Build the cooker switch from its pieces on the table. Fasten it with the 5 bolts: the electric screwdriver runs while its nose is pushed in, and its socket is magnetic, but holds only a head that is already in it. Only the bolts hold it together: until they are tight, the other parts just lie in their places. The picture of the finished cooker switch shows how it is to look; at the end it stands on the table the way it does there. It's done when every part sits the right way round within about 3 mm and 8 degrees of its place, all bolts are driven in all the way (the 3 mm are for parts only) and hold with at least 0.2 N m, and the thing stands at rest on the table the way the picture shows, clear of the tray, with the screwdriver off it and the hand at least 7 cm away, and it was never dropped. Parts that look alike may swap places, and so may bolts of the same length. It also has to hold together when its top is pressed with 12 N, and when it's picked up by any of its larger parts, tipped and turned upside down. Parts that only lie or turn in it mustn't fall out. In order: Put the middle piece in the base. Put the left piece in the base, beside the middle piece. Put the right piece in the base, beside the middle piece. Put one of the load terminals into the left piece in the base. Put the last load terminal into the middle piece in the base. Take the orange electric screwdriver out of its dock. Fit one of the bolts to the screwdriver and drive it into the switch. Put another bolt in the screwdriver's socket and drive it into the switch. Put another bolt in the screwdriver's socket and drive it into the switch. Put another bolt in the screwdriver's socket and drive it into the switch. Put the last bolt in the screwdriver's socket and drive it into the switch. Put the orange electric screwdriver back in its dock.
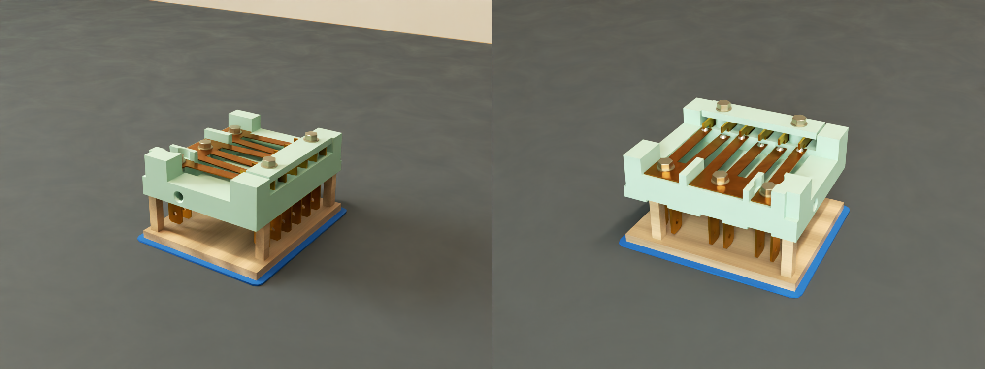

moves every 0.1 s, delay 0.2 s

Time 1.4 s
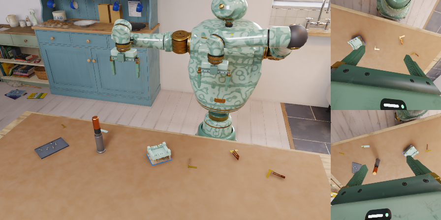C532 R451635543502600500596498474110e440612605 L549641516495600504597506477110e620578498

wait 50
R500499500 L500499500
R500495501 L500495501e500487506
R501487501 L501488501e500471513
R501480502 L501480502e501463516
R501479501 L501479501e500466514
R500483500 L500483500e500474510
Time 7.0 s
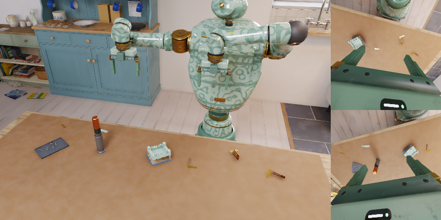C532 R451632543502600500596498474110e440610605 L549639516495600504597506476110e620572501

R500491499e501487501 L500491499e499484506
R500498499 L500498499
hold
hold
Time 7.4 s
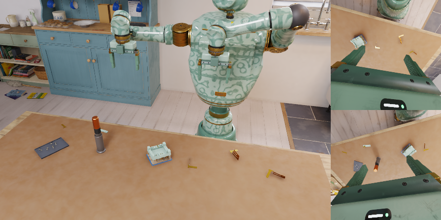C532 R451625543502600500596498474110e440603605 L549632516495600504597506477110e620560505

hold
hold
hold
B501495500
B504487500
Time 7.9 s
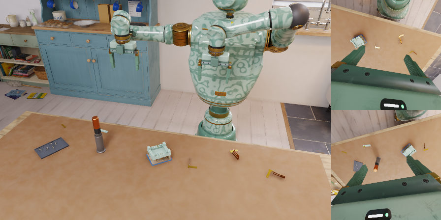C532 R451625543502600500596498474110e440602605 L549632516495600504597506477110e620560505

B507477500
B509467500
B511459500
B513452500
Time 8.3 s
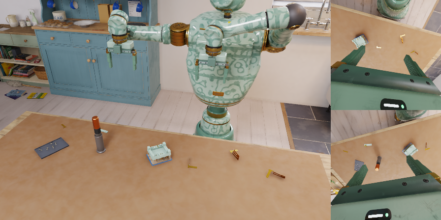C532 R444625542501600500596498474110e431602605 L542632516495600504597506476110e610560505

B515448501
B516446501
B515445500
B514447500
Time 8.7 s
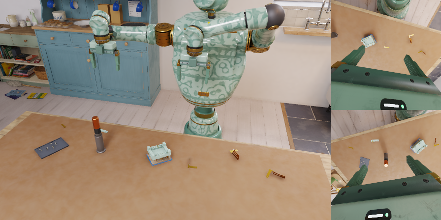C532 R422625542502600499596498474110e408602604 L520632515495600504597506477110e588560505

B514452500
B512458500
B510466500
B507475501
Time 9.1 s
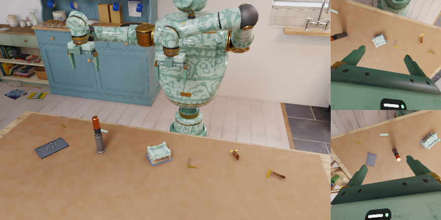C532 R401626542502600499596498474110e391602604 L499632515495600504597506477110e571560504

B504485500
hold
hold
hold
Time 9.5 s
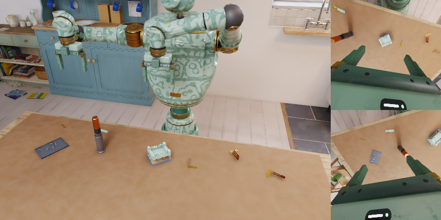C532 R389626541502600500596498474110e379602603 L487632515495600504597506477110e559560504

hold
hold
hold
hold
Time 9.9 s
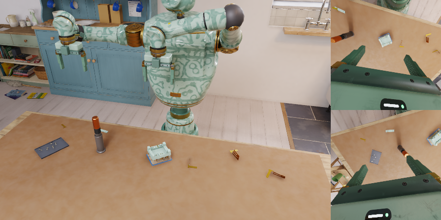C532 R390625541502600500596498474110e379602603 L488632514495600504597506477110e559560504

hold
hold
hold
hold
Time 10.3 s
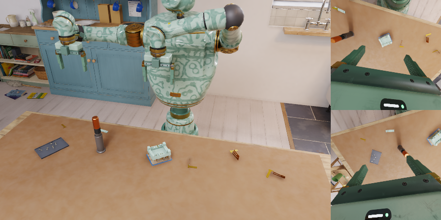C532 R390625541502600500596498474110e379602603 L488632515495600504597506477110e559560504

hold
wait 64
L504503499
L508507497501499500460
L517513495501497501460
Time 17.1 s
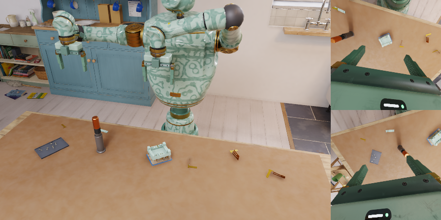C532 R390625541502600500596498474110e379602603 L488632514495600504597506477110e559560504

L526519493502496501460
L533524491502495501460
L536527490503495501460
L537529491503494501485
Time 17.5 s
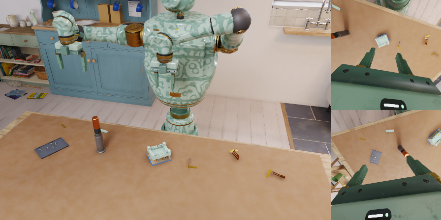C532 R390625541502600499596498474110e379602603 L496639512494600506598507481044e566563501

L537530491503494501500
L536530491502494501500
L535530490502495501500
L535529490503495501500
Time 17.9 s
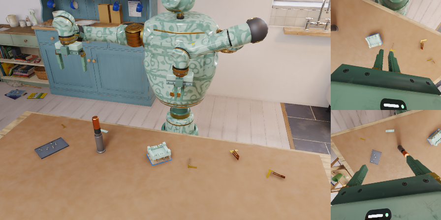C532 R390625541502600499596498474110e379602603 L512652507491599509599510490015e581571497

L536528490503494500500
L536528490503494500500
L535527489503494501500
L536527488502495501500
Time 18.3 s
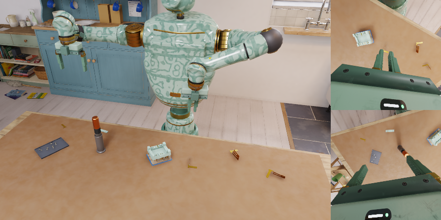C532 R390625541502600499596498474110e379602603 L529666502488598513599512500015e600583496

L538528487502495500500
L539528488503494500500
L538529489503494500500e533529516
L538529490503495500500
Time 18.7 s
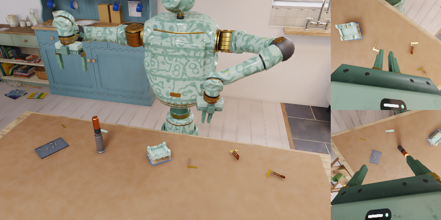C532 R390625541502600499596498474110e379602603 L545678497486598516599513509015e615593501

L537529490503495500500
L537528491502494500500
L537527491502494500500
L538527491503495500500e517520517
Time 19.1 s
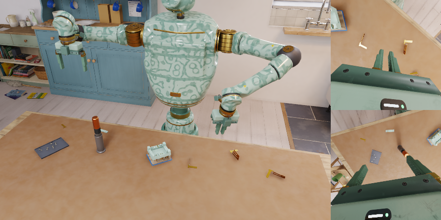C532 R390625541502600499596498474110e379602604 L559689493484597519598513516015e624601506

L538528490503495500500
L536528491502495500500
L530526493502495500500
L522519494502496500500
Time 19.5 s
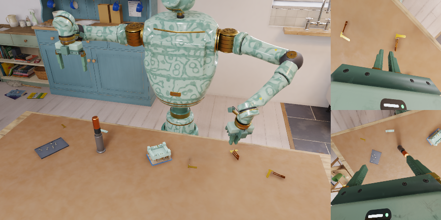C532 R390625541502600499596498474110e379602604 L575701488482596522596512524015e631608513

L515511495
L508504497500499500500
L503501499
hold
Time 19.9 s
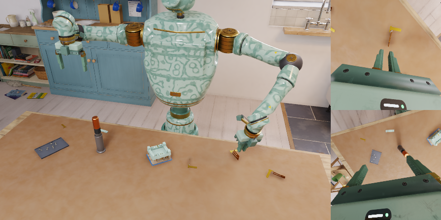C532 R390625541502600500596498474110e380602604 L584709486481595524595512529015e632612515

hold
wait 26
L500502502
L500507504500499500500
L501513507
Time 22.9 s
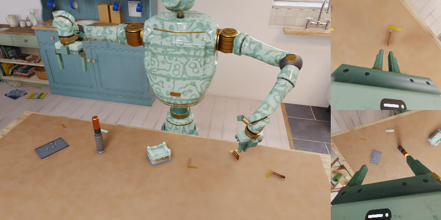C532 R390625541502600500596498474110e380602604 L584709486481595524595512529015e632612515

L501519510500498499500
L500521511
L498520509499499500500
L497518507
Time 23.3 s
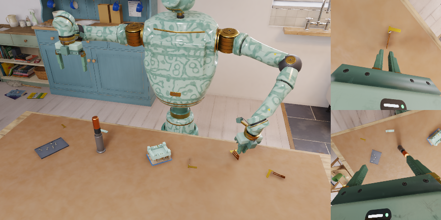C532 R390625541502600500596498474110e380602604 L584715489481595524594511531015e631615514

L498516505
L499513503
L499508502
L499504502
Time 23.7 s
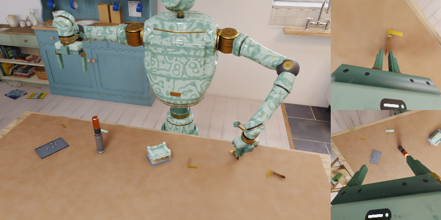C532 R390625541502600500596498474110e380602604 L583723492481595523594511532015e629619513

hold
L500500500
L500500500500500500485
hold
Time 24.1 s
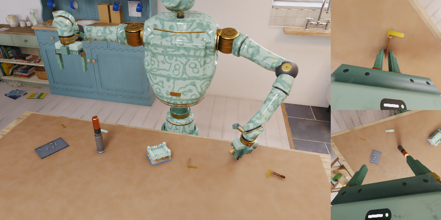C532 R390625541502600500596498474110e380602604 L583725492481595523594511532015e629620513

hold
hold
hold
hold
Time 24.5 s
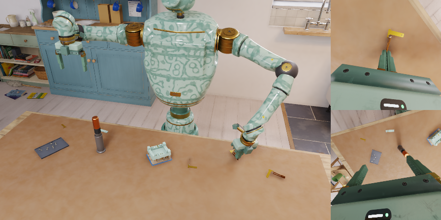C532 R390625541502600500596498474110e380602604 L583725492481595523594511532000e629620513

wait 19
R503501499500497500500 L500498500
R508503497499492499500 L501495500
R516507494498483498460 L500489500500500501500
R526512490496473498460 L499481501500501503500
R534517486495464498460 L495474500499503506500
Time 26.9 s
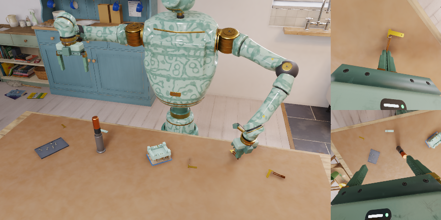C532 R393627540503600499599497487105e379602603 L583723492480595523594512532000e630619514

R540520483494458497460 L488471498499505510500
R544521482493456497460e500518482 L477472497498506513500
R545522483491455498480 L462476496497507515500e500495498
R544522484490455499500 L453480495497508517500
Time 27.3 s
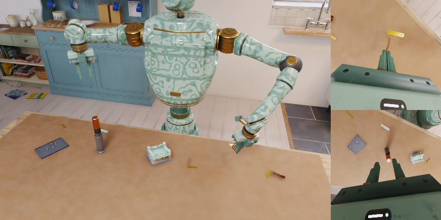C532 R406634534508600495593495537025e379605599 L579712492471593523594522527000e634615517

R544521483490455500500 L450482494496508517500
R545520482489455501500 L452483495495507517500
R546520482488455502500 L452483495494507517500
R545521482487456503500e518543469 L452483495494507517500
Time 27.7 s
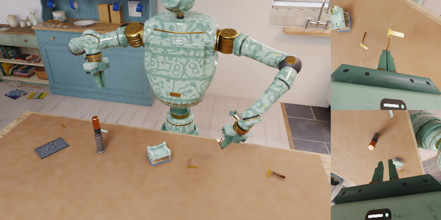C532 R425645525515598488542505590015e382619586 L557702489450584521587548512000e631615515

R544522483486456503500 L450484495493506517500
R543522483486456504500 L449485494492506517500e485511489
R543521483485457505500 L448484494492506517500
R543519483484457506500e539547479 L448484494492505517500
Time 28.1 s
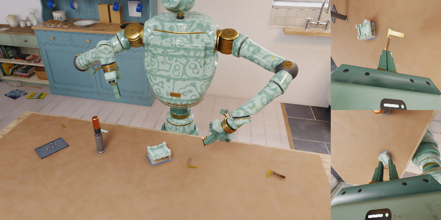C532 R441654517520596481486522597015e388633576 L539696487435573519575566500000e628619512

R544518484483458507500 L449484495491504517500
R545518483482458507500 L450484496490504516500
R545520482481458508500e557545491 L450484495490503516500
R543521482481461509500 L452484495490503516500
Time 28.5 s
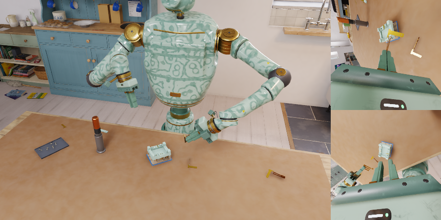C532 R462663506527592473425538555015e409656565 L514688485419556517554583483000e618627506

R540521483482464509500e560536503 L457484495491502515500
R534520485485470508500 L465486495492501512500
R527520488489479505500 L475491496494500508500
R518518491493488503500 L485495497496500505500
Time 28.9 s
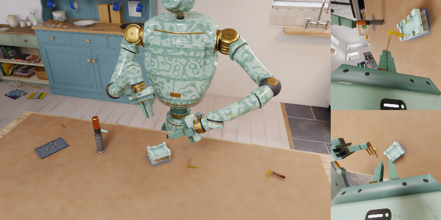C532 R479670499532589467406535504015e428669565 L498683483410542514537589472000e610635505

R509513495496495502500e517507508
R504508498 L499499500
L500499501
R500501500
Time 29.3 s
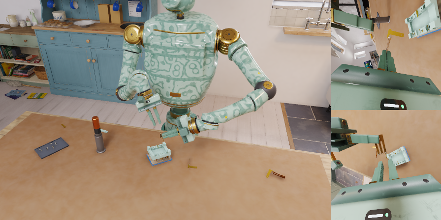C532 R486676495534587465406531486015e440674568 L493681482408537513531589467000e606639505

hold
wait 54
R501501500
R501504498
R502508496501500499500
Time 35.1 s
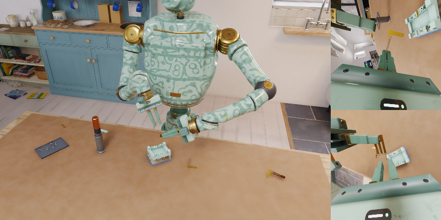C532 R486677495533587464406530486015e441675568 L493681482408537512531589467000e606639505

R504513494
R504515493
R504513494
R503510496e506503504
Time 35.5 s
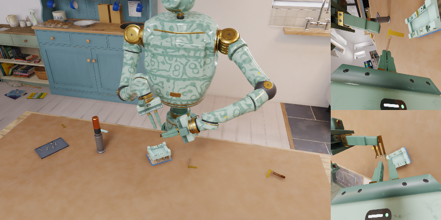C532 R487681493534587465406531487015e442675569 L493681482408537512531589467000e606639505

R502507498
R502504499
hold
hold
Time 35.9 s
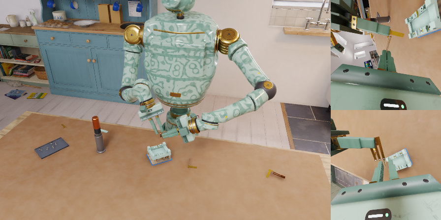C532 R488686491534587465406532487015e445676570 L493681482408537512531589467000e606639505

R500499500500500500485
hold
hold
hold
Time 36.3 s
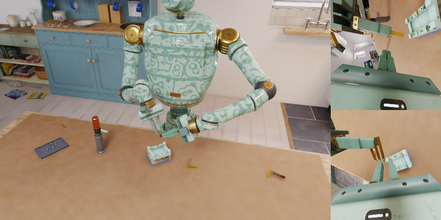C532 R489686491534587465406532487001e445676570 L493681482408537512531589467000e606639505

hold
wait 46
L501499500500500500515
hold
hold
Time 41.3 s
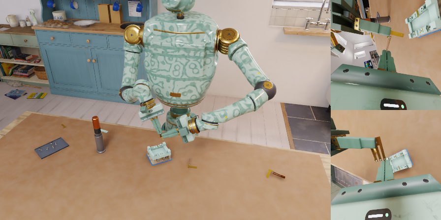C532 R489686491534587465406531486000e445676570 L492681482408537512531589467000e606639505

hold
L501499501
L506497500
L513495499
L524493498498502498500e518488504
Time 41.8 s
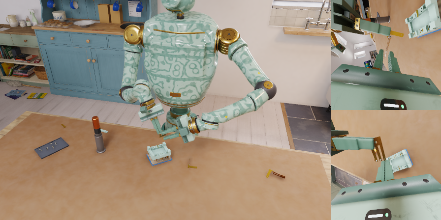C532 R489686491534587465406531487000e445676570 L493681482408537512531589467015e606639505

R500500501 L533494498495504496500
R499503503502498504500 L541499497490507491500
R496507506505495509500 L546505496485511487500
R492512510510491514500 L551512494482515483500
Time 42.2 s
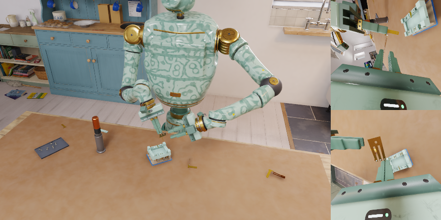C532 R489686491534588466406531487000e445676569 L505678481410542514534586462015e616632507

R489515513513488519500 L554517494480519481500e516478503
R488518514515486521500e491485474 L555518493480522480500
R488521514515487519500e481479472 L556517492482523480500
R490522512512490514500e481481478 L556518491483524479500
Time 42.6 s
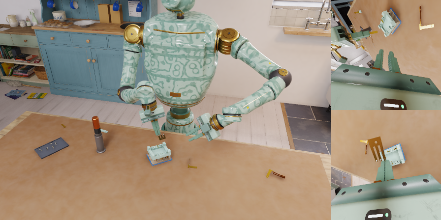C532 R486692495516597483404512476000e442672561 L526684479427566518539562432015e624624509

R494521509508494509500e489488487 L555519492485525479500
R497515504504497504500 L555517492487526480500
R499509501e497498498 L556517492489528480500
R500504501 L556515491491529479500
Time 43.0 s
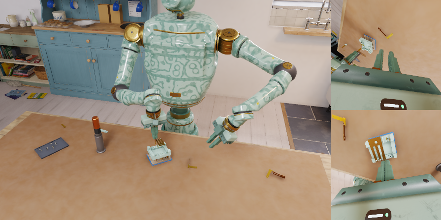C532 R483702499498600500407498464000e437666555 L550692476457588520524533409015e626619511

R500501500500500500500 L555513491494529479500
R500500500 L556512492496529480500
L558513493498529480500
L559513494500529479500
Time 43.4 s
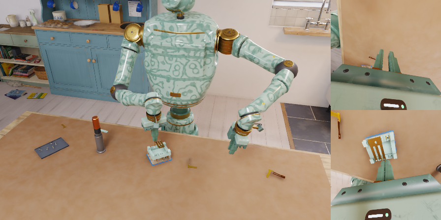C532 R483704499498600500407498464000e436666555 L572698472488597520496520402015e627618511

L556512495502529480500
L551510494504527481500
L545509493505523483500
L534507495504517487500
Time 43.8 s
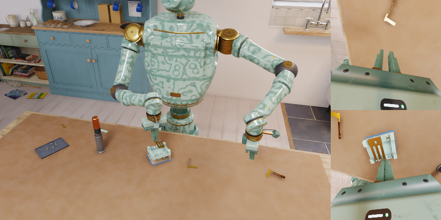C532 R483704499498600500407498464000e436666555 L596703469523596518461526411015e627619511

L522505497503511491500
L510502499501506495500
hold
hold
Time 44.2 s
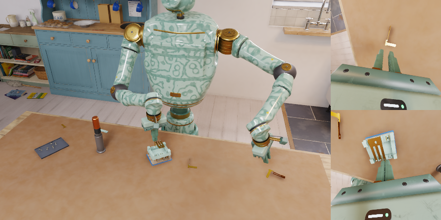C532 R483704499498600500407498464000e436666555 L611706467545588515446540426015e625621510

hold
L500500500
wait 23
R500500501
R501501502
R501502503
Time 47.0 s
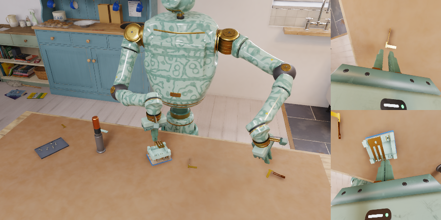C532 R483704499498600500407498464000e436666555 L612706466547587514445541427015e625621510

R501503502
R500503501
R500503501
R500503501
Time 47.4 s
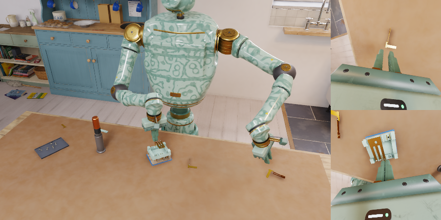C532 R484705500498600500407498464000e436666555 L612706466547587514445541427015e625621510

R500502501
R500501501
R500501500
hold
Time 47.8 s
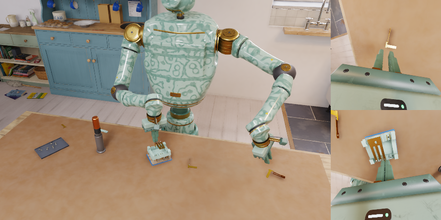C532 R484706500498600500407498464000e437667556 L612706466547587514445541427015e625621510

R501500500
R501501500
R501503500
R500504500
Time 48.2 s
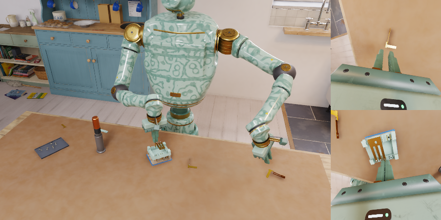C532 R484707500498600500407498464000e437667556 L612706466547587514445541427015e625621510

R500505501500499500500
R500505501
R500505501
R500504501
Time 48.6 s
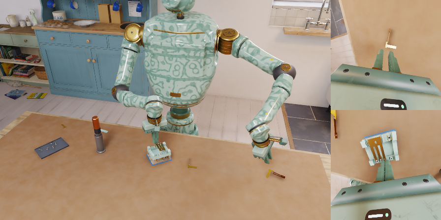C532 R484709500498600500407498463000e437668557 L612706466547587514445541427015e625621510

R500504501
R500505501
R500505501
R500505501
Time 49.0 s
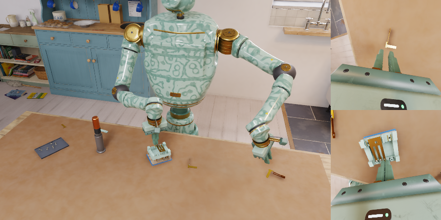C532 R484711500498600500407498463000e438668558 L612706466547587514445541427015e625621510

R500504501
R501503501
R501502501
R501502501
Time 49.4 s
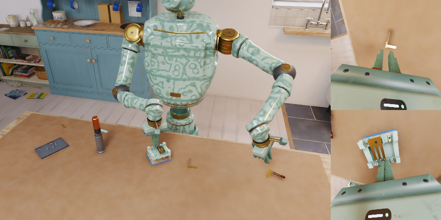C532 R484713500498600500407498463000e438669558 L612706466547587514445541427015e625621510

R501502501
R501502501
R500500500
hold
hold
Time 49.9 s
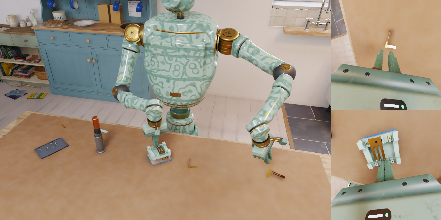C532 R484713500498600500407498463000e438669558 L612706467547587514445541427015e625621510

R501499501
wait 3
R501500501
R500500501
hold
R500501500
hold
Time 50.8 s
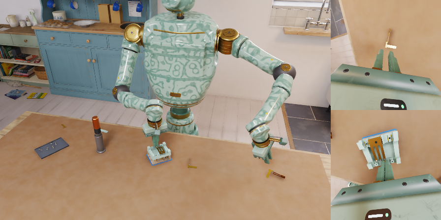C532 R484713500498600500407498463000e438669558 L612706466547587514445541427015e625621510

R500499501
hold
hold
hold
R500500500
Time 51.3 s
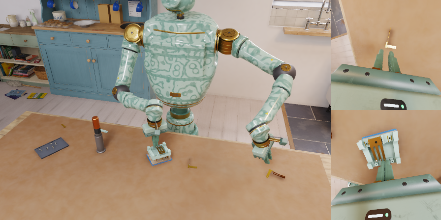C532 R484713500498600500407498463000e438669558 L612706466547587514445541427015e625621510

hold
hold
hold
R499500500
R498500500
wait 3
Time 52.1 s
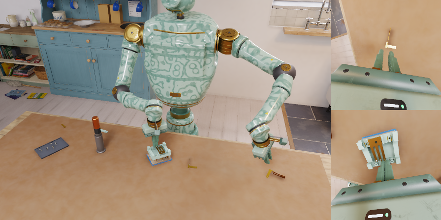C532 R483713500498600500407498463000e438669558 L612706466547587514445541427015e625621510

R499500500
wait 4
Re488490491
hold
R499500501
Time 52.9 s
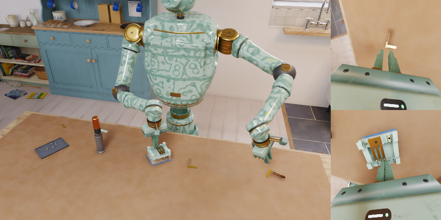C532 R483713500498600500407498463000e438669558 L612706466547587514445541427015e625621510

Re503503502
hold
hold
hold
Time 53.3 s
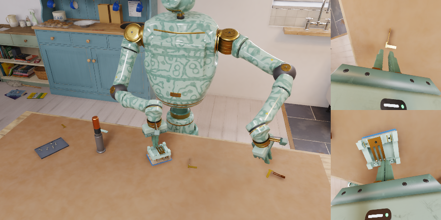C532 R483713500498600500407498463000e435667556 L612706466547587514445541427015e625621510

hold
hold
hold
R500500500
hold
hold
R501501501
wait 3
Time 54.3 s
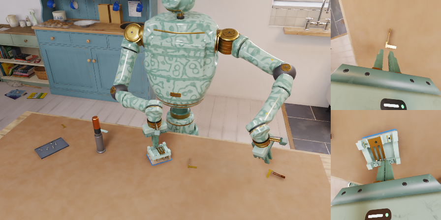C532 R484714500498600500407498463000e436667557 L612706466547587514445541427015e625621510

hold
R500500500
hold
R500499500500500500514
R500498500500500500508
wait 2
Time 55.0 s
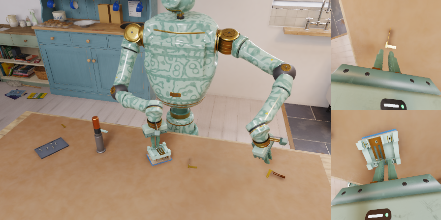C532 R484714500498600500407498463007e436667556 L612706466547587514445541427015e625621510

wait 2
R500498501
R500495501
R500489500
R500483500
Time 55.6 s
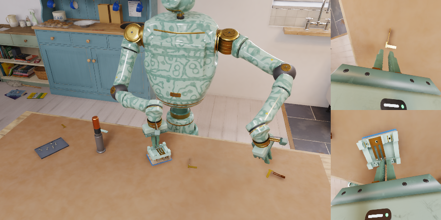C532 R484713500498600500407498463007e436667556 L612706466547587514445541427015e625621510

R498477500500503500500
R496473501500507500500
R492475502499515500500
R487480502499525499500e484493501
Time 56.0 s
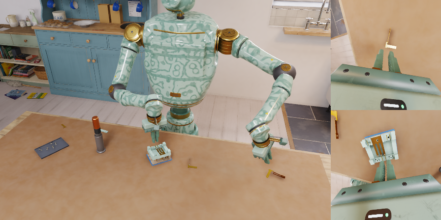C532 R483705500498600500406498466007e434665554 L612706466547587514445541427015e625621510

R482486502499535497500
R479492503498543496500
R477496503498547496500e480499515
R476497503499548496500
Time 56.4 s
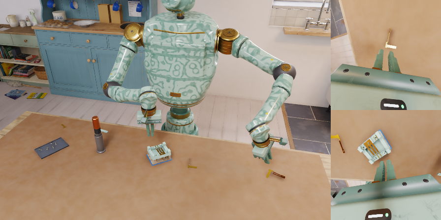C532 R474697501501600497401502516007e424661556 L612706466547587514445541427015e625621510

R477497503499548495500
R477496503499548494500e482500518
R477496503500548493500
R477496503501548493500e485499519
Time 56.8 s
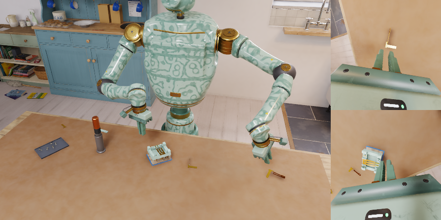C532 R464696504505600494430508571007e418661561 L612706466547587514445541427015e625621510

R478496502501548492500
R478497501501547492500
R477497501502547491500e488499518
R477496502502547490500
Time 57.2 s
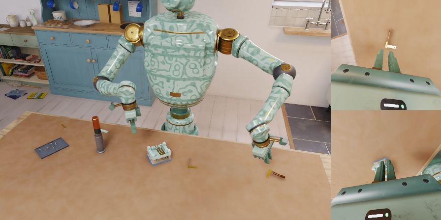C532 R454695507510599489495512599007e411660569 L612706466547587514445541427015e625621510

R478495503502545490500
R480495502502542490500
R484496502502534492500e493498514
R489498502502524494500
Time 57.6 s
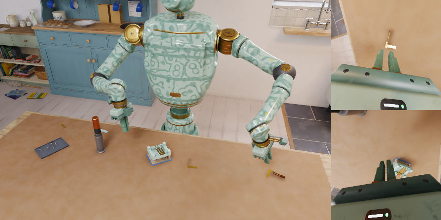C532 R445693510516597482566503575007e404658579 L612706467547587514445541427015e625621510

R493499502501514496500
hold
hold
hold
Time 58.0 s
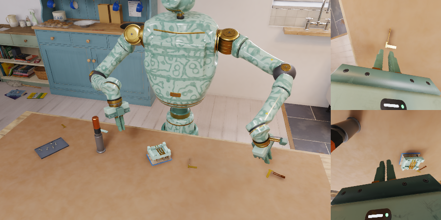C532 R442693510517596480582498557007e403658582 L612706466547587514445541427015e625621510

hold
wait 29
L504503499
L509508497
L515513494500499500500
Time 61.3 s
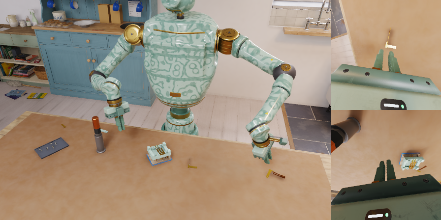C532 R442693510517596480582498557007e403658582 L612706466547587514445541427015e625622510

L520517490
L524520489
L525521489500499500500
L522519492
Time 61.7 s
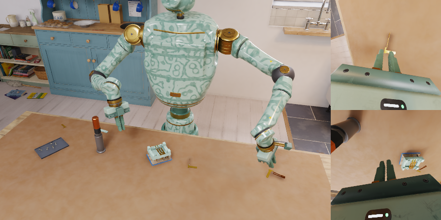C532 R442693510517596480582498557007e403658582 L618712464546587515446541426015e624624510

L517517494
L512515497
L508514500499500500500
L506510501
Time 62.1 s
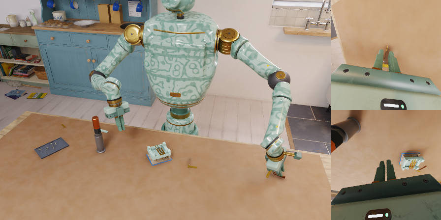C532 R442693510517596480582498557007e403658582 L627720460546587516447541426015e620630509

L504507501
hold
hold
L500500500500500500485
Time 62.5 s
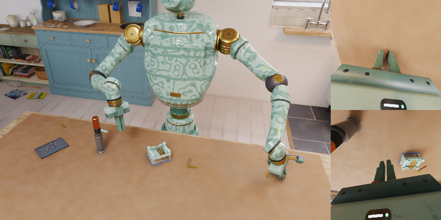C532 R442693510517596480582498557007e403658582 L630725460546587515447541425015e618633509

hold
hold
hold
hold
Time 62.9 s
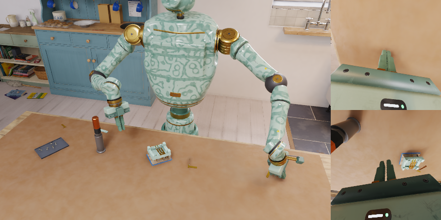C532 R442693510517596480582498557007e403658582 L630725460546587515447541426000e618633509

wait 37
L500498500
L500495500
L500489499499502500500
L499481499499505501500
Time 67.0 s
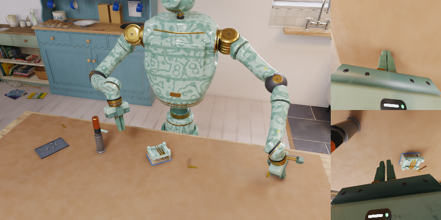C532 R442693510517596480582498557007e403658582 L630725460546587515447541426000e619632509

L495474500498509502500
L488473502497515503500
L478476504497520503500
L466483507496524503500
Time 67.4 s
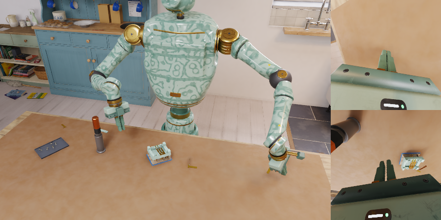C532 R442693510517596480582498557007e403658582 L629718460546588510441539429000e624627512

L457489509495526502500
L453493511495527501500e505495504
L452495511495526501500
L451496511495526500500
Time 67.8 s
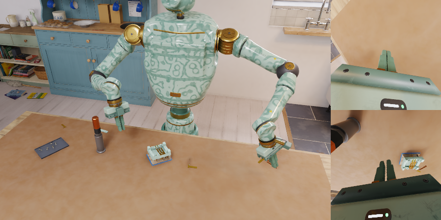C532 R442693510517596480582498557007e403658582 L613710462542590486417532454000e632621517

L451497511494526498500
L452496510493526496500
L452494510493525495500
L450493511492525495500
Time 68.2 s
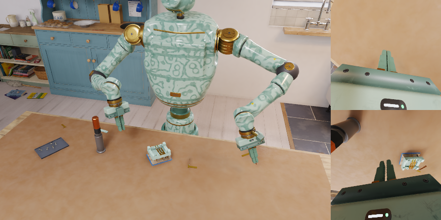C532 R442693510517596480582498557007e403658582 L595708466535588466406531483000e631623516

L449494511491524494500
L450494510491524492500e475514484
L450494510491524491500
L450494509490523491500
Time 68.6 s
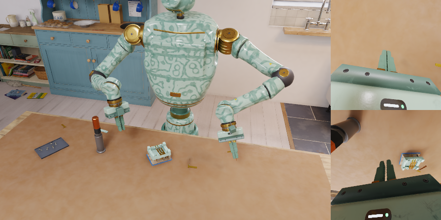C532 R442693510517596480582498557007e403658582 L571705470524578443410540517000e621630510

L450494510489522490500
L449492511489521488500
R503498499500498500500 L450492513488521487500
R508495498501495501500 L450492515488520487500e457518492
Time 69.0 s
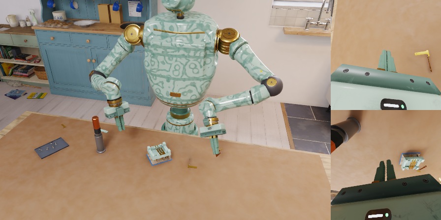C532 R442693510517596480582498557007e403658582 L551702473514567427424554536000e611636506

R518491496501489501509 L451493515487519487500
R529486493501482501500 L450493514486518486500
R537481490501476501500 L449493514486517485500
R541478488501472501500e518494457 L449491513486516485500
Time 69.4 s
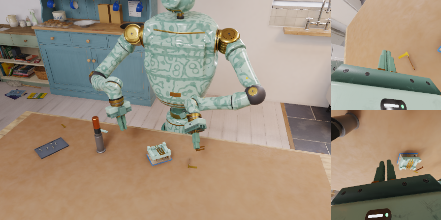C532 R446691509518597482577498564016e404658578 L529699479502551414450575544000e592644502

R544476487501471501500 L451491513485515484500
R545476488500471500500 L452492514484514484500e451504506
R544477490500471499500 L452493515484514483500
R542481491500473498500e528491466 L452491515484513483500
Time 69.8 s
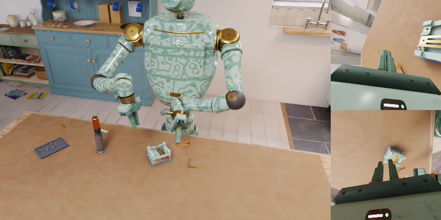C532 R464681503521597492542498591016e413653556 L504695486489530405483593532000e566651505

R536489492500478498500 L455492514484511484500
R528500494499484499500 L458494514484509485500
R519507497499490499500 L465496512487507487500e468502517
R510510500 L475497508491505491500e482504513
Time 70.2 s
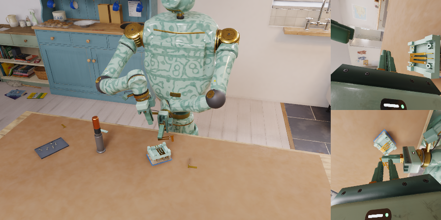C532 R478675498525597501509497600016e422651546 L486692492478513403508599512000e551650509

R504508501 L486499504495503495500
R502504501 L495500502
hold
R500500501500500500500
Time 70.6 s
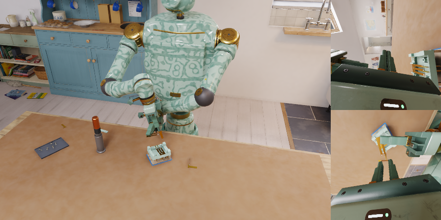C532 R484678497525597502500498600016e427654545 L474691496472502404523597495000e541652515

hold
hold
R500499500
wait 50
R500501500
R501504501
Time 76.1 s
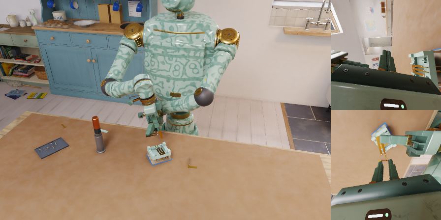C532 R484678497525597502500498600016e427653545 L474691496472502404523597495000e541651515

R503509501
R505513501
R506516501e511513507
R505514500
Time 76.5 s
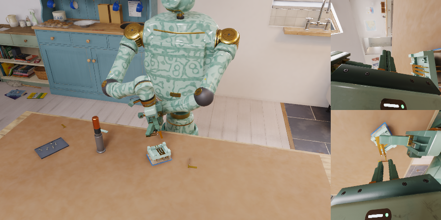C532 R485681497525597502500497600016e428655546 L474691496472502404523597495000e541651515

R504511501
R502507500
R501504500
hold
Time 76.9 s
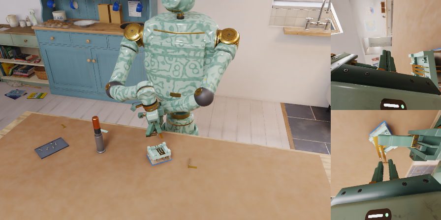C532 R487687497525597503500497600016e432659548 L474691496472502404523597496000e541652515

hold
R500500500500501500484
hold
hold
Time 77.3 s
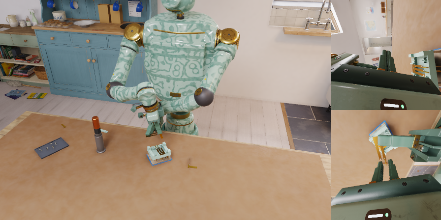C532 R487688497525597502500498600000e432660549 L474691496472502404523597496000e541651515

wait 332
L500500501500500500514
hold
hold
hold
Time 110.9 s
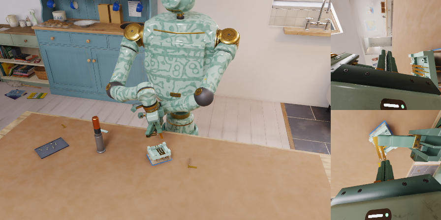C532 R487688497525597502501497600000e432660549 L474691496472502404523597496014e541652515

L501499502
L502498506e505506503
L504498513
L509498520e514518510
L515498522e522523511
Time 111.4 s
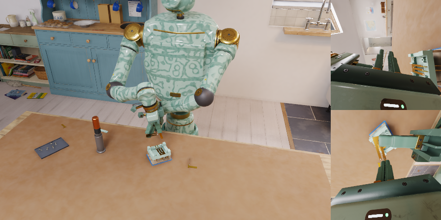C532 R486688497525597502501497600000e432660549 L474691497472502404523597496014e542653515

L524498516e530522508
L532499508e536517503
L540500498e544512498
R500500500499497501500 L546501491
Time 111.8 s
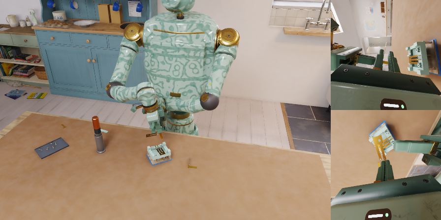C532 R486688497525597502501497600000e432660549 L480691505472503404523597496014e551661519

R498501501498491501500 L548501487
R496502502496483502500 L547501485e547495491
R493505503494472504500 L546500485501500502500
R492507503492462505500e503505504 L541499486504499507500
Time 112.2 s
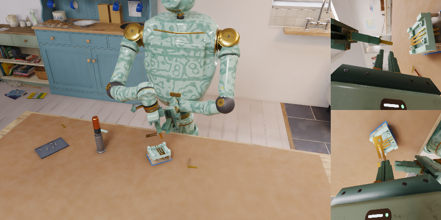C532 R486688497524597502495499600000e432660549 L499691502471503404523597496014e569663516

R491508504491456506500 L530497483509498515500
R490507504491453506500e502506505 L518495479514497524500
R488506505492452506500 L508494477520496532500
R489507505494451506500e495499502 L502494476524494536500
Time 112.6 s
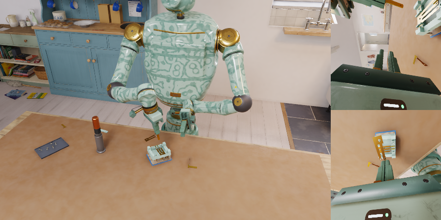C532 R483691497515599502438508578000e433662551 L517690494472508404507600506014e590656511

R490508504495451506500 L499493475525491538500
R490508503496452506500 L499493475525489538500e518482493
R491509504497455506500e495499501 L499493476526488537500
R492511504498462505500 L498493476526486536500
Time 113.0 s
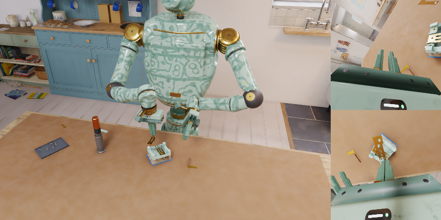C532 R480693497507600501404506526000e432662551 L518688484473523407460586533014e596650508

R494514503499472504500 L498493475526483534500
R496516502500482502500 L498493475526481533500
R498513501 L498493476527480532500
R500509501499498500500 L498493477527478531500
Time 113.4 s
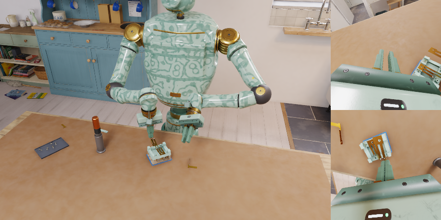C532 R478698498499600500405499470000e431663553 L519686473474544414417535543014e603644506

R500503501499500500500 L498493477526475529500e501494497
R500500501 L499494479526473528500
L501496483526472526500
L504499491526471524500
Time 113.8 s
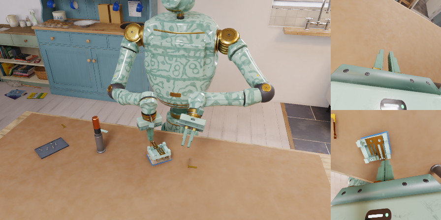C532 R478702498498600499407498463000e432665555 L518684463476564427403479514014e605642506

L508502503526470522500
L511505513525469520500
L512508521525467518500
L513511525525466517500
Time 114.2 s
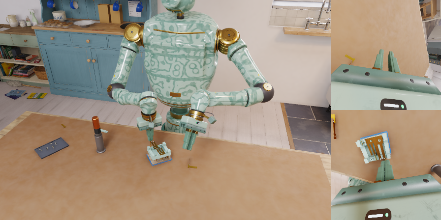C532 R478702498498600499407498463000e432665555 L520684460476581446423450460014e605642506

L514511526525465514500e509503507
L515511526525464512500
L515510525524463510500
L515510525523464508500
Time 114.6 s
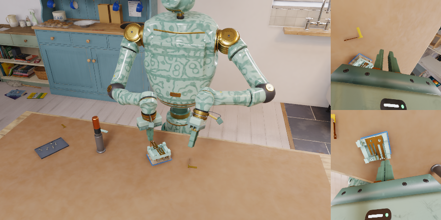C532 R478702498498600499407498463000e432665555 L525688470476591466468460414014e608644510

L513509524522466506500
L510508520519471504500
L507505514513479502500
L504503509508487501500
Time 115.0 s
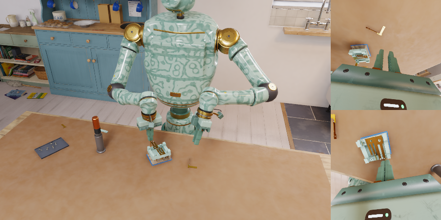C532 R478702498498600499407498463000e432665555 L530692482476596486522492403014e612645512

L502501505504494500500
hold
hold
hold
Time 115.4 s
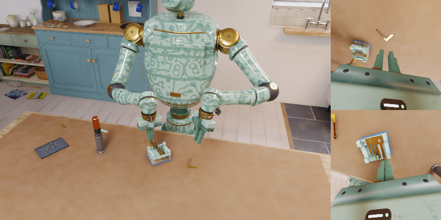C532 R478702498498600499407498463000e432665555 L532694486476597495543506410014e613645513

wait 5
R500501500501500501500
R500502499
R501503499
R501503500
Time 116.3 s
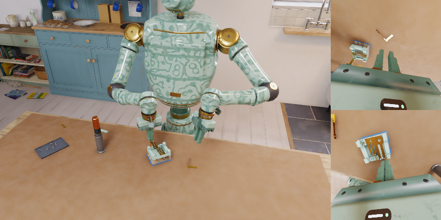C532 R478702498498600500407498463000e432665555 L532693486477597495543506410014e613645513

R500503501
R500503501
R500502501
R500501501
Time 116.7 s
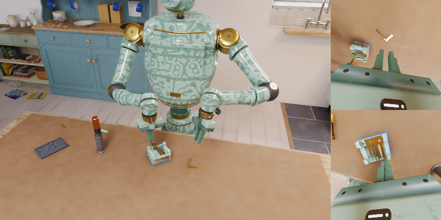C532 R478704498498600500407498463000e433665555 L532693486477597495543506410014e613645513

R500501501
R500501500
R500501500
R500501500
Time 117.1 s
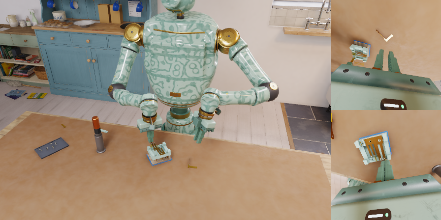C532 R478705498498600500407498463000e433665556 L532693486477597495543506410014e613645513

R500502501
R500504501
R500500500
hold
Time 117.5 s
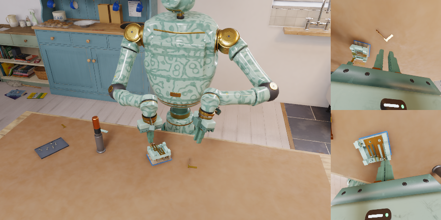C532 R478706498498600500407498463000e433666556 L532693486477597495543506410014e613645513

hold
hold
hold
hold
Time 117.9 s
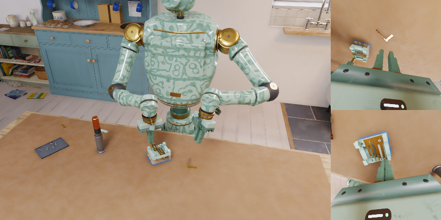C532 R478706498497600500407498463000e433666556 L532693486477597495543506410014e613645513

hold
hold
R500501500
R500502500
R500504500
R500500500
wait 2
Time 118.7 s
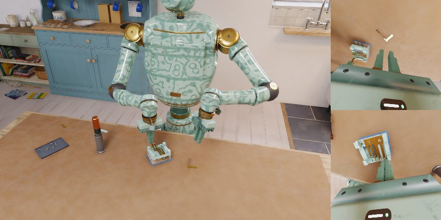C532 R478706498498600500407498463000e433665556 L532693486477597495543505410014e613645513

hold
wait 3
R499500500
hold
hold
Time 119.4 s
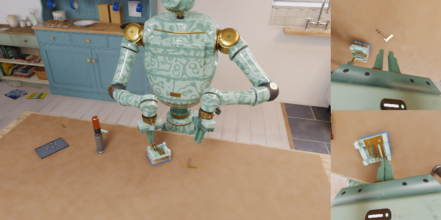C532 R478706498497600500407498463000e433665556 L532693486477597495543506410014e613645513

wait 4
R500501501
hold
hold
hold
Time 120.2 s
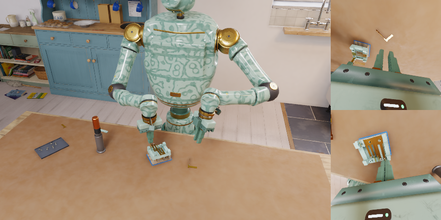C532 R478706498498600500407498463000e433665556 L532693486477597495543506410014e613645513

hold
hold
R499500500
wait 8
Re476476483
hold
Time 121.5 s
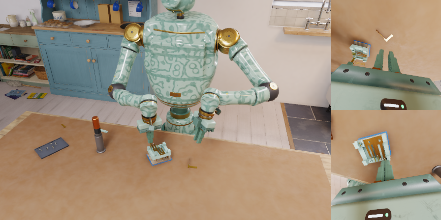C532 R478706498498600500407498463000e433665556 L532693486477597495543506410014e613645513

R498501500
R502501502
hold
R501500501
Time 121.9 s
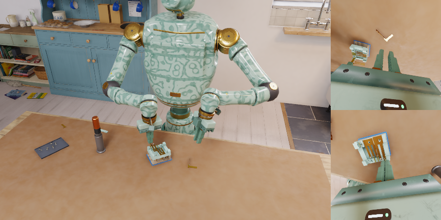C532 R478706497497600500407497463000e427659552 L532694486477597495543506410014e613645513

R501500501
hold
hold
hold
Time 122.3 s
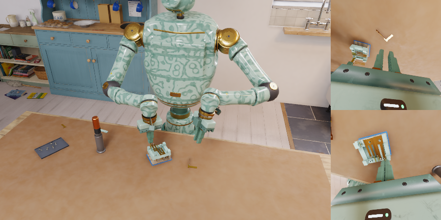C532 R478706498497600500407498463000e427659552 L532694486477597495543506410014e613645513

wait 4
R499500500
R498500500
hold
R499501500
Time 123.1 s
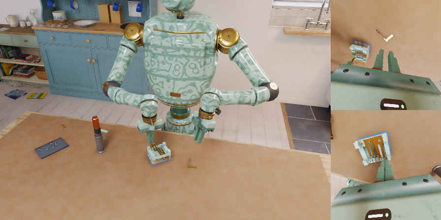C532 R478706498498600500407498463000e427659552 L532693486477597495543506410014e613645513

hold
hold
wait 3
Re486479486
R500500500
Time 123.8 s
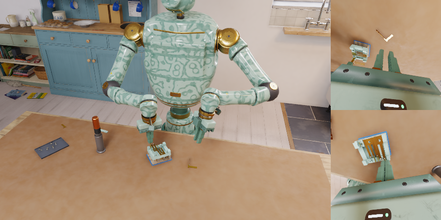C532 R478706498498600500407498463000e427659552 L532693486477597495543506410014e613645513

R499500500
R502500501
R502500502
hold
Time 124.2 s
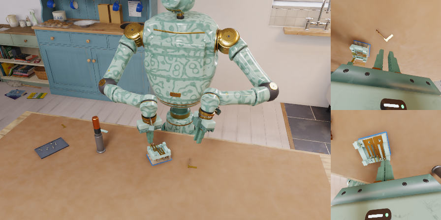C532 R478706498497600500407498463000e423654548 L532694486477597495543506410014e613645513

hold
hold
hold
hold
hold
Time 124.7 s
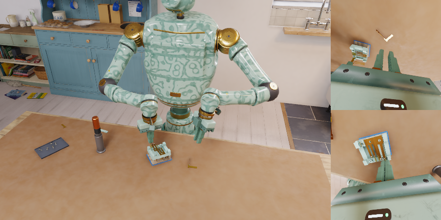C532 R478706498497600500407498463000e423654548 L532693486477597495543506410014e613645513

hold
Re497492494
hold
R500501500
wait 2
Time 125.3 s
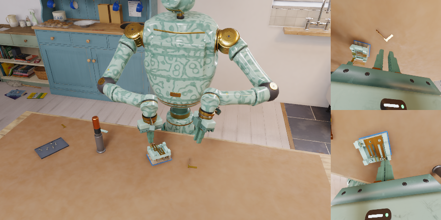C532 R478706498497600500407498463000e422652547 L532693486477597495543506410014e613645513

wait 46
R501500501
R501499501
R500499502
R499499501500501500500
hold
hold
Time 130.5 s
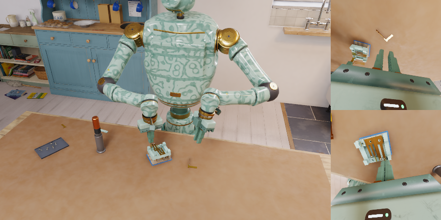C532 R478705498497600500407498463000e422652547 L532694486477597495543506410014e613645513

hold
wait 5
R500500501500500499500
hold
R500501500
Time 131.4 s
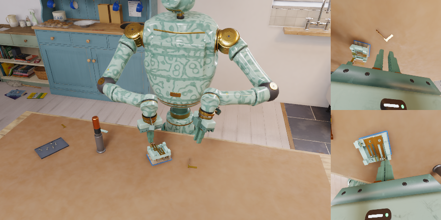C532 R478705498498600500407498464000e422652547 L532693486477597495543506410014e613645513

R500501500
hold
R500501500
R500502500
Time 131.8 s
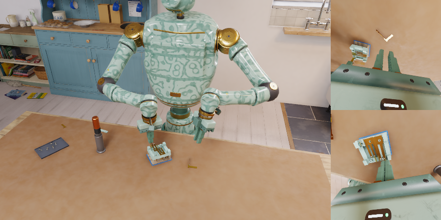C532 R478706498498600500407498464000e422652547 L532694486477597495543506410014e613645513

R500504500
R500505500
R500505501
R501505501
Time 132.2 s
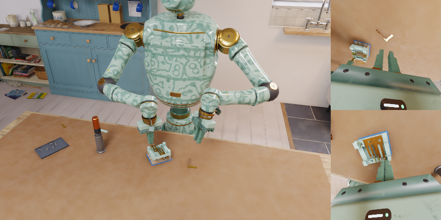C532 R478707498498600500407499464000e422653548 L532693486477597495543506410014e613645513

R501505501
R500505500
R500505500
R500505500
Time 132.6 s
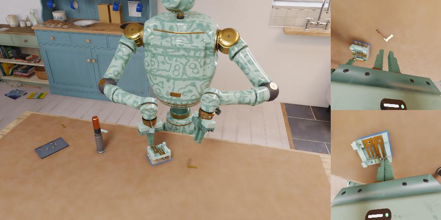C532 R478710498498600500407499464000e423654548 L532693486477597495543506410014e613645513

R500504501
R500503501
R500503500
R500503500
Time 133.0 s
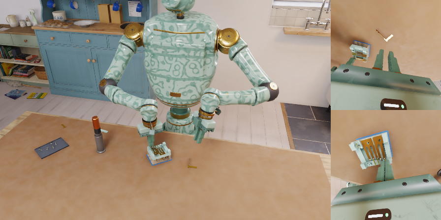C532 R478712498498600500407499464000e424655549 L532693486477597495543506410014e613645513

R500503500
R500502500
R500502500
hold
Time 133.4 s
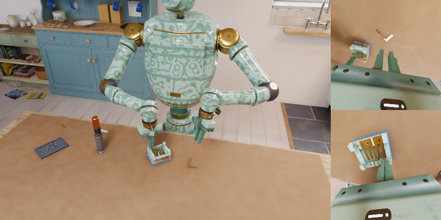C532 R478713498498600500407498464000e424655549 L532693486477597495543506410014e613645513

R500500500
hold
hold
hold
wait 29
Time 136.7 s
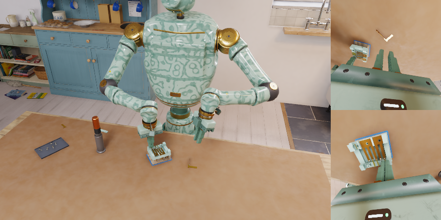C532 R478713498498600500407498464000e424655549 L532693486477597495543506410014e613645513

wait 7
R500500500500500500514
R500500500500500500508
hold
hold
R500499501
R500497501 L499501501500505499500
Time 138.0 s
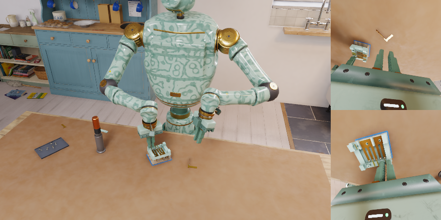C532 R478713498498600500407498464007e424655549 L532693486477597495543506410014e613645513

R500494501 L499503502499511498500
R500487500 L498505503499521496500
R500481500 L497508503499531494500
R499476499500503500500 L496510503499539494500
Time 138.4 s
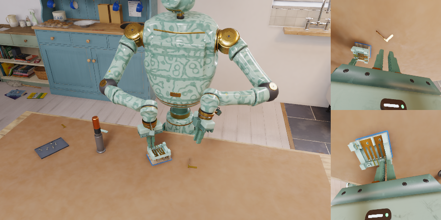C532 R478712498498600500407499464007e424655549 L532694486478597496536504407014e613645513

R497474500499508500500 L496510504500544495500
R492476501499518499500 L496511505501546495500
R487481503499529498500 L496511504501547496500
R483488503498538497500 L495510503502547498500
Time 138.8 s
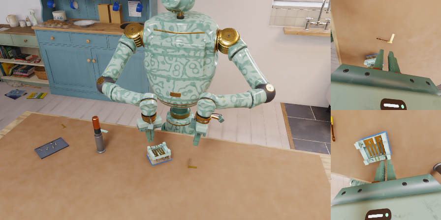C532 R477701498499600499404498472007e419649547 L531699487487599507474503403014e606645509

R482493502498544496500 L495510504503547500500e483508497
R481496503499547495500 L495511505503546502500
R481498504499548495500e483500518 L494511505504546503500
R480498504499548495500 L494510505505543503500
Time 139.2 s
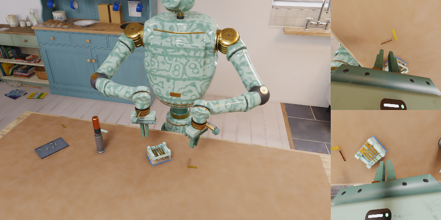C532 R468697500502600496405503530007e410647552 L529704488497599516418507443014e599648507

R479498503500548494500 L495509504504539503500
R479497503500548493500 L497507503503530503500
R480497504501548493500 L499504502503520503500
R481496505501548492500 L500501501502511502500
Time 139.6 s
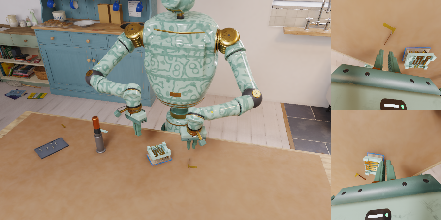C532 R459696502506600492441510580007e405646558 L527708489504598521400505495014e593650506

R480495505501547491500e486498522 L500500500
R479495504502547490500
R480496504503547490500
R482495504503544490500
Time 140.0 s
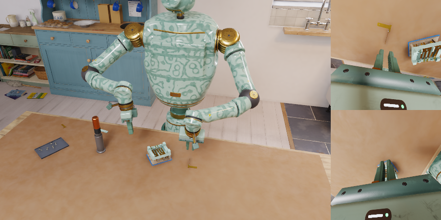C532 R450695506511599487509512599007e398644566 L527709489505597524401502515014e590650506

R483495504502540490500
R487497503502531492500
R491498502502520495500
R496499500501511498500
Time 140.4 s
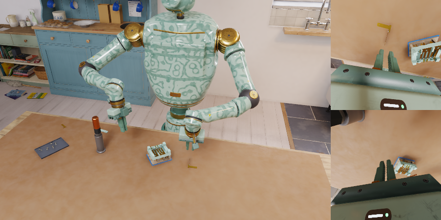C532 R443693509516597482569502572007e393642575 L527709489505597523401502514014e590650506

hold
R500500501
hold
hold
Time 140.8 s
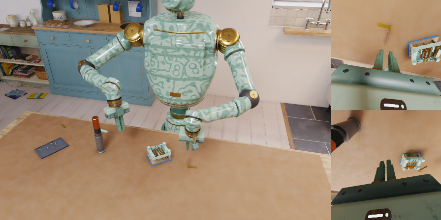C532 R442693510516597480582498557007e392641577 L527709489505597523401502514014e590650506

hold
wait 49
L500503501
L500508502
L501516505
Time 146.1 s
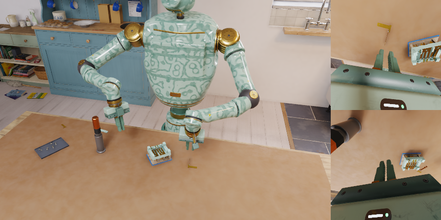C532 R442693510516597480582498557007e392641577 L527709489505597523401502514014e591650506

L502524507
L502526507
L501523506
L500519506499501500500
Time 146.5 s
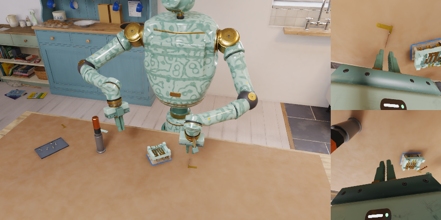C532 R442693510516597480582498557007e392641577 L527717491505597524401502514014e590654509

L500515505
L500510503500500500500
L501508502
hold
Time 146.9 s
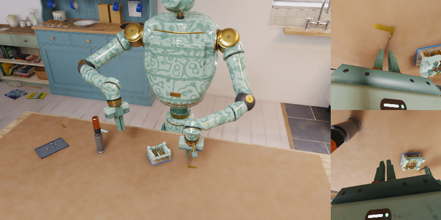C532 R442693510516597480582498557007e392641577 L527725493506597523401502515014e589657512

L500502501
L500500500499500500486
hold
L500499500500500500500
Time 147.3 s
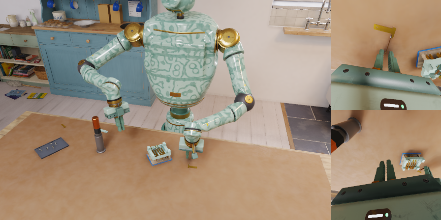C532 R442693510516597480582498557007e392641577 L527727493506597523401502515014e588658513

hold
hold
hold
hold
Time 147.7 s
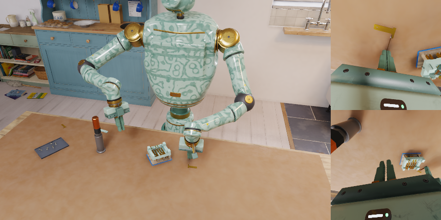C532 R442693510516597480582498557007e392641577 L527727493506597523401502515000e588658513

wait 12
R503498499500501499500 L501498501
R509496498502504497500 L501495500
R517492496504508494509 L499489500501500502500
R527486493507513490500 L496479500502499506500
R535482491510517487500 L491470502503499513500
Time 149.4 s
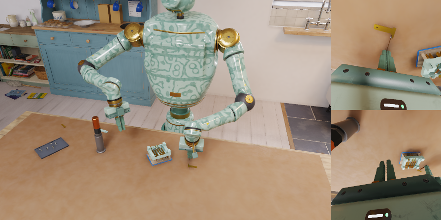C532 R443692510518597481583496555007e392641576 L528726493506597523401502515000e589658513

R542480489512520486500 L484464507504499520500e521499507
R545480488513521486500 L476461514505498525500
R545480489515521486500 L468462519506497529500
R544480490515521486500 L463464522506497531500
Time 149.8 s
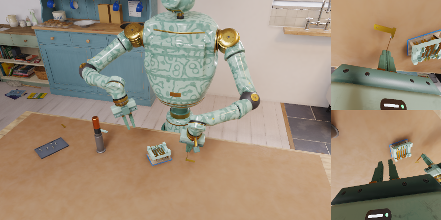C532 R458685506531594488591475532016e397641565 L523714494488596527402484514000e595656513

R541482491515519488500 L460465524506497531500
R536488492513515491500e519503480 L461466524505497530500
R529497495509510493500 L464468522504496529500
R520505499505506496500 L471473518503496525500
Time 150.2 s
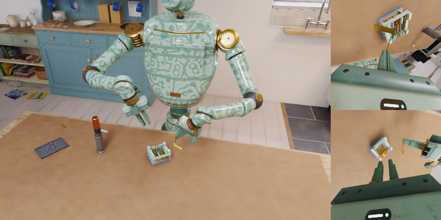C532 R479675500547588498588453492016e407641550 L506697504444576533421439506000e600663523

R511507500 L479480512502497518500
R505506500 L487489506501498510500
L494495503501499505500
hold
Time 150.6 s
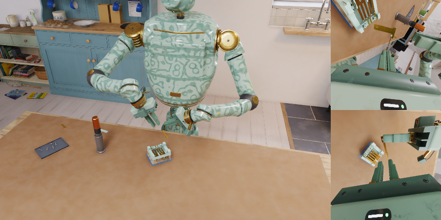C532 R487677499551586500584450482016e411643549 L496688510423556532442419501000e599668530

hold
hold
L500500500
hold
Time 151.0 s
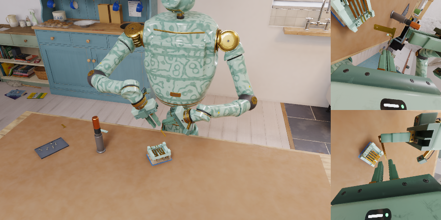C532 R487678499551586500584450482016e411643549 L494687511421552532445416500000e599669532

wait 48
R501501501
R503504500
R505508500
R507512500501500500500
R507513501
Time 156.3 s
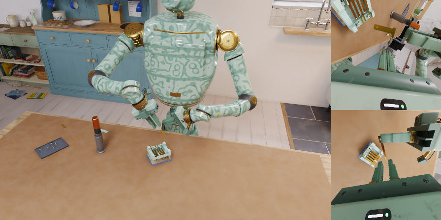C532 R488679499551586500585450482016e411644549 L494687511421552532445416500000e599669532

R506511500
R505508500
R504505500
R502503501
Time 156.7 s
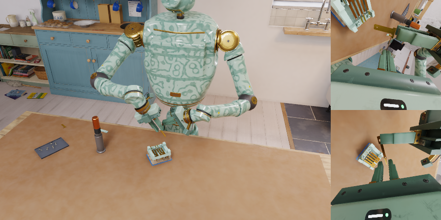C532 R491684499551586501585450482016e414646549 L494687511421552532445416500000e599669532

hold
hold
hold
R500499500500500500484
hold
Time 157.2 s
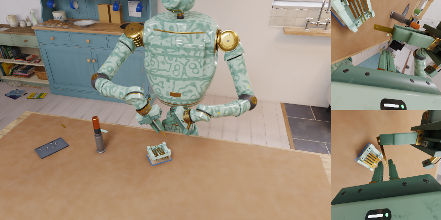C532 R491685499551586501584450482016e415647549 L494687511421552532445416500000e599669532

hold
hold
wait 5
L500500501500501500515
hold
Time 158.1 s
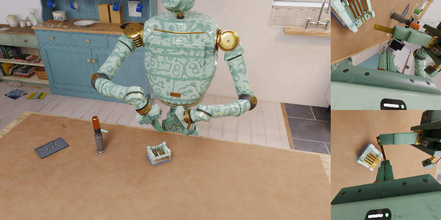C532 R491685499551586501584450482000e415647549 L494687511421552532445416500000e599669532

L500499500500500500500
L504497499
L509495497
L516494493502499498500
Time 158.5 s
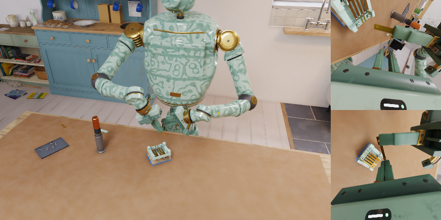C532 R491685499551586501584450482000e415647549 L494687511421552532445416500015e599669532

L522493489504497495500e515491495
R500500500498496501500 L526495484507492489500
R500501501494490501500 L527500481512487482500
R500502502490481502500 L527505481516481476500
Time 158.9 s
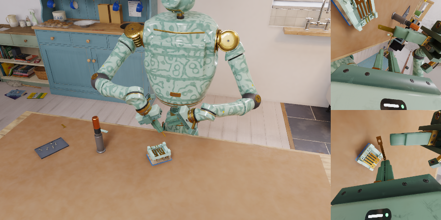C532 R491685499551586501585450483000e415647548 L502685507423555531441420494015e606665529

R500503504485472504500 L526509481518476472500
R500503505482464506500 L526511480518473470500
R500504506480459506500 L526511479516470471500
R500504506480456506500e507505499 L527511480514468472500
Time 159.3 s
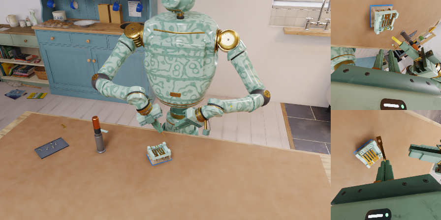C532 R491686500548588502587452512000e416648548 L512687500435571526425445463015e611657523

R501505506481456506500 L528510481512466473500
R501505505482456506500 L527509482509466475500
R501505505484455506500 L525507482506468478500
R501504505485454507500 L519505485504474483500
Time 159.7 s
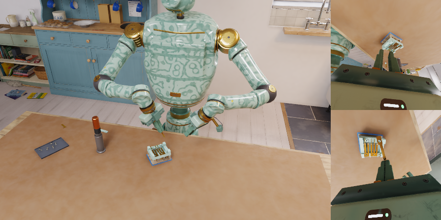C532 R489689502539592503562472573000e418649548 L524691493458589519439488422015e613648515

R501504504485454507500e508503497 L513504489502482488500
R500505505487454506500 L507503495501490494500
R500505505488454506500
R500504505489454506500
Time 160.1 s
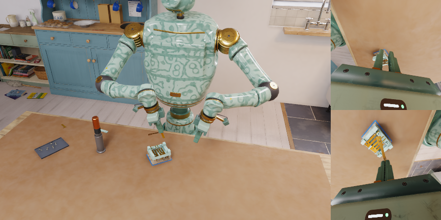C532 R488692502526597503493499600000e422650546 L533693486477597512474506404015e612643511

R500503504490453506500e507502497
R500504504492453507500
R500504504493453507500
R500504505494452506500
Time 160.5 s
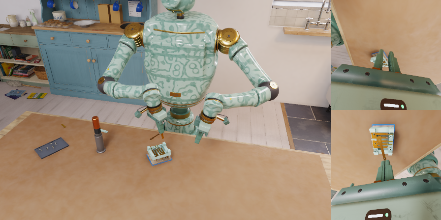C532 R489693502515599502430509571000e425651544 L533693486478597512475506403015e612643511

R500505505495452506500e508504499
R499506505496455506500
R499507504498458506500
R500510503499467505500
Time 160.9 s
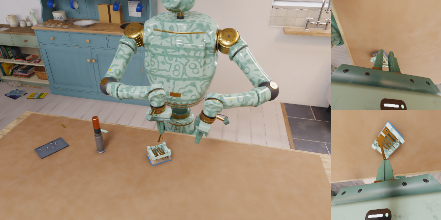C532 R490695502505600501401505516000e427651543 L533693486478597512475506403015e612643511

R500514502499477503500 L500499500500500499500
R500514502499488501500
R500511502500496500500
R500506501
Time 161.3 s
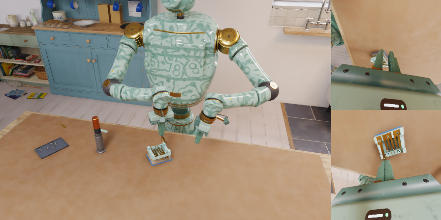C532 R491699503498600500406498467000e430653544 L533693486478597512475506403015e612643511

hold
hold
hold
hold
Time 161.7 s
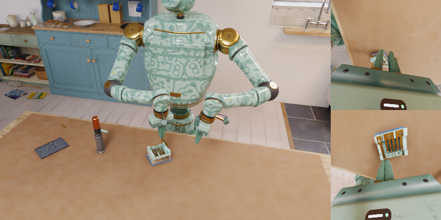C532 R491703504498600500407498464000e430655545 L533693486478597512475506403015e612643510

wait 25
R500500500
R500502500
R501503500
R501503500
R500503500e502505504
R500503500
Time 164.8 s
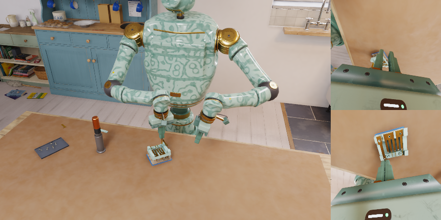C532 R492703503498600500407498464000e430655545 L533693486478597512475506403015e612643510

R500502500
R500501500
R500501500
hold
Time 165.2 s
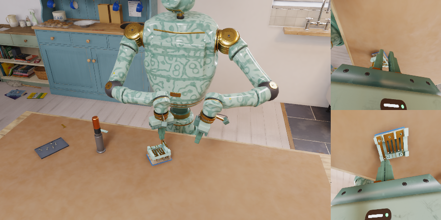C532 R492705503498600500407498464000e431657546 L533693486478597512475506403015e612643510

R500501501
R500501501
R499501501
R499502500
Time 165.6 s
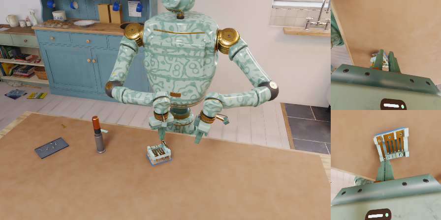C532 R492705503498600500407498464000e431657547 L533693486478597512475506403015e612643510

R500504500
R500505500
R500506501
R501505501
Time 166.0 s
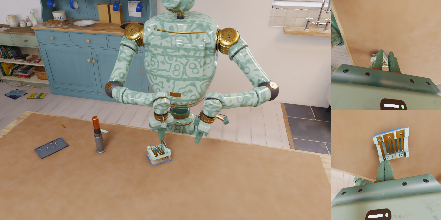C532 R491707503498600500407498464000e431658547 L533693486478597512475506403015e612643510

R501505500
R501505500
R501505500
R500504500
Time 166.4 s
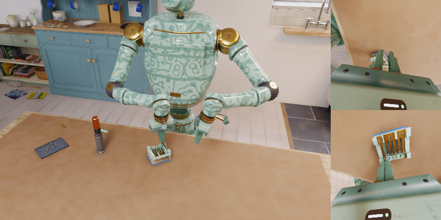C532 R492709503498600500407498464000e432659548 L533693486478597512475506403015e612643510

R500504500
R500505500
R500504501
R500503501
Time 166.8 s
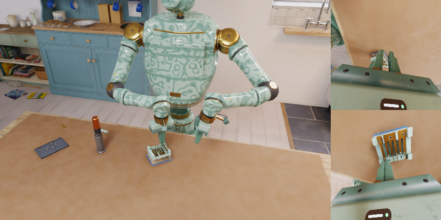C532 R492711503498600500407498464000e433660549 L533693486478597512475506403015e612643510

R500503501
hold
R500501500
R500501500
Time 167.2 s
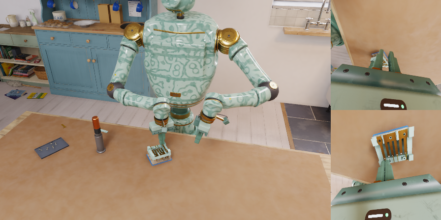C532 R492713503498600500407498464000e433660549 L533693486478597512475506403015e612643510

hold
hold
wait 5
R500500501500500500514
R500499501500500500508
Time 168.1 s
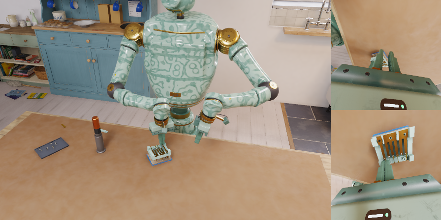C532 R492713503498600500407498464000e433660549 L533693486478597512475506403015e612643510

hold
hold
R500499500
R499497500
R499494499
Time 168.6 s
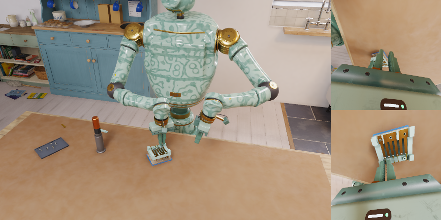C532 R492713504498600500407498464007e433660549 L533693486478597512475506403015e612643510

R499487499
R499481499
R497476500499504500500
R495473500499508499500
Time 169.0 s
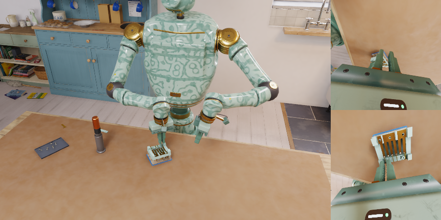C532 R491710503498600500407498464007e432659548 L533693486478597512475506403015e612643510

R490476500499518499500 L500500501
R484483499499529498500e484493503
R478490500499538497500
R475494502499544496500
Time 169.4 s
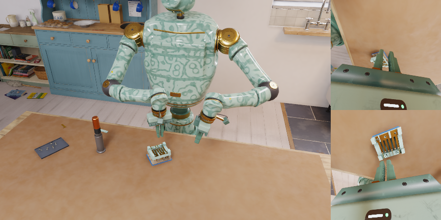C532 R488700503499600498403499477007e427654546 L533693486478597512475506403015e612643511

R474495502499547496500
R473496502499548495500e477499518
R473497501499548495500
R473497501500548494500
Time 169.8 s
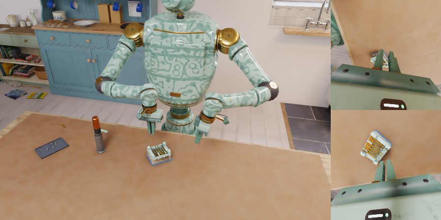C532 R475696504503600495412505547007e415652553 L533693486478597512475506403015e612643511

R471496500500548493500
R470495500501548492500
R471495500501547492500e482496522
R471495500502547492500
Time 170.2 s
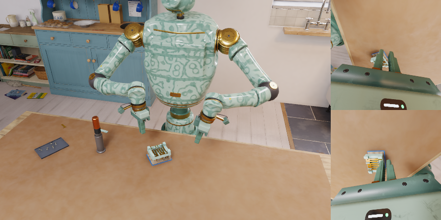C532 R463695506507599491457511589007e408651559 L533693486478597512475506403015e612643511

R472496500502547491500
R473496500502547490500
R475496501503544490500
R478495501503540490500
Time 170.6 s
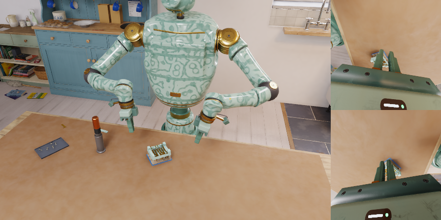C532 R451694508512598486527510596007e400648569 L533693486478597512475506403015e612643511

R483497501502531492500
R488498501501520495500e496499511
R493499501501510498500
R498500501500504499500
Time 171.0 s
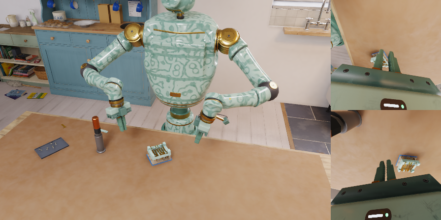C532 R443692510516597481576499565007e394645576 L533693486478597512475506403015e612643511

hold
hold
hold
hold
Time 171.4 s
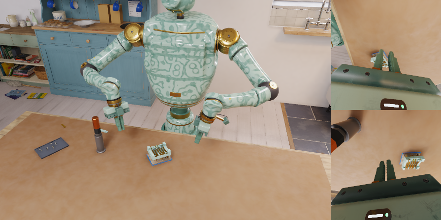C532 R442692510517597480582497557007e394645578 L533693486478597512475506403015e612643511

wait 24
R500499500
R501495501
R501489501
R499480501
R498470501
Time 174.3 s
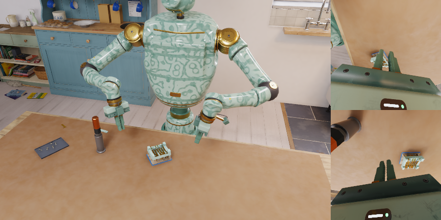C532 R442690510517597480582497557007e394644578 L533693486478597512475506403015e612643511

R499462500
R500457500
R499459499
R499465499
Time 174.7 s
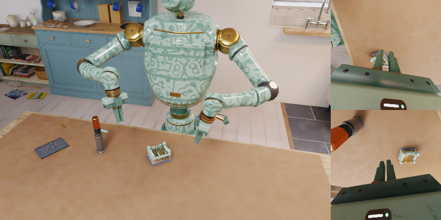C532 R441677510517596480582498557007e391639576 L533693486478597512475506403015e612643511

R499474500
R499483501
R500491501
hold
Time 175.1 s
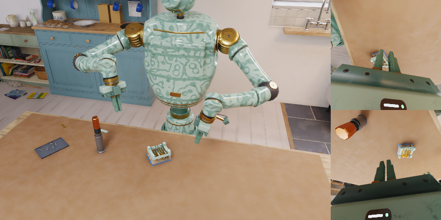C532 R441663510517597480582498557007e388630572 L533693486478597512475506403015e612643511

hold
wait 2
B500498500
B500492500
B500482500
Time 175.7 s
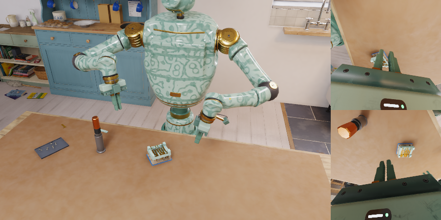C532 R441663510517597480582497557007e388629571 L533693486478597512475506403015e612643511

B500472500
B500464500
B500456500
B500451500
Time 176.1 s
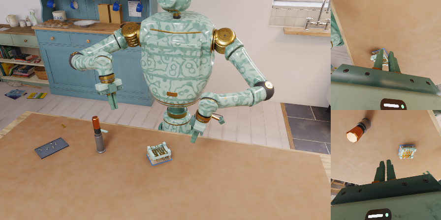C532 R434663512517597480582498557007e381630573 L526693488478597512475506403015e605643512

B500448500
B500446500
B500446501
B500449500
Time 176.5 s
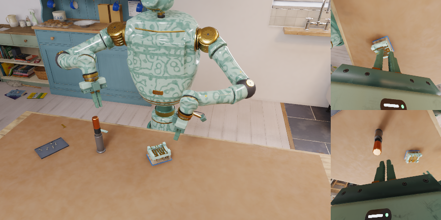C532 R414663517517597480582498557007e362630578 L506693493478597512475506403015e585643517

B500454500
R501499500 B500461500
B500469500
B500478500
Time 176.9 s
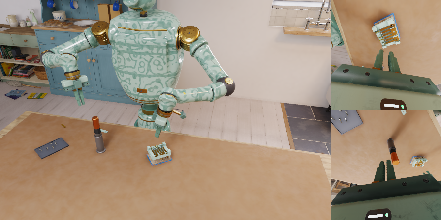C532 R393663522517597480582497557007e341630584 L485693499479597512475506403015e564643523

B500489500
hold
hold
hold
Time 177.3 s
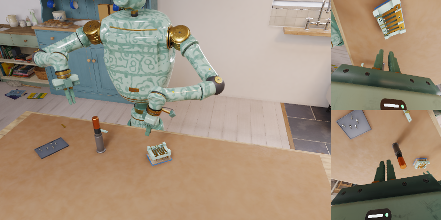C532 R383663525517596480582497557007e331629586 L476693501479597512475506403015e555643525

hold
hold
hold
hold
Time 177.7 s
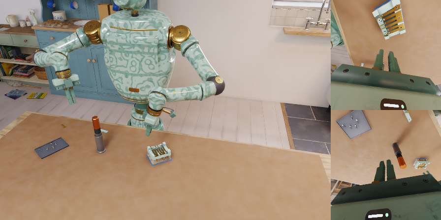C532 R384663525517597480582497557007e331629586 L476693501479597512475506403015e555643525

hold
hold
hold
hold
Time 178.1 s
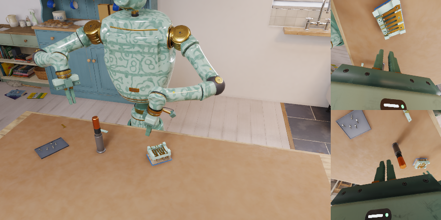C532 R384663525517597480582497557007e331629586 L476693501478597512475506403015e555643525

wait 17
R499501502
R496504505
R492509509501499501517
R486516515502498502500
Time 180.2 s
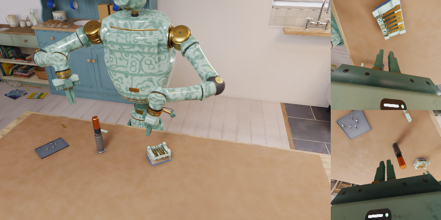C532 R384663525517597480582498557007e331630586 L476693501478597512475506403015e555643525

R481523521503498503500
R478527527503497503500
R477528530504497503500
R475527530504497504500
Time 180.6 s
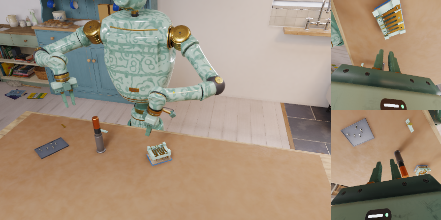C532 R376672534514598484580498560024e328630598 L476693501478597512475506403015e555643525

R476526528504497504500
R476527528504497503500
R477528530504497503500
R479528530504496503500
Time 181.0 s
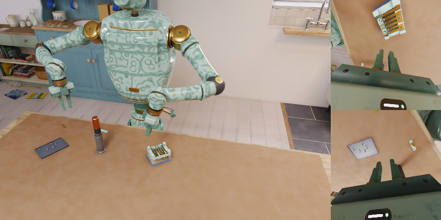C532 R367682544510599490578499563024e326627608 L476693501478597512475506403015e555643525

R480528529504496503500
R478530529504497504500
R477530528503497504500
R479526525503497503500
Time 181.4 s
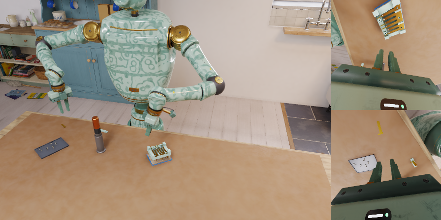C532 R356697558505600497574498567024e324620620 L476693501478597512475506403015e555643525

R481521521503498502500
R486516515502499502500
R491510508501499501500
R497505504
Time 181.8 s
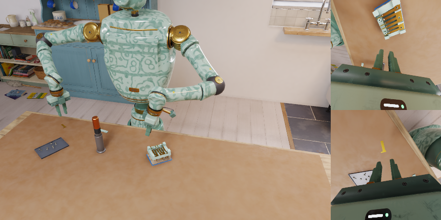C532 R348706567502600501572498570024e324618623 L476693501478597512475506403015e555643525

R499501501
hold
hold
hold
hold
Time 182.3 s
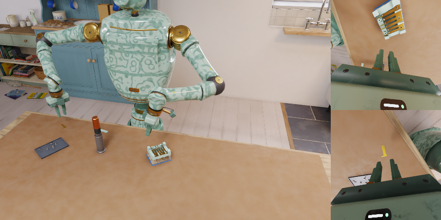C532 R347707568502600501571498570024e324617623 L476693501478597512475506403015e555643525

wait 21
R499505501
R496511503
R493519505501501501500
R490525507
R491526507500501500500
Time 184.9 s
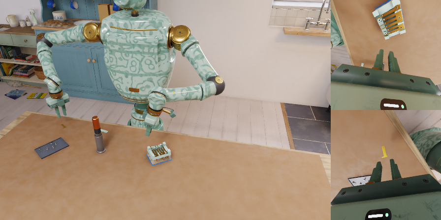C532 R346710568502600501571498570024e325618623 L476693501478597512475506403015e555643525

R493524505
R495520503
R498516502
R499511501
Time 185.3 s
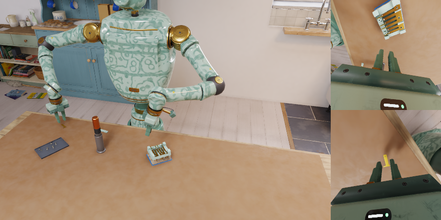C532 R342721571501600502572498569024e326624623 L476693501478597512475506403015e555643525

R500507500
R500503500
R500501500
hold
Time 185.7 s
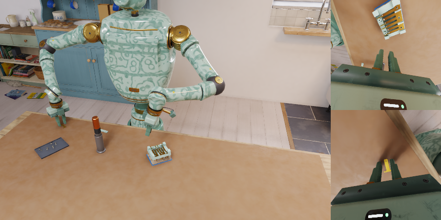C532 R342726571501600502572498569024e327627622 L476693501478597512475506403015e555643525

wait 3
R501500500
R501501500
R501502500
R500502500
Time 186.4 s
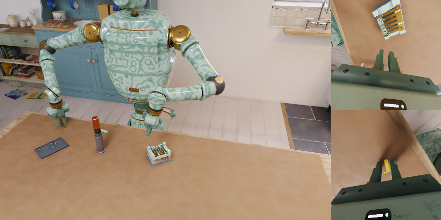C532 R342727571501600502572498569024e327628622 L476693501478597512475506403015e555643525

R500502500
R500500500
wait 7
R500501500
hold
R500502500500501500495
hold
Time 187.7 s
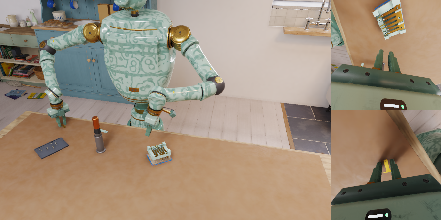C532 R342727571501600502572498569023e327628622 L476693501478597512475506403015e555643525

R500502500500500500495
hold
R500502501500500500495
hold
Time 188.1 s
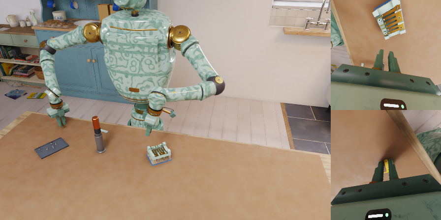C532 R342727571501600502573498569015e327628622 L476693501478597512475506403015e555643525

R500501500500500500497
hold
hold
hold
hold
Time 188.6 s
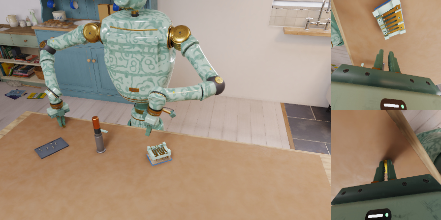C532 R342727571501600502573498569009e327628622 L476693501478597512475506403015e555643525

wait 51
R500500501
R500497501
R501491501
R502482499500498499500
R504475496501497497500
R507472489501495494500
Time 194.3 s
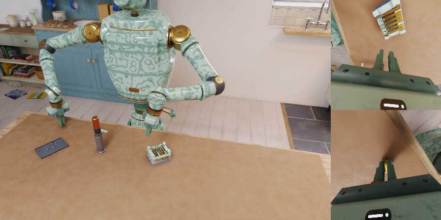C532 R342723571502600502572498569009e326625623 L476693501478597512475506403015e555643525

R510473481501493492500
R515476472502492491500
R518479465502492490500
R520480462501492490500
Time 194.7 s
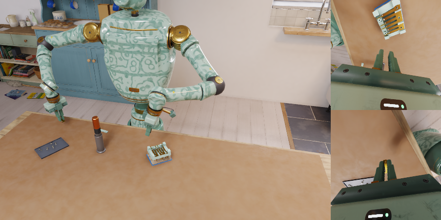C532 R346712563512599504564489576009e325624620 L476693501478597512475506403015e555643525

R521481462500492490500
R521482460500492490500
R521482459500492490500
R521481458499492490500
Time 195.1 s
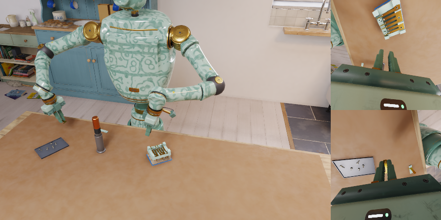C532 R353705548524597507554481582009e327630612 L476693501479597512475506403015e555643525

R522481458499492490500
R524481459499492490500
R525481459498493490500
R524482460498493489500
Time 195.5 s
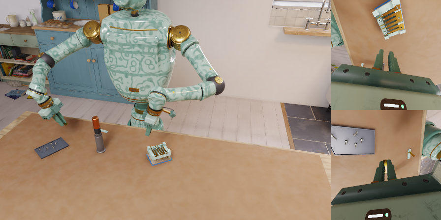C532 R364697528539591511538473588009e334638592 L476693501479597512475506403015e555643525

R522483460498493489500
R520483460497493490500
R521483461497493490500 L499498500499502501500
R526483463497493490500 L495493498498506502500
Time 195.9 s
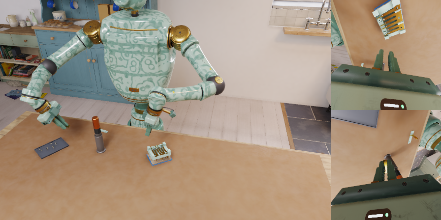C532 R373690510552584513524471593009e342639574 L476693501479597512475506403015e555643525

R532485468497494490500 L490485495496511504500
R538489477496494490500 L484475492493519506500
R544492486496494489500 L479467490490526508500
R551493492496494489500 L475462488487530509500
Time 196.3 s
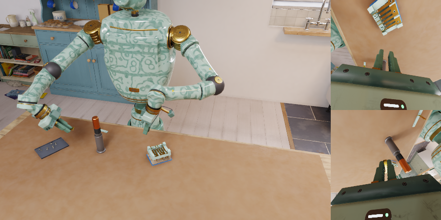C532 R384684497562577516511471595009e352638561 L473689499476596510464501407015e554642524

R554493494496495489500 L473460487485532509500
R552493494495495489500 L473458486484532510500
R550493493495495489500 L475460486484531509500
R550493493496495489500 L476465487484528508500
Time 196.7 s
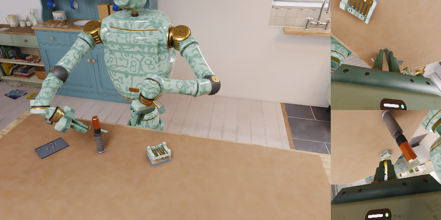C532 R406682492572567518498476597009e361641555 L463673493467594504428477434015e548639519

R549492493496495489500 L478474489486524507500
R544493495495496490500 L481487492490517505500e483506497
R536495497496497491500 L485498496494510503500
R525496498497498494500 L490506499497504502500
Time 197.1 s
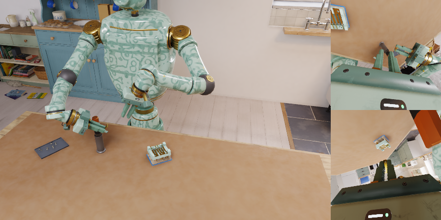C532 R429679489582554520486485598009e376644550 L452660486456590499413458476015e539637515

R515497498498499496500 L494507501
R507498499
L499501501
L500500501
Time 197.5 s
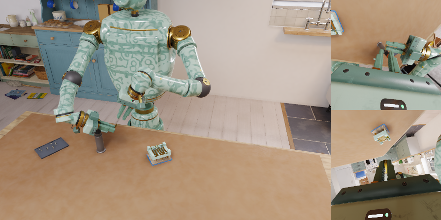C532 R437678488585549520483489598009e380645549 L449662486455589499413456480015e536640515

hold
hold
hold
hold
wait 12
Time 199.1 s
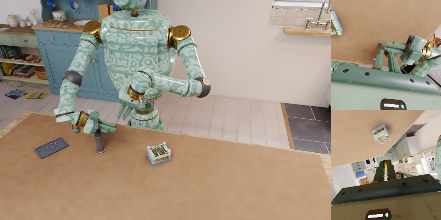C532 R437678488585549520483489598009e380645549 L449662486455589499413456480015e536640515

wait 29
L499502500
L497506501
L495510501
L493514501
L493514501
L494511501499500500500
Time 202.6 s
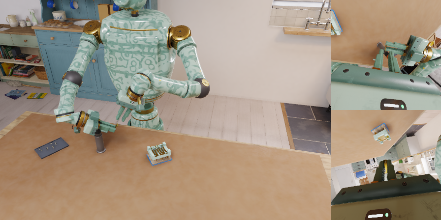C532 R437678488585549520483489598009e380645549 L447665486455589499413456480015e535641516

L495508501
L496505500
L498502500
hold
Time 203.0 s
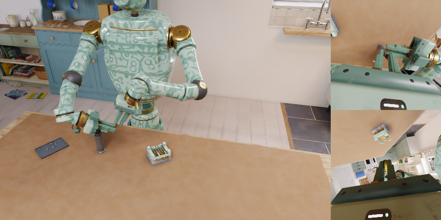C532 R437678488585549520483489598009e380645549 L445670487455589498413456480015e533644517

hold
L500500500500500500485
hold
hold
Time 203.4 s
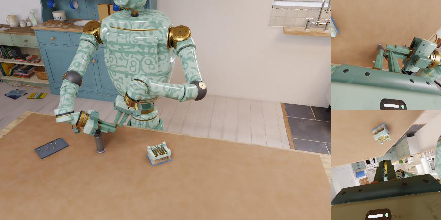C532 R437678488585549520483489598009e380645549 L444671486455589498413456480013e533645517

L500499501
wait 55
R500500500500500500515
hold
hold
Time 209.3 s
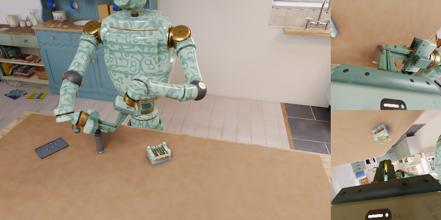C532 R437678488585549520483489598011e381645548 L444671486455589498413456480000e532645517

hold
R499499501
R495497500
R490494499
R483489499500501501500
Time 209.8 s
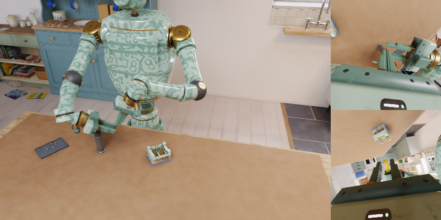C532 R436678488585549520483489598024e380644548 L444671486455589498413456480000e532645517

R478486502 L501500501
R475484510500502501500 L505504503500499498500
R476483519500504502500 L511510506501499495500
R477483530500506503500 L521516510502497491500
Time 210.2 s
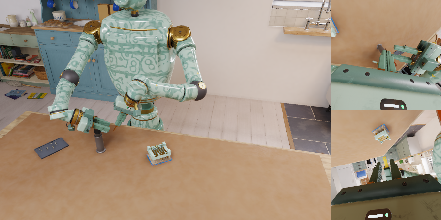C532 R430674488584550519484489598024e376643549 L444671486455589498413456480000e533645517

R478484538500506504500 L531522513502496488500
R480484542500506504500 L538526515502495485500
R481484542500506503500 L543530516502494484500
R482486541500507503500 L544531517502494483500
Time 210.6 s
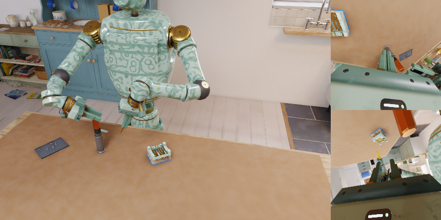C532 R420667499583554512493489599024e359647562 L453677490466594499409467476000e538644518

R484488540500507503500 L542531517502494483500
R485495539500506503500 L538530516501495484500e513504509
R484505537500506503500 L533529514501495486500
R485518534500507503500 L525526511501496489500
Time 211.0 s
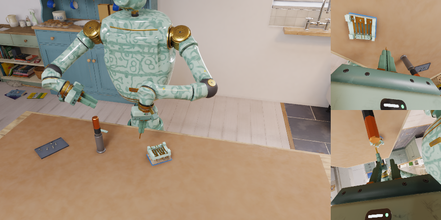C532 R411661519580560501506490599024e341646584 L473692498492600499406492466000e548644522

R486528531500507503500 L516522507500498493500
R486534529500507503500 L508516503500499497500
R486536527500507504500 L502510501
R485536527500507503500 L500504500
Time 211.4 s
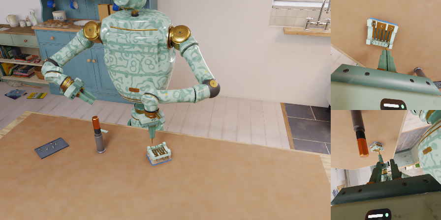C532 R405668532577563494516491598024e336646599 L482701502505600500408505461000e550646525

R484535527499507503500
R485534527499507503500
R486534526499507504500
R486535526499508503500
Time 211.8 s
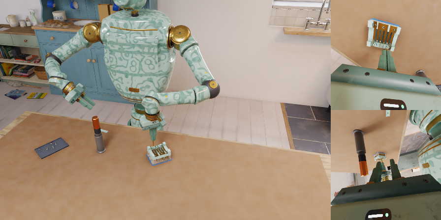C532 R399683543573566485527493596024e334644618 L483704502506600500408505461000e550647525

R486536526499508503500 L500500500
R487533524499507503500
R489529520500506503500
R492521514500505502500
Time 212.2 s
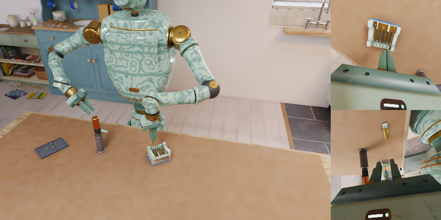C532 R392700556567569475539496592024e334638635 L483704502506600500408505461000e550647526

R495514509
R497507505500501501500
hold
hold
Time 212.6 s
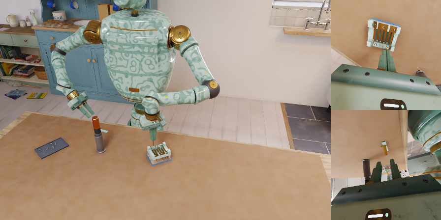C532 R390708561564571471544497590024e335637638 L483704502506600500408505461000e550647526

hold
hold
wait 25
L500500500500500499500
L500502499
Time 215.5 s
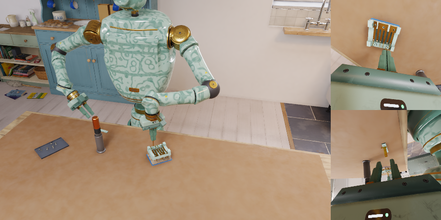C532 R389708562564571471544497590024e335637639 L483704502506600500408505461000e550647525

L500503499
L499504500
L499503500
L500503500
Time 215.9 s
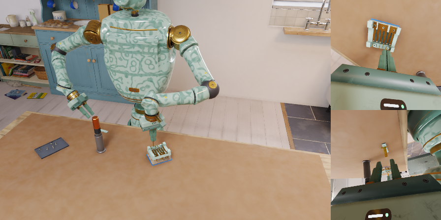C532 R389708562564571471544497590024e335637639 L482705502507600500408506461000e549648525

L500502500
hold
L500501501
hold
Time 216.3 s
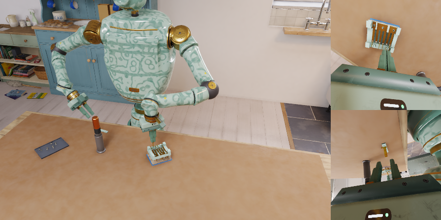C532 R389708562564571471544497590024e335637639 L482706501507600500408506461000e548648526

L500501500
L501501500
L501502500
L500503500
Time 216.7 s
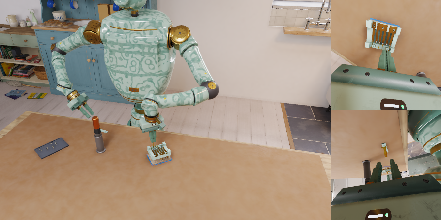C532 R389708562564571471544497590024e335637639 L482707502507600500408506461000e548649526

L499504500
L500504500
L500504500
L500505501
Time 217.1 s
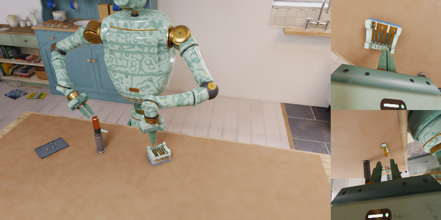C532 R389708562564571471544497590024e335637639 L482709502507600500408506461000e548650526

L500505501
L500506500
L500506500
L500505501
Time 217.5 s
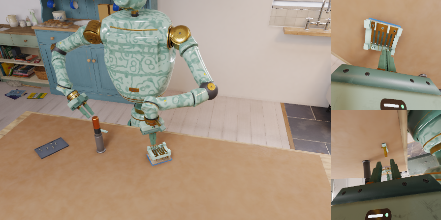C532 R389708562564571471544497590024e335637639 L482711502507600500408506461000e548651527

L501504501
L502504500
L501504500
L500503500
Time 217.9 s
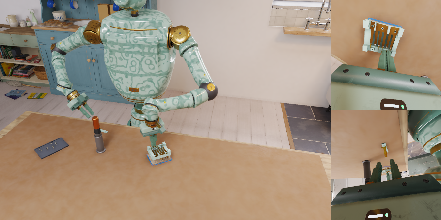C532 R389708562564571471544497590024e335637639 L483713502507600500408506461000e548651528

L500503501
L501502501
L501502501
L501502501
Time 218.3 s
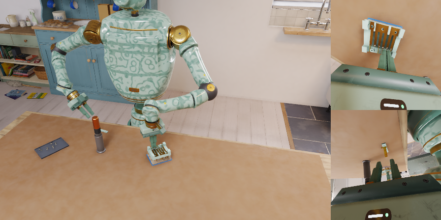C532 R389708562564571471544497590024e335637639 L483715502507600500408506461000e548652528

L500502501
hold
L500500501501500500500
hold
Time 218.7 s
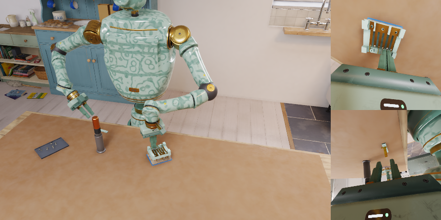C532 R389708562564571471544497590024e335637639 L483715502507600500408506461000e548652528

hold
hold
L500500501500500500514
L500499500500500500508
hold
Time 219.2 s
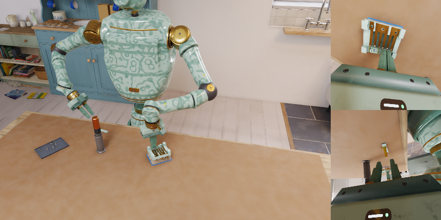C532 R389708562564571471544497590024e335637639 L483715502507600500408506461000e547652528

hold
L500499500
hold
L500498500
L500495500
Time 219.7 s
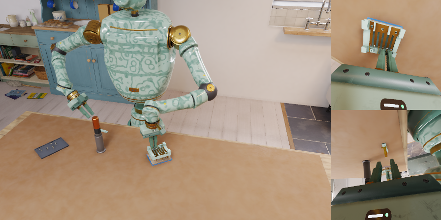C532 R389708562564571471544497590024e335637639 L482715502507600500408506461007e547652528

L500489500
L500482501
L501476499500498500500
L505472497500494501500
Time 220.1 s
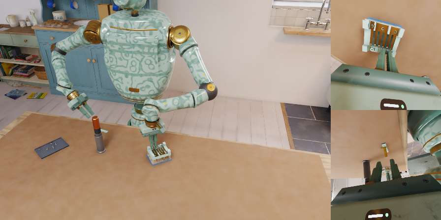C532 R389708562564571471544497590024e335637639 L482712502507600500408506461007e548650527

L514473494499486502500
L526478491499477503500
L535484487500468505500
L542490483500462507500
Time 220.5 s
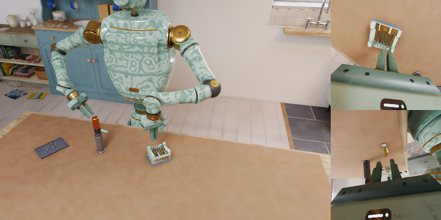C532 R389708562564571471544497590024e335637639 L486701500504600500415504448007e556644526

L546493482500459508500
L548493485501458508500
L548492486503458508500
L547493486504458509500
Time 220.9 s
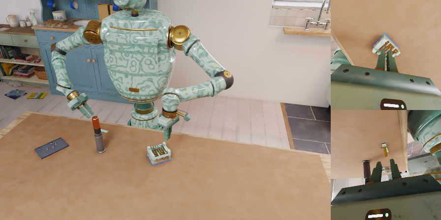C532 R389708562564571471544497590024e335637639 L502697495495600500450497414007e568638533

L544494486504460509500
L541495486504463508500
L534495488503470507500
L524496492502479505500
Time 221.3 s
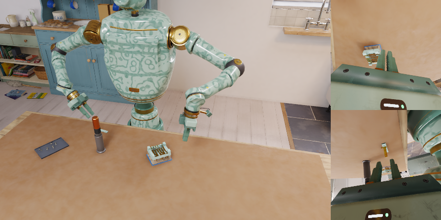C532 R389708562564571471544497590024e335637639 L523694489482598497517501401007e583625544

L514497496502488503500
L506499499501495501500
hold
hold
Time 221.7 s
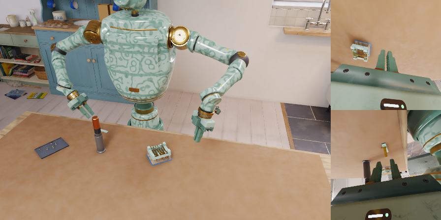C532 R389708562564571471544497590024e335637639 L532692486476597495543506410007e586621547

hold
hold
L500499500
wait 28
R503503499
R507508497
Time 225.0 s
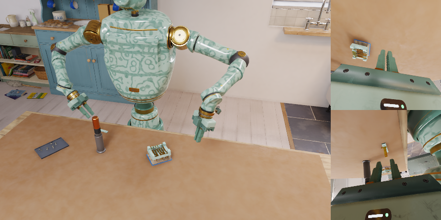C532 R389708562564571471544497590024e335637639 L532692485476597495543506410007e586621547

R511514494500499500500
R515519491500498500500
R518520491499498500500
R518519493499498500500
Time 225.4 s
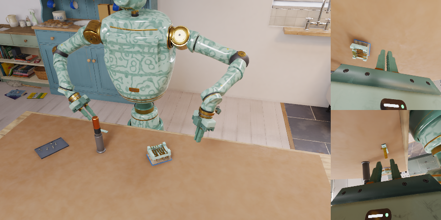C532 R392712560564571471544497590024e338642638 L532692486476597495543506410007e586621547

R515517495
R512514495
R509510496
R506507498
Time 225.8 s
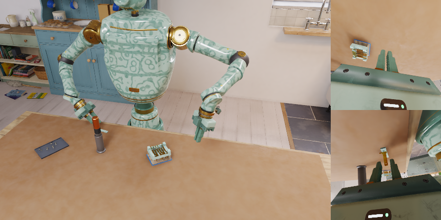C532 R399720557565571472541498591024e344653635 L532692486476597495543506410007e586621547

R503504499500500500500
R501501500
hold
R500499500500500500476
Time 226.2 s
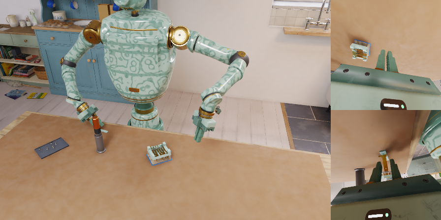C532 R402724556565571472541498591024e347657633 L532692485476597495543506410007e586621547

hold
hold
hold
hold
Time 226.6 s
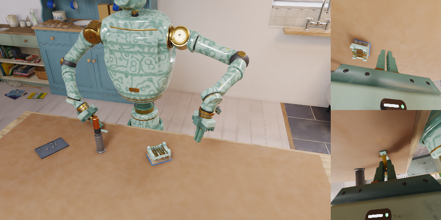C532 R402723555565571472541498591009e347657633 L532692485476597495543506410007e586621547

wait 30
L499500501500501501500
R500497500 L494499503499504502500
R500492500501501499500 L488498505497509505523
R500484499502504497500e496495504 L477496510494516509500
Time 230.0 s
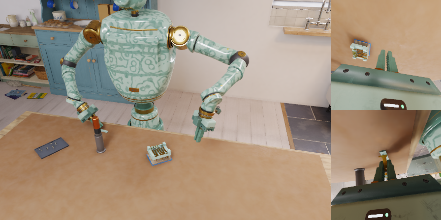C532 R402723555565571472541498591008e347657633 L531692486475597495542506410007e586621547

R502476498504509493500 L468493515492523512500
R507471495508516487500 L460492519489528515500
R512468490512521481500 L455491522486530518500
R519468483515525476500 L454490523483530519500
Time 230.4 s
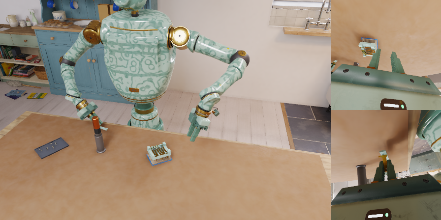C532 R403715555567567469549490586009e345654635 L521690490461592495516501401030e587621549

R525471478517527472500 L455489524480529519500
R530473474518527469500 L455488524478528519500
R533474471519526467500e527526496 L454486524477526520500
R532474470520523465500 L454485523475523520500
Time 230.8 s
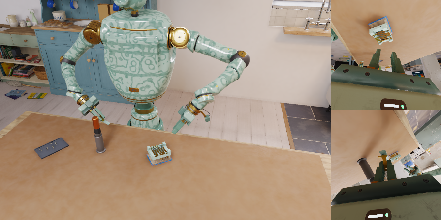C532 R413703548575549456566451557009e349658635 L502687500436576495475473407030e587624552

R530474470520521464500 L455485523473521520500e491534511
R529474471520518463500 L454486524471519520500
R529475471520515462500 L455487524471517521500
R527476473518512464500 L458489521473514519500
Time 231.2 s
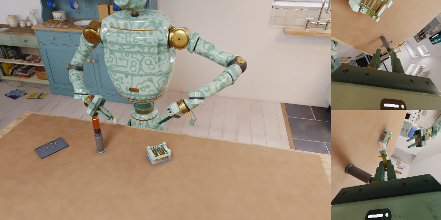C532 R428690535577525441541410516008e361669631 L482681509415553496461433436030e584637556

R524478476516510467500 L461492516476510516500
R519483483512506475500 L466495512482506512500e474535510
R512489490508503483500 L472497508488504508500
R506495495504502492500 L481499504
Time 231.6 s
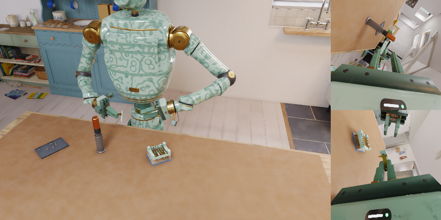C532 R440679524574502432491401487008e373676625 L464678516404528497473407473030e573656563

L488501502
R500500500500500500500 L495501500
L499500500500500500500
hold
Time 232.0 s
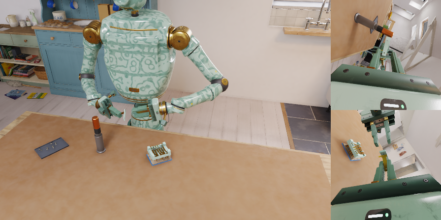C532 R442677522572498431481403482009e375677624 L457678518403523498477404481030e568660562

hold
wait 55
L499500500
L495501500
L491501501499500501500
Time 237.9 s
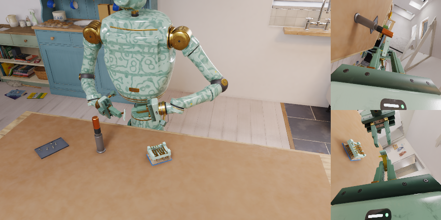C532 R442677522572498431481403482008e375677624 L457678518403524498477404481030e568660562

L486502501
L482502502
L482502502499500500500
L486502501
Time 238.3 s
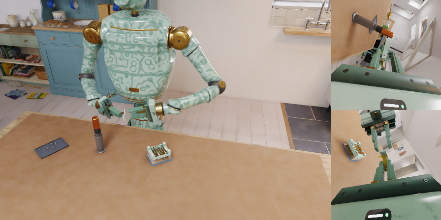C532 R442677522572498431481403482008e375677624 L452679518403523498478404482030e565662561

L491501500
L495501500
hold
L499500500
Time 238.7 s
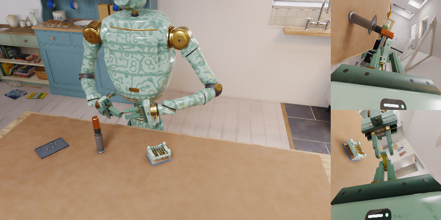C532 R442677522572498431481403482008e375677624 L446679518403522497478404483030e560665560

L500499500500500500470
hold
hold
L500500501
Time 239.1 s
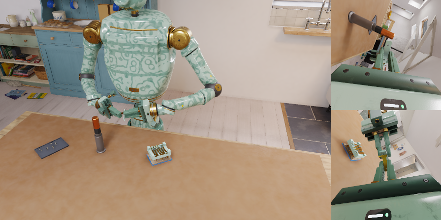C532 R442677522572498431481403482009e374677624 L446679518403522497478404482014e560665559

hold
hold
R500499500
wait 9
R500499500500500500515
hold
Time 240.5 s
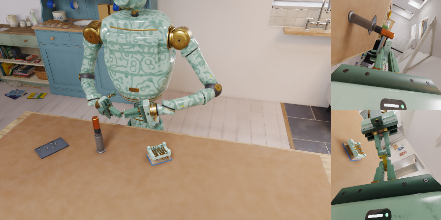C532 R442677522572498431481403482008e374677624 L446679518403522497478404482014e560666560

hold
hold
hold
R498500504
R494499507
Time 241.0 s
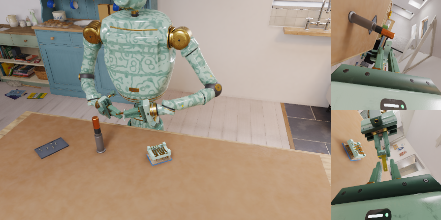C532 R442677522572498431481403482023e374676624 L446680518403523498478404482014e560665560

R488496510499500502500e494495512
R484494512498500505500
R485489507497498513500 L502502499497500497500
R488482498495497521500e466487484 L506504498494501494500
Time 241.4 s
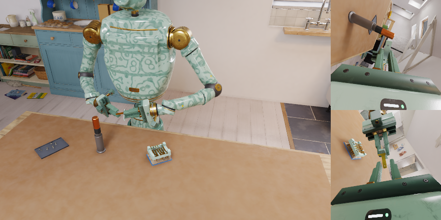C532 R438676525572499431483403483023e373675627 L446679518403523497478404482014e560665560

R493474487493494528500 L511507496489503488500
R496469479492492534500e487498453 L515509495485506483500
R495467474491491537500 L520511493481509478500
R493469473491489538500 L524512492479511475500
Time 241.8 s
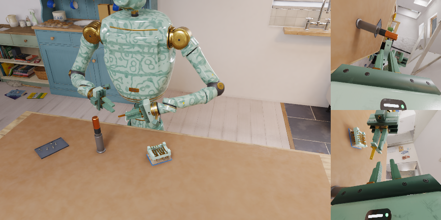C532 R434668523574519435518402492024e361671622 L449682517406535497466406495014e563662557

R494475474493485537500 L525513490479513474500
R495483475494482535500 L524513489480515473500
R494497477495480534500 L524513490481517473500
R494512478495478533500e502471453 L525512491483519473500
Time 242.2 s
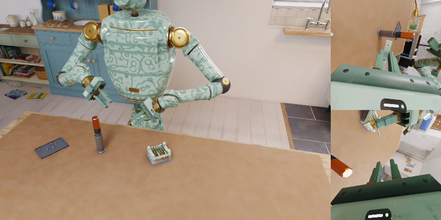C532 R431657510565554446570430514024e352659585 L461687512427568496435432534014e567651544

R494525478497475531500 L527512491485521473500
R495535478498474530500 L528511490487522473500
R494539478500472528500 L528510490490523474500
R493540479501471527500 L527510491492524474500
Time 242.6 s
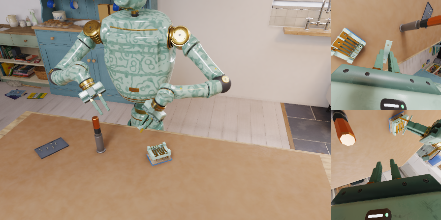C532 R428665502552576461584464542024e353650571 L471691508454588495430467563014e565647537

R494537481502472524500 L524511493495523475500
R496533484503474520500e529494476 L520513494497520478500
R497524488503480515500 L515515495498515484500
R499516493502487510500 L510515496499510489500
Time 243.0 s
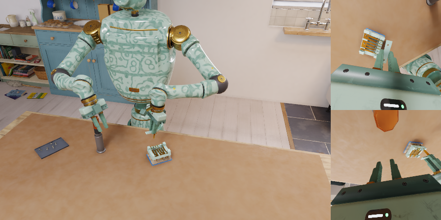C532 R423683491530594483563494577024e366644555 L482697503490599494452500588014e557642526

R500508497500494505500 L506512498500506494500
R501503500500498502500 L502509500
L501506501
L500502501
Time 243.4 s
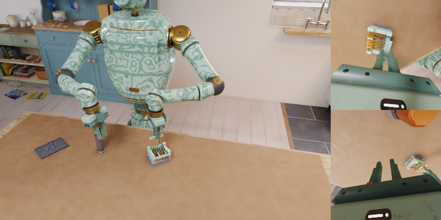C532 R423687489523597488553498585023e370643552 L485702502500600494462505592014e554643525

hold
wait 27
L500501501
L499503502
L499504502499499500500
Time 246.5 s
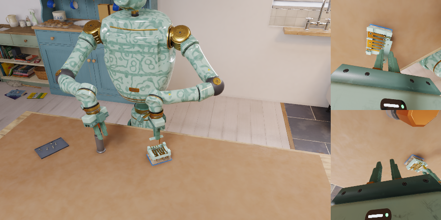C532 R423687489523597488553498585023e371643552 L485703502500600494461505592014e554643525

L500504502
L500503502500500500500
L500502501
L500502500
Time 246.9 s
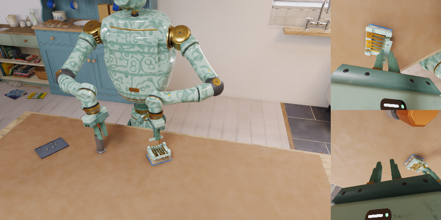C532 R423687489523597488553498585023e371643552 L485705503500600493461506592014e554644526

hold
hold
L500501501
L500502501
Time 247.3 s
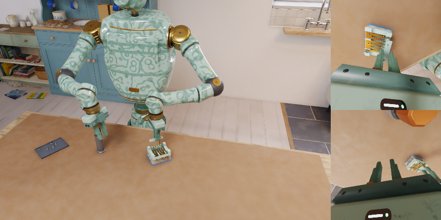C532 R423687489523597488553498585023e371643552 L485705503500600494461506592014e554645526

L500502501
L501502501
L501502501
L500504501
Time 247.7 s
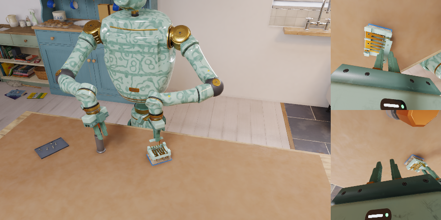C532 R423687489523597488553498585023e371643552 L485706503500600494461506592014e554645526

L500505500
L500504500
L499504500
L499505501
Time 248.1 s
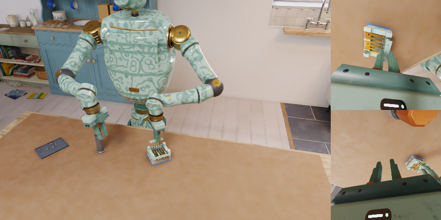C532 R423687489523597488553498585023e371643552 L485708503500600494461506592014e554646527

L500505501
L500505501
L499504501
L499504501
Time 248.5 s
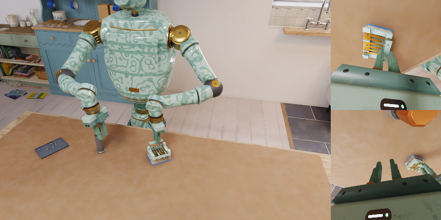C532 R423687489523597488553498585023e371643552 L485710503500600494461506592014e553647527

L500505501
L500505501
L500505501
L500505501
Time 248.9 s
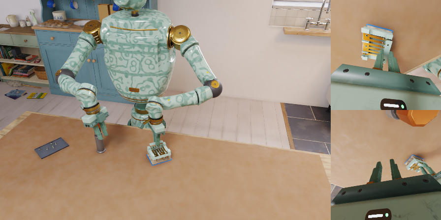C532 R423687489523597488553498585023e371643552 L485712503501600493461506592014e553648528

L499504501
L500504501
L500503501
L500502501
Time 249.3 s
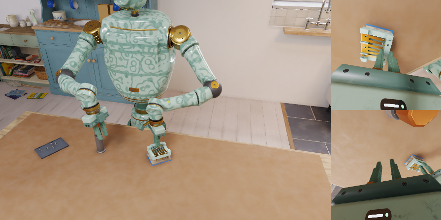C532 R423687489523597488553498585023e371643552 L485714503500600494461506592014e552649528

L500502501
hold
L500500501
hold
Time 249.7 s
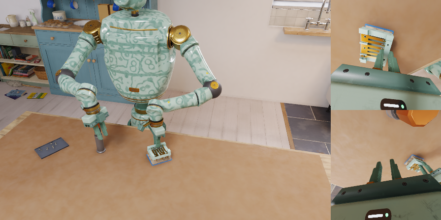C532 R423687489523597488553498585023e371643552 L485715503500600494461506592014e552649529

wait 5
L500500501500500500514
L500500501500500500506
L500499501
hold
hold
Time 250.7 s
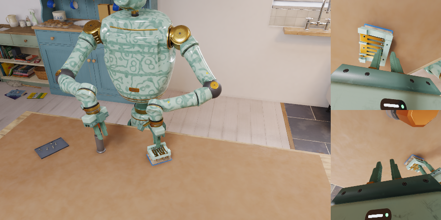C532 R423687489523597488553498585023e371643552 L485715503501600493461506592019e552649529

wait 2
L500497500
L500494500
L500488500
L501482500
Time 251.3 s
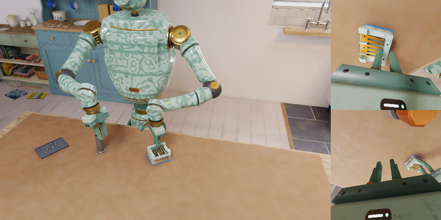C532 R423687489523597488553498585023e371643552 L485715503500600494461506592020e553649528

L503477499500497500500
L505476498501492500500
L511477496501483501500
L518479493501473503500
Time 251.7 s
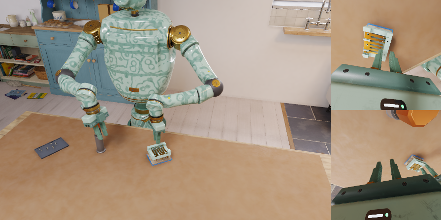C532 R423687489523597488553498585023e371643552 L486708503500600493459506591020e554646527

L525486492502464504500
L529493490503457504500
L531496489505453504500
L531495487505452504500
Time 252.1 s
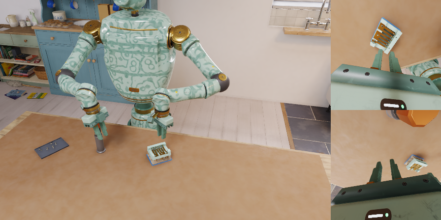C532 R423687489523597488553497585023e371643552 L495699500498600495423502564020e565638530

L530494487506452503500
L530494488507453503500
L530495489507453503500
L531495489508453503500
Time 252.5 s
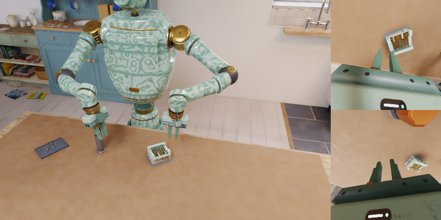C532 R423687489523597488553498585023e371643552 L509697495494600501400494497020e574631535

L531495488509453503500
L531496487510454502500
L529496488510457502500
L525495489509461502500
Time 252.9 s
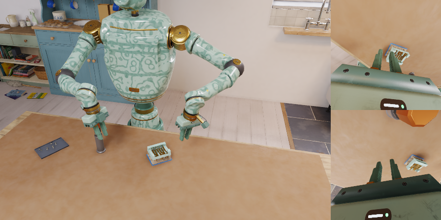C532 R423687489523597488553498585023e371643552 L521696491487599506421494439020e579627539

L519495492508470501500
L513496494505480500500
L506498496503489500500
hold
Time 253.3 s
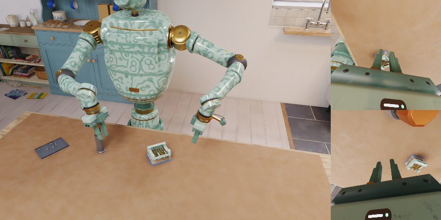C532 R423687489523597488553498585023e371643552 L531694487480597511467503406020e582623541

hold
L500500501
hold
hold
hold
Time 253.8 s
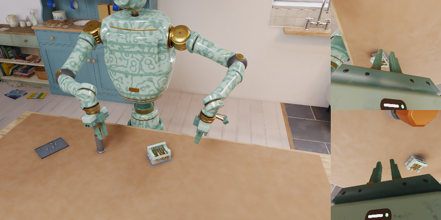C532 R423687489523597488553498585023e371643552 L533693486478597511476506403020e582622541

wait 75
B500493500
B500482500
B500474500
B500475500
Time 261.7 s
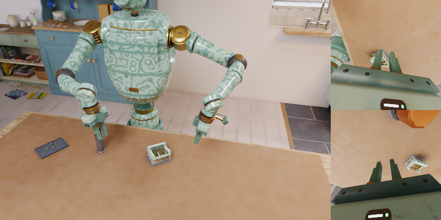C532 R421687490522597489553498585023e367643553 L530694487478597512476506403020e579622542

B500486500
hold
hold
hold
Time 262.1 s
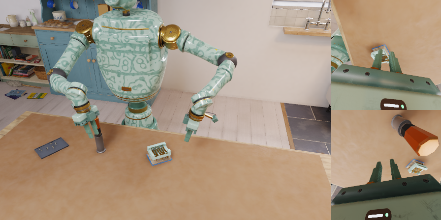C532 R412687492523597488553497585023e361643554 L522693489479597511476506403020e572622544

hold
hold
hold
hold
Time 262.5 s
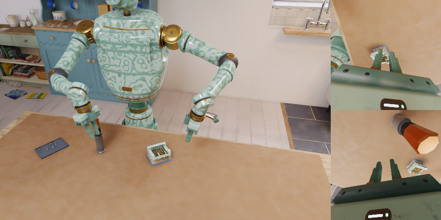C532 R413687492523597488553497585023e361643554 L522693489479597511476506403020e572622544

hold
hold
hold
hold
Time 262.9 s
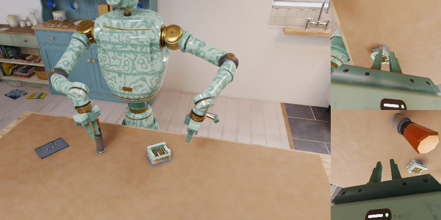C532 R413687492523597488553498585023e361643554 L523693489478597511476506403020e572622544

hold
hold
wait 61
R500498501 L498499501500499500500
R500493501 L493498502500497499500
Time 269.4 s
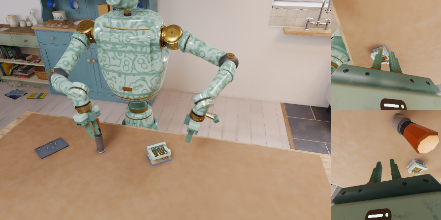C532 R413687492523597488553498585023e361643554 L523693489478597511476506403020e572622544

R498486501 L485495503501494499528
R495477500 L475491504502491498500
R490470501 L467488506503487497500
R481468504 L460487508503484496500
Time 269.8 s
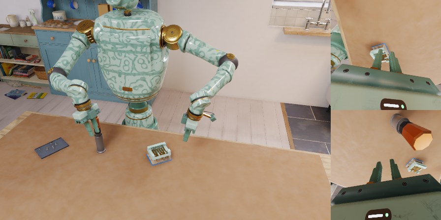C532 R413683492523597488553498585023e360642554 L518692490479597511482507402034e572623543

R473468507 L455487510503482496500
R465470510 L453488510503482496500
R460475512 L454488509503482496500
R457483512 L454486510503481496500
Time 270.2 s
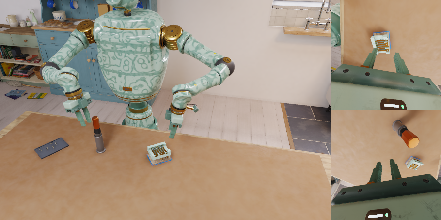C532 R404669494523597488553498585023e353635554 L500687494482598511507512401048e567625537

R455492511 L454486511503481497500
R454502511e477502524 L455487511502481497500
R454510511 L455488510502482496500
R457514511 L455488509502482496500
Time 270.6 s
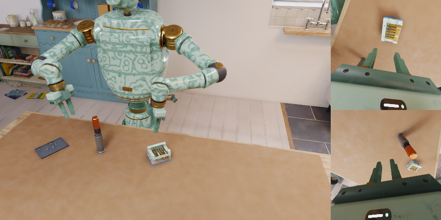C532 R383664499523597488553498585023e338631564 L478681498485598510537515408048e552627524

R463514509 L455489509502481497500
R473510507 L455488510501481497500
R484505505 L454488510501481497500
R493502503 L453488510501481497500
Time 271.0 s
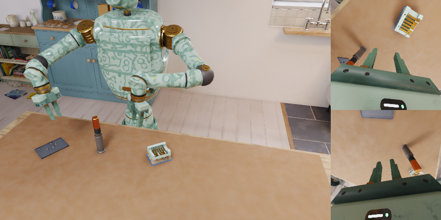C532 R368669502523597488553497585023e332632572 L460677502488599509559515420048e539625516

L453488511501481497500
R500500501 L454488510500481497500
L455488510500482497500
L456489510500482498500
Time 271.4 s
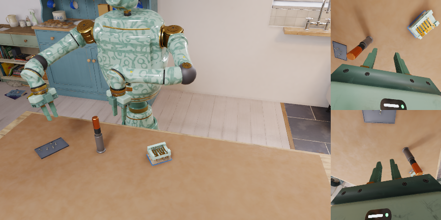C532 R365670503523597488553497585023e331633575 L440672506491599507579511440048e519620509

L456490510500482498500e453488502
L460492509500483498500
L466496508499486498500
L476502505499490499500
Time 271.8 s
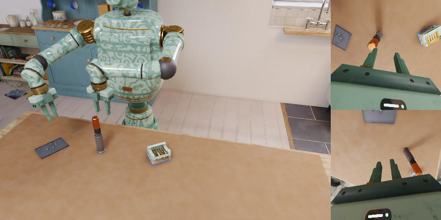C532 R365670503523597488553498585023e330633575 L420667510494600505593508464048e497613508

L485506503500494500500
L494509501
L499508500
hold
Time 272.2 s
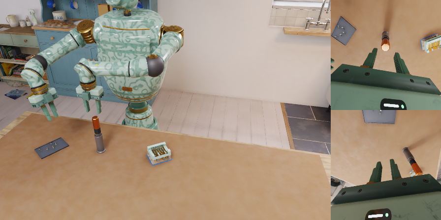C532 R365670503523597488553498585023e330633575 L411669511496600504597505477048e484611510

hold
hold
L500500501
hold
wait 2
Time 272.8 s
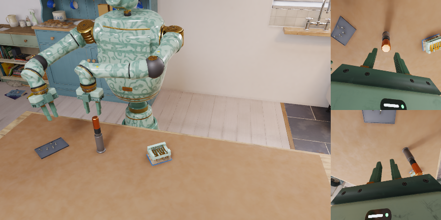C532 R365670503523597488553498585023e330633575 L411670511495600504597506476048e484612510

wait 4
L501501500499498500500
L501505501499492500500
L500511501500487500500
L500517502500485500500
L500521501500486500500
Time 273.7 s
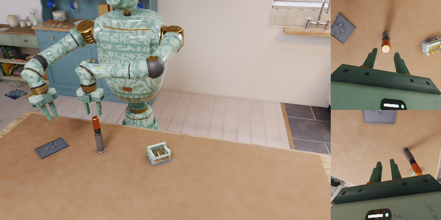C532 R365670503523597488553498585023e330633575 L411672511495600503599506484048e484612510

L499523500
L499523500500498501500
L500522500
L501519500
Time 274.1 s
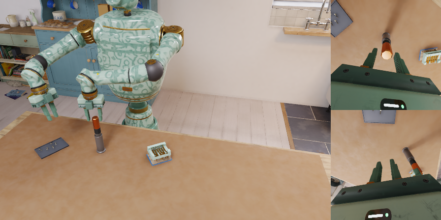C532 R365670503523597488553498585023e330633575 L410683511494600503600506499048e483618512

L501513500
L501508501
hold
hold
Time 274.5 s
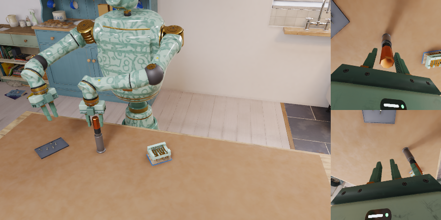C532 R365670503523597488553498585023e330633575 L410689511494600503600506499048e483622513

L500499500500499500460
L500500500500499500460
L500500500500500500461
hold
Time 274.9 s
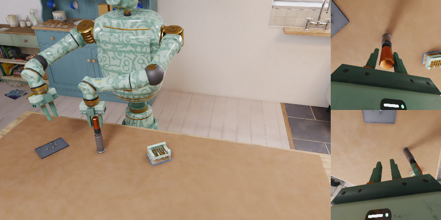C532 R365670503523597488553498585023e330633575 L410689511494600503600506500029e483622513

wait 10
L499499501
L499497501
L499493501
L499486501
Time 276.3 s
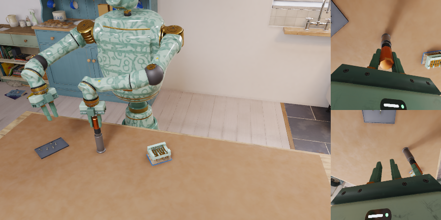C532 R365670503523597488553498585023e330633575 L410689511495600503600505500029e483622513

L500479501e501491497
L501471501
L502464501
L503458501
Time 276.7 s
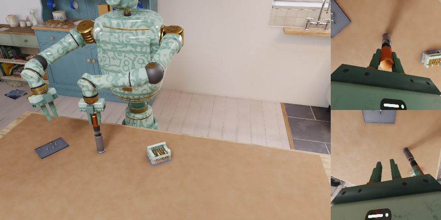C532 R365670503523597488553498585023e330633575 L410683511494600503600506500029e484618511

L505457502500501499500
L510460502500503499500
L517468503500505500500
L528479503500508500500
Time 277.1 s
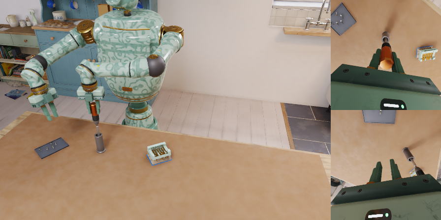C532 R365670503523597488553498585023e330633575 L411668512494600503600506499029e485609510

L536487502500511500500
L543492502500513499500e540501495
L547495503501515499500
L548499504501515499500
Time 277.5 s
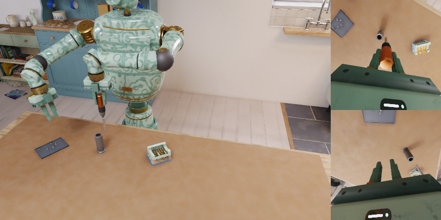C532 R365670503523597488553497585023e330633575 L422658513494600502599507488029e497603507

L547500504500515499500
L546499504500515499500
L544498503500515499500e542506507
L541498503501513499500
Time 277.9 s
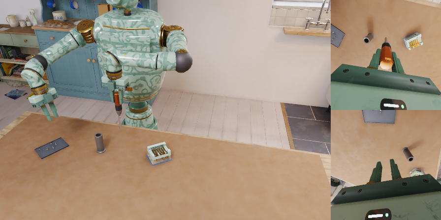C532 R365670503523597488553497585023e331633575 L445657514495600504593506464029e521605507

L536499503501511499500
R500499500 L526500503500508499500
L517500503500505499500
L508500501500503500500
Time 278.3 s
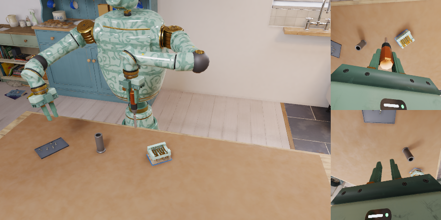C532 R365670503523597488553498585023e330633575 L460657515496600505586506449029e533606510

hold
hold
hold
hold
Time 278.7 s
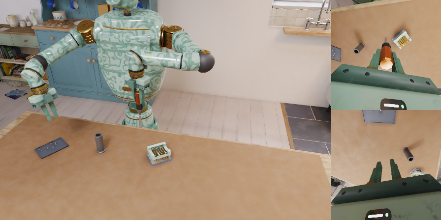C532 R365670503523597488553498585023e331633575 L464657516496600505583506445029e538607512

R499501502
R496506504501502501500
R492514506503504503486
R487523509504506505500
R482530512505508506500
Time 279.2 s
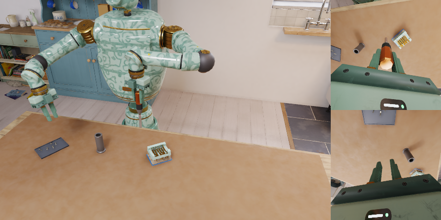C532 R363673505521597490556497583023e330633576 L464657516496600505583506445029e538607512

R478535516506509508500
R477537518507510509500
R479534516506509508500
R484530512505508507500
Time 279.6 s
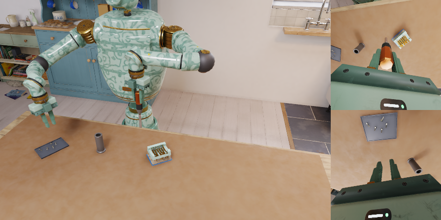C532 R356685510511599495565496576009e330636579 L464657516496600505583506445029e538607512

R488522509503506505500
R493513506501503503500
R496505503
R499501502
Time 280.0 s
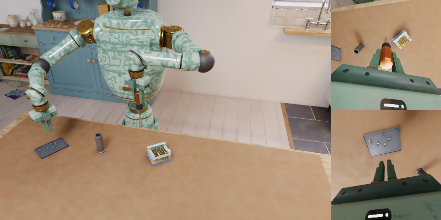C532 R350696515502600501573498569009e330639581 L464657516496600505583506445029e538607512

hold
hold
hold
hold
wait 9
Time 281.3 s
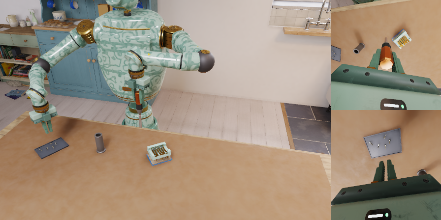C532 R350697515502600501573498568009e330640582 L464657516496600505583506445029e538607512

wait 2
R500503500501502500500
R500510500501504500500
R500520500500507500500e507512501
R501532500500511500500
R500539501500513500500
R499537500500512501500
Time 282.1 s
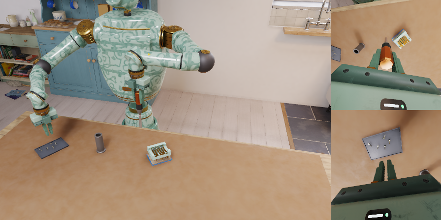C532 R350702515502600502577498564009e331642582 L464657516496600505583506445029e538607512

R498529500499509501500
R499519500
R499510501
R499503501500500500500
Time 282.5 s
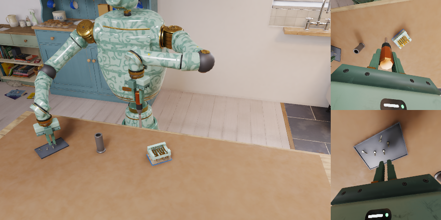C532 R350717515502600502586498550009e336648581 L464657516496600505583506445029e538607512

hold
hold
hold
hold
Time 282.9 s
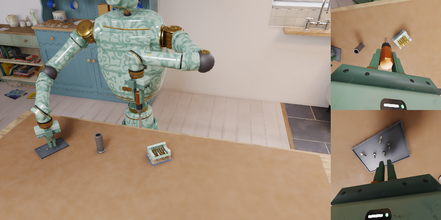C532 R350720515502600502587498550009e337649581 L464657516496600505583506445029e538607512

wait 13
R500501501500501500500
R500503502
R499506504500502500500
R498510505
R497511505499502500500
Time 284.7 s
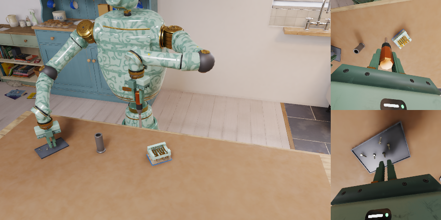C532 R350721516502600502588498548009e337650582 L464657516496600505583506445029e538607512

R498508503
R499505502500501500500
hold
R500500500
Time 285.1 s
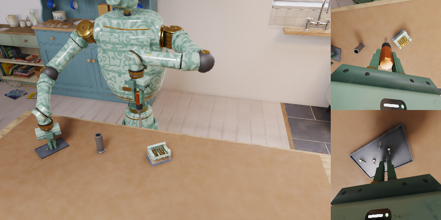C532 R349725517502600501589498546009e338651583 L464657516496600505583506445029e538607512

hold
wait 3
R500501501
hold
R500502501
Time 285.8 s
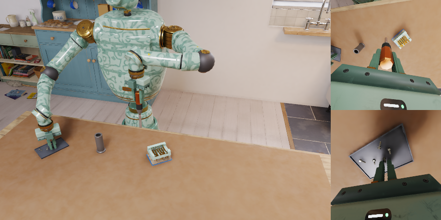C532 R349725517502600501589498546009e338651583 L464657516496600505583506445029e538607512

hold
R501501500
R501501500
R500501501
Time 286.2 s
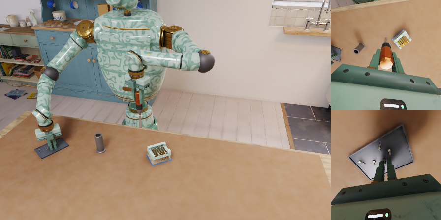C532 R349726517502600501589498546009e338652583 L464657516496600505583506445029e538607512

hold
R499501501
R500500500
hold
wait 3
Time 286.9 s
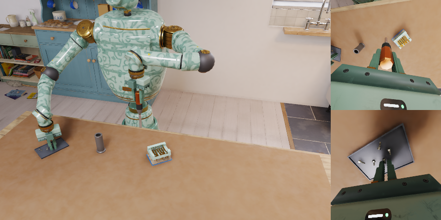C532 R349726517502600501589498546009e338652583 L464657516496600505583506445029e537607512

hold
R500499501500500500503
R500499501500500500503
R500499501500500500496
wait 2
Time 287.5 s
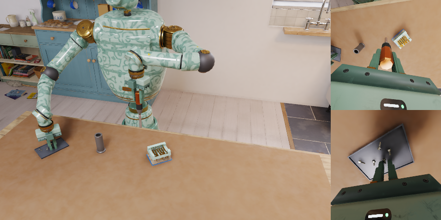C532 R349726517502600501589498546006e338652583 L464657516496600505583506445029e538607512

hold
R499500501
R498499502
R498499503
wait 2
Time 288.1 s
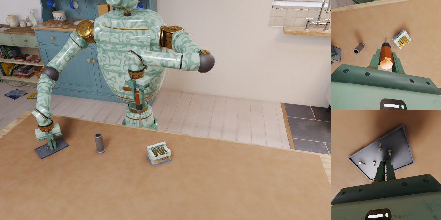C532 R348726518502600501589498546006e338652583 L464657516496600505583506445029e538607512

R500500500500500500494
hold
hold
R500499501
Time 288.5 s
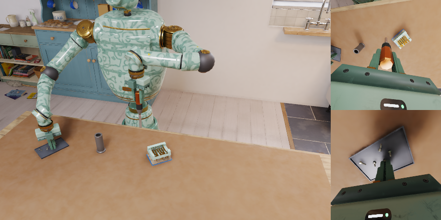C532 R348726518502600501589498546003e338651583 L464657516496600505583506445029e538607512

hold
hold
hold
R500496500
R500490500
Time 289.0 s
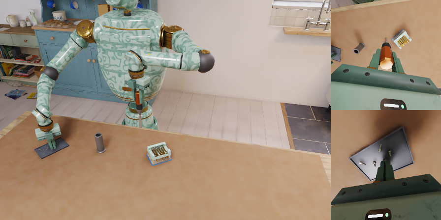C532 R348726518502600501589498546003e337651584 L464657516496600505583506445029e538607512

R500486501
R500485502
R499489501
hold
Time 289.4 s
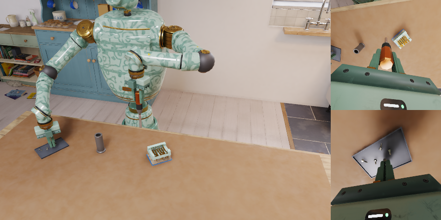C532 R348722519502600501589498546003e336650584 L464657516496600505583506445029e538607512

R500499500500500500500
hold
R501499501
hold
hold
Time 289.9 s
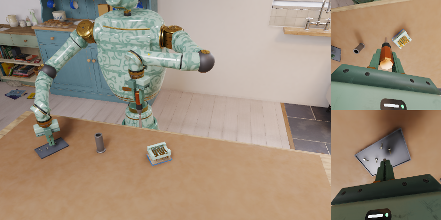C532 R348720518502600501589498546003e335649584 L464657516496600505583506445029e538607512

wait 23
R503499502499502499500
R508498505498505498500 L500501501
R516495509498510495500 L500502501
R525491514497517491500 L500503500
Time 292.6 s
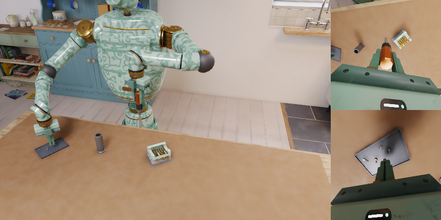C532 R348720519502600501589498545003e335649585 L464657516496600505583506445029e538607512

R534489518496523488500 L500502500
R541488520496526485500
R545488521496527483500
R547487523498527482500
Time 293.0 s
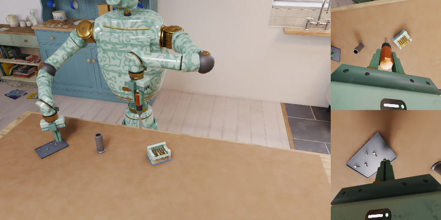C532 R361716525515599492597487519003e331649595 L464659516496600505583506445029e537608512

R547486523500527481500
R546486522501527481500
R545486522502527480500
R544487523503525479500
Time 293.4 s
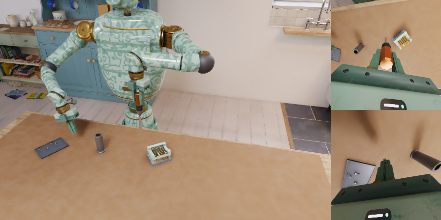C532 R382711534534592480590462480003e329651607 L464659516496600505583506445029e537608512

R544487523504524478500
R545486522505523478500
R545488518506522477500
R544492509507521476500
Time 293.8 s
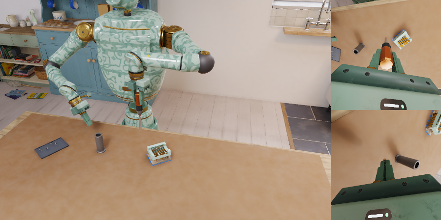C532 R402704543551580468561440448003e331654618 L464659516496600505583506445029e537608512

R544496497508520476500
R545499484509519476500
R545501476510517476500 L500499500
R544502473511515476500e544530492
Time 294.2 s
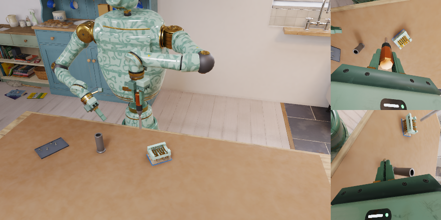C532 R418701545564566459525433430003e339661623 L464659516496600505583506445029e537608512

R543503474511514476500
R542504475512513475500
R542504475513512474500
R542503475513511475500
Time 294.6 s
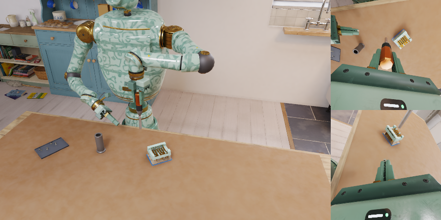C532 R437701534574548453484444418003e357674619 L464659516496600505583506445029e537608512

R539502476512509476500
R534501478512507477500
R529501481511505480500
R524501485508504484500
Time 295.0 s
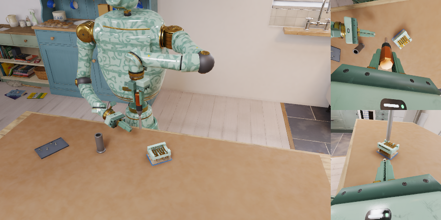C532 R453702522580528447454473415003e373680612 L464659516496600505583506445029e537608512

R518501488506502488500
R513501492504501492500
R508500496502501496500
R503500499501501498500
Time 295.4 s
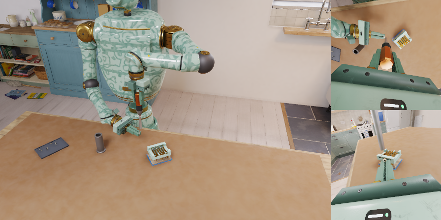C532 R463703515583514446445498416003e385681606 L464659516496600505583506445029e537608512

hold
hold
R500499500
hold
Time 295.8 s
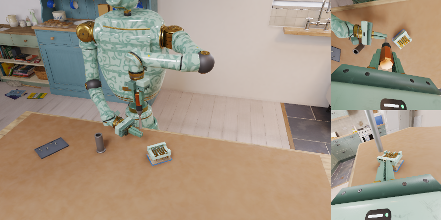C532 R465703514583512445444502417003e388681606 L464659516496600505583506445029e537608512

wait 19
L500500500
L500505499
L500511499500500499500
L500512499
L499510499
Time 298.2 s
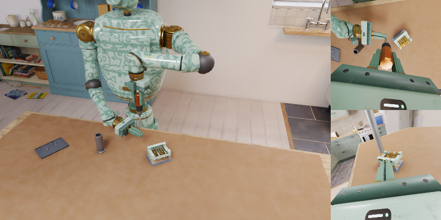C532 R465703514583512445444502417003e388681606 L464660516496600505583506445029e537609512

L500507500
L500506500
L500505500
L500506501
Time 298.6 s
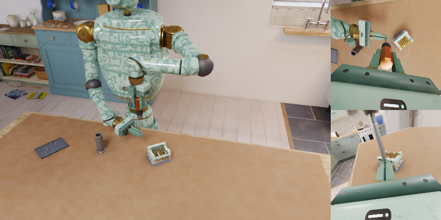C532 R465704514583513445444502417003e388681605 L464665515497600505583505445029e537612512

L500505501500500500500
hold
hold
hold
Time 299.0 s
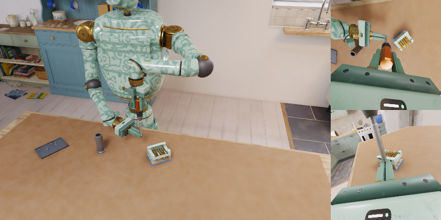C532 R465704514582513445444502417002e388681605 L464666515497600505583505445029e537613512

L500499501
L500497501
L500497501
L500499501
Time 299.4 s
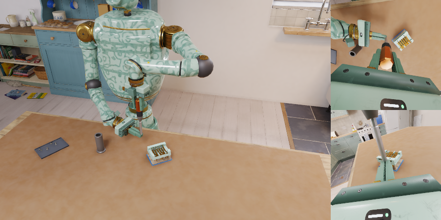C532 R465704514582513445444502417002e388681606 L464666515497600505583505445029e537613512

hold
hold
hold
hold
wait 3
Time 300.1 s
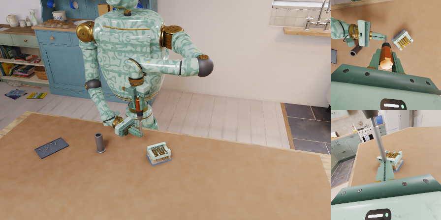C532 R465703514583512445444502417002e388681606 L464666515497600505583505445029e537612512

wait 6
R500499500500500500514
hold
hold
R500500501 L500497500
L500494500
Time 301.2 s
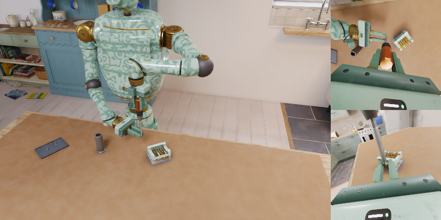C532 R465703513583512445444502417016e388681605 L464666515497600505583505445029e537613512

R497500503499499502500 L503492497
R493500505497499506500 L508493493
R485499509494498511500 L515497486
R476498514490496517500 L523502478
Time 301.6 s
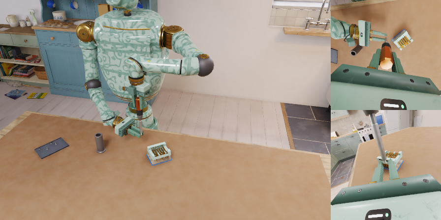C532 R464703514583514445445499416016e386681606 L465664514497600505583505445029e539611513

R467499517488494523500e461494511 L529506473
R461499518486492526500 L533508469
R457500518485490528500 L534510469
R455501518485488529500 L533512471e518511514
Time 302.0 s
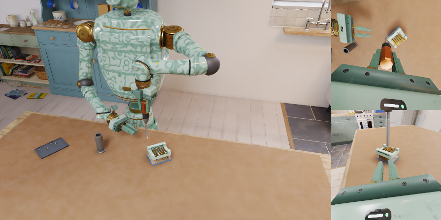C532 R455703519581526447452477415016e374680609 L474665506497600506583506445029e546612516

R453501517486486529500 L527513476
R453501517486484529500 L518514483
R452501517487482529500 L508511491
R452499515488480528494 L503507498
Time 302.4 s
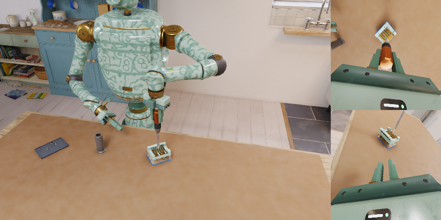C532 R437703528574548452483444419016e357674613 L487670493496600506583506445029e553616522

R451499512490479527500 L501503501
R450501508491477527500
R450504501492476526500
R451506494493475525500
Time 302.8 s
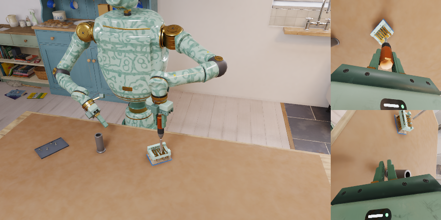C532 R418704535561568460531433433010e340662612 L489674491497600505583505445029e554618523

R453509489495474524500
R453510487496473523500
R453509486498472522500
R453508487499471521500
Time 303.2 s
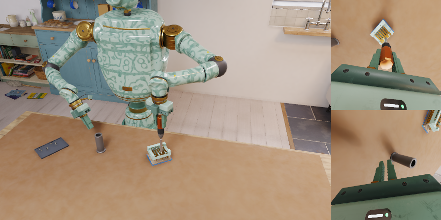C532 R397707534545584471574447459010e330652606 L489675491497600505583505445029e554618523

R452508487501470520500
R451509487502470520500
R454509488503471518500
R457510488505472516500
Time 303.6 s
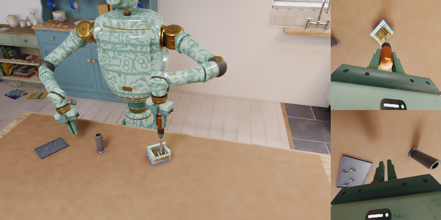C532 R373712528524596487597476504010e329646595 L489674491497600505583505445029e554618523

R463510490505476513500
R472511492504482510500
R482510495502489507500
R491508497501495504500
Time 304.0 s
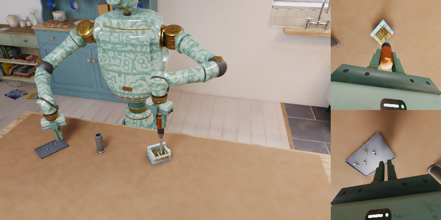C532 R356716523508600498593494537010e330645588 L489675491497600505583505445029e554618523

R498505500
hold
hold
hold
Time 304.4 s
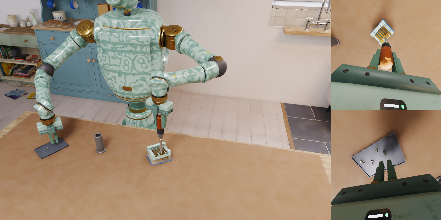C532 R351719522501600501589498546010e332646586 L489675491497600505583505445029e554618523

hold
R500500500
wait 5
L500500501
L501501501
L501502501
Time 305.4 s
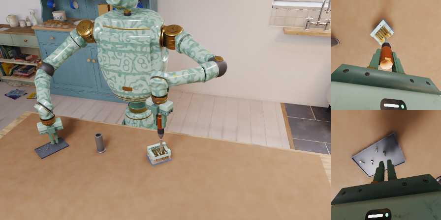C532 R351719522501600501589498546010e332646586 L489675491497600505583505445029e554618523

L501502501
L500502501
L500503501
L501503501
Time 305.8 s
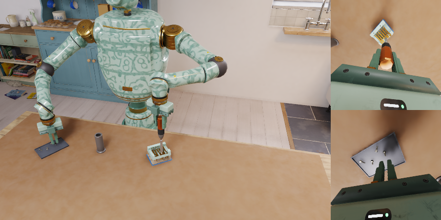C532 R351719522501600501589498546010e332646586 L490676491497600505583506445029e554619524

L501502501
L501501501
L500501501
L500499500
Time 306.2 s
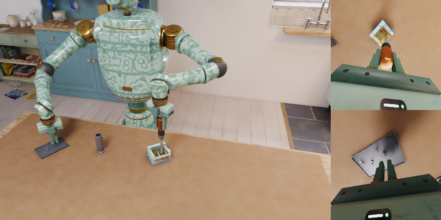C532 R351719522501600501589498546010e332646586 L490677491497600505583505445029e555620524

hold
hold
hold
hold
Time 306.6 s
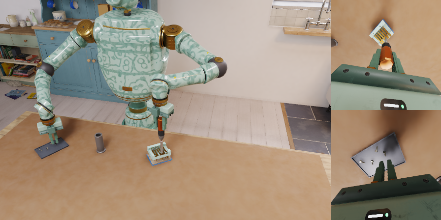C532 R351719522501600501589498546010e332646586 L490677491497600505583505445029e554620524

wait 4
L499499500
L500499500
L501499500
L502499501
hold
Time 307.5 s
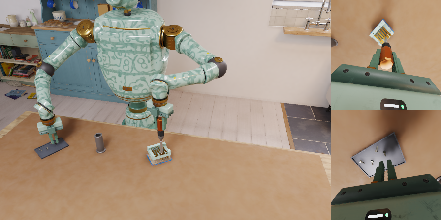C532 R351719522501600501589498546010e332646586 L490677491497600505583505445029e554620524

L501500502
L500500502
L499500501
hold
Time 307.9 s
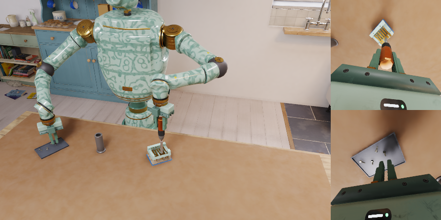C532 R351719522501600501589498546010e332646586 L490678491496600505583506445029e555620524

L499499500
L500499499
hold
hold
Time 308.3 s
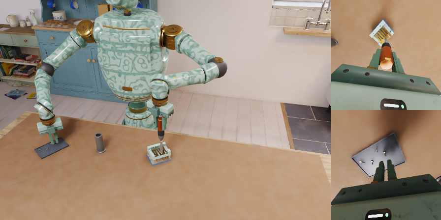C532 R351719522501600501589498546010e332646586 L490678491497600505583505445029e554620524

hold
hold
Le501496499
hold
hold
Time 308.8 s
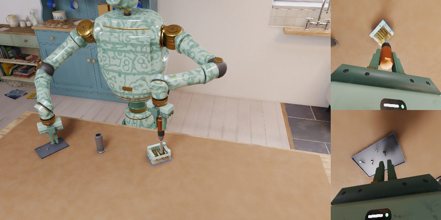C532 R351719522501600501589498546010e332646586 L490678491497600505583506445029e554620524

hold
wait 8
R500501501 L500500501
R499505503500501500500 L501501501
R499509505500502500500 L501503502
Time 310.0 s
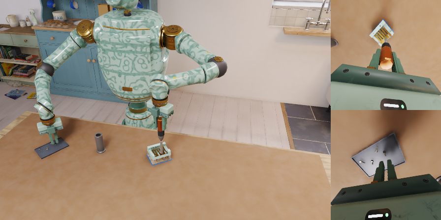C532 R351720522501600501589499546010e332646586 L490678491497600505583506445029e554619523

R498513505500502500500 L501505502
R497513504500502500500 L500506501
R498510503
R500505502 L501504501
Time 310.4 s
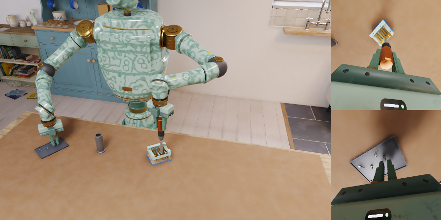C532 R350725524501600501590498544010e333648587 L490678491496600505583505445029e555619524

hold
R501500500
R500500500500500500503
R500500500500500500503
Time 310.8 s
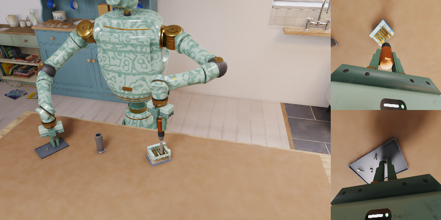C532 R350726524501600501590498543010e333649587 L490679491496600505583506445029e555619524

R500499500500500500495
hold
hold
hold
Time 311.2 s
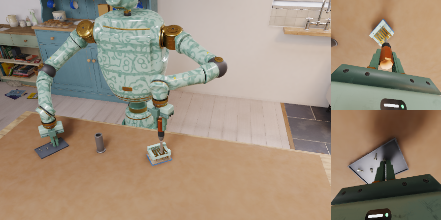C532 R350726524501600501590498543005e333649587 L490679491496600505583506445029e555620524

R499500501
hold
R500500502
L500504500
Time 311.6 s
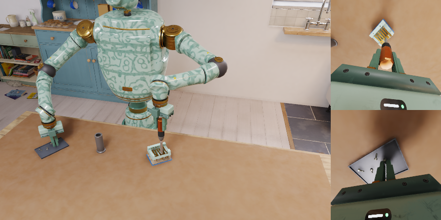C532 R349726524501600501590498543005e333649587 L490679491496600505583506445029e555620524

hold
hold
hold
R500499500500500500495
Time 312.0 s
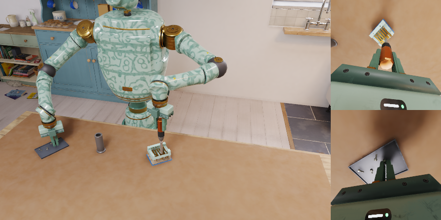C532 R349726525501600501590498543005e333649588 L490679491497600505583505445029e554620524

L501503501
hold
R500500500
hold
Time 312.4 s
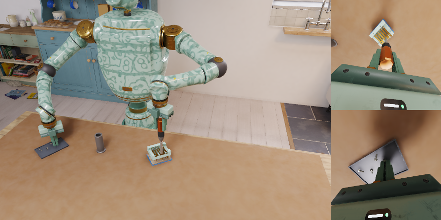C532 R349726525501600501590498543003e333649588 L490679491497600505583505445029e555620524

hold
hold
L501503501
R500497500 L501504501
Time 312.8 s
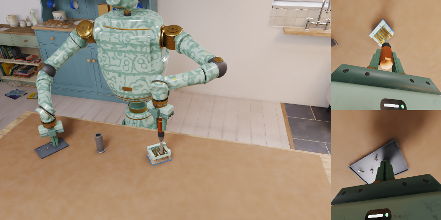C532 R349726525501600501590498543003e333649588 L490679491497600505583506445029e555620524

R500491500
R500486500
R502485500
R502488500
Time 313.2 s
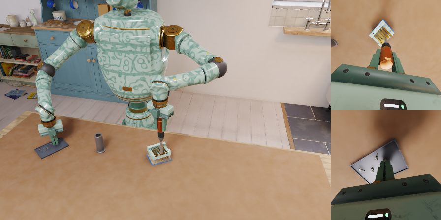C532 R349724525501600501590498543003e332648588 L490679491496600505583506445029e555620524

R501493500
hold
L501504501
hold
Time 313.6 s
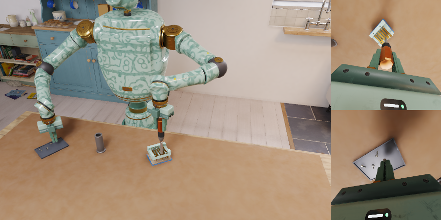C532 R350720525501600501590498543003e331646588 L490679491496600505583506445029e555620524

hold
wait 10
L501502500500498500500
L501501500500497500500
L501499500500497500500
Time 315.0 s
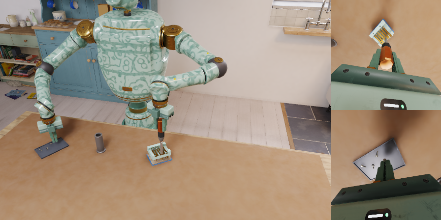C532 R350720525501600501590498543003e331646588 L490680491496600505583506445029e555620524

L501497501500498499500
L501495501
L501493501
L501492501
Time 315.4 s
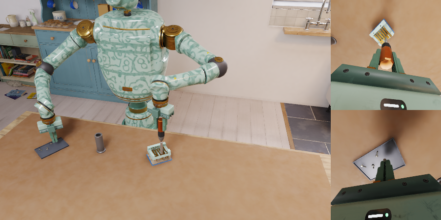C532 R350720525501600501590498543003e331646588 L490679491496600505585506448029e555619524

hold
R500500501
hold
hold
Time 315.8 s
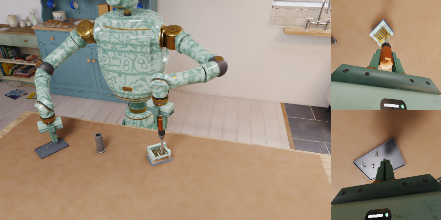C532 R350720525501600501590498543003e331646588 L490677491497600505586505448029e555618524

hold
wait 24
R503499501499502499500 L500497501
R509497502498506497500 L500493501500500501500
R518495505497511494500 L498488502500501501500
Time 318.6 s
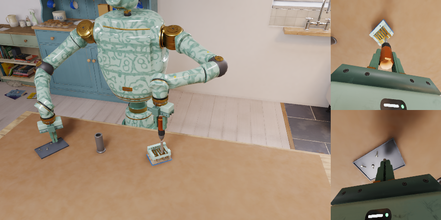C532 R350720525501600501590498543003e331646589 L490677491497600505585505448029e555618524

R529492508496519490500 L494483506500503500500
R539490510496525486500 L487480512500503500500
R547490513496529483500 L478481521
R552489513497531481500 L470482528
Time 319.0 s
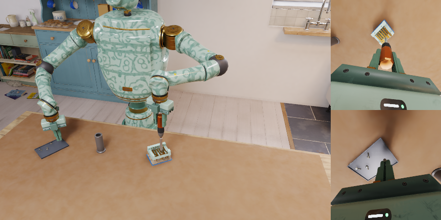C532 R358718527509599496596492527003e329646592 L489673492496600505584506447029e555616523

R553488513498531479500 L466482532
R552488513500530478500 L464482532
R551488514502529477500 L466484529
R551488513503529476500 L471487524
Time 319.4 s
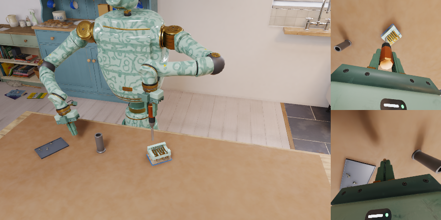C532 R383713532533592480591463480003e329649602 L475664505496600505584506446029e546611516

R550489511504528475500 L479491517
R551490507506526474500 L488494511
R552491501508525473500 L495497505
R552494493509524472500
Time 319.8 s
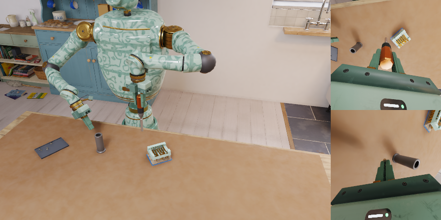C532 R402708536550581469562441448003e331654608 L465660513496600505584506446029e538608512

R552497486510522472500
R552499482512520471500
R551498481513519470500
R551497481514517469500
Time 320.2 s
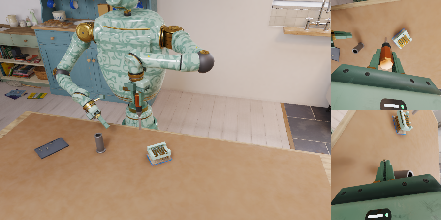C532 R424705533567561458513435425003e344666612 L464659515496600505584506446029e537607512

R550498482515515469500
R548500482515512470500
R543500482515510472500e542511489
R537500483513508475500
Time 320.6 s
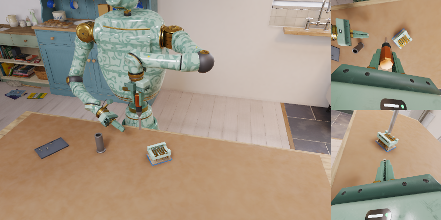C532 R447703523579535449463462415003e366678608 L464659514496600505584506446029e537607512

R530500486511506479500
R523500489508503485500
R515499492505502490500
R508499495503501494500
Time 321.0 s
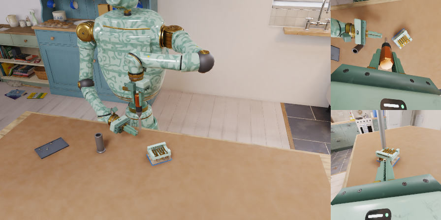C532 R460703516582518446446491416003e379680606 L464659514496600505584506446029e537607512

hold
R501500500
hold
hold
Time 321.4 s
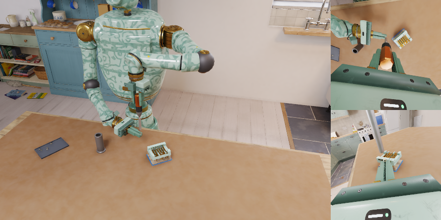C532 R464703513583512445445502417003e385681604 L464659514496600505584506446029e537607512

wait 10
L499503501500501500500
L498510501
L498511501
L499508501
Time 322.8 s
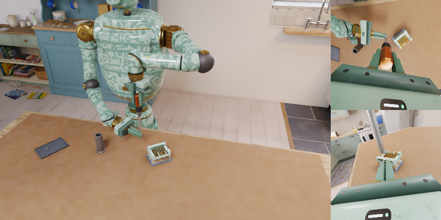C532 R464703513583512445445501417003e386681604 L464660514496600505583506445029e537608512

L499506501
R500499501 L500505501
L500504501
L500505500
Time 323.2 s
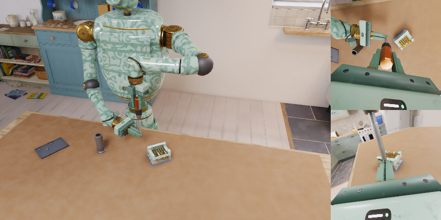C532 R464703513583512445445501417003e386681604 L463665515496600505583506445029e536611512

R500497500 L500505500
L500504500500500500500
hold
L500502501
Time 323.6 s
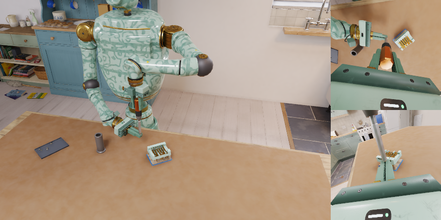C532 R464704513583513445445501417003e385681604 L463666515496600506583506445029e536612512

L500500501
L501497501
Le500503501
L500500501
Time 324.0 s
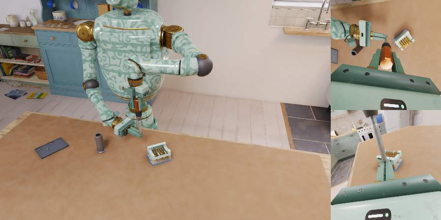C532 R464704513583513445445501417003e385681604 L463666515496600506583506445029e536611512

L500501501
hold
hold
hold
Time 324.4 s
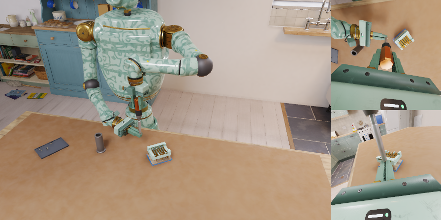C532 R464703513583513445445501417003e385680604 L463665515496600505583506445029e536612512

L501499501
L501499500
L501502500
L501505500
L501505501
L500504501
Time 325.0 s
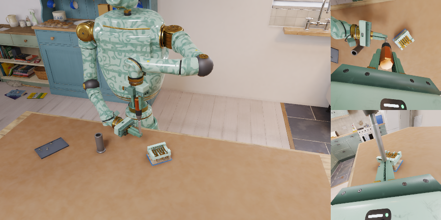C532 R464703513583513445445501417003e385680604 L463665515496600506583506445029e537612512

L500503501
hold
hold
hold
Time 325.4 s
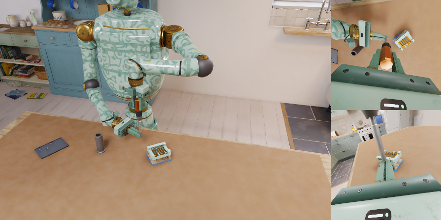C532 R464704513583513445445501417003e385680604 L463666515496600505583506445029e536613512

L500499501
L500496501
hold
hold
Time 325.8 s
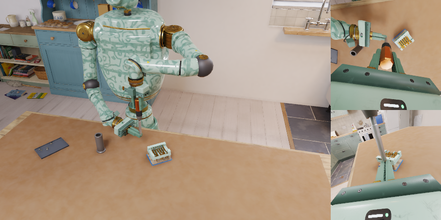C532 R464704513583513445445502417002e385680604 L463666515497600505583506445029e536612512

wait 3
L500500501
L499498501
L499495501
L500492502
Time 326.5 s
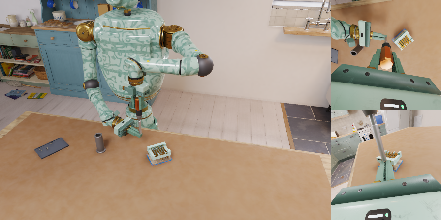C532 R464703513583513445445501417003e385680604 L463665515496600505583506445029e537612512

R500501501499500499500 L500490502
R501501501498500497500 L500491501
R501501501498500496500 L500494500
R500501502498500496500 L500497500
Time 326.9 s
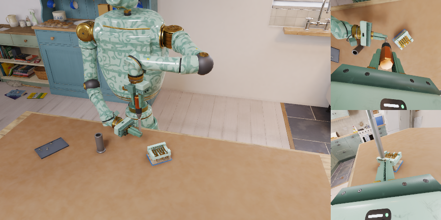C532 R464703513583511445445501417003e386681604 L463662515496600505583506445029e537610512

hold
R500499501499500499500
hold
hold
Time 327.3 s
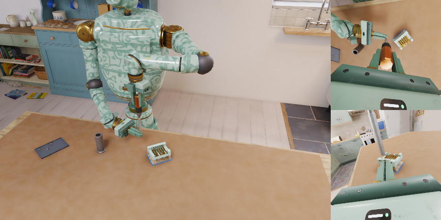C532 R464703514583506445445502417003e390681606 L463661515496600505583506445029e536609512

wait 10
L500500500
L501505500
L502509500500500499500
L502508500
L501505500
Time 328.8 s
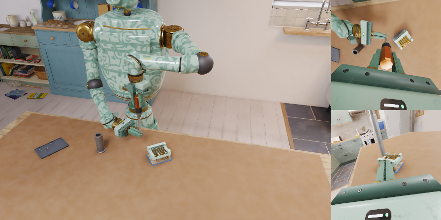C532 R464703514583505445445501417003e390681606 L463662515496600505583506445029e537610512

L501504501
L501504501
L500505500
L499506500
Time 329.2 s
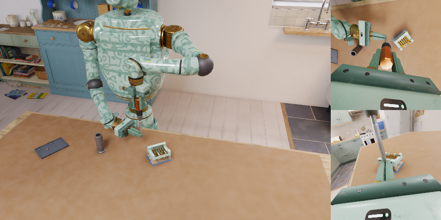C532 R464704514583506445445502417003e390681606 L464665515497600505583506445029e537612512

hold
hold
hold
hold
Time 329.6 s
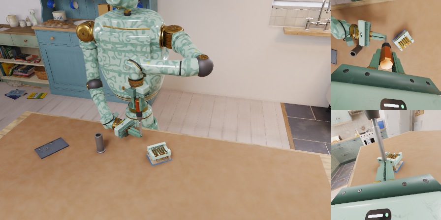C532 R464704514583506445445502417003e390681606 L464667515497600505583505445029e537612512

L500498500
L499496500
hold
L500499501
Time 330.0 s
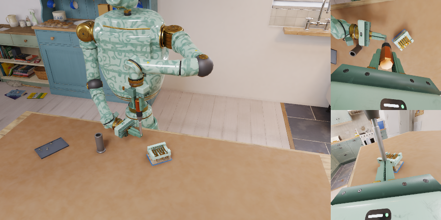C532 R464704514583506445445502417003e390681606 L464666515497600505583505445029e536612512

hold
hold
hold
hold
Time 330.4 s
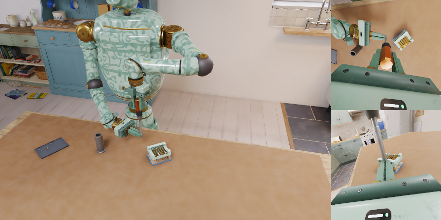C532 R464703514583505445445502417003e390681606 L464666515497600505583505445029e536611512

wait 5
R500500501500500500515
R500500501500500500513
hold
hold
L500498501
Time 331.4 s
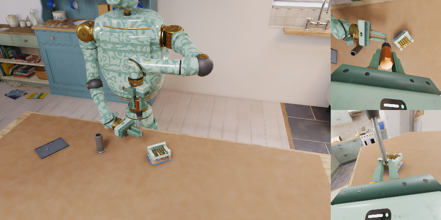C532 R464703514583505445445502417016e390681606 L464666515497600505583505445029e536612512

L500495501
R499499501499500501500 L501493499
R495499503497500504500 L505493493
R490500507495499508500 L511495486
R481501512490498515500 L517499477
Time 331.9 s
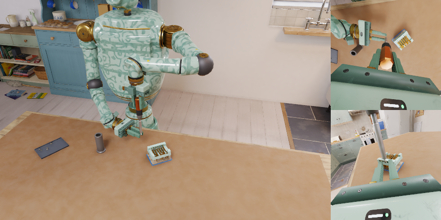C532 R464703514583506445445500417016e390681606 L464664514497600506583506445029e537611512

R472501515486496521500 L522504470
R464500515483494526500 L525508466e517511510
R459499514481492529500 L525510465
R456498512480490530500 L522511468
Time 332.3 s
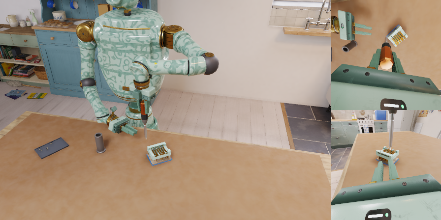C532 R453703521582521447454468417016e374679610 L473665501497600506583506445029e544613516

R453498511480488531500 L518511472
R452498510480486531500 L512511480
R451499510481484531500 L507511487
R451499510482481530500 L503509495
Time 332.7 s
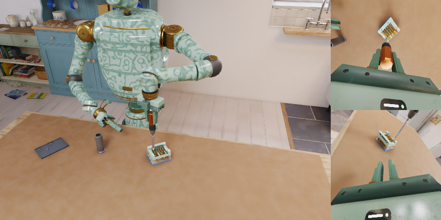C532 R435703527576542451491431428016e354672613 L481671489497600506583506445029e547616518

R451499511484480530500 L501506500
R450500509485478529500 L500502502
R450501506485476529494
R449504500487474528500
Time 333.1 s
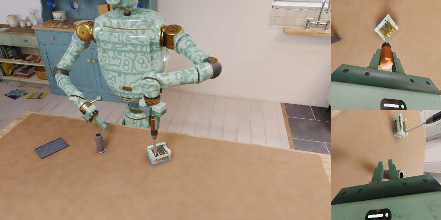C532 R417704531567560457536422448016e341663612 L482674488497600505583505445029e547618519

R449506495488472527500e482479487
R448508489490471526500
R449509486491470526500
R449509485493468525500
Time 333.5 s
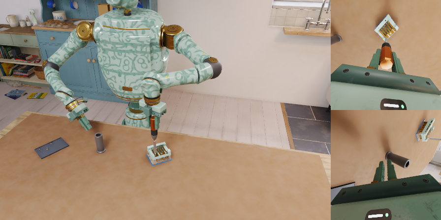C532 R392707531552580469582443491009e329650607 L482674488497600505583505445029e547618519

R450509485494467524500
R451509484496466522500
R451509484498466521500
R450507483499465520500
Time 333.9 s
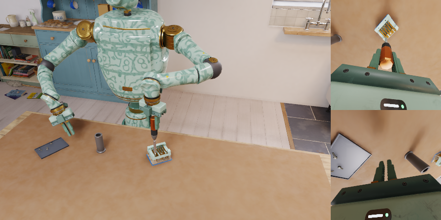C532 R369712524534592482589475539009e328646598 L482674488497600505583505445029e547618519

R450507484501464519500
R452509485503466518500
R457511486504469516500
R467511490504475512500
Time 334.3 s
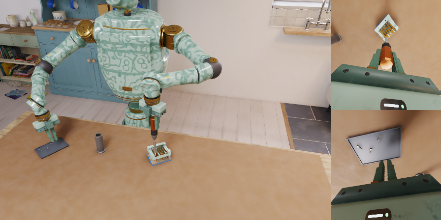C532 R346715516513599495561495579009e330644587 L482674488497600505583505445029e547618519

R478510493503482508500
R488509496501491505500
R495507499500497502500
R499504500
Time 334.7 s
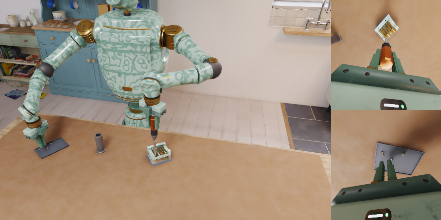C532 R335719512502600502538497593009e334644580 L482674488497600505583505445029e547618519

hold
hold
hold
hold
hold
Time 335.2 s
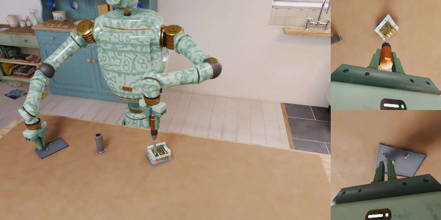C532 R334720512501600502537498593009e335645579 L482674488497600505583505445029e547618519

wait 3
L501500501
L502502501500500501500
L502503501
L501503501
L500502501
L500502501
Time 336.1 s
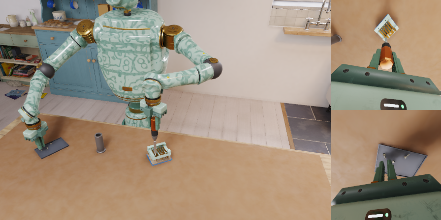C532 R334720512501600502537498593009e335645579 L483675488496600505583506445029e548619519

L500502500
L500502500
L500502500
L500502501
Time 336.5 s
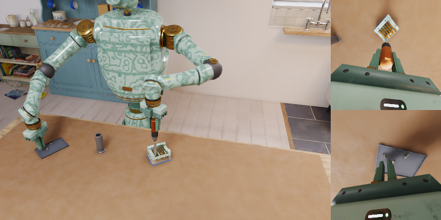C532 R334720512501600502537498593009e335645579 L483677488496600505583506445029e548620519

L500501501
L500499501
hold
hold
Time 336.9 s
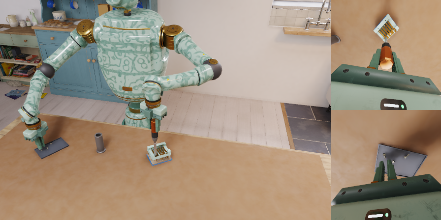C532 R334720512501600502537498593009e335645579 L483678488496600505583506445029e548620519

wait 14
R500501501
R499504501 L500501501
R498508501 L500503502
R497511501 L500505502
R497512501 L501506501500500500500
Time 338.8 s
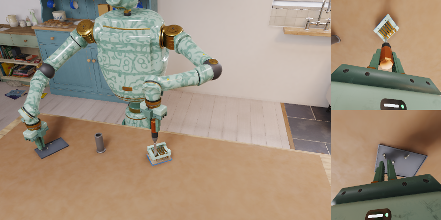C532 R334721512501600502537498593009e335646579 L483678488496600505583506445029e548620519

R498509501 L500505501
R499505501 L500504500
hold
hold
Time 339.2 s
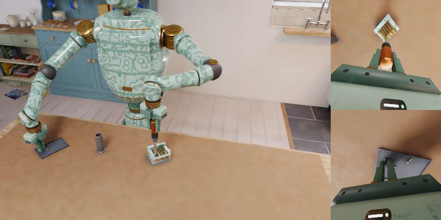C532 R333726513501600502537498593009e337647579 L483679489496600505583505445029e548621520

R500499500500499500503
R500499500500499500503
R500499500500500500495 L500504501
hold
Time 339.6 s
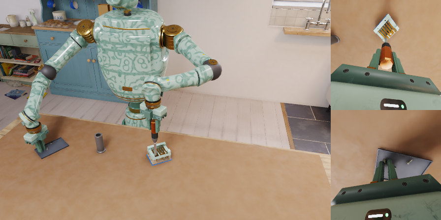C532 R333726513501600502536498593012e337647579 L482679488497600505583505445029e548621519

hold
R500500500
R499500500 L501503501
R498500500
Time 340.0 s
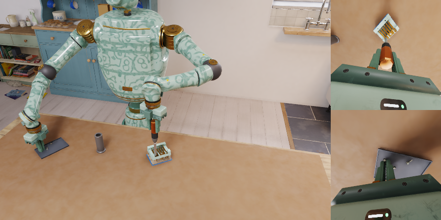C532 R333726513501600502537498593004e337647579 L482679488497600505583505445029e548621519

L501504501
L500504501
R500500501500500500495
hold
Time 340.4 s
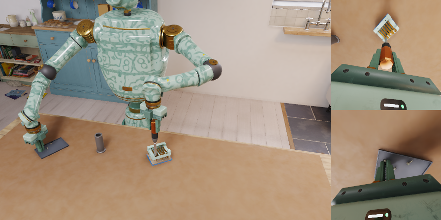C532 R332726513501600502537498593004e337647579 L483679489496600505583505445029e548621520

hold
hold
hold
hold
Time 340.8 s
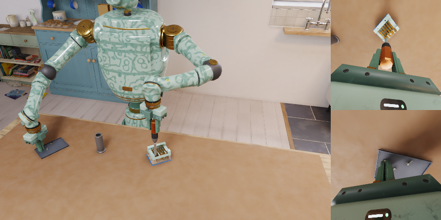C532 R332726513501600502537498593003e337647579 L482679489497600504583505445029e548621520

hold
R500495500 L501504501
R500490501
R500486501
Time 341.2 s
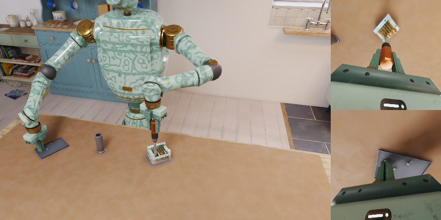C532 R332726513501600502537498593003e337647579 L482679489497600504583505445029e548621520

R500485501
R500489501
hold
hold
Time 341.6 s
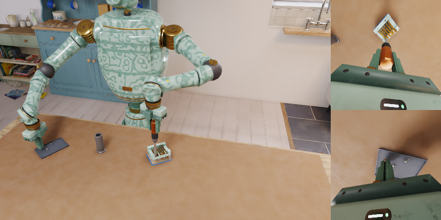C532 R332720513501600502537498593003e334645581 L483679489496600504583505445029e548621520

hold
L501503501
L501504501
hold
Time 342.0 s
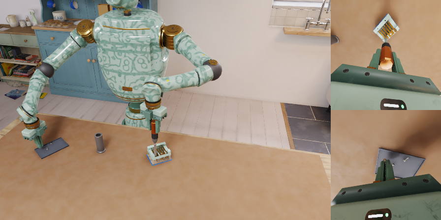C532 R332720514501600502537498593003e334645581 L483679489496600504584505446029e548621520

hold
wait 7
L500503501
L500501501501498500500
L500499501501496500500
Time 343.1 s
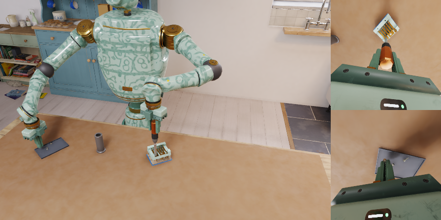C532 R332720514501600502537498593003e334645581 L483680489496600504583506445029e548621520

L501498501
L501496501500498500500
L501494501
L500491501
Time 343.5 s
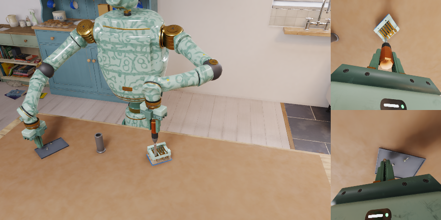C532 R332720514501600502537498593003e334645581 L483679489496600504585506448029e548621520

L500493501
hold
hold
hold
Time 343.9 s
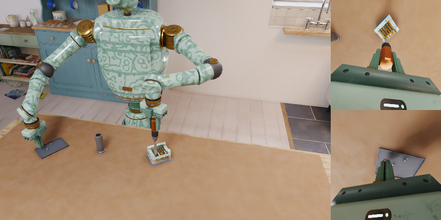C532 R332720514501600502537498593003e334645581 L483677489496600505586505449029e548619520

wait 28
R502499501500501500500 L500497501
R507497503499505499500 L500494501500501500500
R514495507498511496500 L500489502500502500500
R525492512497518492500 L497484507500503500500
R535491517497524489500 L492481513500503500500
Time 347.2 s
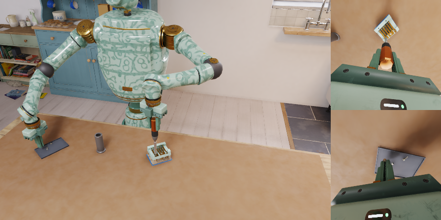C532 R334720514502600501539498592003e334645582 L483676489496600505585506448029e549619519

R541491519497529487500 L485480521
R544491520498532485500 L478481529501501500500
R546489521499532484500 L473482535
R547487522500532482500 L472482537
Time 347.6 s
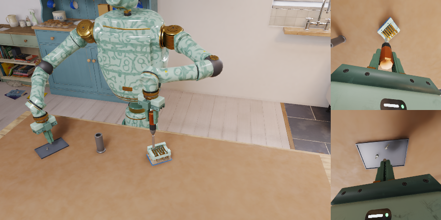C532 R348717521515599494567495574003e329645591 L479669494496600504584505445029e548615518

R547487523502531481500 L475484535
R546487522503530481500 L480487530
R546487521504530480500 L486491522
R546487520506529479500 L491494514
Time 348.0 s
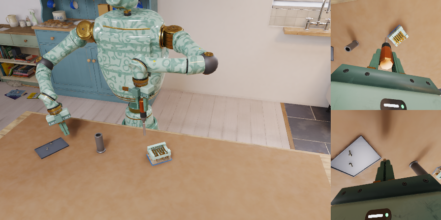C532 R369712531532593482590475535003e326645603 L468662509497600505583506445029e541610514

R545487521507528478500 L496497507
R544488521508527478500
R544488520509526477500
R545488515510525476500
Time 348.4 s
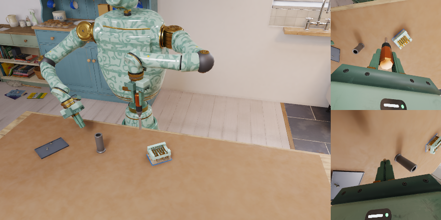C532 R392706540551581470582444488003e326647614 L464659515496600506583506445029e537607512

R545491506512524476500
R545495496513523475500
R547499486514522474500
R547501480514521474500
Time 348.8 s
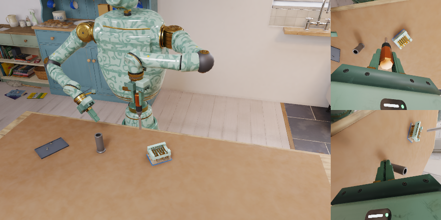C532 R409701545562568462553427456003e330653619 L464659515496600506583506445029e537607512

R546503477515519474500
R546504477516517473500
R545503476517516473500
R544503476518514473500
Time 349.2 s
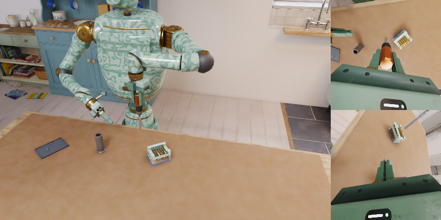C532 R429701536573551454506429430003e346667617 L464659515497600505583506445029e537607512

R543504476518512472500
R541504477518511473500
R538504480517509475500
R534503483515507478500
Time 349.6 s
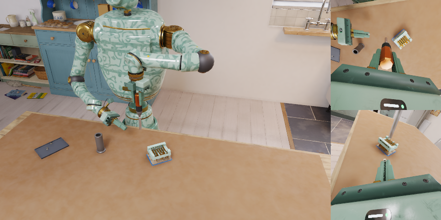C532 R449702523581529449461461417003e368678609 L464659515497600505583506445029e537607512

R528502486512505482500
R521502488509503486500
R514501491506502491500
R508500495504501495500
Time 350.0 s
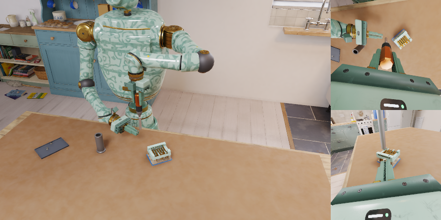C532 R461703516583516446447491416003e380680606 L464659515496600505583506445029e537607512

hold
R500500500500500499500
hold
hold
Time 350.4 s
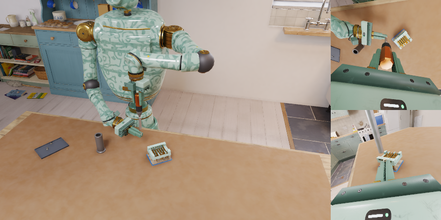C532 R465703513583512445445501417003e386681604 L464659515496600505583506445029e537607512

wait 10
L499499500
L499505500
L499511500
L500512500
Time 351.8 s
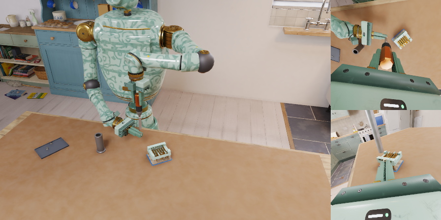C532 R465703513583512445445501417003e386681604 L464659515496600505583506445029e537607512

L501510499
L501507500
L501505500
L501505500e500508501
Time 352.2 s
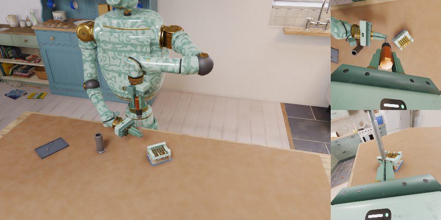C532 R465703513583512445445501417003e386681604 L464664515497600506583506445029e537611512

L501506500
L501506501
hold
hold
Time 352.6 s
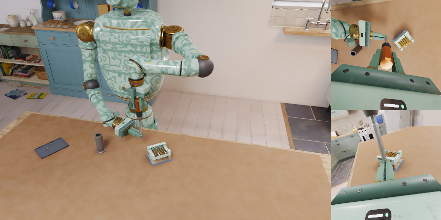C532 R465704513583513445445501417003e386681604 L464666515496600506583506445029e537613513

L499502501
L500500500
L500497501
L500497501
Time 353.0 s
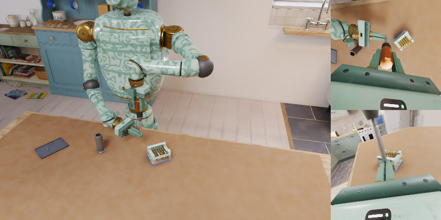C532 R465704513583512445445501417003e386681604 L464667514497600505583506445029e537613512

hold
hold
hold
hold
hold
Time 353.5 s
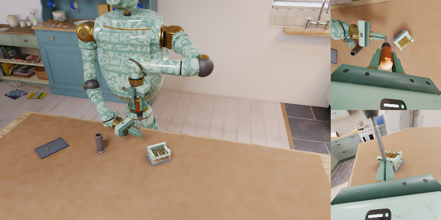C532 R465704513583512445445501417003e386681604 L464666514497600505583506445029e537613512

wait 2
R500499500500500500515
R500499500500500500513
hold
R500500501
L500498500
L501496499
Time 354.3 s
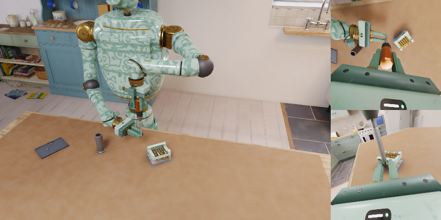C532 R465703513583512445445501417016e386681604 L464666515496600506583506445029e537613512

R499500501 L502493498
R495500503499500503500 L508492495
R490499506497499506500 L516493490
R482499511494498511500e475497507 L526499483
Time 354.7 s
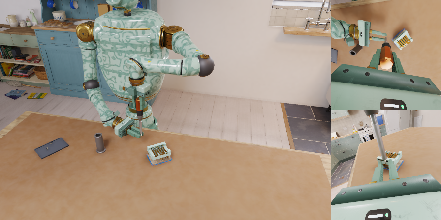C532 R464703514583513445445500417016e384681604 L465664513496600506583506445029e539612513

R475499517493497515500 L533505478
R468498521491496519500 L538509475
R464497523490494522500e459490515 L538509472
R461497523490492523500 L537510473
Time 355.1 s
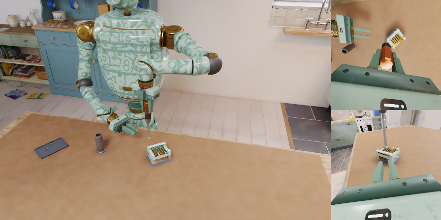C532 R456703519581523446449484416016e375679606 L477665506496600506583506445029e547612517

R458497522490491523500 L534510476
R457496522490490523500 L527511483
R457495523490489523500 L518512490
R456494524491488523500 L509510497
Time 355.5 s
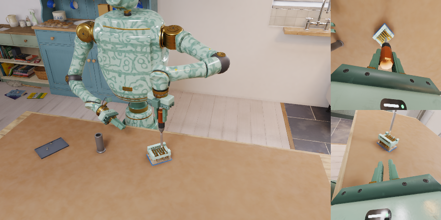C532 R438701530575544451472453416016e354672615 L493671494496600506583506445029e558615526

R455493523492487523500 L503506500
R456494521492486522500 L500502501
R457496517493485521494
R457500507494483521500
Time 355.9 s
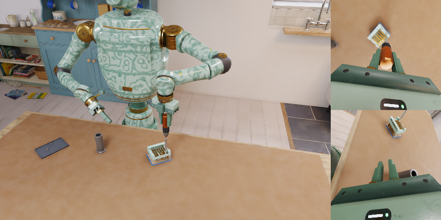C532 R420699541565562457506439421016e337660619 L495674493496600505583506445029e559616527

R457504496495482521500
R455509486495482521500
R454512480496481520500
R454512478497480520500
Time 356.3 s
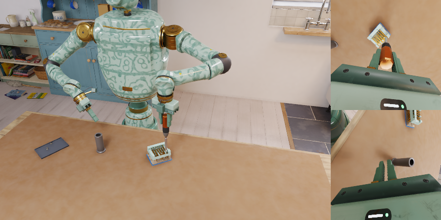C532 R404701542555575465539439431009e329651616 L495674493496600505583506445029e559616527

R454510477498480519500
R454510478499480518500
R455510478499479518500
R457510478500479518500
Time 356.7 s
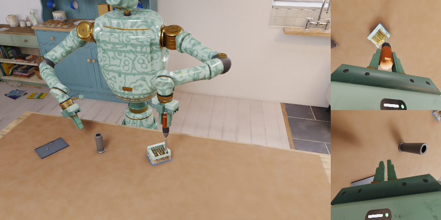C532 R381707531539589477576455453009e326645604 L495674493496600505583506445029e559616527

R458510478502479517500
R458510479503478516500
R457510479503477516500
R457510479504478515500
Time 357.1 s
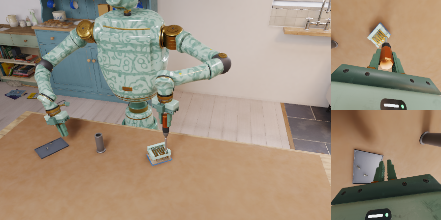C532 R365711523524596487594474477009e327645596 L495674493496600505583506445029e559616527

R459510480504480513500
R468510483504484510500
R479510488503489507500
R490509493501494505500
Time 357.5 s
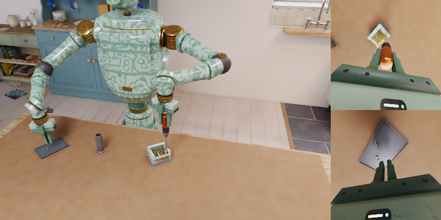C532 R345716514506600499599494510009e333645582 L495674493496600505583506445029e559616527

R497507497
hold
R501501500
R500500500500500500500
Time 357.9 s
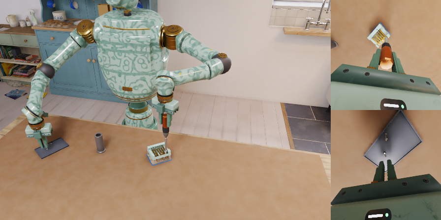C532 R342719512502600501599498515009e336645578 L495674493496600505583506445029e559616527

hold
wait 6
L500500501
L501501502499500500500
L502502503
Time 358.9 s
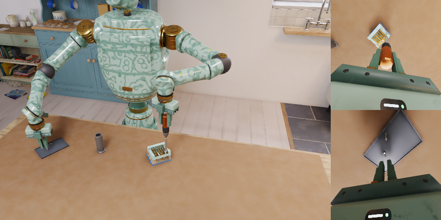C532 R342719512502600501599498515009e336645578 L495674493496600505583506445029e559616527

L502502502
L501502501
L500502501
L500502501
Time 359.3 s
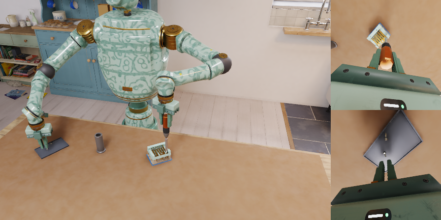C532 R342719512502600501599498515009e336645578 L496676494496600505583505445029e560617528

L500502501
L501503501
L501503501
hold
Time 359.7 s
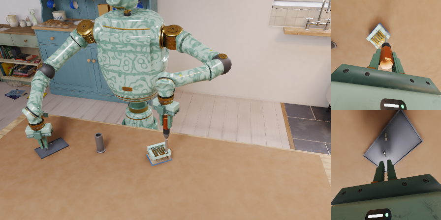C532 R342719512502600501599498515009e336645578 L496677494496600505583506445029e560617528

L500499500
hold
hold
hold
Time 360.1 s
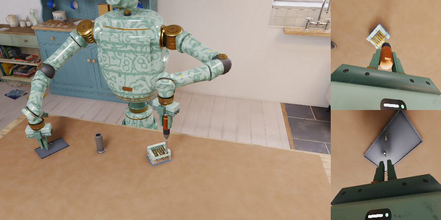C532 R342719512502600500599498515009e336645578 L496678494496600505583506445029e560618528

hold
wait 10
R500501501
R499505502500499500500 L501502501
R499510504500498500500 L501504501
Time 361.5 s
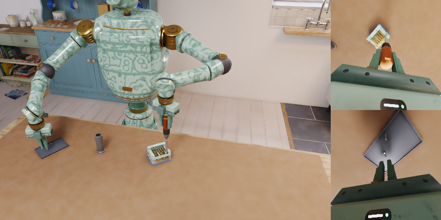C532 R342719512502600500599498515009e336645578 L496678494496600505583506445029e560618528

R500514505500498500500 L501505501
R501515505500498500500 L501506501
R500510503
R500505501 L501504500
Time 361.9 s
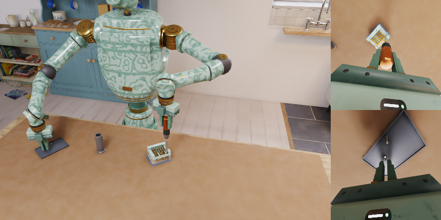C532 R342724514502600501598498517009e337647579 L496678494496600504583506445029e560618528

hold
hold
R501500500500500500503
R500500500500500500503
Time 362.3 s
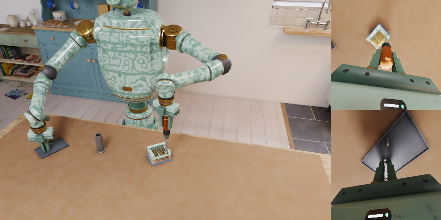C532 R342726514502600501598498518009e338648579 L496679494496600505583506445029e560618528

R500499500500500500495
hold
hold
R501500500 L501504501
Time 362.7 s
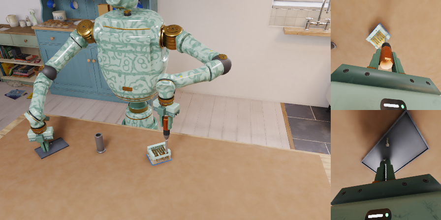C532 R342726514502600501598498518005e338648579 L496679494496600505583506445029e560618528

R501500501
R501500502
R500499502 L501504500
R499499502
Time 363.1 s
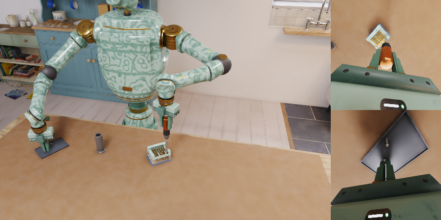C532 R342726514502600501598498518005e337648579 L496679494496600505583506445029e560618528

hold
R500500500
R501500500500500500495
hold
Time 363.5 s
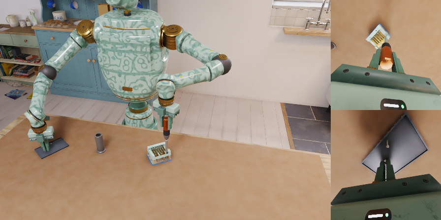C532 R342726515502600501598498518005e337648580 L496679494496600505583506445029e560618528

L501504500
hold
hold
hold
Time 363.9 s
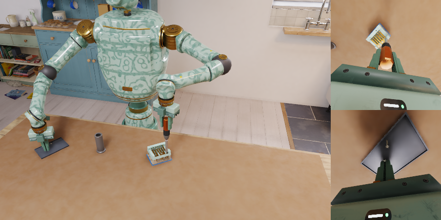C532 R342726515502600501598498518003e337648580 L496679494496600505583506445029e560618528

R500499500 L500503500
R500495500
R499488500 L501503500
R499485500
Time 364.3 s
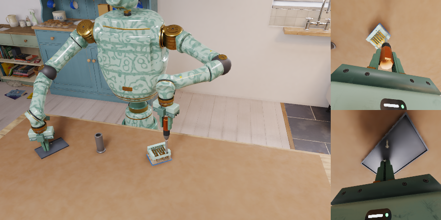C532 R342726515502600501598498518003e337648580 L496679494496600505583506445029e560618528

R500485499 L501503501
R500490499 L501503501
L501503501
R500499500 L501503501
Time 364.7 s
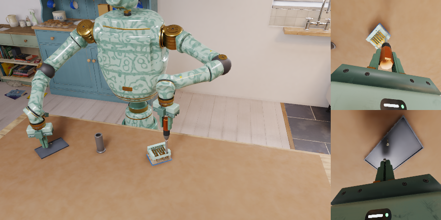C532 R342720515502600500598498518003e334646581 L496679494496600505583506445029e560618528

hold
hold
hold
hold
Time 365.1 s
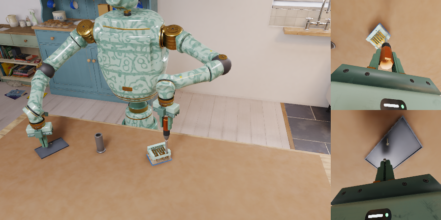C532 R342720515502600501598498518003e334646581 L496679494496600505584506446029e560618528

hold
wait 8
L501501501500498499500
L500499501500496499500
L500497501
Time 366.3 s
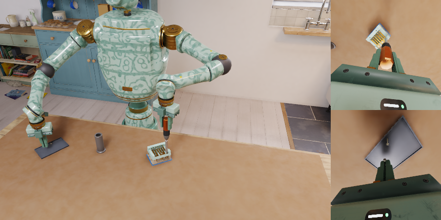C532 R342720515502600501598498518003e334646581 L496679494496600504583506445029e560618528

L500495501500498500500
L500492501
L500491501
hold
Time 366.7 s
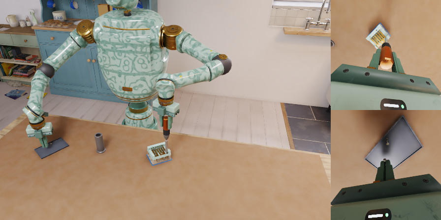C532 R342720515502600501598498518003e334646581 L496678494496600504586506449029e560618528

L500498500
hold
hold
hold
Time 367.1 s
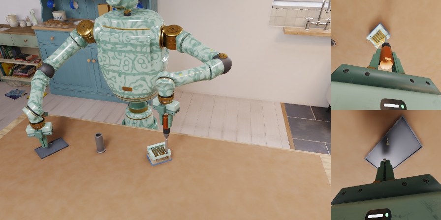C532 R342720515502600501598498518003e334646581 L496677494496600504586506449029e560617528

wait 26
R501499501 L500498501
R506498504499503498500 L500495501500501500500
R513497507498507496500 L499492501500502500500
R524494512496513493500 L496488503500502500500
R534492517496518490500 L492484507500502500500
R541490521496521486500 L484482513500502500500
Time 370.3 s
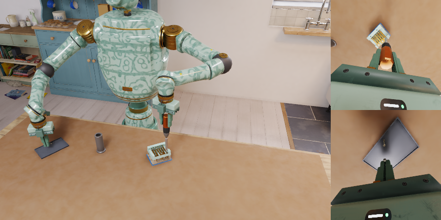C532 R344719516505600499599496513003e333646583 L496675494496600504585506448029e560616528

R545488523496523484500 L476483517500502500500
R546487525497524483500 L468485520
R547488525498524482500 L464487522
R546488524499523482500 L463488523501500500500
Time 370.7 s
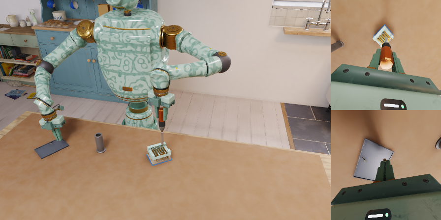C532 R361715524520597489596478484003e328646594 L489668499496600504583506445029e557614525

R546487523500523481500 L464487523
R547486522501522480500 L466487522
R546485522502521480500 L470488520
R546486523503520480500 L479491515
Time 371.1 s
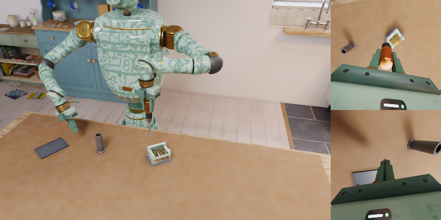C532 R382710534538589477577455454003e326646606 L474663508497600505583506445029e546611517

R545487523504520479500 L488494510
R546489517505519478500 L495497505500500500500
R546491508506518478500
R546495496507517477500 L500499500
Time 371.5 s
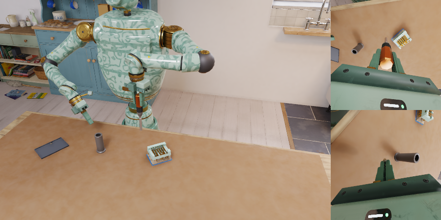C532 R401703543554577466543440432003e327649615 L464660515497600505583506445029e537608512

R546497486507516477500 L500499500
R546500479508515477500
R546501476509514476500
R546502475510513476500
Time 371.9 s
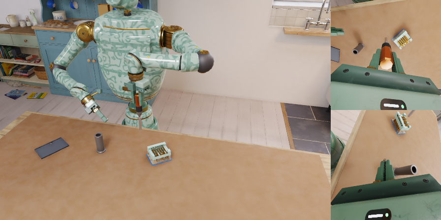C532 R421700541567560457503440420003e337660619 L464660515497600505583505445029e537607512

R546502475510512476500
R547503475510510475500
R546504475510509475500
R542503477510508477500
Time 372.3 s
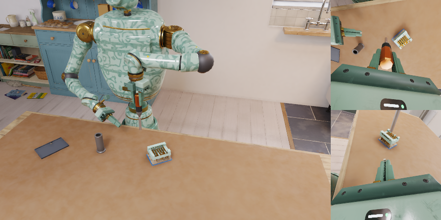C532 R440700530577541451468458415003e354673614 L464660515497600505583505445029e537607512

R536502480510506480500
R529502482508504483500
R522502484506503486500
R515501489504502491500
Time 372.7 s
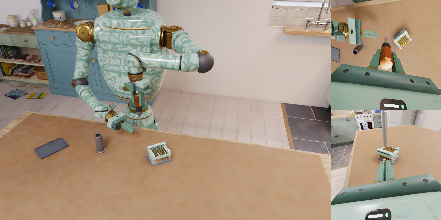C532 R457702519582521446448486416003e370678606 L464660515497600505583505445029e537607512

R510501494503501495500
hold
R502500500500500499500
R500499500
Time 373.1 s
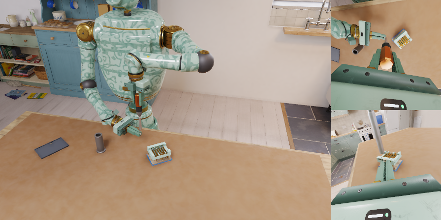C532 R464703514583512445444501417003e382680603 L464660515497600505583505445029e537607512

hold
hold
hold
hold
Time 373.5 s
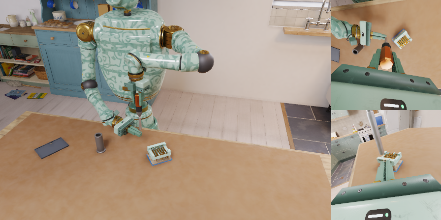C532 R464702514583512445444501417003e383680603 L464660515497600505583505445029e537607512

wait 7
L500501501
L499507501
L499510501
L499508500
L500505500
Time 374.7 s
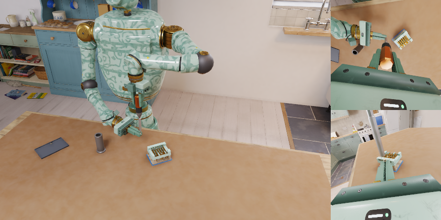C532 R464702514583512445444501417003e383680603 L463662515497600505583505445029e536608512

L500504501
L500504500
L500506500
L501506500
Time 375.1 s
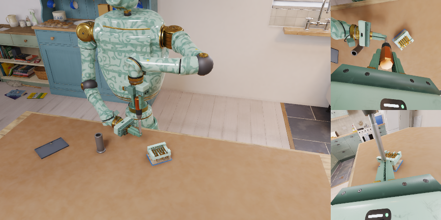C532 R464703514583513445444501417003e383680603 L463664515497600505583506445029e536610512

hold
hold
hold
L500501501
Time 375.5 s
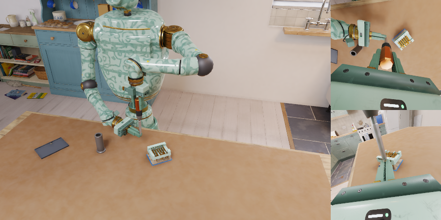C532 R464703514583513445444501417002e383680603 L463666515497600505583506445029e537611512

L500498501
L500497501
L500498501
hold
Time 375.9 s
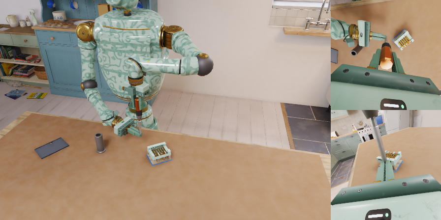C532 R464702514583512445444501417002e383680603 L463665515497600505583505445029e536611512

hold
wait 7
R500500501500500500514
hold
hold
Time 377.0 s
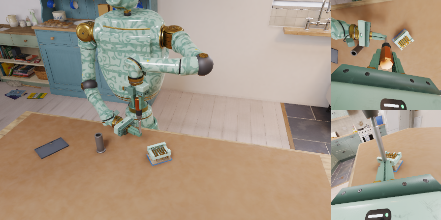C532 R464702514583512445444501417002e383680603 L463665515497600505583505445029e536611512

hold
L500497500
L501495499
R498500501498499502500 L505494496e505501502
R495501502495499506500 L511495491
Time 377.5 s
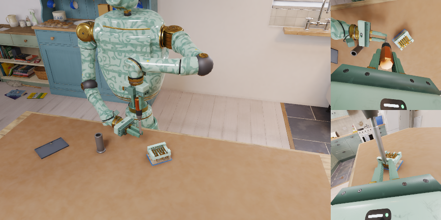C532 R464703514583512445444501417016e383680603 L463665515497600505583505445029e537610512

R490502506490498511500 L518500485
R483501510483495518500 L524508479
R476501514478493525500 L526514478
R472501516474491529500 L524516481
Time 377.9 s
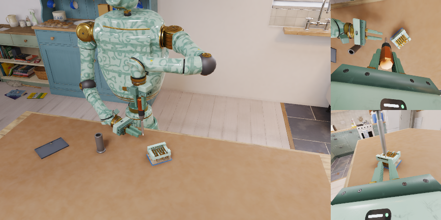C532 R462703515582515445446490416016e379680604 L468664511497600505583506445029e541611514

R470501517472489530500e468491510 L517514487
R469501517472486531500 L508510494
R468500516472485531500 L503505499
R466499515473483531500
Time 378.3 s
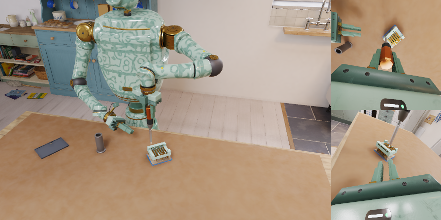C532 R452704523580529448471442424016e365677607 L477670503497600505583506445029e549615519

R466499515473481531500 L500499500
R467500515474479530500
R467500514475478529500
R465500514476477529500
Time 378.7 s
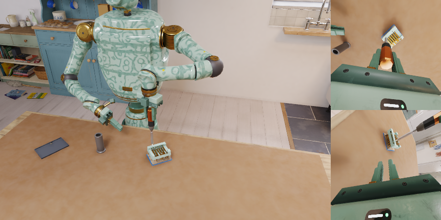C532 R438705531575545452522414454016e351670610 L478672502497600505583505445029e549616519

R465500513477475529500
R466499513478473528500
R466498514479471527500
R466499514480470527500
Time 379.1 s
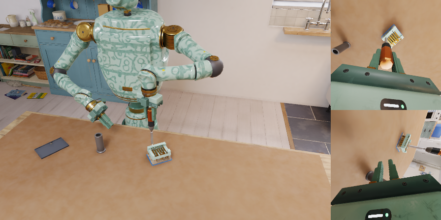C532 R423706537568560457566425501016e337660609 L478672502497600505583505445029e549616519

R466500511481469526492
R466501506482468525500
R466503501484466525500
R465505496485465524500
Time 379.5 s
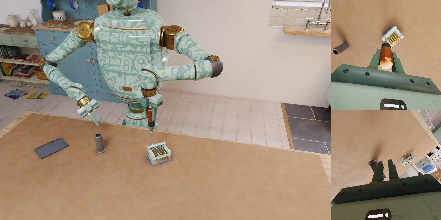C532 R406707543558573465577463552005e326647608 L478672502497600505583505445029e549616519

R464506494486464523500
R464508493488464522500
R465508493489463521500
R464507492490461520500
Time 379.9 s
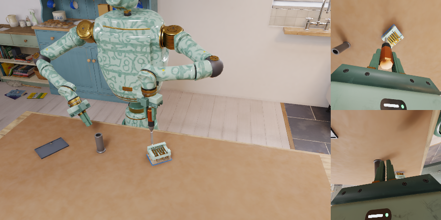C532 R390709541546585473546503589006e321638605 L478672502497600505583505445029e549616519

R462506493491460519500
R463505494493460518500
R464506496494459518500
R465507495496458517500
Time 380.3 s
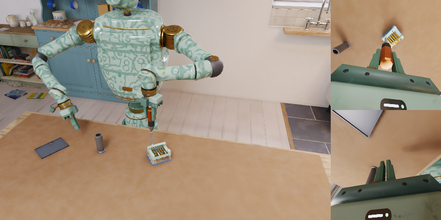C532 R373711535532593482487523596006e320634601 L478672502497600505583505445029e549616519

R465507494497458516500
R465507494499458514500
R466506493500459513500
R468507492501460512500
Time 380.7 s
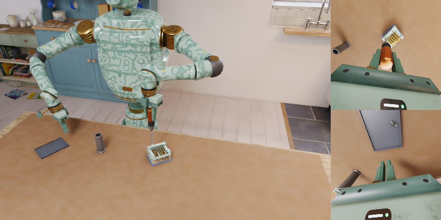C532 R357714531515599492423517562006e320632596 L478672502497600505583505445029e549616519

R472509493502465510500
R478510495502474508500
R486509497502483505500
R493507500501491502500 L500499501
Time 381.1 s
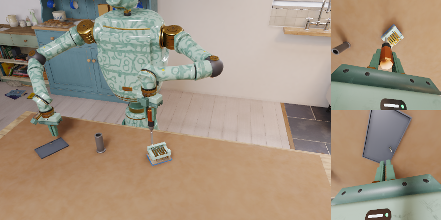C532 R346717527503600499402503517006e322633592 L478672502497600505583505445029e549616519

R497504501
hold
hold
hold
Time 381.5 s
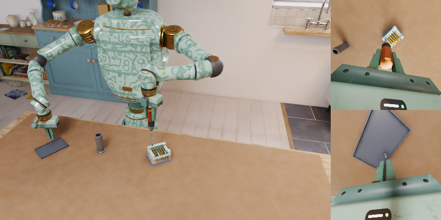C532 R342720526499600501400499500006e323634590 L478672502497600505583505445029e549616519

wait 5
L500499501
L500501501
L500503501
L500503500
L500502500
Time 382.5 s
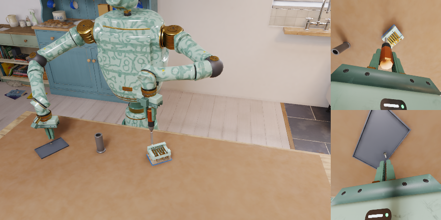C532 R342720526499600500400499501006e323634590 L478673503497600505583505445029e549617519

L500502500
L500502500
L501502500
L501502500
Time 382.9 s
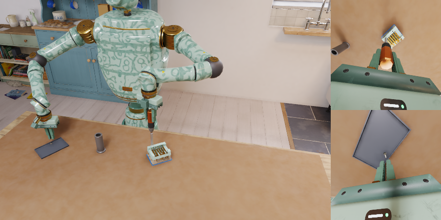C532 R342720526499600500400499501006e323634590 L478674502497600505583505445029e549618519

L501502501
L500499501
hold
hold
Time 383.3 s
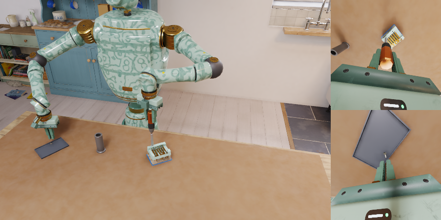C532 R342720526499600500400499501006e323634590 L478675502497600505583505445029e549618519

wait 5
L500499500
L499499500
hold
L501500499
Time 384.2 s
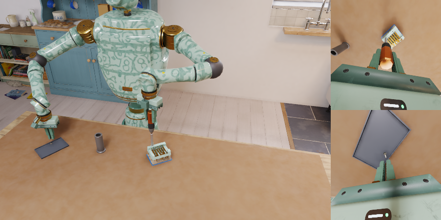C532 R342720526499600500400499501006e323634590 L478675502497600505583506445029e549618519

hold
L502500500
L502499501
L501499502
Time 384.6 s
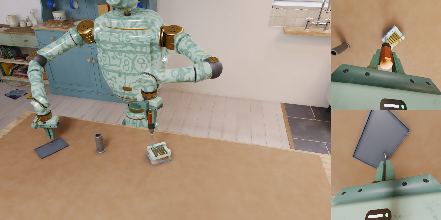C532 R342720526499600500400499501006e323634590 L478675502496600506583506445029e549618520

L500500502
L499500501
L499499500
hold
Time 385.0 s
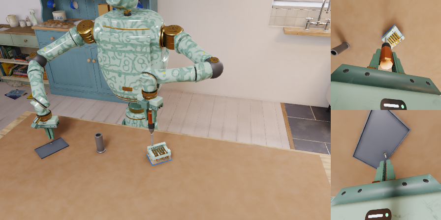C532 R342720526499600500400499501006e323634590 L478675502496600505583506445029e549618520

hold
hold
hold
hold
Le500491498
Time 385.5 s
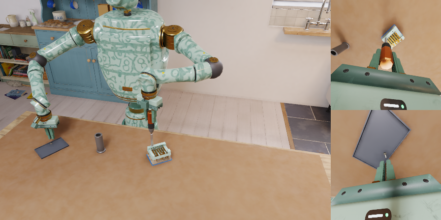C532 R342720526499600500400499501006e323634590 L478675502497600505583505445029e549618519

hold
L500499500
hold
hold
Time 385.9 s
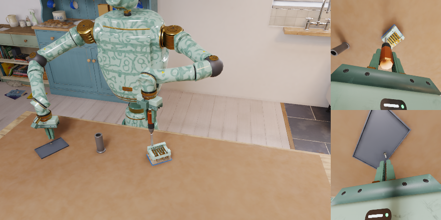C532 R342720526499600500400499501006e323634590 L478675502497600505583505445029e549616519

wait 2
R500502500 L500500500
R499507497 L501502500
R499510496 L502504500
R499510496500500501500 L502506500
R499508497 L501506500
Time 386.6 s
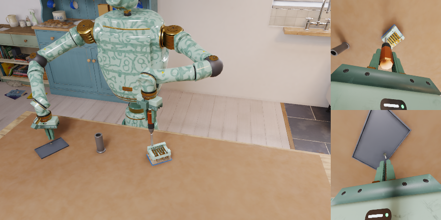C532 R342722525499600500400499501006e324636589 L478675502497600505583506445029e549616519

R499505498
R501502497
R501500495 L501504500
R501499494
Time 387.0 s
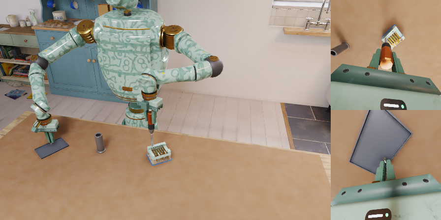C532 R342725524498600501400498501006e325637588 L478676502496600505583506445029e549616519

R501499494
R501499495 L501504500
R500499495
R500500494 L501504500
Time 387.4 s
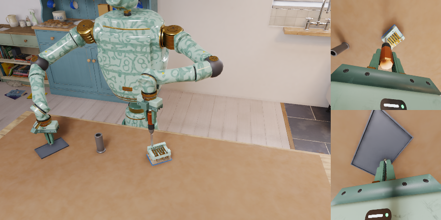C532 R342725522498600501400498501006e326638586 L478676502496600505583506445029e549617519

R500500494
R500499495 L501505500
R501498496
R501496497
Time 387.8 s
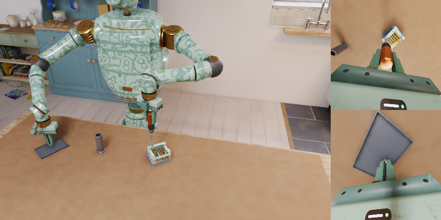C532 R342725520498600501400498501006e328638585 L478677502497600505583506445029e549617519

R501493500
R500489503
R500487505
R500489505
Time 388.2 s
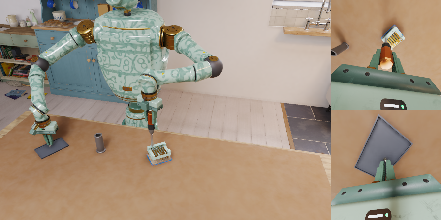C532 R342723519498600500400498501006e327637585 L478677502497600505583506445029e549617519

hold
hold
L500504500
R500499500
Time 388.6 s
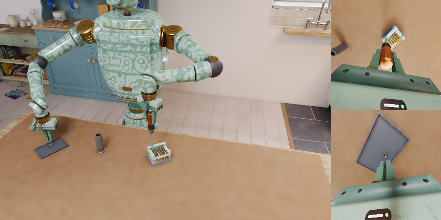C532 R342720520498600500400498501006e325635586 L478677502497600505583506445029e549617519

hold
hold
hold
hold
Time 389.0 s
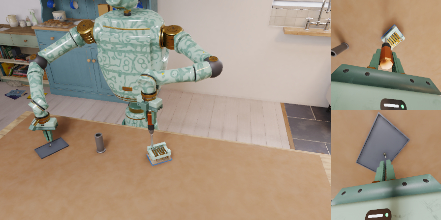C532 R342719520498600500400498501006e325635586 L478677502497600505583505445029e548617519

L501504500
hold
hold
hold
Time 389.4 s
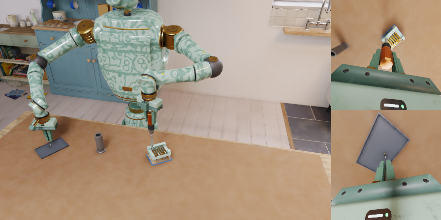C532 R342719520498600500400498501006e325635586 L478677502497600505583506445029e548617519

hold
hold
hold
hold
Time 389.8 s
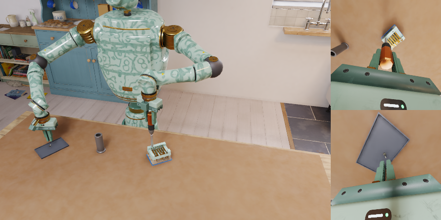C532 R342719520498600500400498501006e325635586 L478677502497600505583506445029e549617519

L501503500
hold
hold
L501502500500499500500
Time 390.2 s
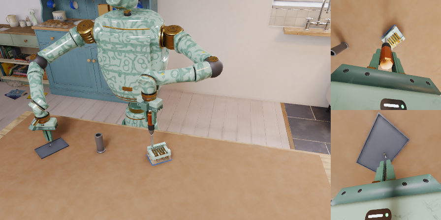C532 R342719520498600500400498501006e325635586 L478677502497600505584506445029e549617519

L502500500500497500500
L502498501500496500500
L501496501
L500495501
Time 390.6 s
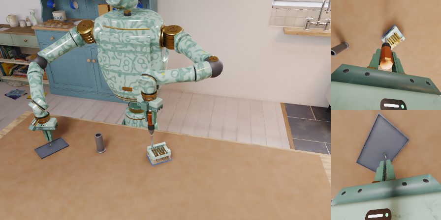C532 R342719520498600500400498501006e325635586 L478677502496600505585506447029e549616519

L500491501
L500492502
hold
hold
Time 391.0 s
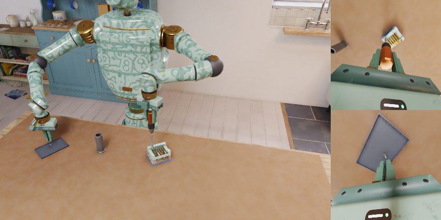C532 R342719520498600500400498501006e325635586 L478674502496600505586506448029e549615519

hold
hold
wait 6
R500500500500500500504
R500503499500499500500
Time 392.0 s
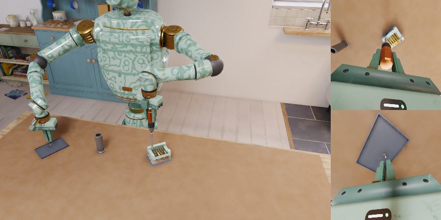C532 R342719520498600500400498501006e325635586 L478674503496600505586506448029e549615519

R499507499499498500500
R499512498499498500500
R499515496500498500500
R500512496
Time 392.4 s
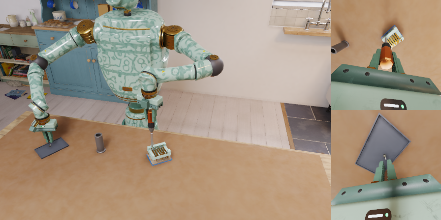C532 R342723520498600500400498499009e326637586 L478674503496600505586506448029e549615519

R500507498500499500500 L500499500
R501503500
hold
R500500501500500500503
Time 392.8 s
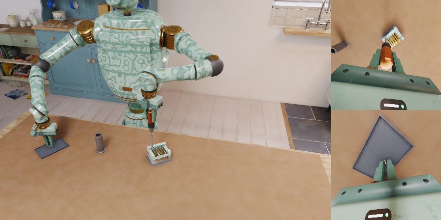C532 R342726518498600500400498497009e328639584 L478674502496600505586506448029e549615519

R500500501500500500503
R500500500500500500495
hold
hold
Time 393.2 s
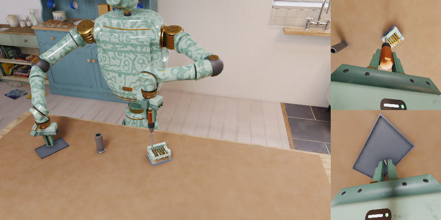C532 R342726518498600500400498497004e328639584 L478674502496600505586506448029e549615519

R501500499
R501500498
hold
hold
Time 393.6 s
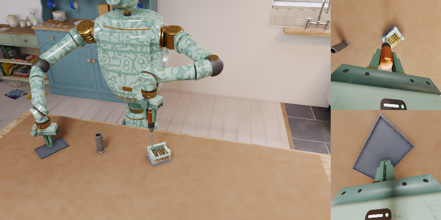C532 R342726518498600500400498497004e328639584 L478674503496600505586506448029e549615519

R500500500500500500495
hold
hold
hold
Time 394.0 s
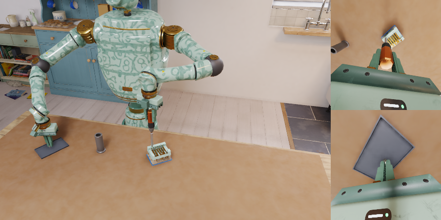C532 R342726518498600500400498497003e329639583 L478674502496600505586506448029e549615519

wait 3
R500495500
R500488501
R500484501
R499485501
R499490501500500500500
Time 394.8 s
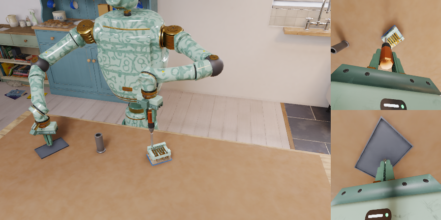C532 R342723518498600500400498497003e328638584 L478674502496600505586506448029e549615519

hold
hold
hold
hold
hold
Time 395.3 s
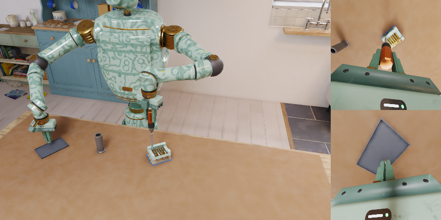C532 R342720518498600500400498497003e326636585 L478674502496600505586506448029e549615519

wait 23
R504499501499504499500 L500497501
R509498502499510497500 L500494501500501500500
R517496504498520495500 L497489503500502500500
R525494506497530492500 L493485506499502500500
R531493508498537489500 L486482512499502500500
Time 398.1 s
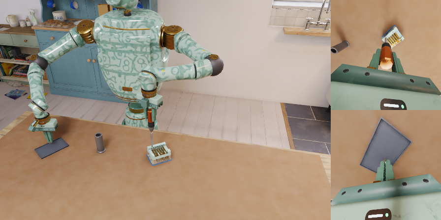C532 R345719519502600498401502513003e326636586 L478672503496600505585506447029e549614519

R534493509499542487500 L479480518500502500500
R537492510501544486500 L476480520
R538491510502544485500e496499511 L476480520
R538491509504543484500 L480484517
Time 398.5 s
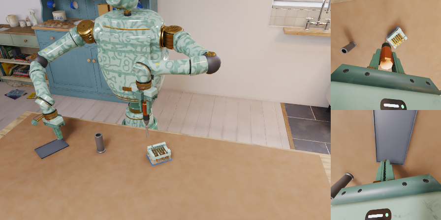C532 R356717523514599492422516560003e324636590 L471665508497600505583505445029e545611516

R538491509505543482500 L486488512
R537491509507542481500 L493493506
R536491509508541480500
R537492510510541480500
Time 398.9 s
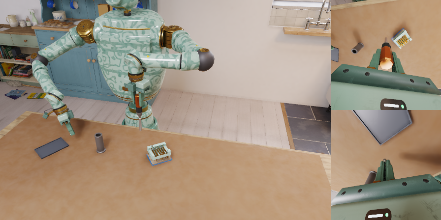C532 R374714529532593482487523596003e323637597 L463659515497600505583505445029e536605512

R538493509512540479500
R538492509513538477500
R536492510514537476500 L500499501
R536492508516537476500
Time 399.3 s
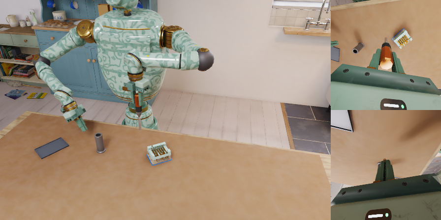C532 R391711535547584474548501588003e324641601 L463659514497600505583506445029e537605512

R537492505517536475500
R537494500518534474500
R536496496520532473500
R536498492521531472500
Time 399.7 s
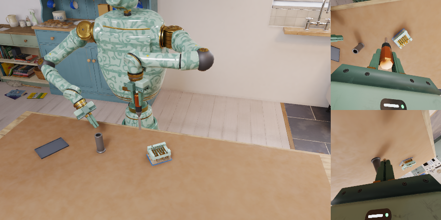C532 R408708538560572465578459547003e328649605 L463659515497600505583506445029e536605512

R536500489522530472500
R536500488523528472500
R536498488524526471500
R535498489525525470500
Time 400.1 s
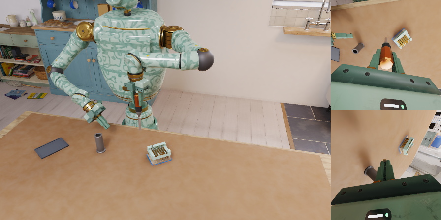C532 R423707534569560459566425501003e336658606 L463659515497600505583506445029e536605512

R535499489526523470500
R535499489527521469500
R535499488528519468500
R535499488528518468500
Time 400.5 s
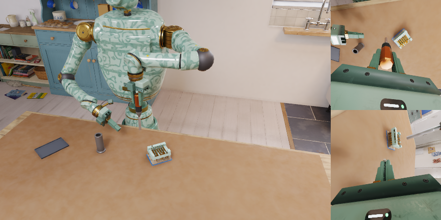C532 R441705527577542452513416447003e353672607 L463659515497600505583506445029e536605512

R535498488529516468500
R534498488528513469500
R532499488527511470500
R527499488524509473500
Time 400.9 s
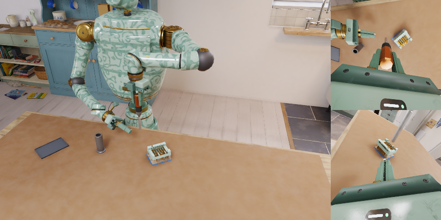C532 R453703521581527448468446422003e364676606 L463659515497600505583506445029e536605512

R522499489521506477500
R516499491516504483500
R510500494511503489500
R505500497506501494500
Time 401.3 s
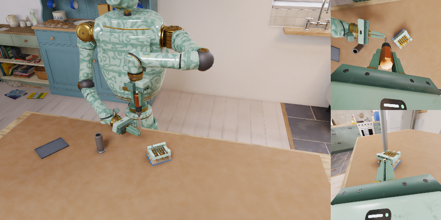C532 R463703515583514446446494416003e380680602 L463659515497600505583506445029e536605512

hold
hold
hold
hold
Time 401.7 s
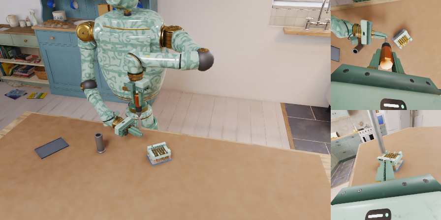C532 R465703514583512446445502417003e382680602 L463660515497600505583506445029e536605512

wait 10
L501503500
L501509500
L502511501
L501510501
L501507500
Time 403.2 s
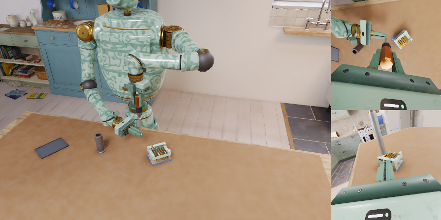C532 R465703514583512446445502416003e382680602 L464662515497600505583506445029e537606512

L501505500
R500498500 L502506500
L502507501
hold
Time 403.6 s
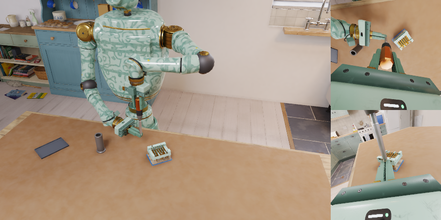C532 R465704514583513446445501416003e382680602 L464665514496600505583506445029e538609512

L501504501
hold
hold
L501500500
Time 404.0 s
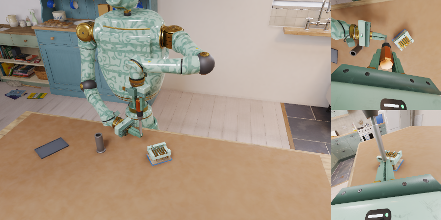C532 R464704513583513446445501416003e382680602 L464666515496600505583507445029e538610512

L500497501
L500497502
hold
L500500501
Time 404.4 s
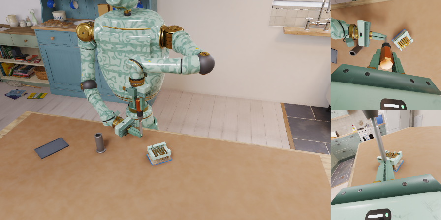C532 R465703513583512445445501417002e382680602 L464665515497600505584506445029e537609512

hold
hold
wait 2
R500500501500501500514
hold
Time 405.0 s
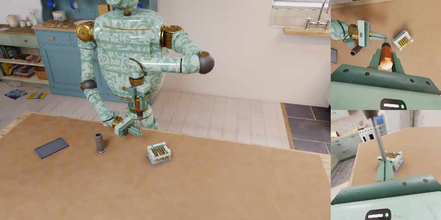C532 R465703514583512446445501416002e382680602 L464665515497600505583506445029e537609512

R500500501500500500500
hold
L500497500
L501494499
R498500501498500502500 L505493498
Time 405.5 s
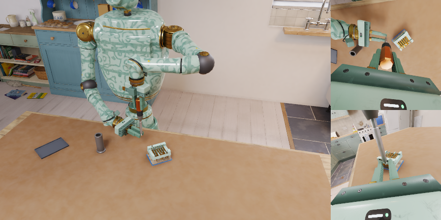C532 R465703514583512445445502417016e382680602 L464666515497600505583506445029e537609512

R494500504495499507500 L512494496
R488500508490497514500 L520497494
R481499511485495522500e463492497 L529502492
R476496512480493529500e469494506 L535508490
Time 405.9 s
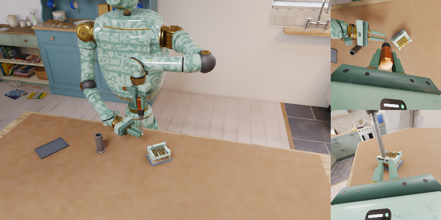C532 R463703514582514445445496417016e380680602 L467664514496600505584506445029e540608513

R473492511477490533500 L538511489
R471489507477488536500 L535512490
R470486502478486536500 L527512492
R470484499479483536500 L517510494
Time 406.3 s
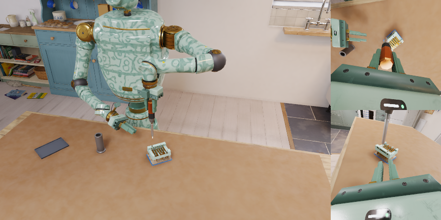C532 R455701520579532447464454419016e367677604 L481667509496600505583506445029e553610521

R470482498480480535500 L508507496
R469481498481478534500 L502504498
R470481499483476534500
R470483499485473534524
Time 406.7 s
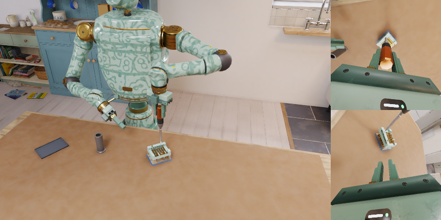C532 R442695521566557452522423440016e353669596 L489672506496600505583506445029e559612526

R470486498487471533500
R469491497489470531500
R467497498491468530500
R465502499493467529500
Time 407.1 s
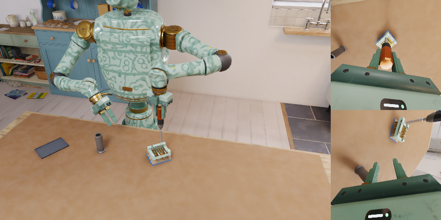C532 R431690521553574459569434471040e345660586 L489672506497600505583506445029e559612526

R463504499495466528500
R464506499497466527500
R466506500498467524500
R472505501500472519500
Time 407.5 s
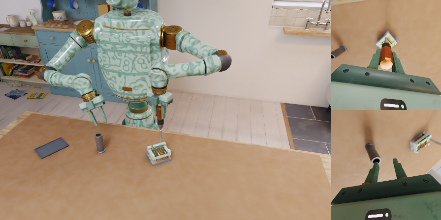C532 R412691521533590471594473523040e337645576 L489672506497600505583506445029e559612526

R480503501501480514500
R488502501501488509500
hold
hold
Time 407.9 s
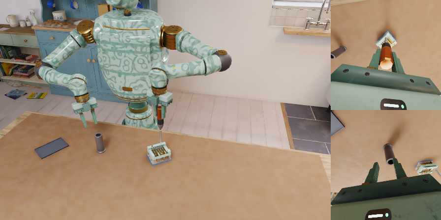C532 R401693521518596480583496556040e336641574 L489672506497600505583506445029e559612526

hold
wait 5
L500499501
L500501501
L499502502
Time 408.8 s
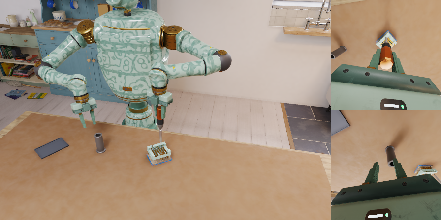C532 R400693521517597480582498557040e336641573 L489672506497600505583506445029e559612526

L499502502
L499502501
L500502500
L500502500
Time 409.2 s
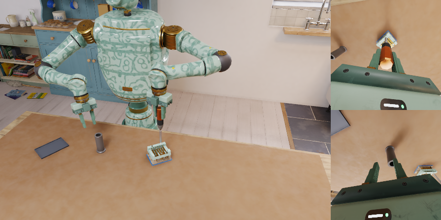C532 R400693521517597480582498557040e336641573 L489674507497600505583506445029e559613526

L500502500
L500502501
L500502501
L500499500
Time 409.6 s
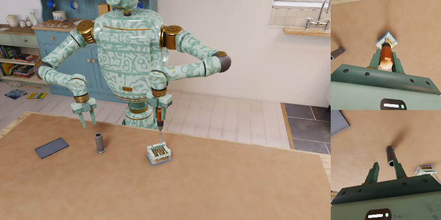C532 R400693521517597480582498557040e336641573 L489675506497600505583506445029e559614526

L500498500
hold
hold
hold
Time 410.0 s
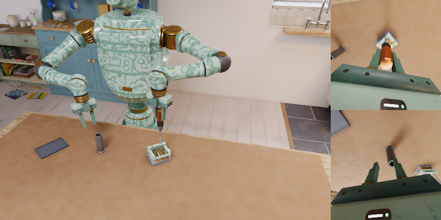C532 R400693521517597480582498557040e336641573 L489675506497600505583506445029e559614526

hold
hold
L500499501
L500499502
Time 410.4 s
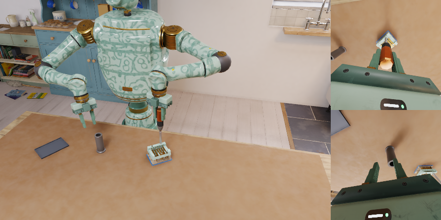C532 R400693521517597480582498557040e336641573 L489675506497600505583506445029e559614526

hold
L499500501
L499500500
L500500499
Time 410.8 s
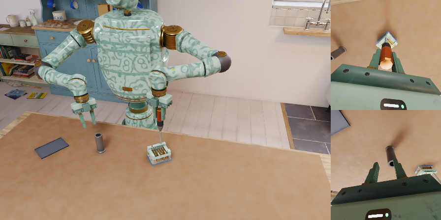C532 R400693521517597480582498557040e336641573 L489675507497600505583505445029e559614526

hold
L501500500
L502499500
L501499501
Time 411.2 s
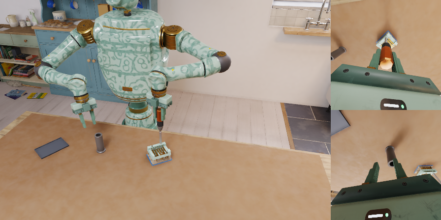C532 R400693521517597480582498557040e336641573 L489675506497600505583506445029e558614525

hold
L500500502
L499500502
hold
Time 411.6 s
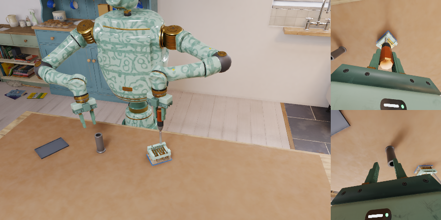C532 R400693521517597480582498557040e336641573 L489675507496600505583506445029e559614526

hold
hold
hold
hold
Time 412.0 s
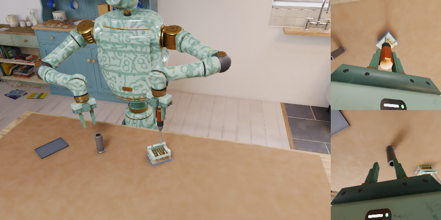C532 R400693521517597480582498557040e336641573 L489675507497600504583505445029e559614526

L500502500
L500504500
L500506500
L500507499
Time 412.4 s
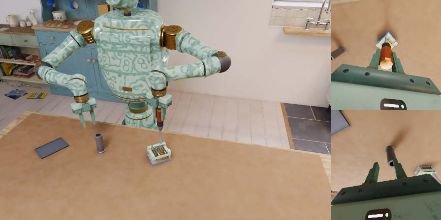C532 R400693521517597480582498557040e336641573 L489675507497600505583505445029e559614526

L500506500
hold
L500506500
hold
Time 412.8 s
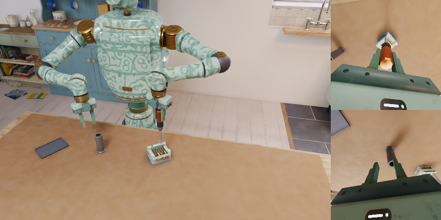C532 R400693521517597480582498557040e336641573 L488676507497600505583505445029e558614525

hold
L501505499
hold
hold
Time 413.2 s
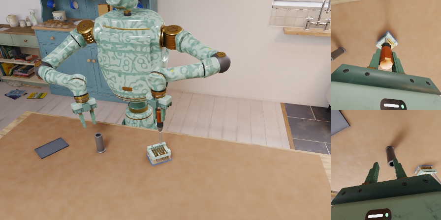C532 R400693521517597480582498557040e336641573 L488676507497600505583505445029e558614525

L501505500
hold
L500505500
L500505500
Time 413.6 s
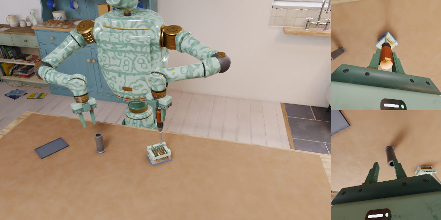C532 R400693521517597480582498557040e336641573 L489677507497600505583505445029e558615525

hold
hold
hold
hold
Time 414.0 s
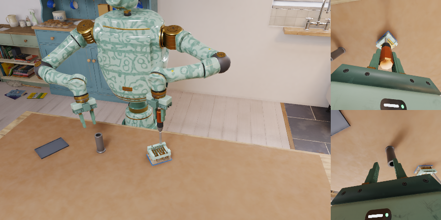C532 R400693521517597480582498557040e336641573 L488677507497600505583505445029e558615525

L501504500
hold
L501504500
L501504500
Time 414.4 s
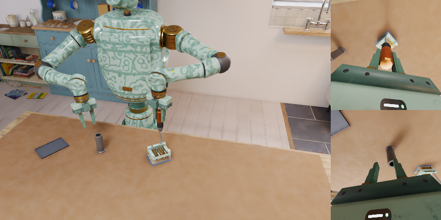C532 R400693521517597480582498557040e336641573 L489677507497600505583505445029e558615526

hold
hold
L500505500
hold
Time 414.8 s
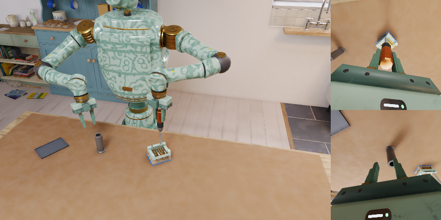C532 R400693521517597480582498557040e336641573 L489677507497600505583506445029e559615526

hold
hold
hold
hold
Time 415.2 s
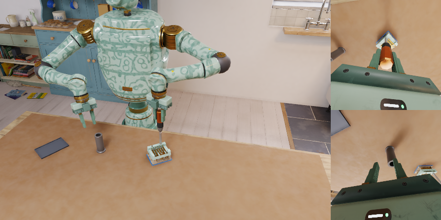C532 R400693521517597480582498557040e336641573 L489677507497600505583505445029e558615526

hold
hold
hold
hold
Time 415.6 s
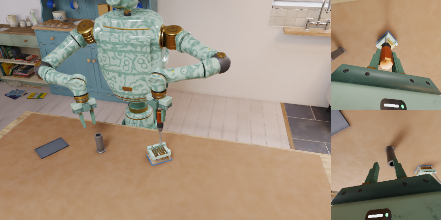C532 R400693521517597480582498557040e336641573 L489677507497600505584505445029e558615526

hold
hold
hold
hold
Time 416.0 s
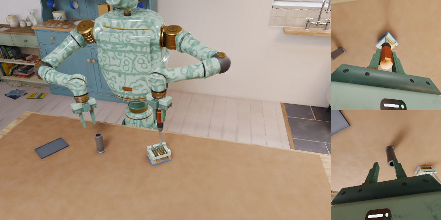C532 R400693521517597480582498557040e336641573 L489677507497600505583505445029e558615526

L501502500500498500500
L501500500500496500500
L501498500
L501496500
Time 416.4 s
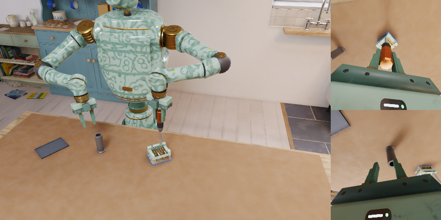C532 R400693521517597480582498557040e336641573 L489677507496600505585506447029e558615526

L501494500500499500500
L501492500
L500493500
hold
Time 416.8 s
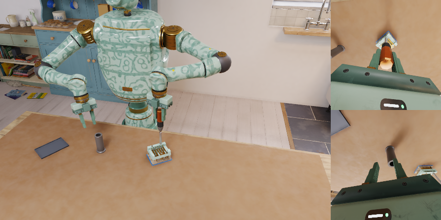C532 R400693521517597480582498557040e336641573 L489676506496600505586506449029e559614526

hold
hold
hold
hold
hold
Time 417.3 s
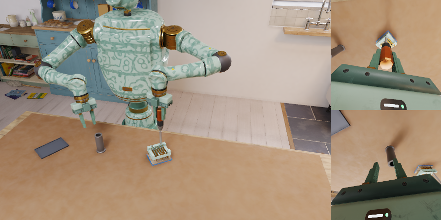C532 R400693521517597480582498557040e336641573 L489675506496600505586506449029e559613526

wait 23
R500498501 L500497501
R500494501 L499492501
R499488501 L496487501
R497482501 L488482501
R493478502 L478479502500501500500
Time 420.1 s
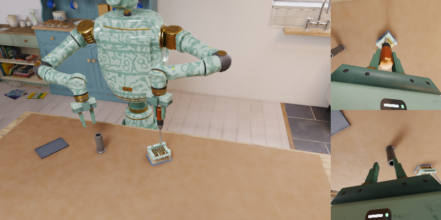C532 R400691521517597480582498558040e336640573 L488673506496600505586506449029e559613526

R485477504 L466482504
R477480506 L457487505500501500500
R469485508 L452489505
R465490510 L450489504500501500500
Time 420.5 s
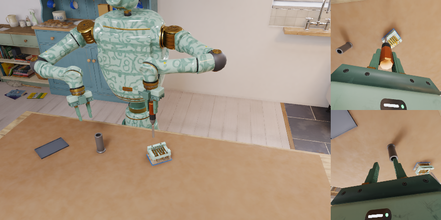C532 R396682522517597480582498557040e332635574 L477665508496600505585506448029e552609520

R467492510 L450490504
R471493508 L450491503
R479495505 L450492503500501501500
R486497503 L450492502e451498492
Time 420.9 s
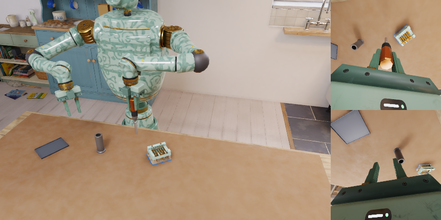C532 R380677526517597480582498557040e322628586 L453661509497600506585505447029e526605508

R493498502 L449493502499501501500
L448494503
L448494503
L450495503500501501500
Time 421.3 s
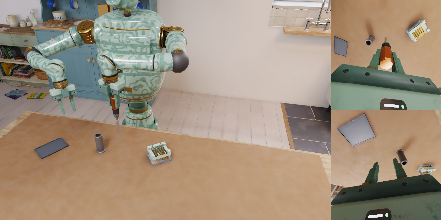C532 R376677527517597480582498558040e321627589 L431659510497600505584505446029e504603506

L458502502
L468510502
L482520501
L492527500e492524504
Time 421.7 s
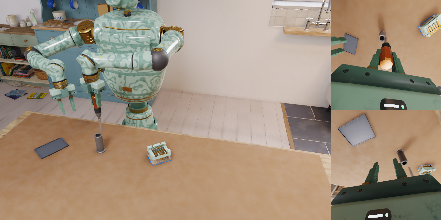C532 R376677527517597480582498557040e321627589 L413660511497600506583506445029e486604509

L498530501
L500530501
L501530500
L501528499
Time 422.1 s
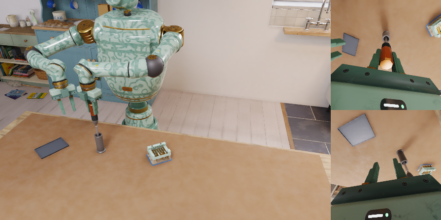C532 R376677527517597480582498557040e321626589 L410671512497600505583506445029e484611511

L501526500
L501522502
L501515502
L501509501
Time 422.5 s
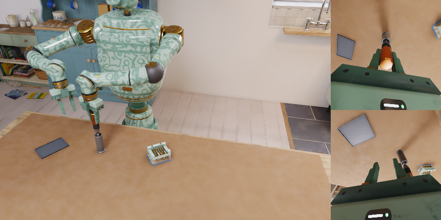C532 R376677527517597480582498557040e321627589 L411683511497600505583506445029e483620512

hold
L500500501
hold
hold
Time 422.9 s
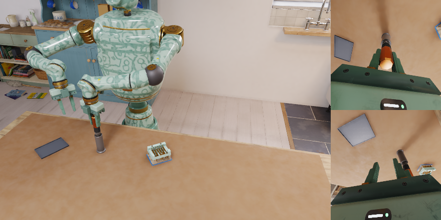C532 R376677527517597480582498557040e321627589 L411687512496600505583506445029e483623513

hold
L500500500
L500502500
L500503501
L500502500
L500502500
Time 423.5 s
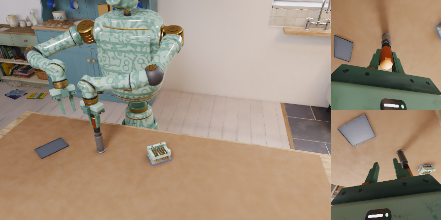C532 R376677527517597480582498557040e321627589 L410688512496600505583506445029e483623513

L500503501
L500498500
hold
hold
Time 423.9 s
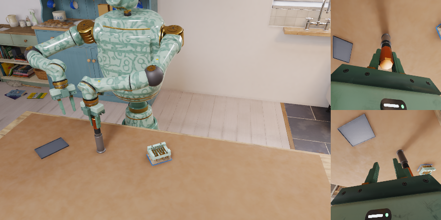C532 R376677527517597480582498557040e321627589 L411689512497600506583506445029e483624513

hold
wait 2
L500499501500500500519
L500500501
hold
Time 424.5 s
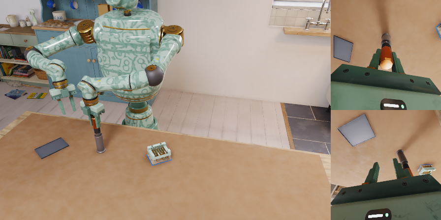C532 R376677527517597480582498557040e321627589 L411688512497600506583506445040e483624513

hold
hold
L500496500
L500490500
L500481500
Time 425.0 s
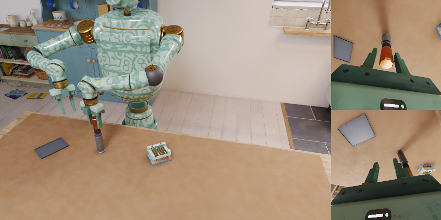C532 R376677527517597480582498557040e321627589 L410688512497600506583506445048e483624513

L501471499
L501464499
L500462500
L500468501
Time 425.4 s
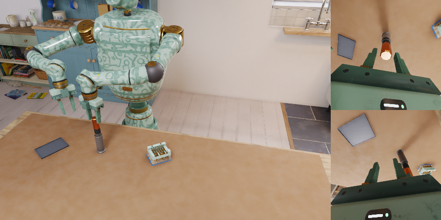C532 R376677527517597480582498557040e321627589 L411679511496600505583506445048e483619512

L500478501
L500488501
hold
hold
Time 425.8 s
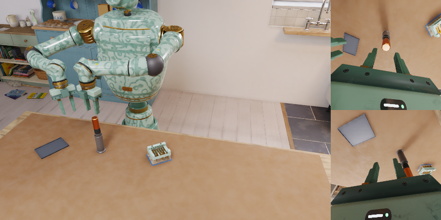C532 R376677527517597480582498557040e321627589 L410667512496600505583506445048e484609510

hold
hold
hold
hold
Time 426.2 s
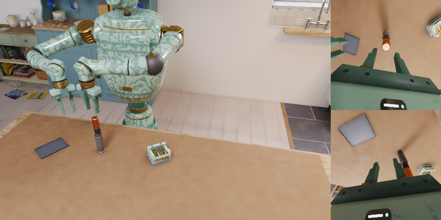C532 R376677527517597480582498557040e321627589 L410666512497600506583506445048e484609510

hold
hold
hold
hold
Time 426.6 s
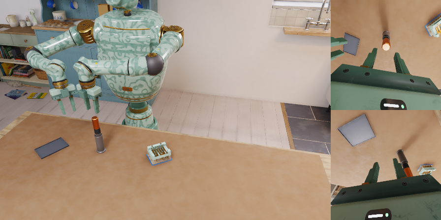C532 R376677527517597480582498557040e321627589 L410667512497600506583506445048e484609510

done
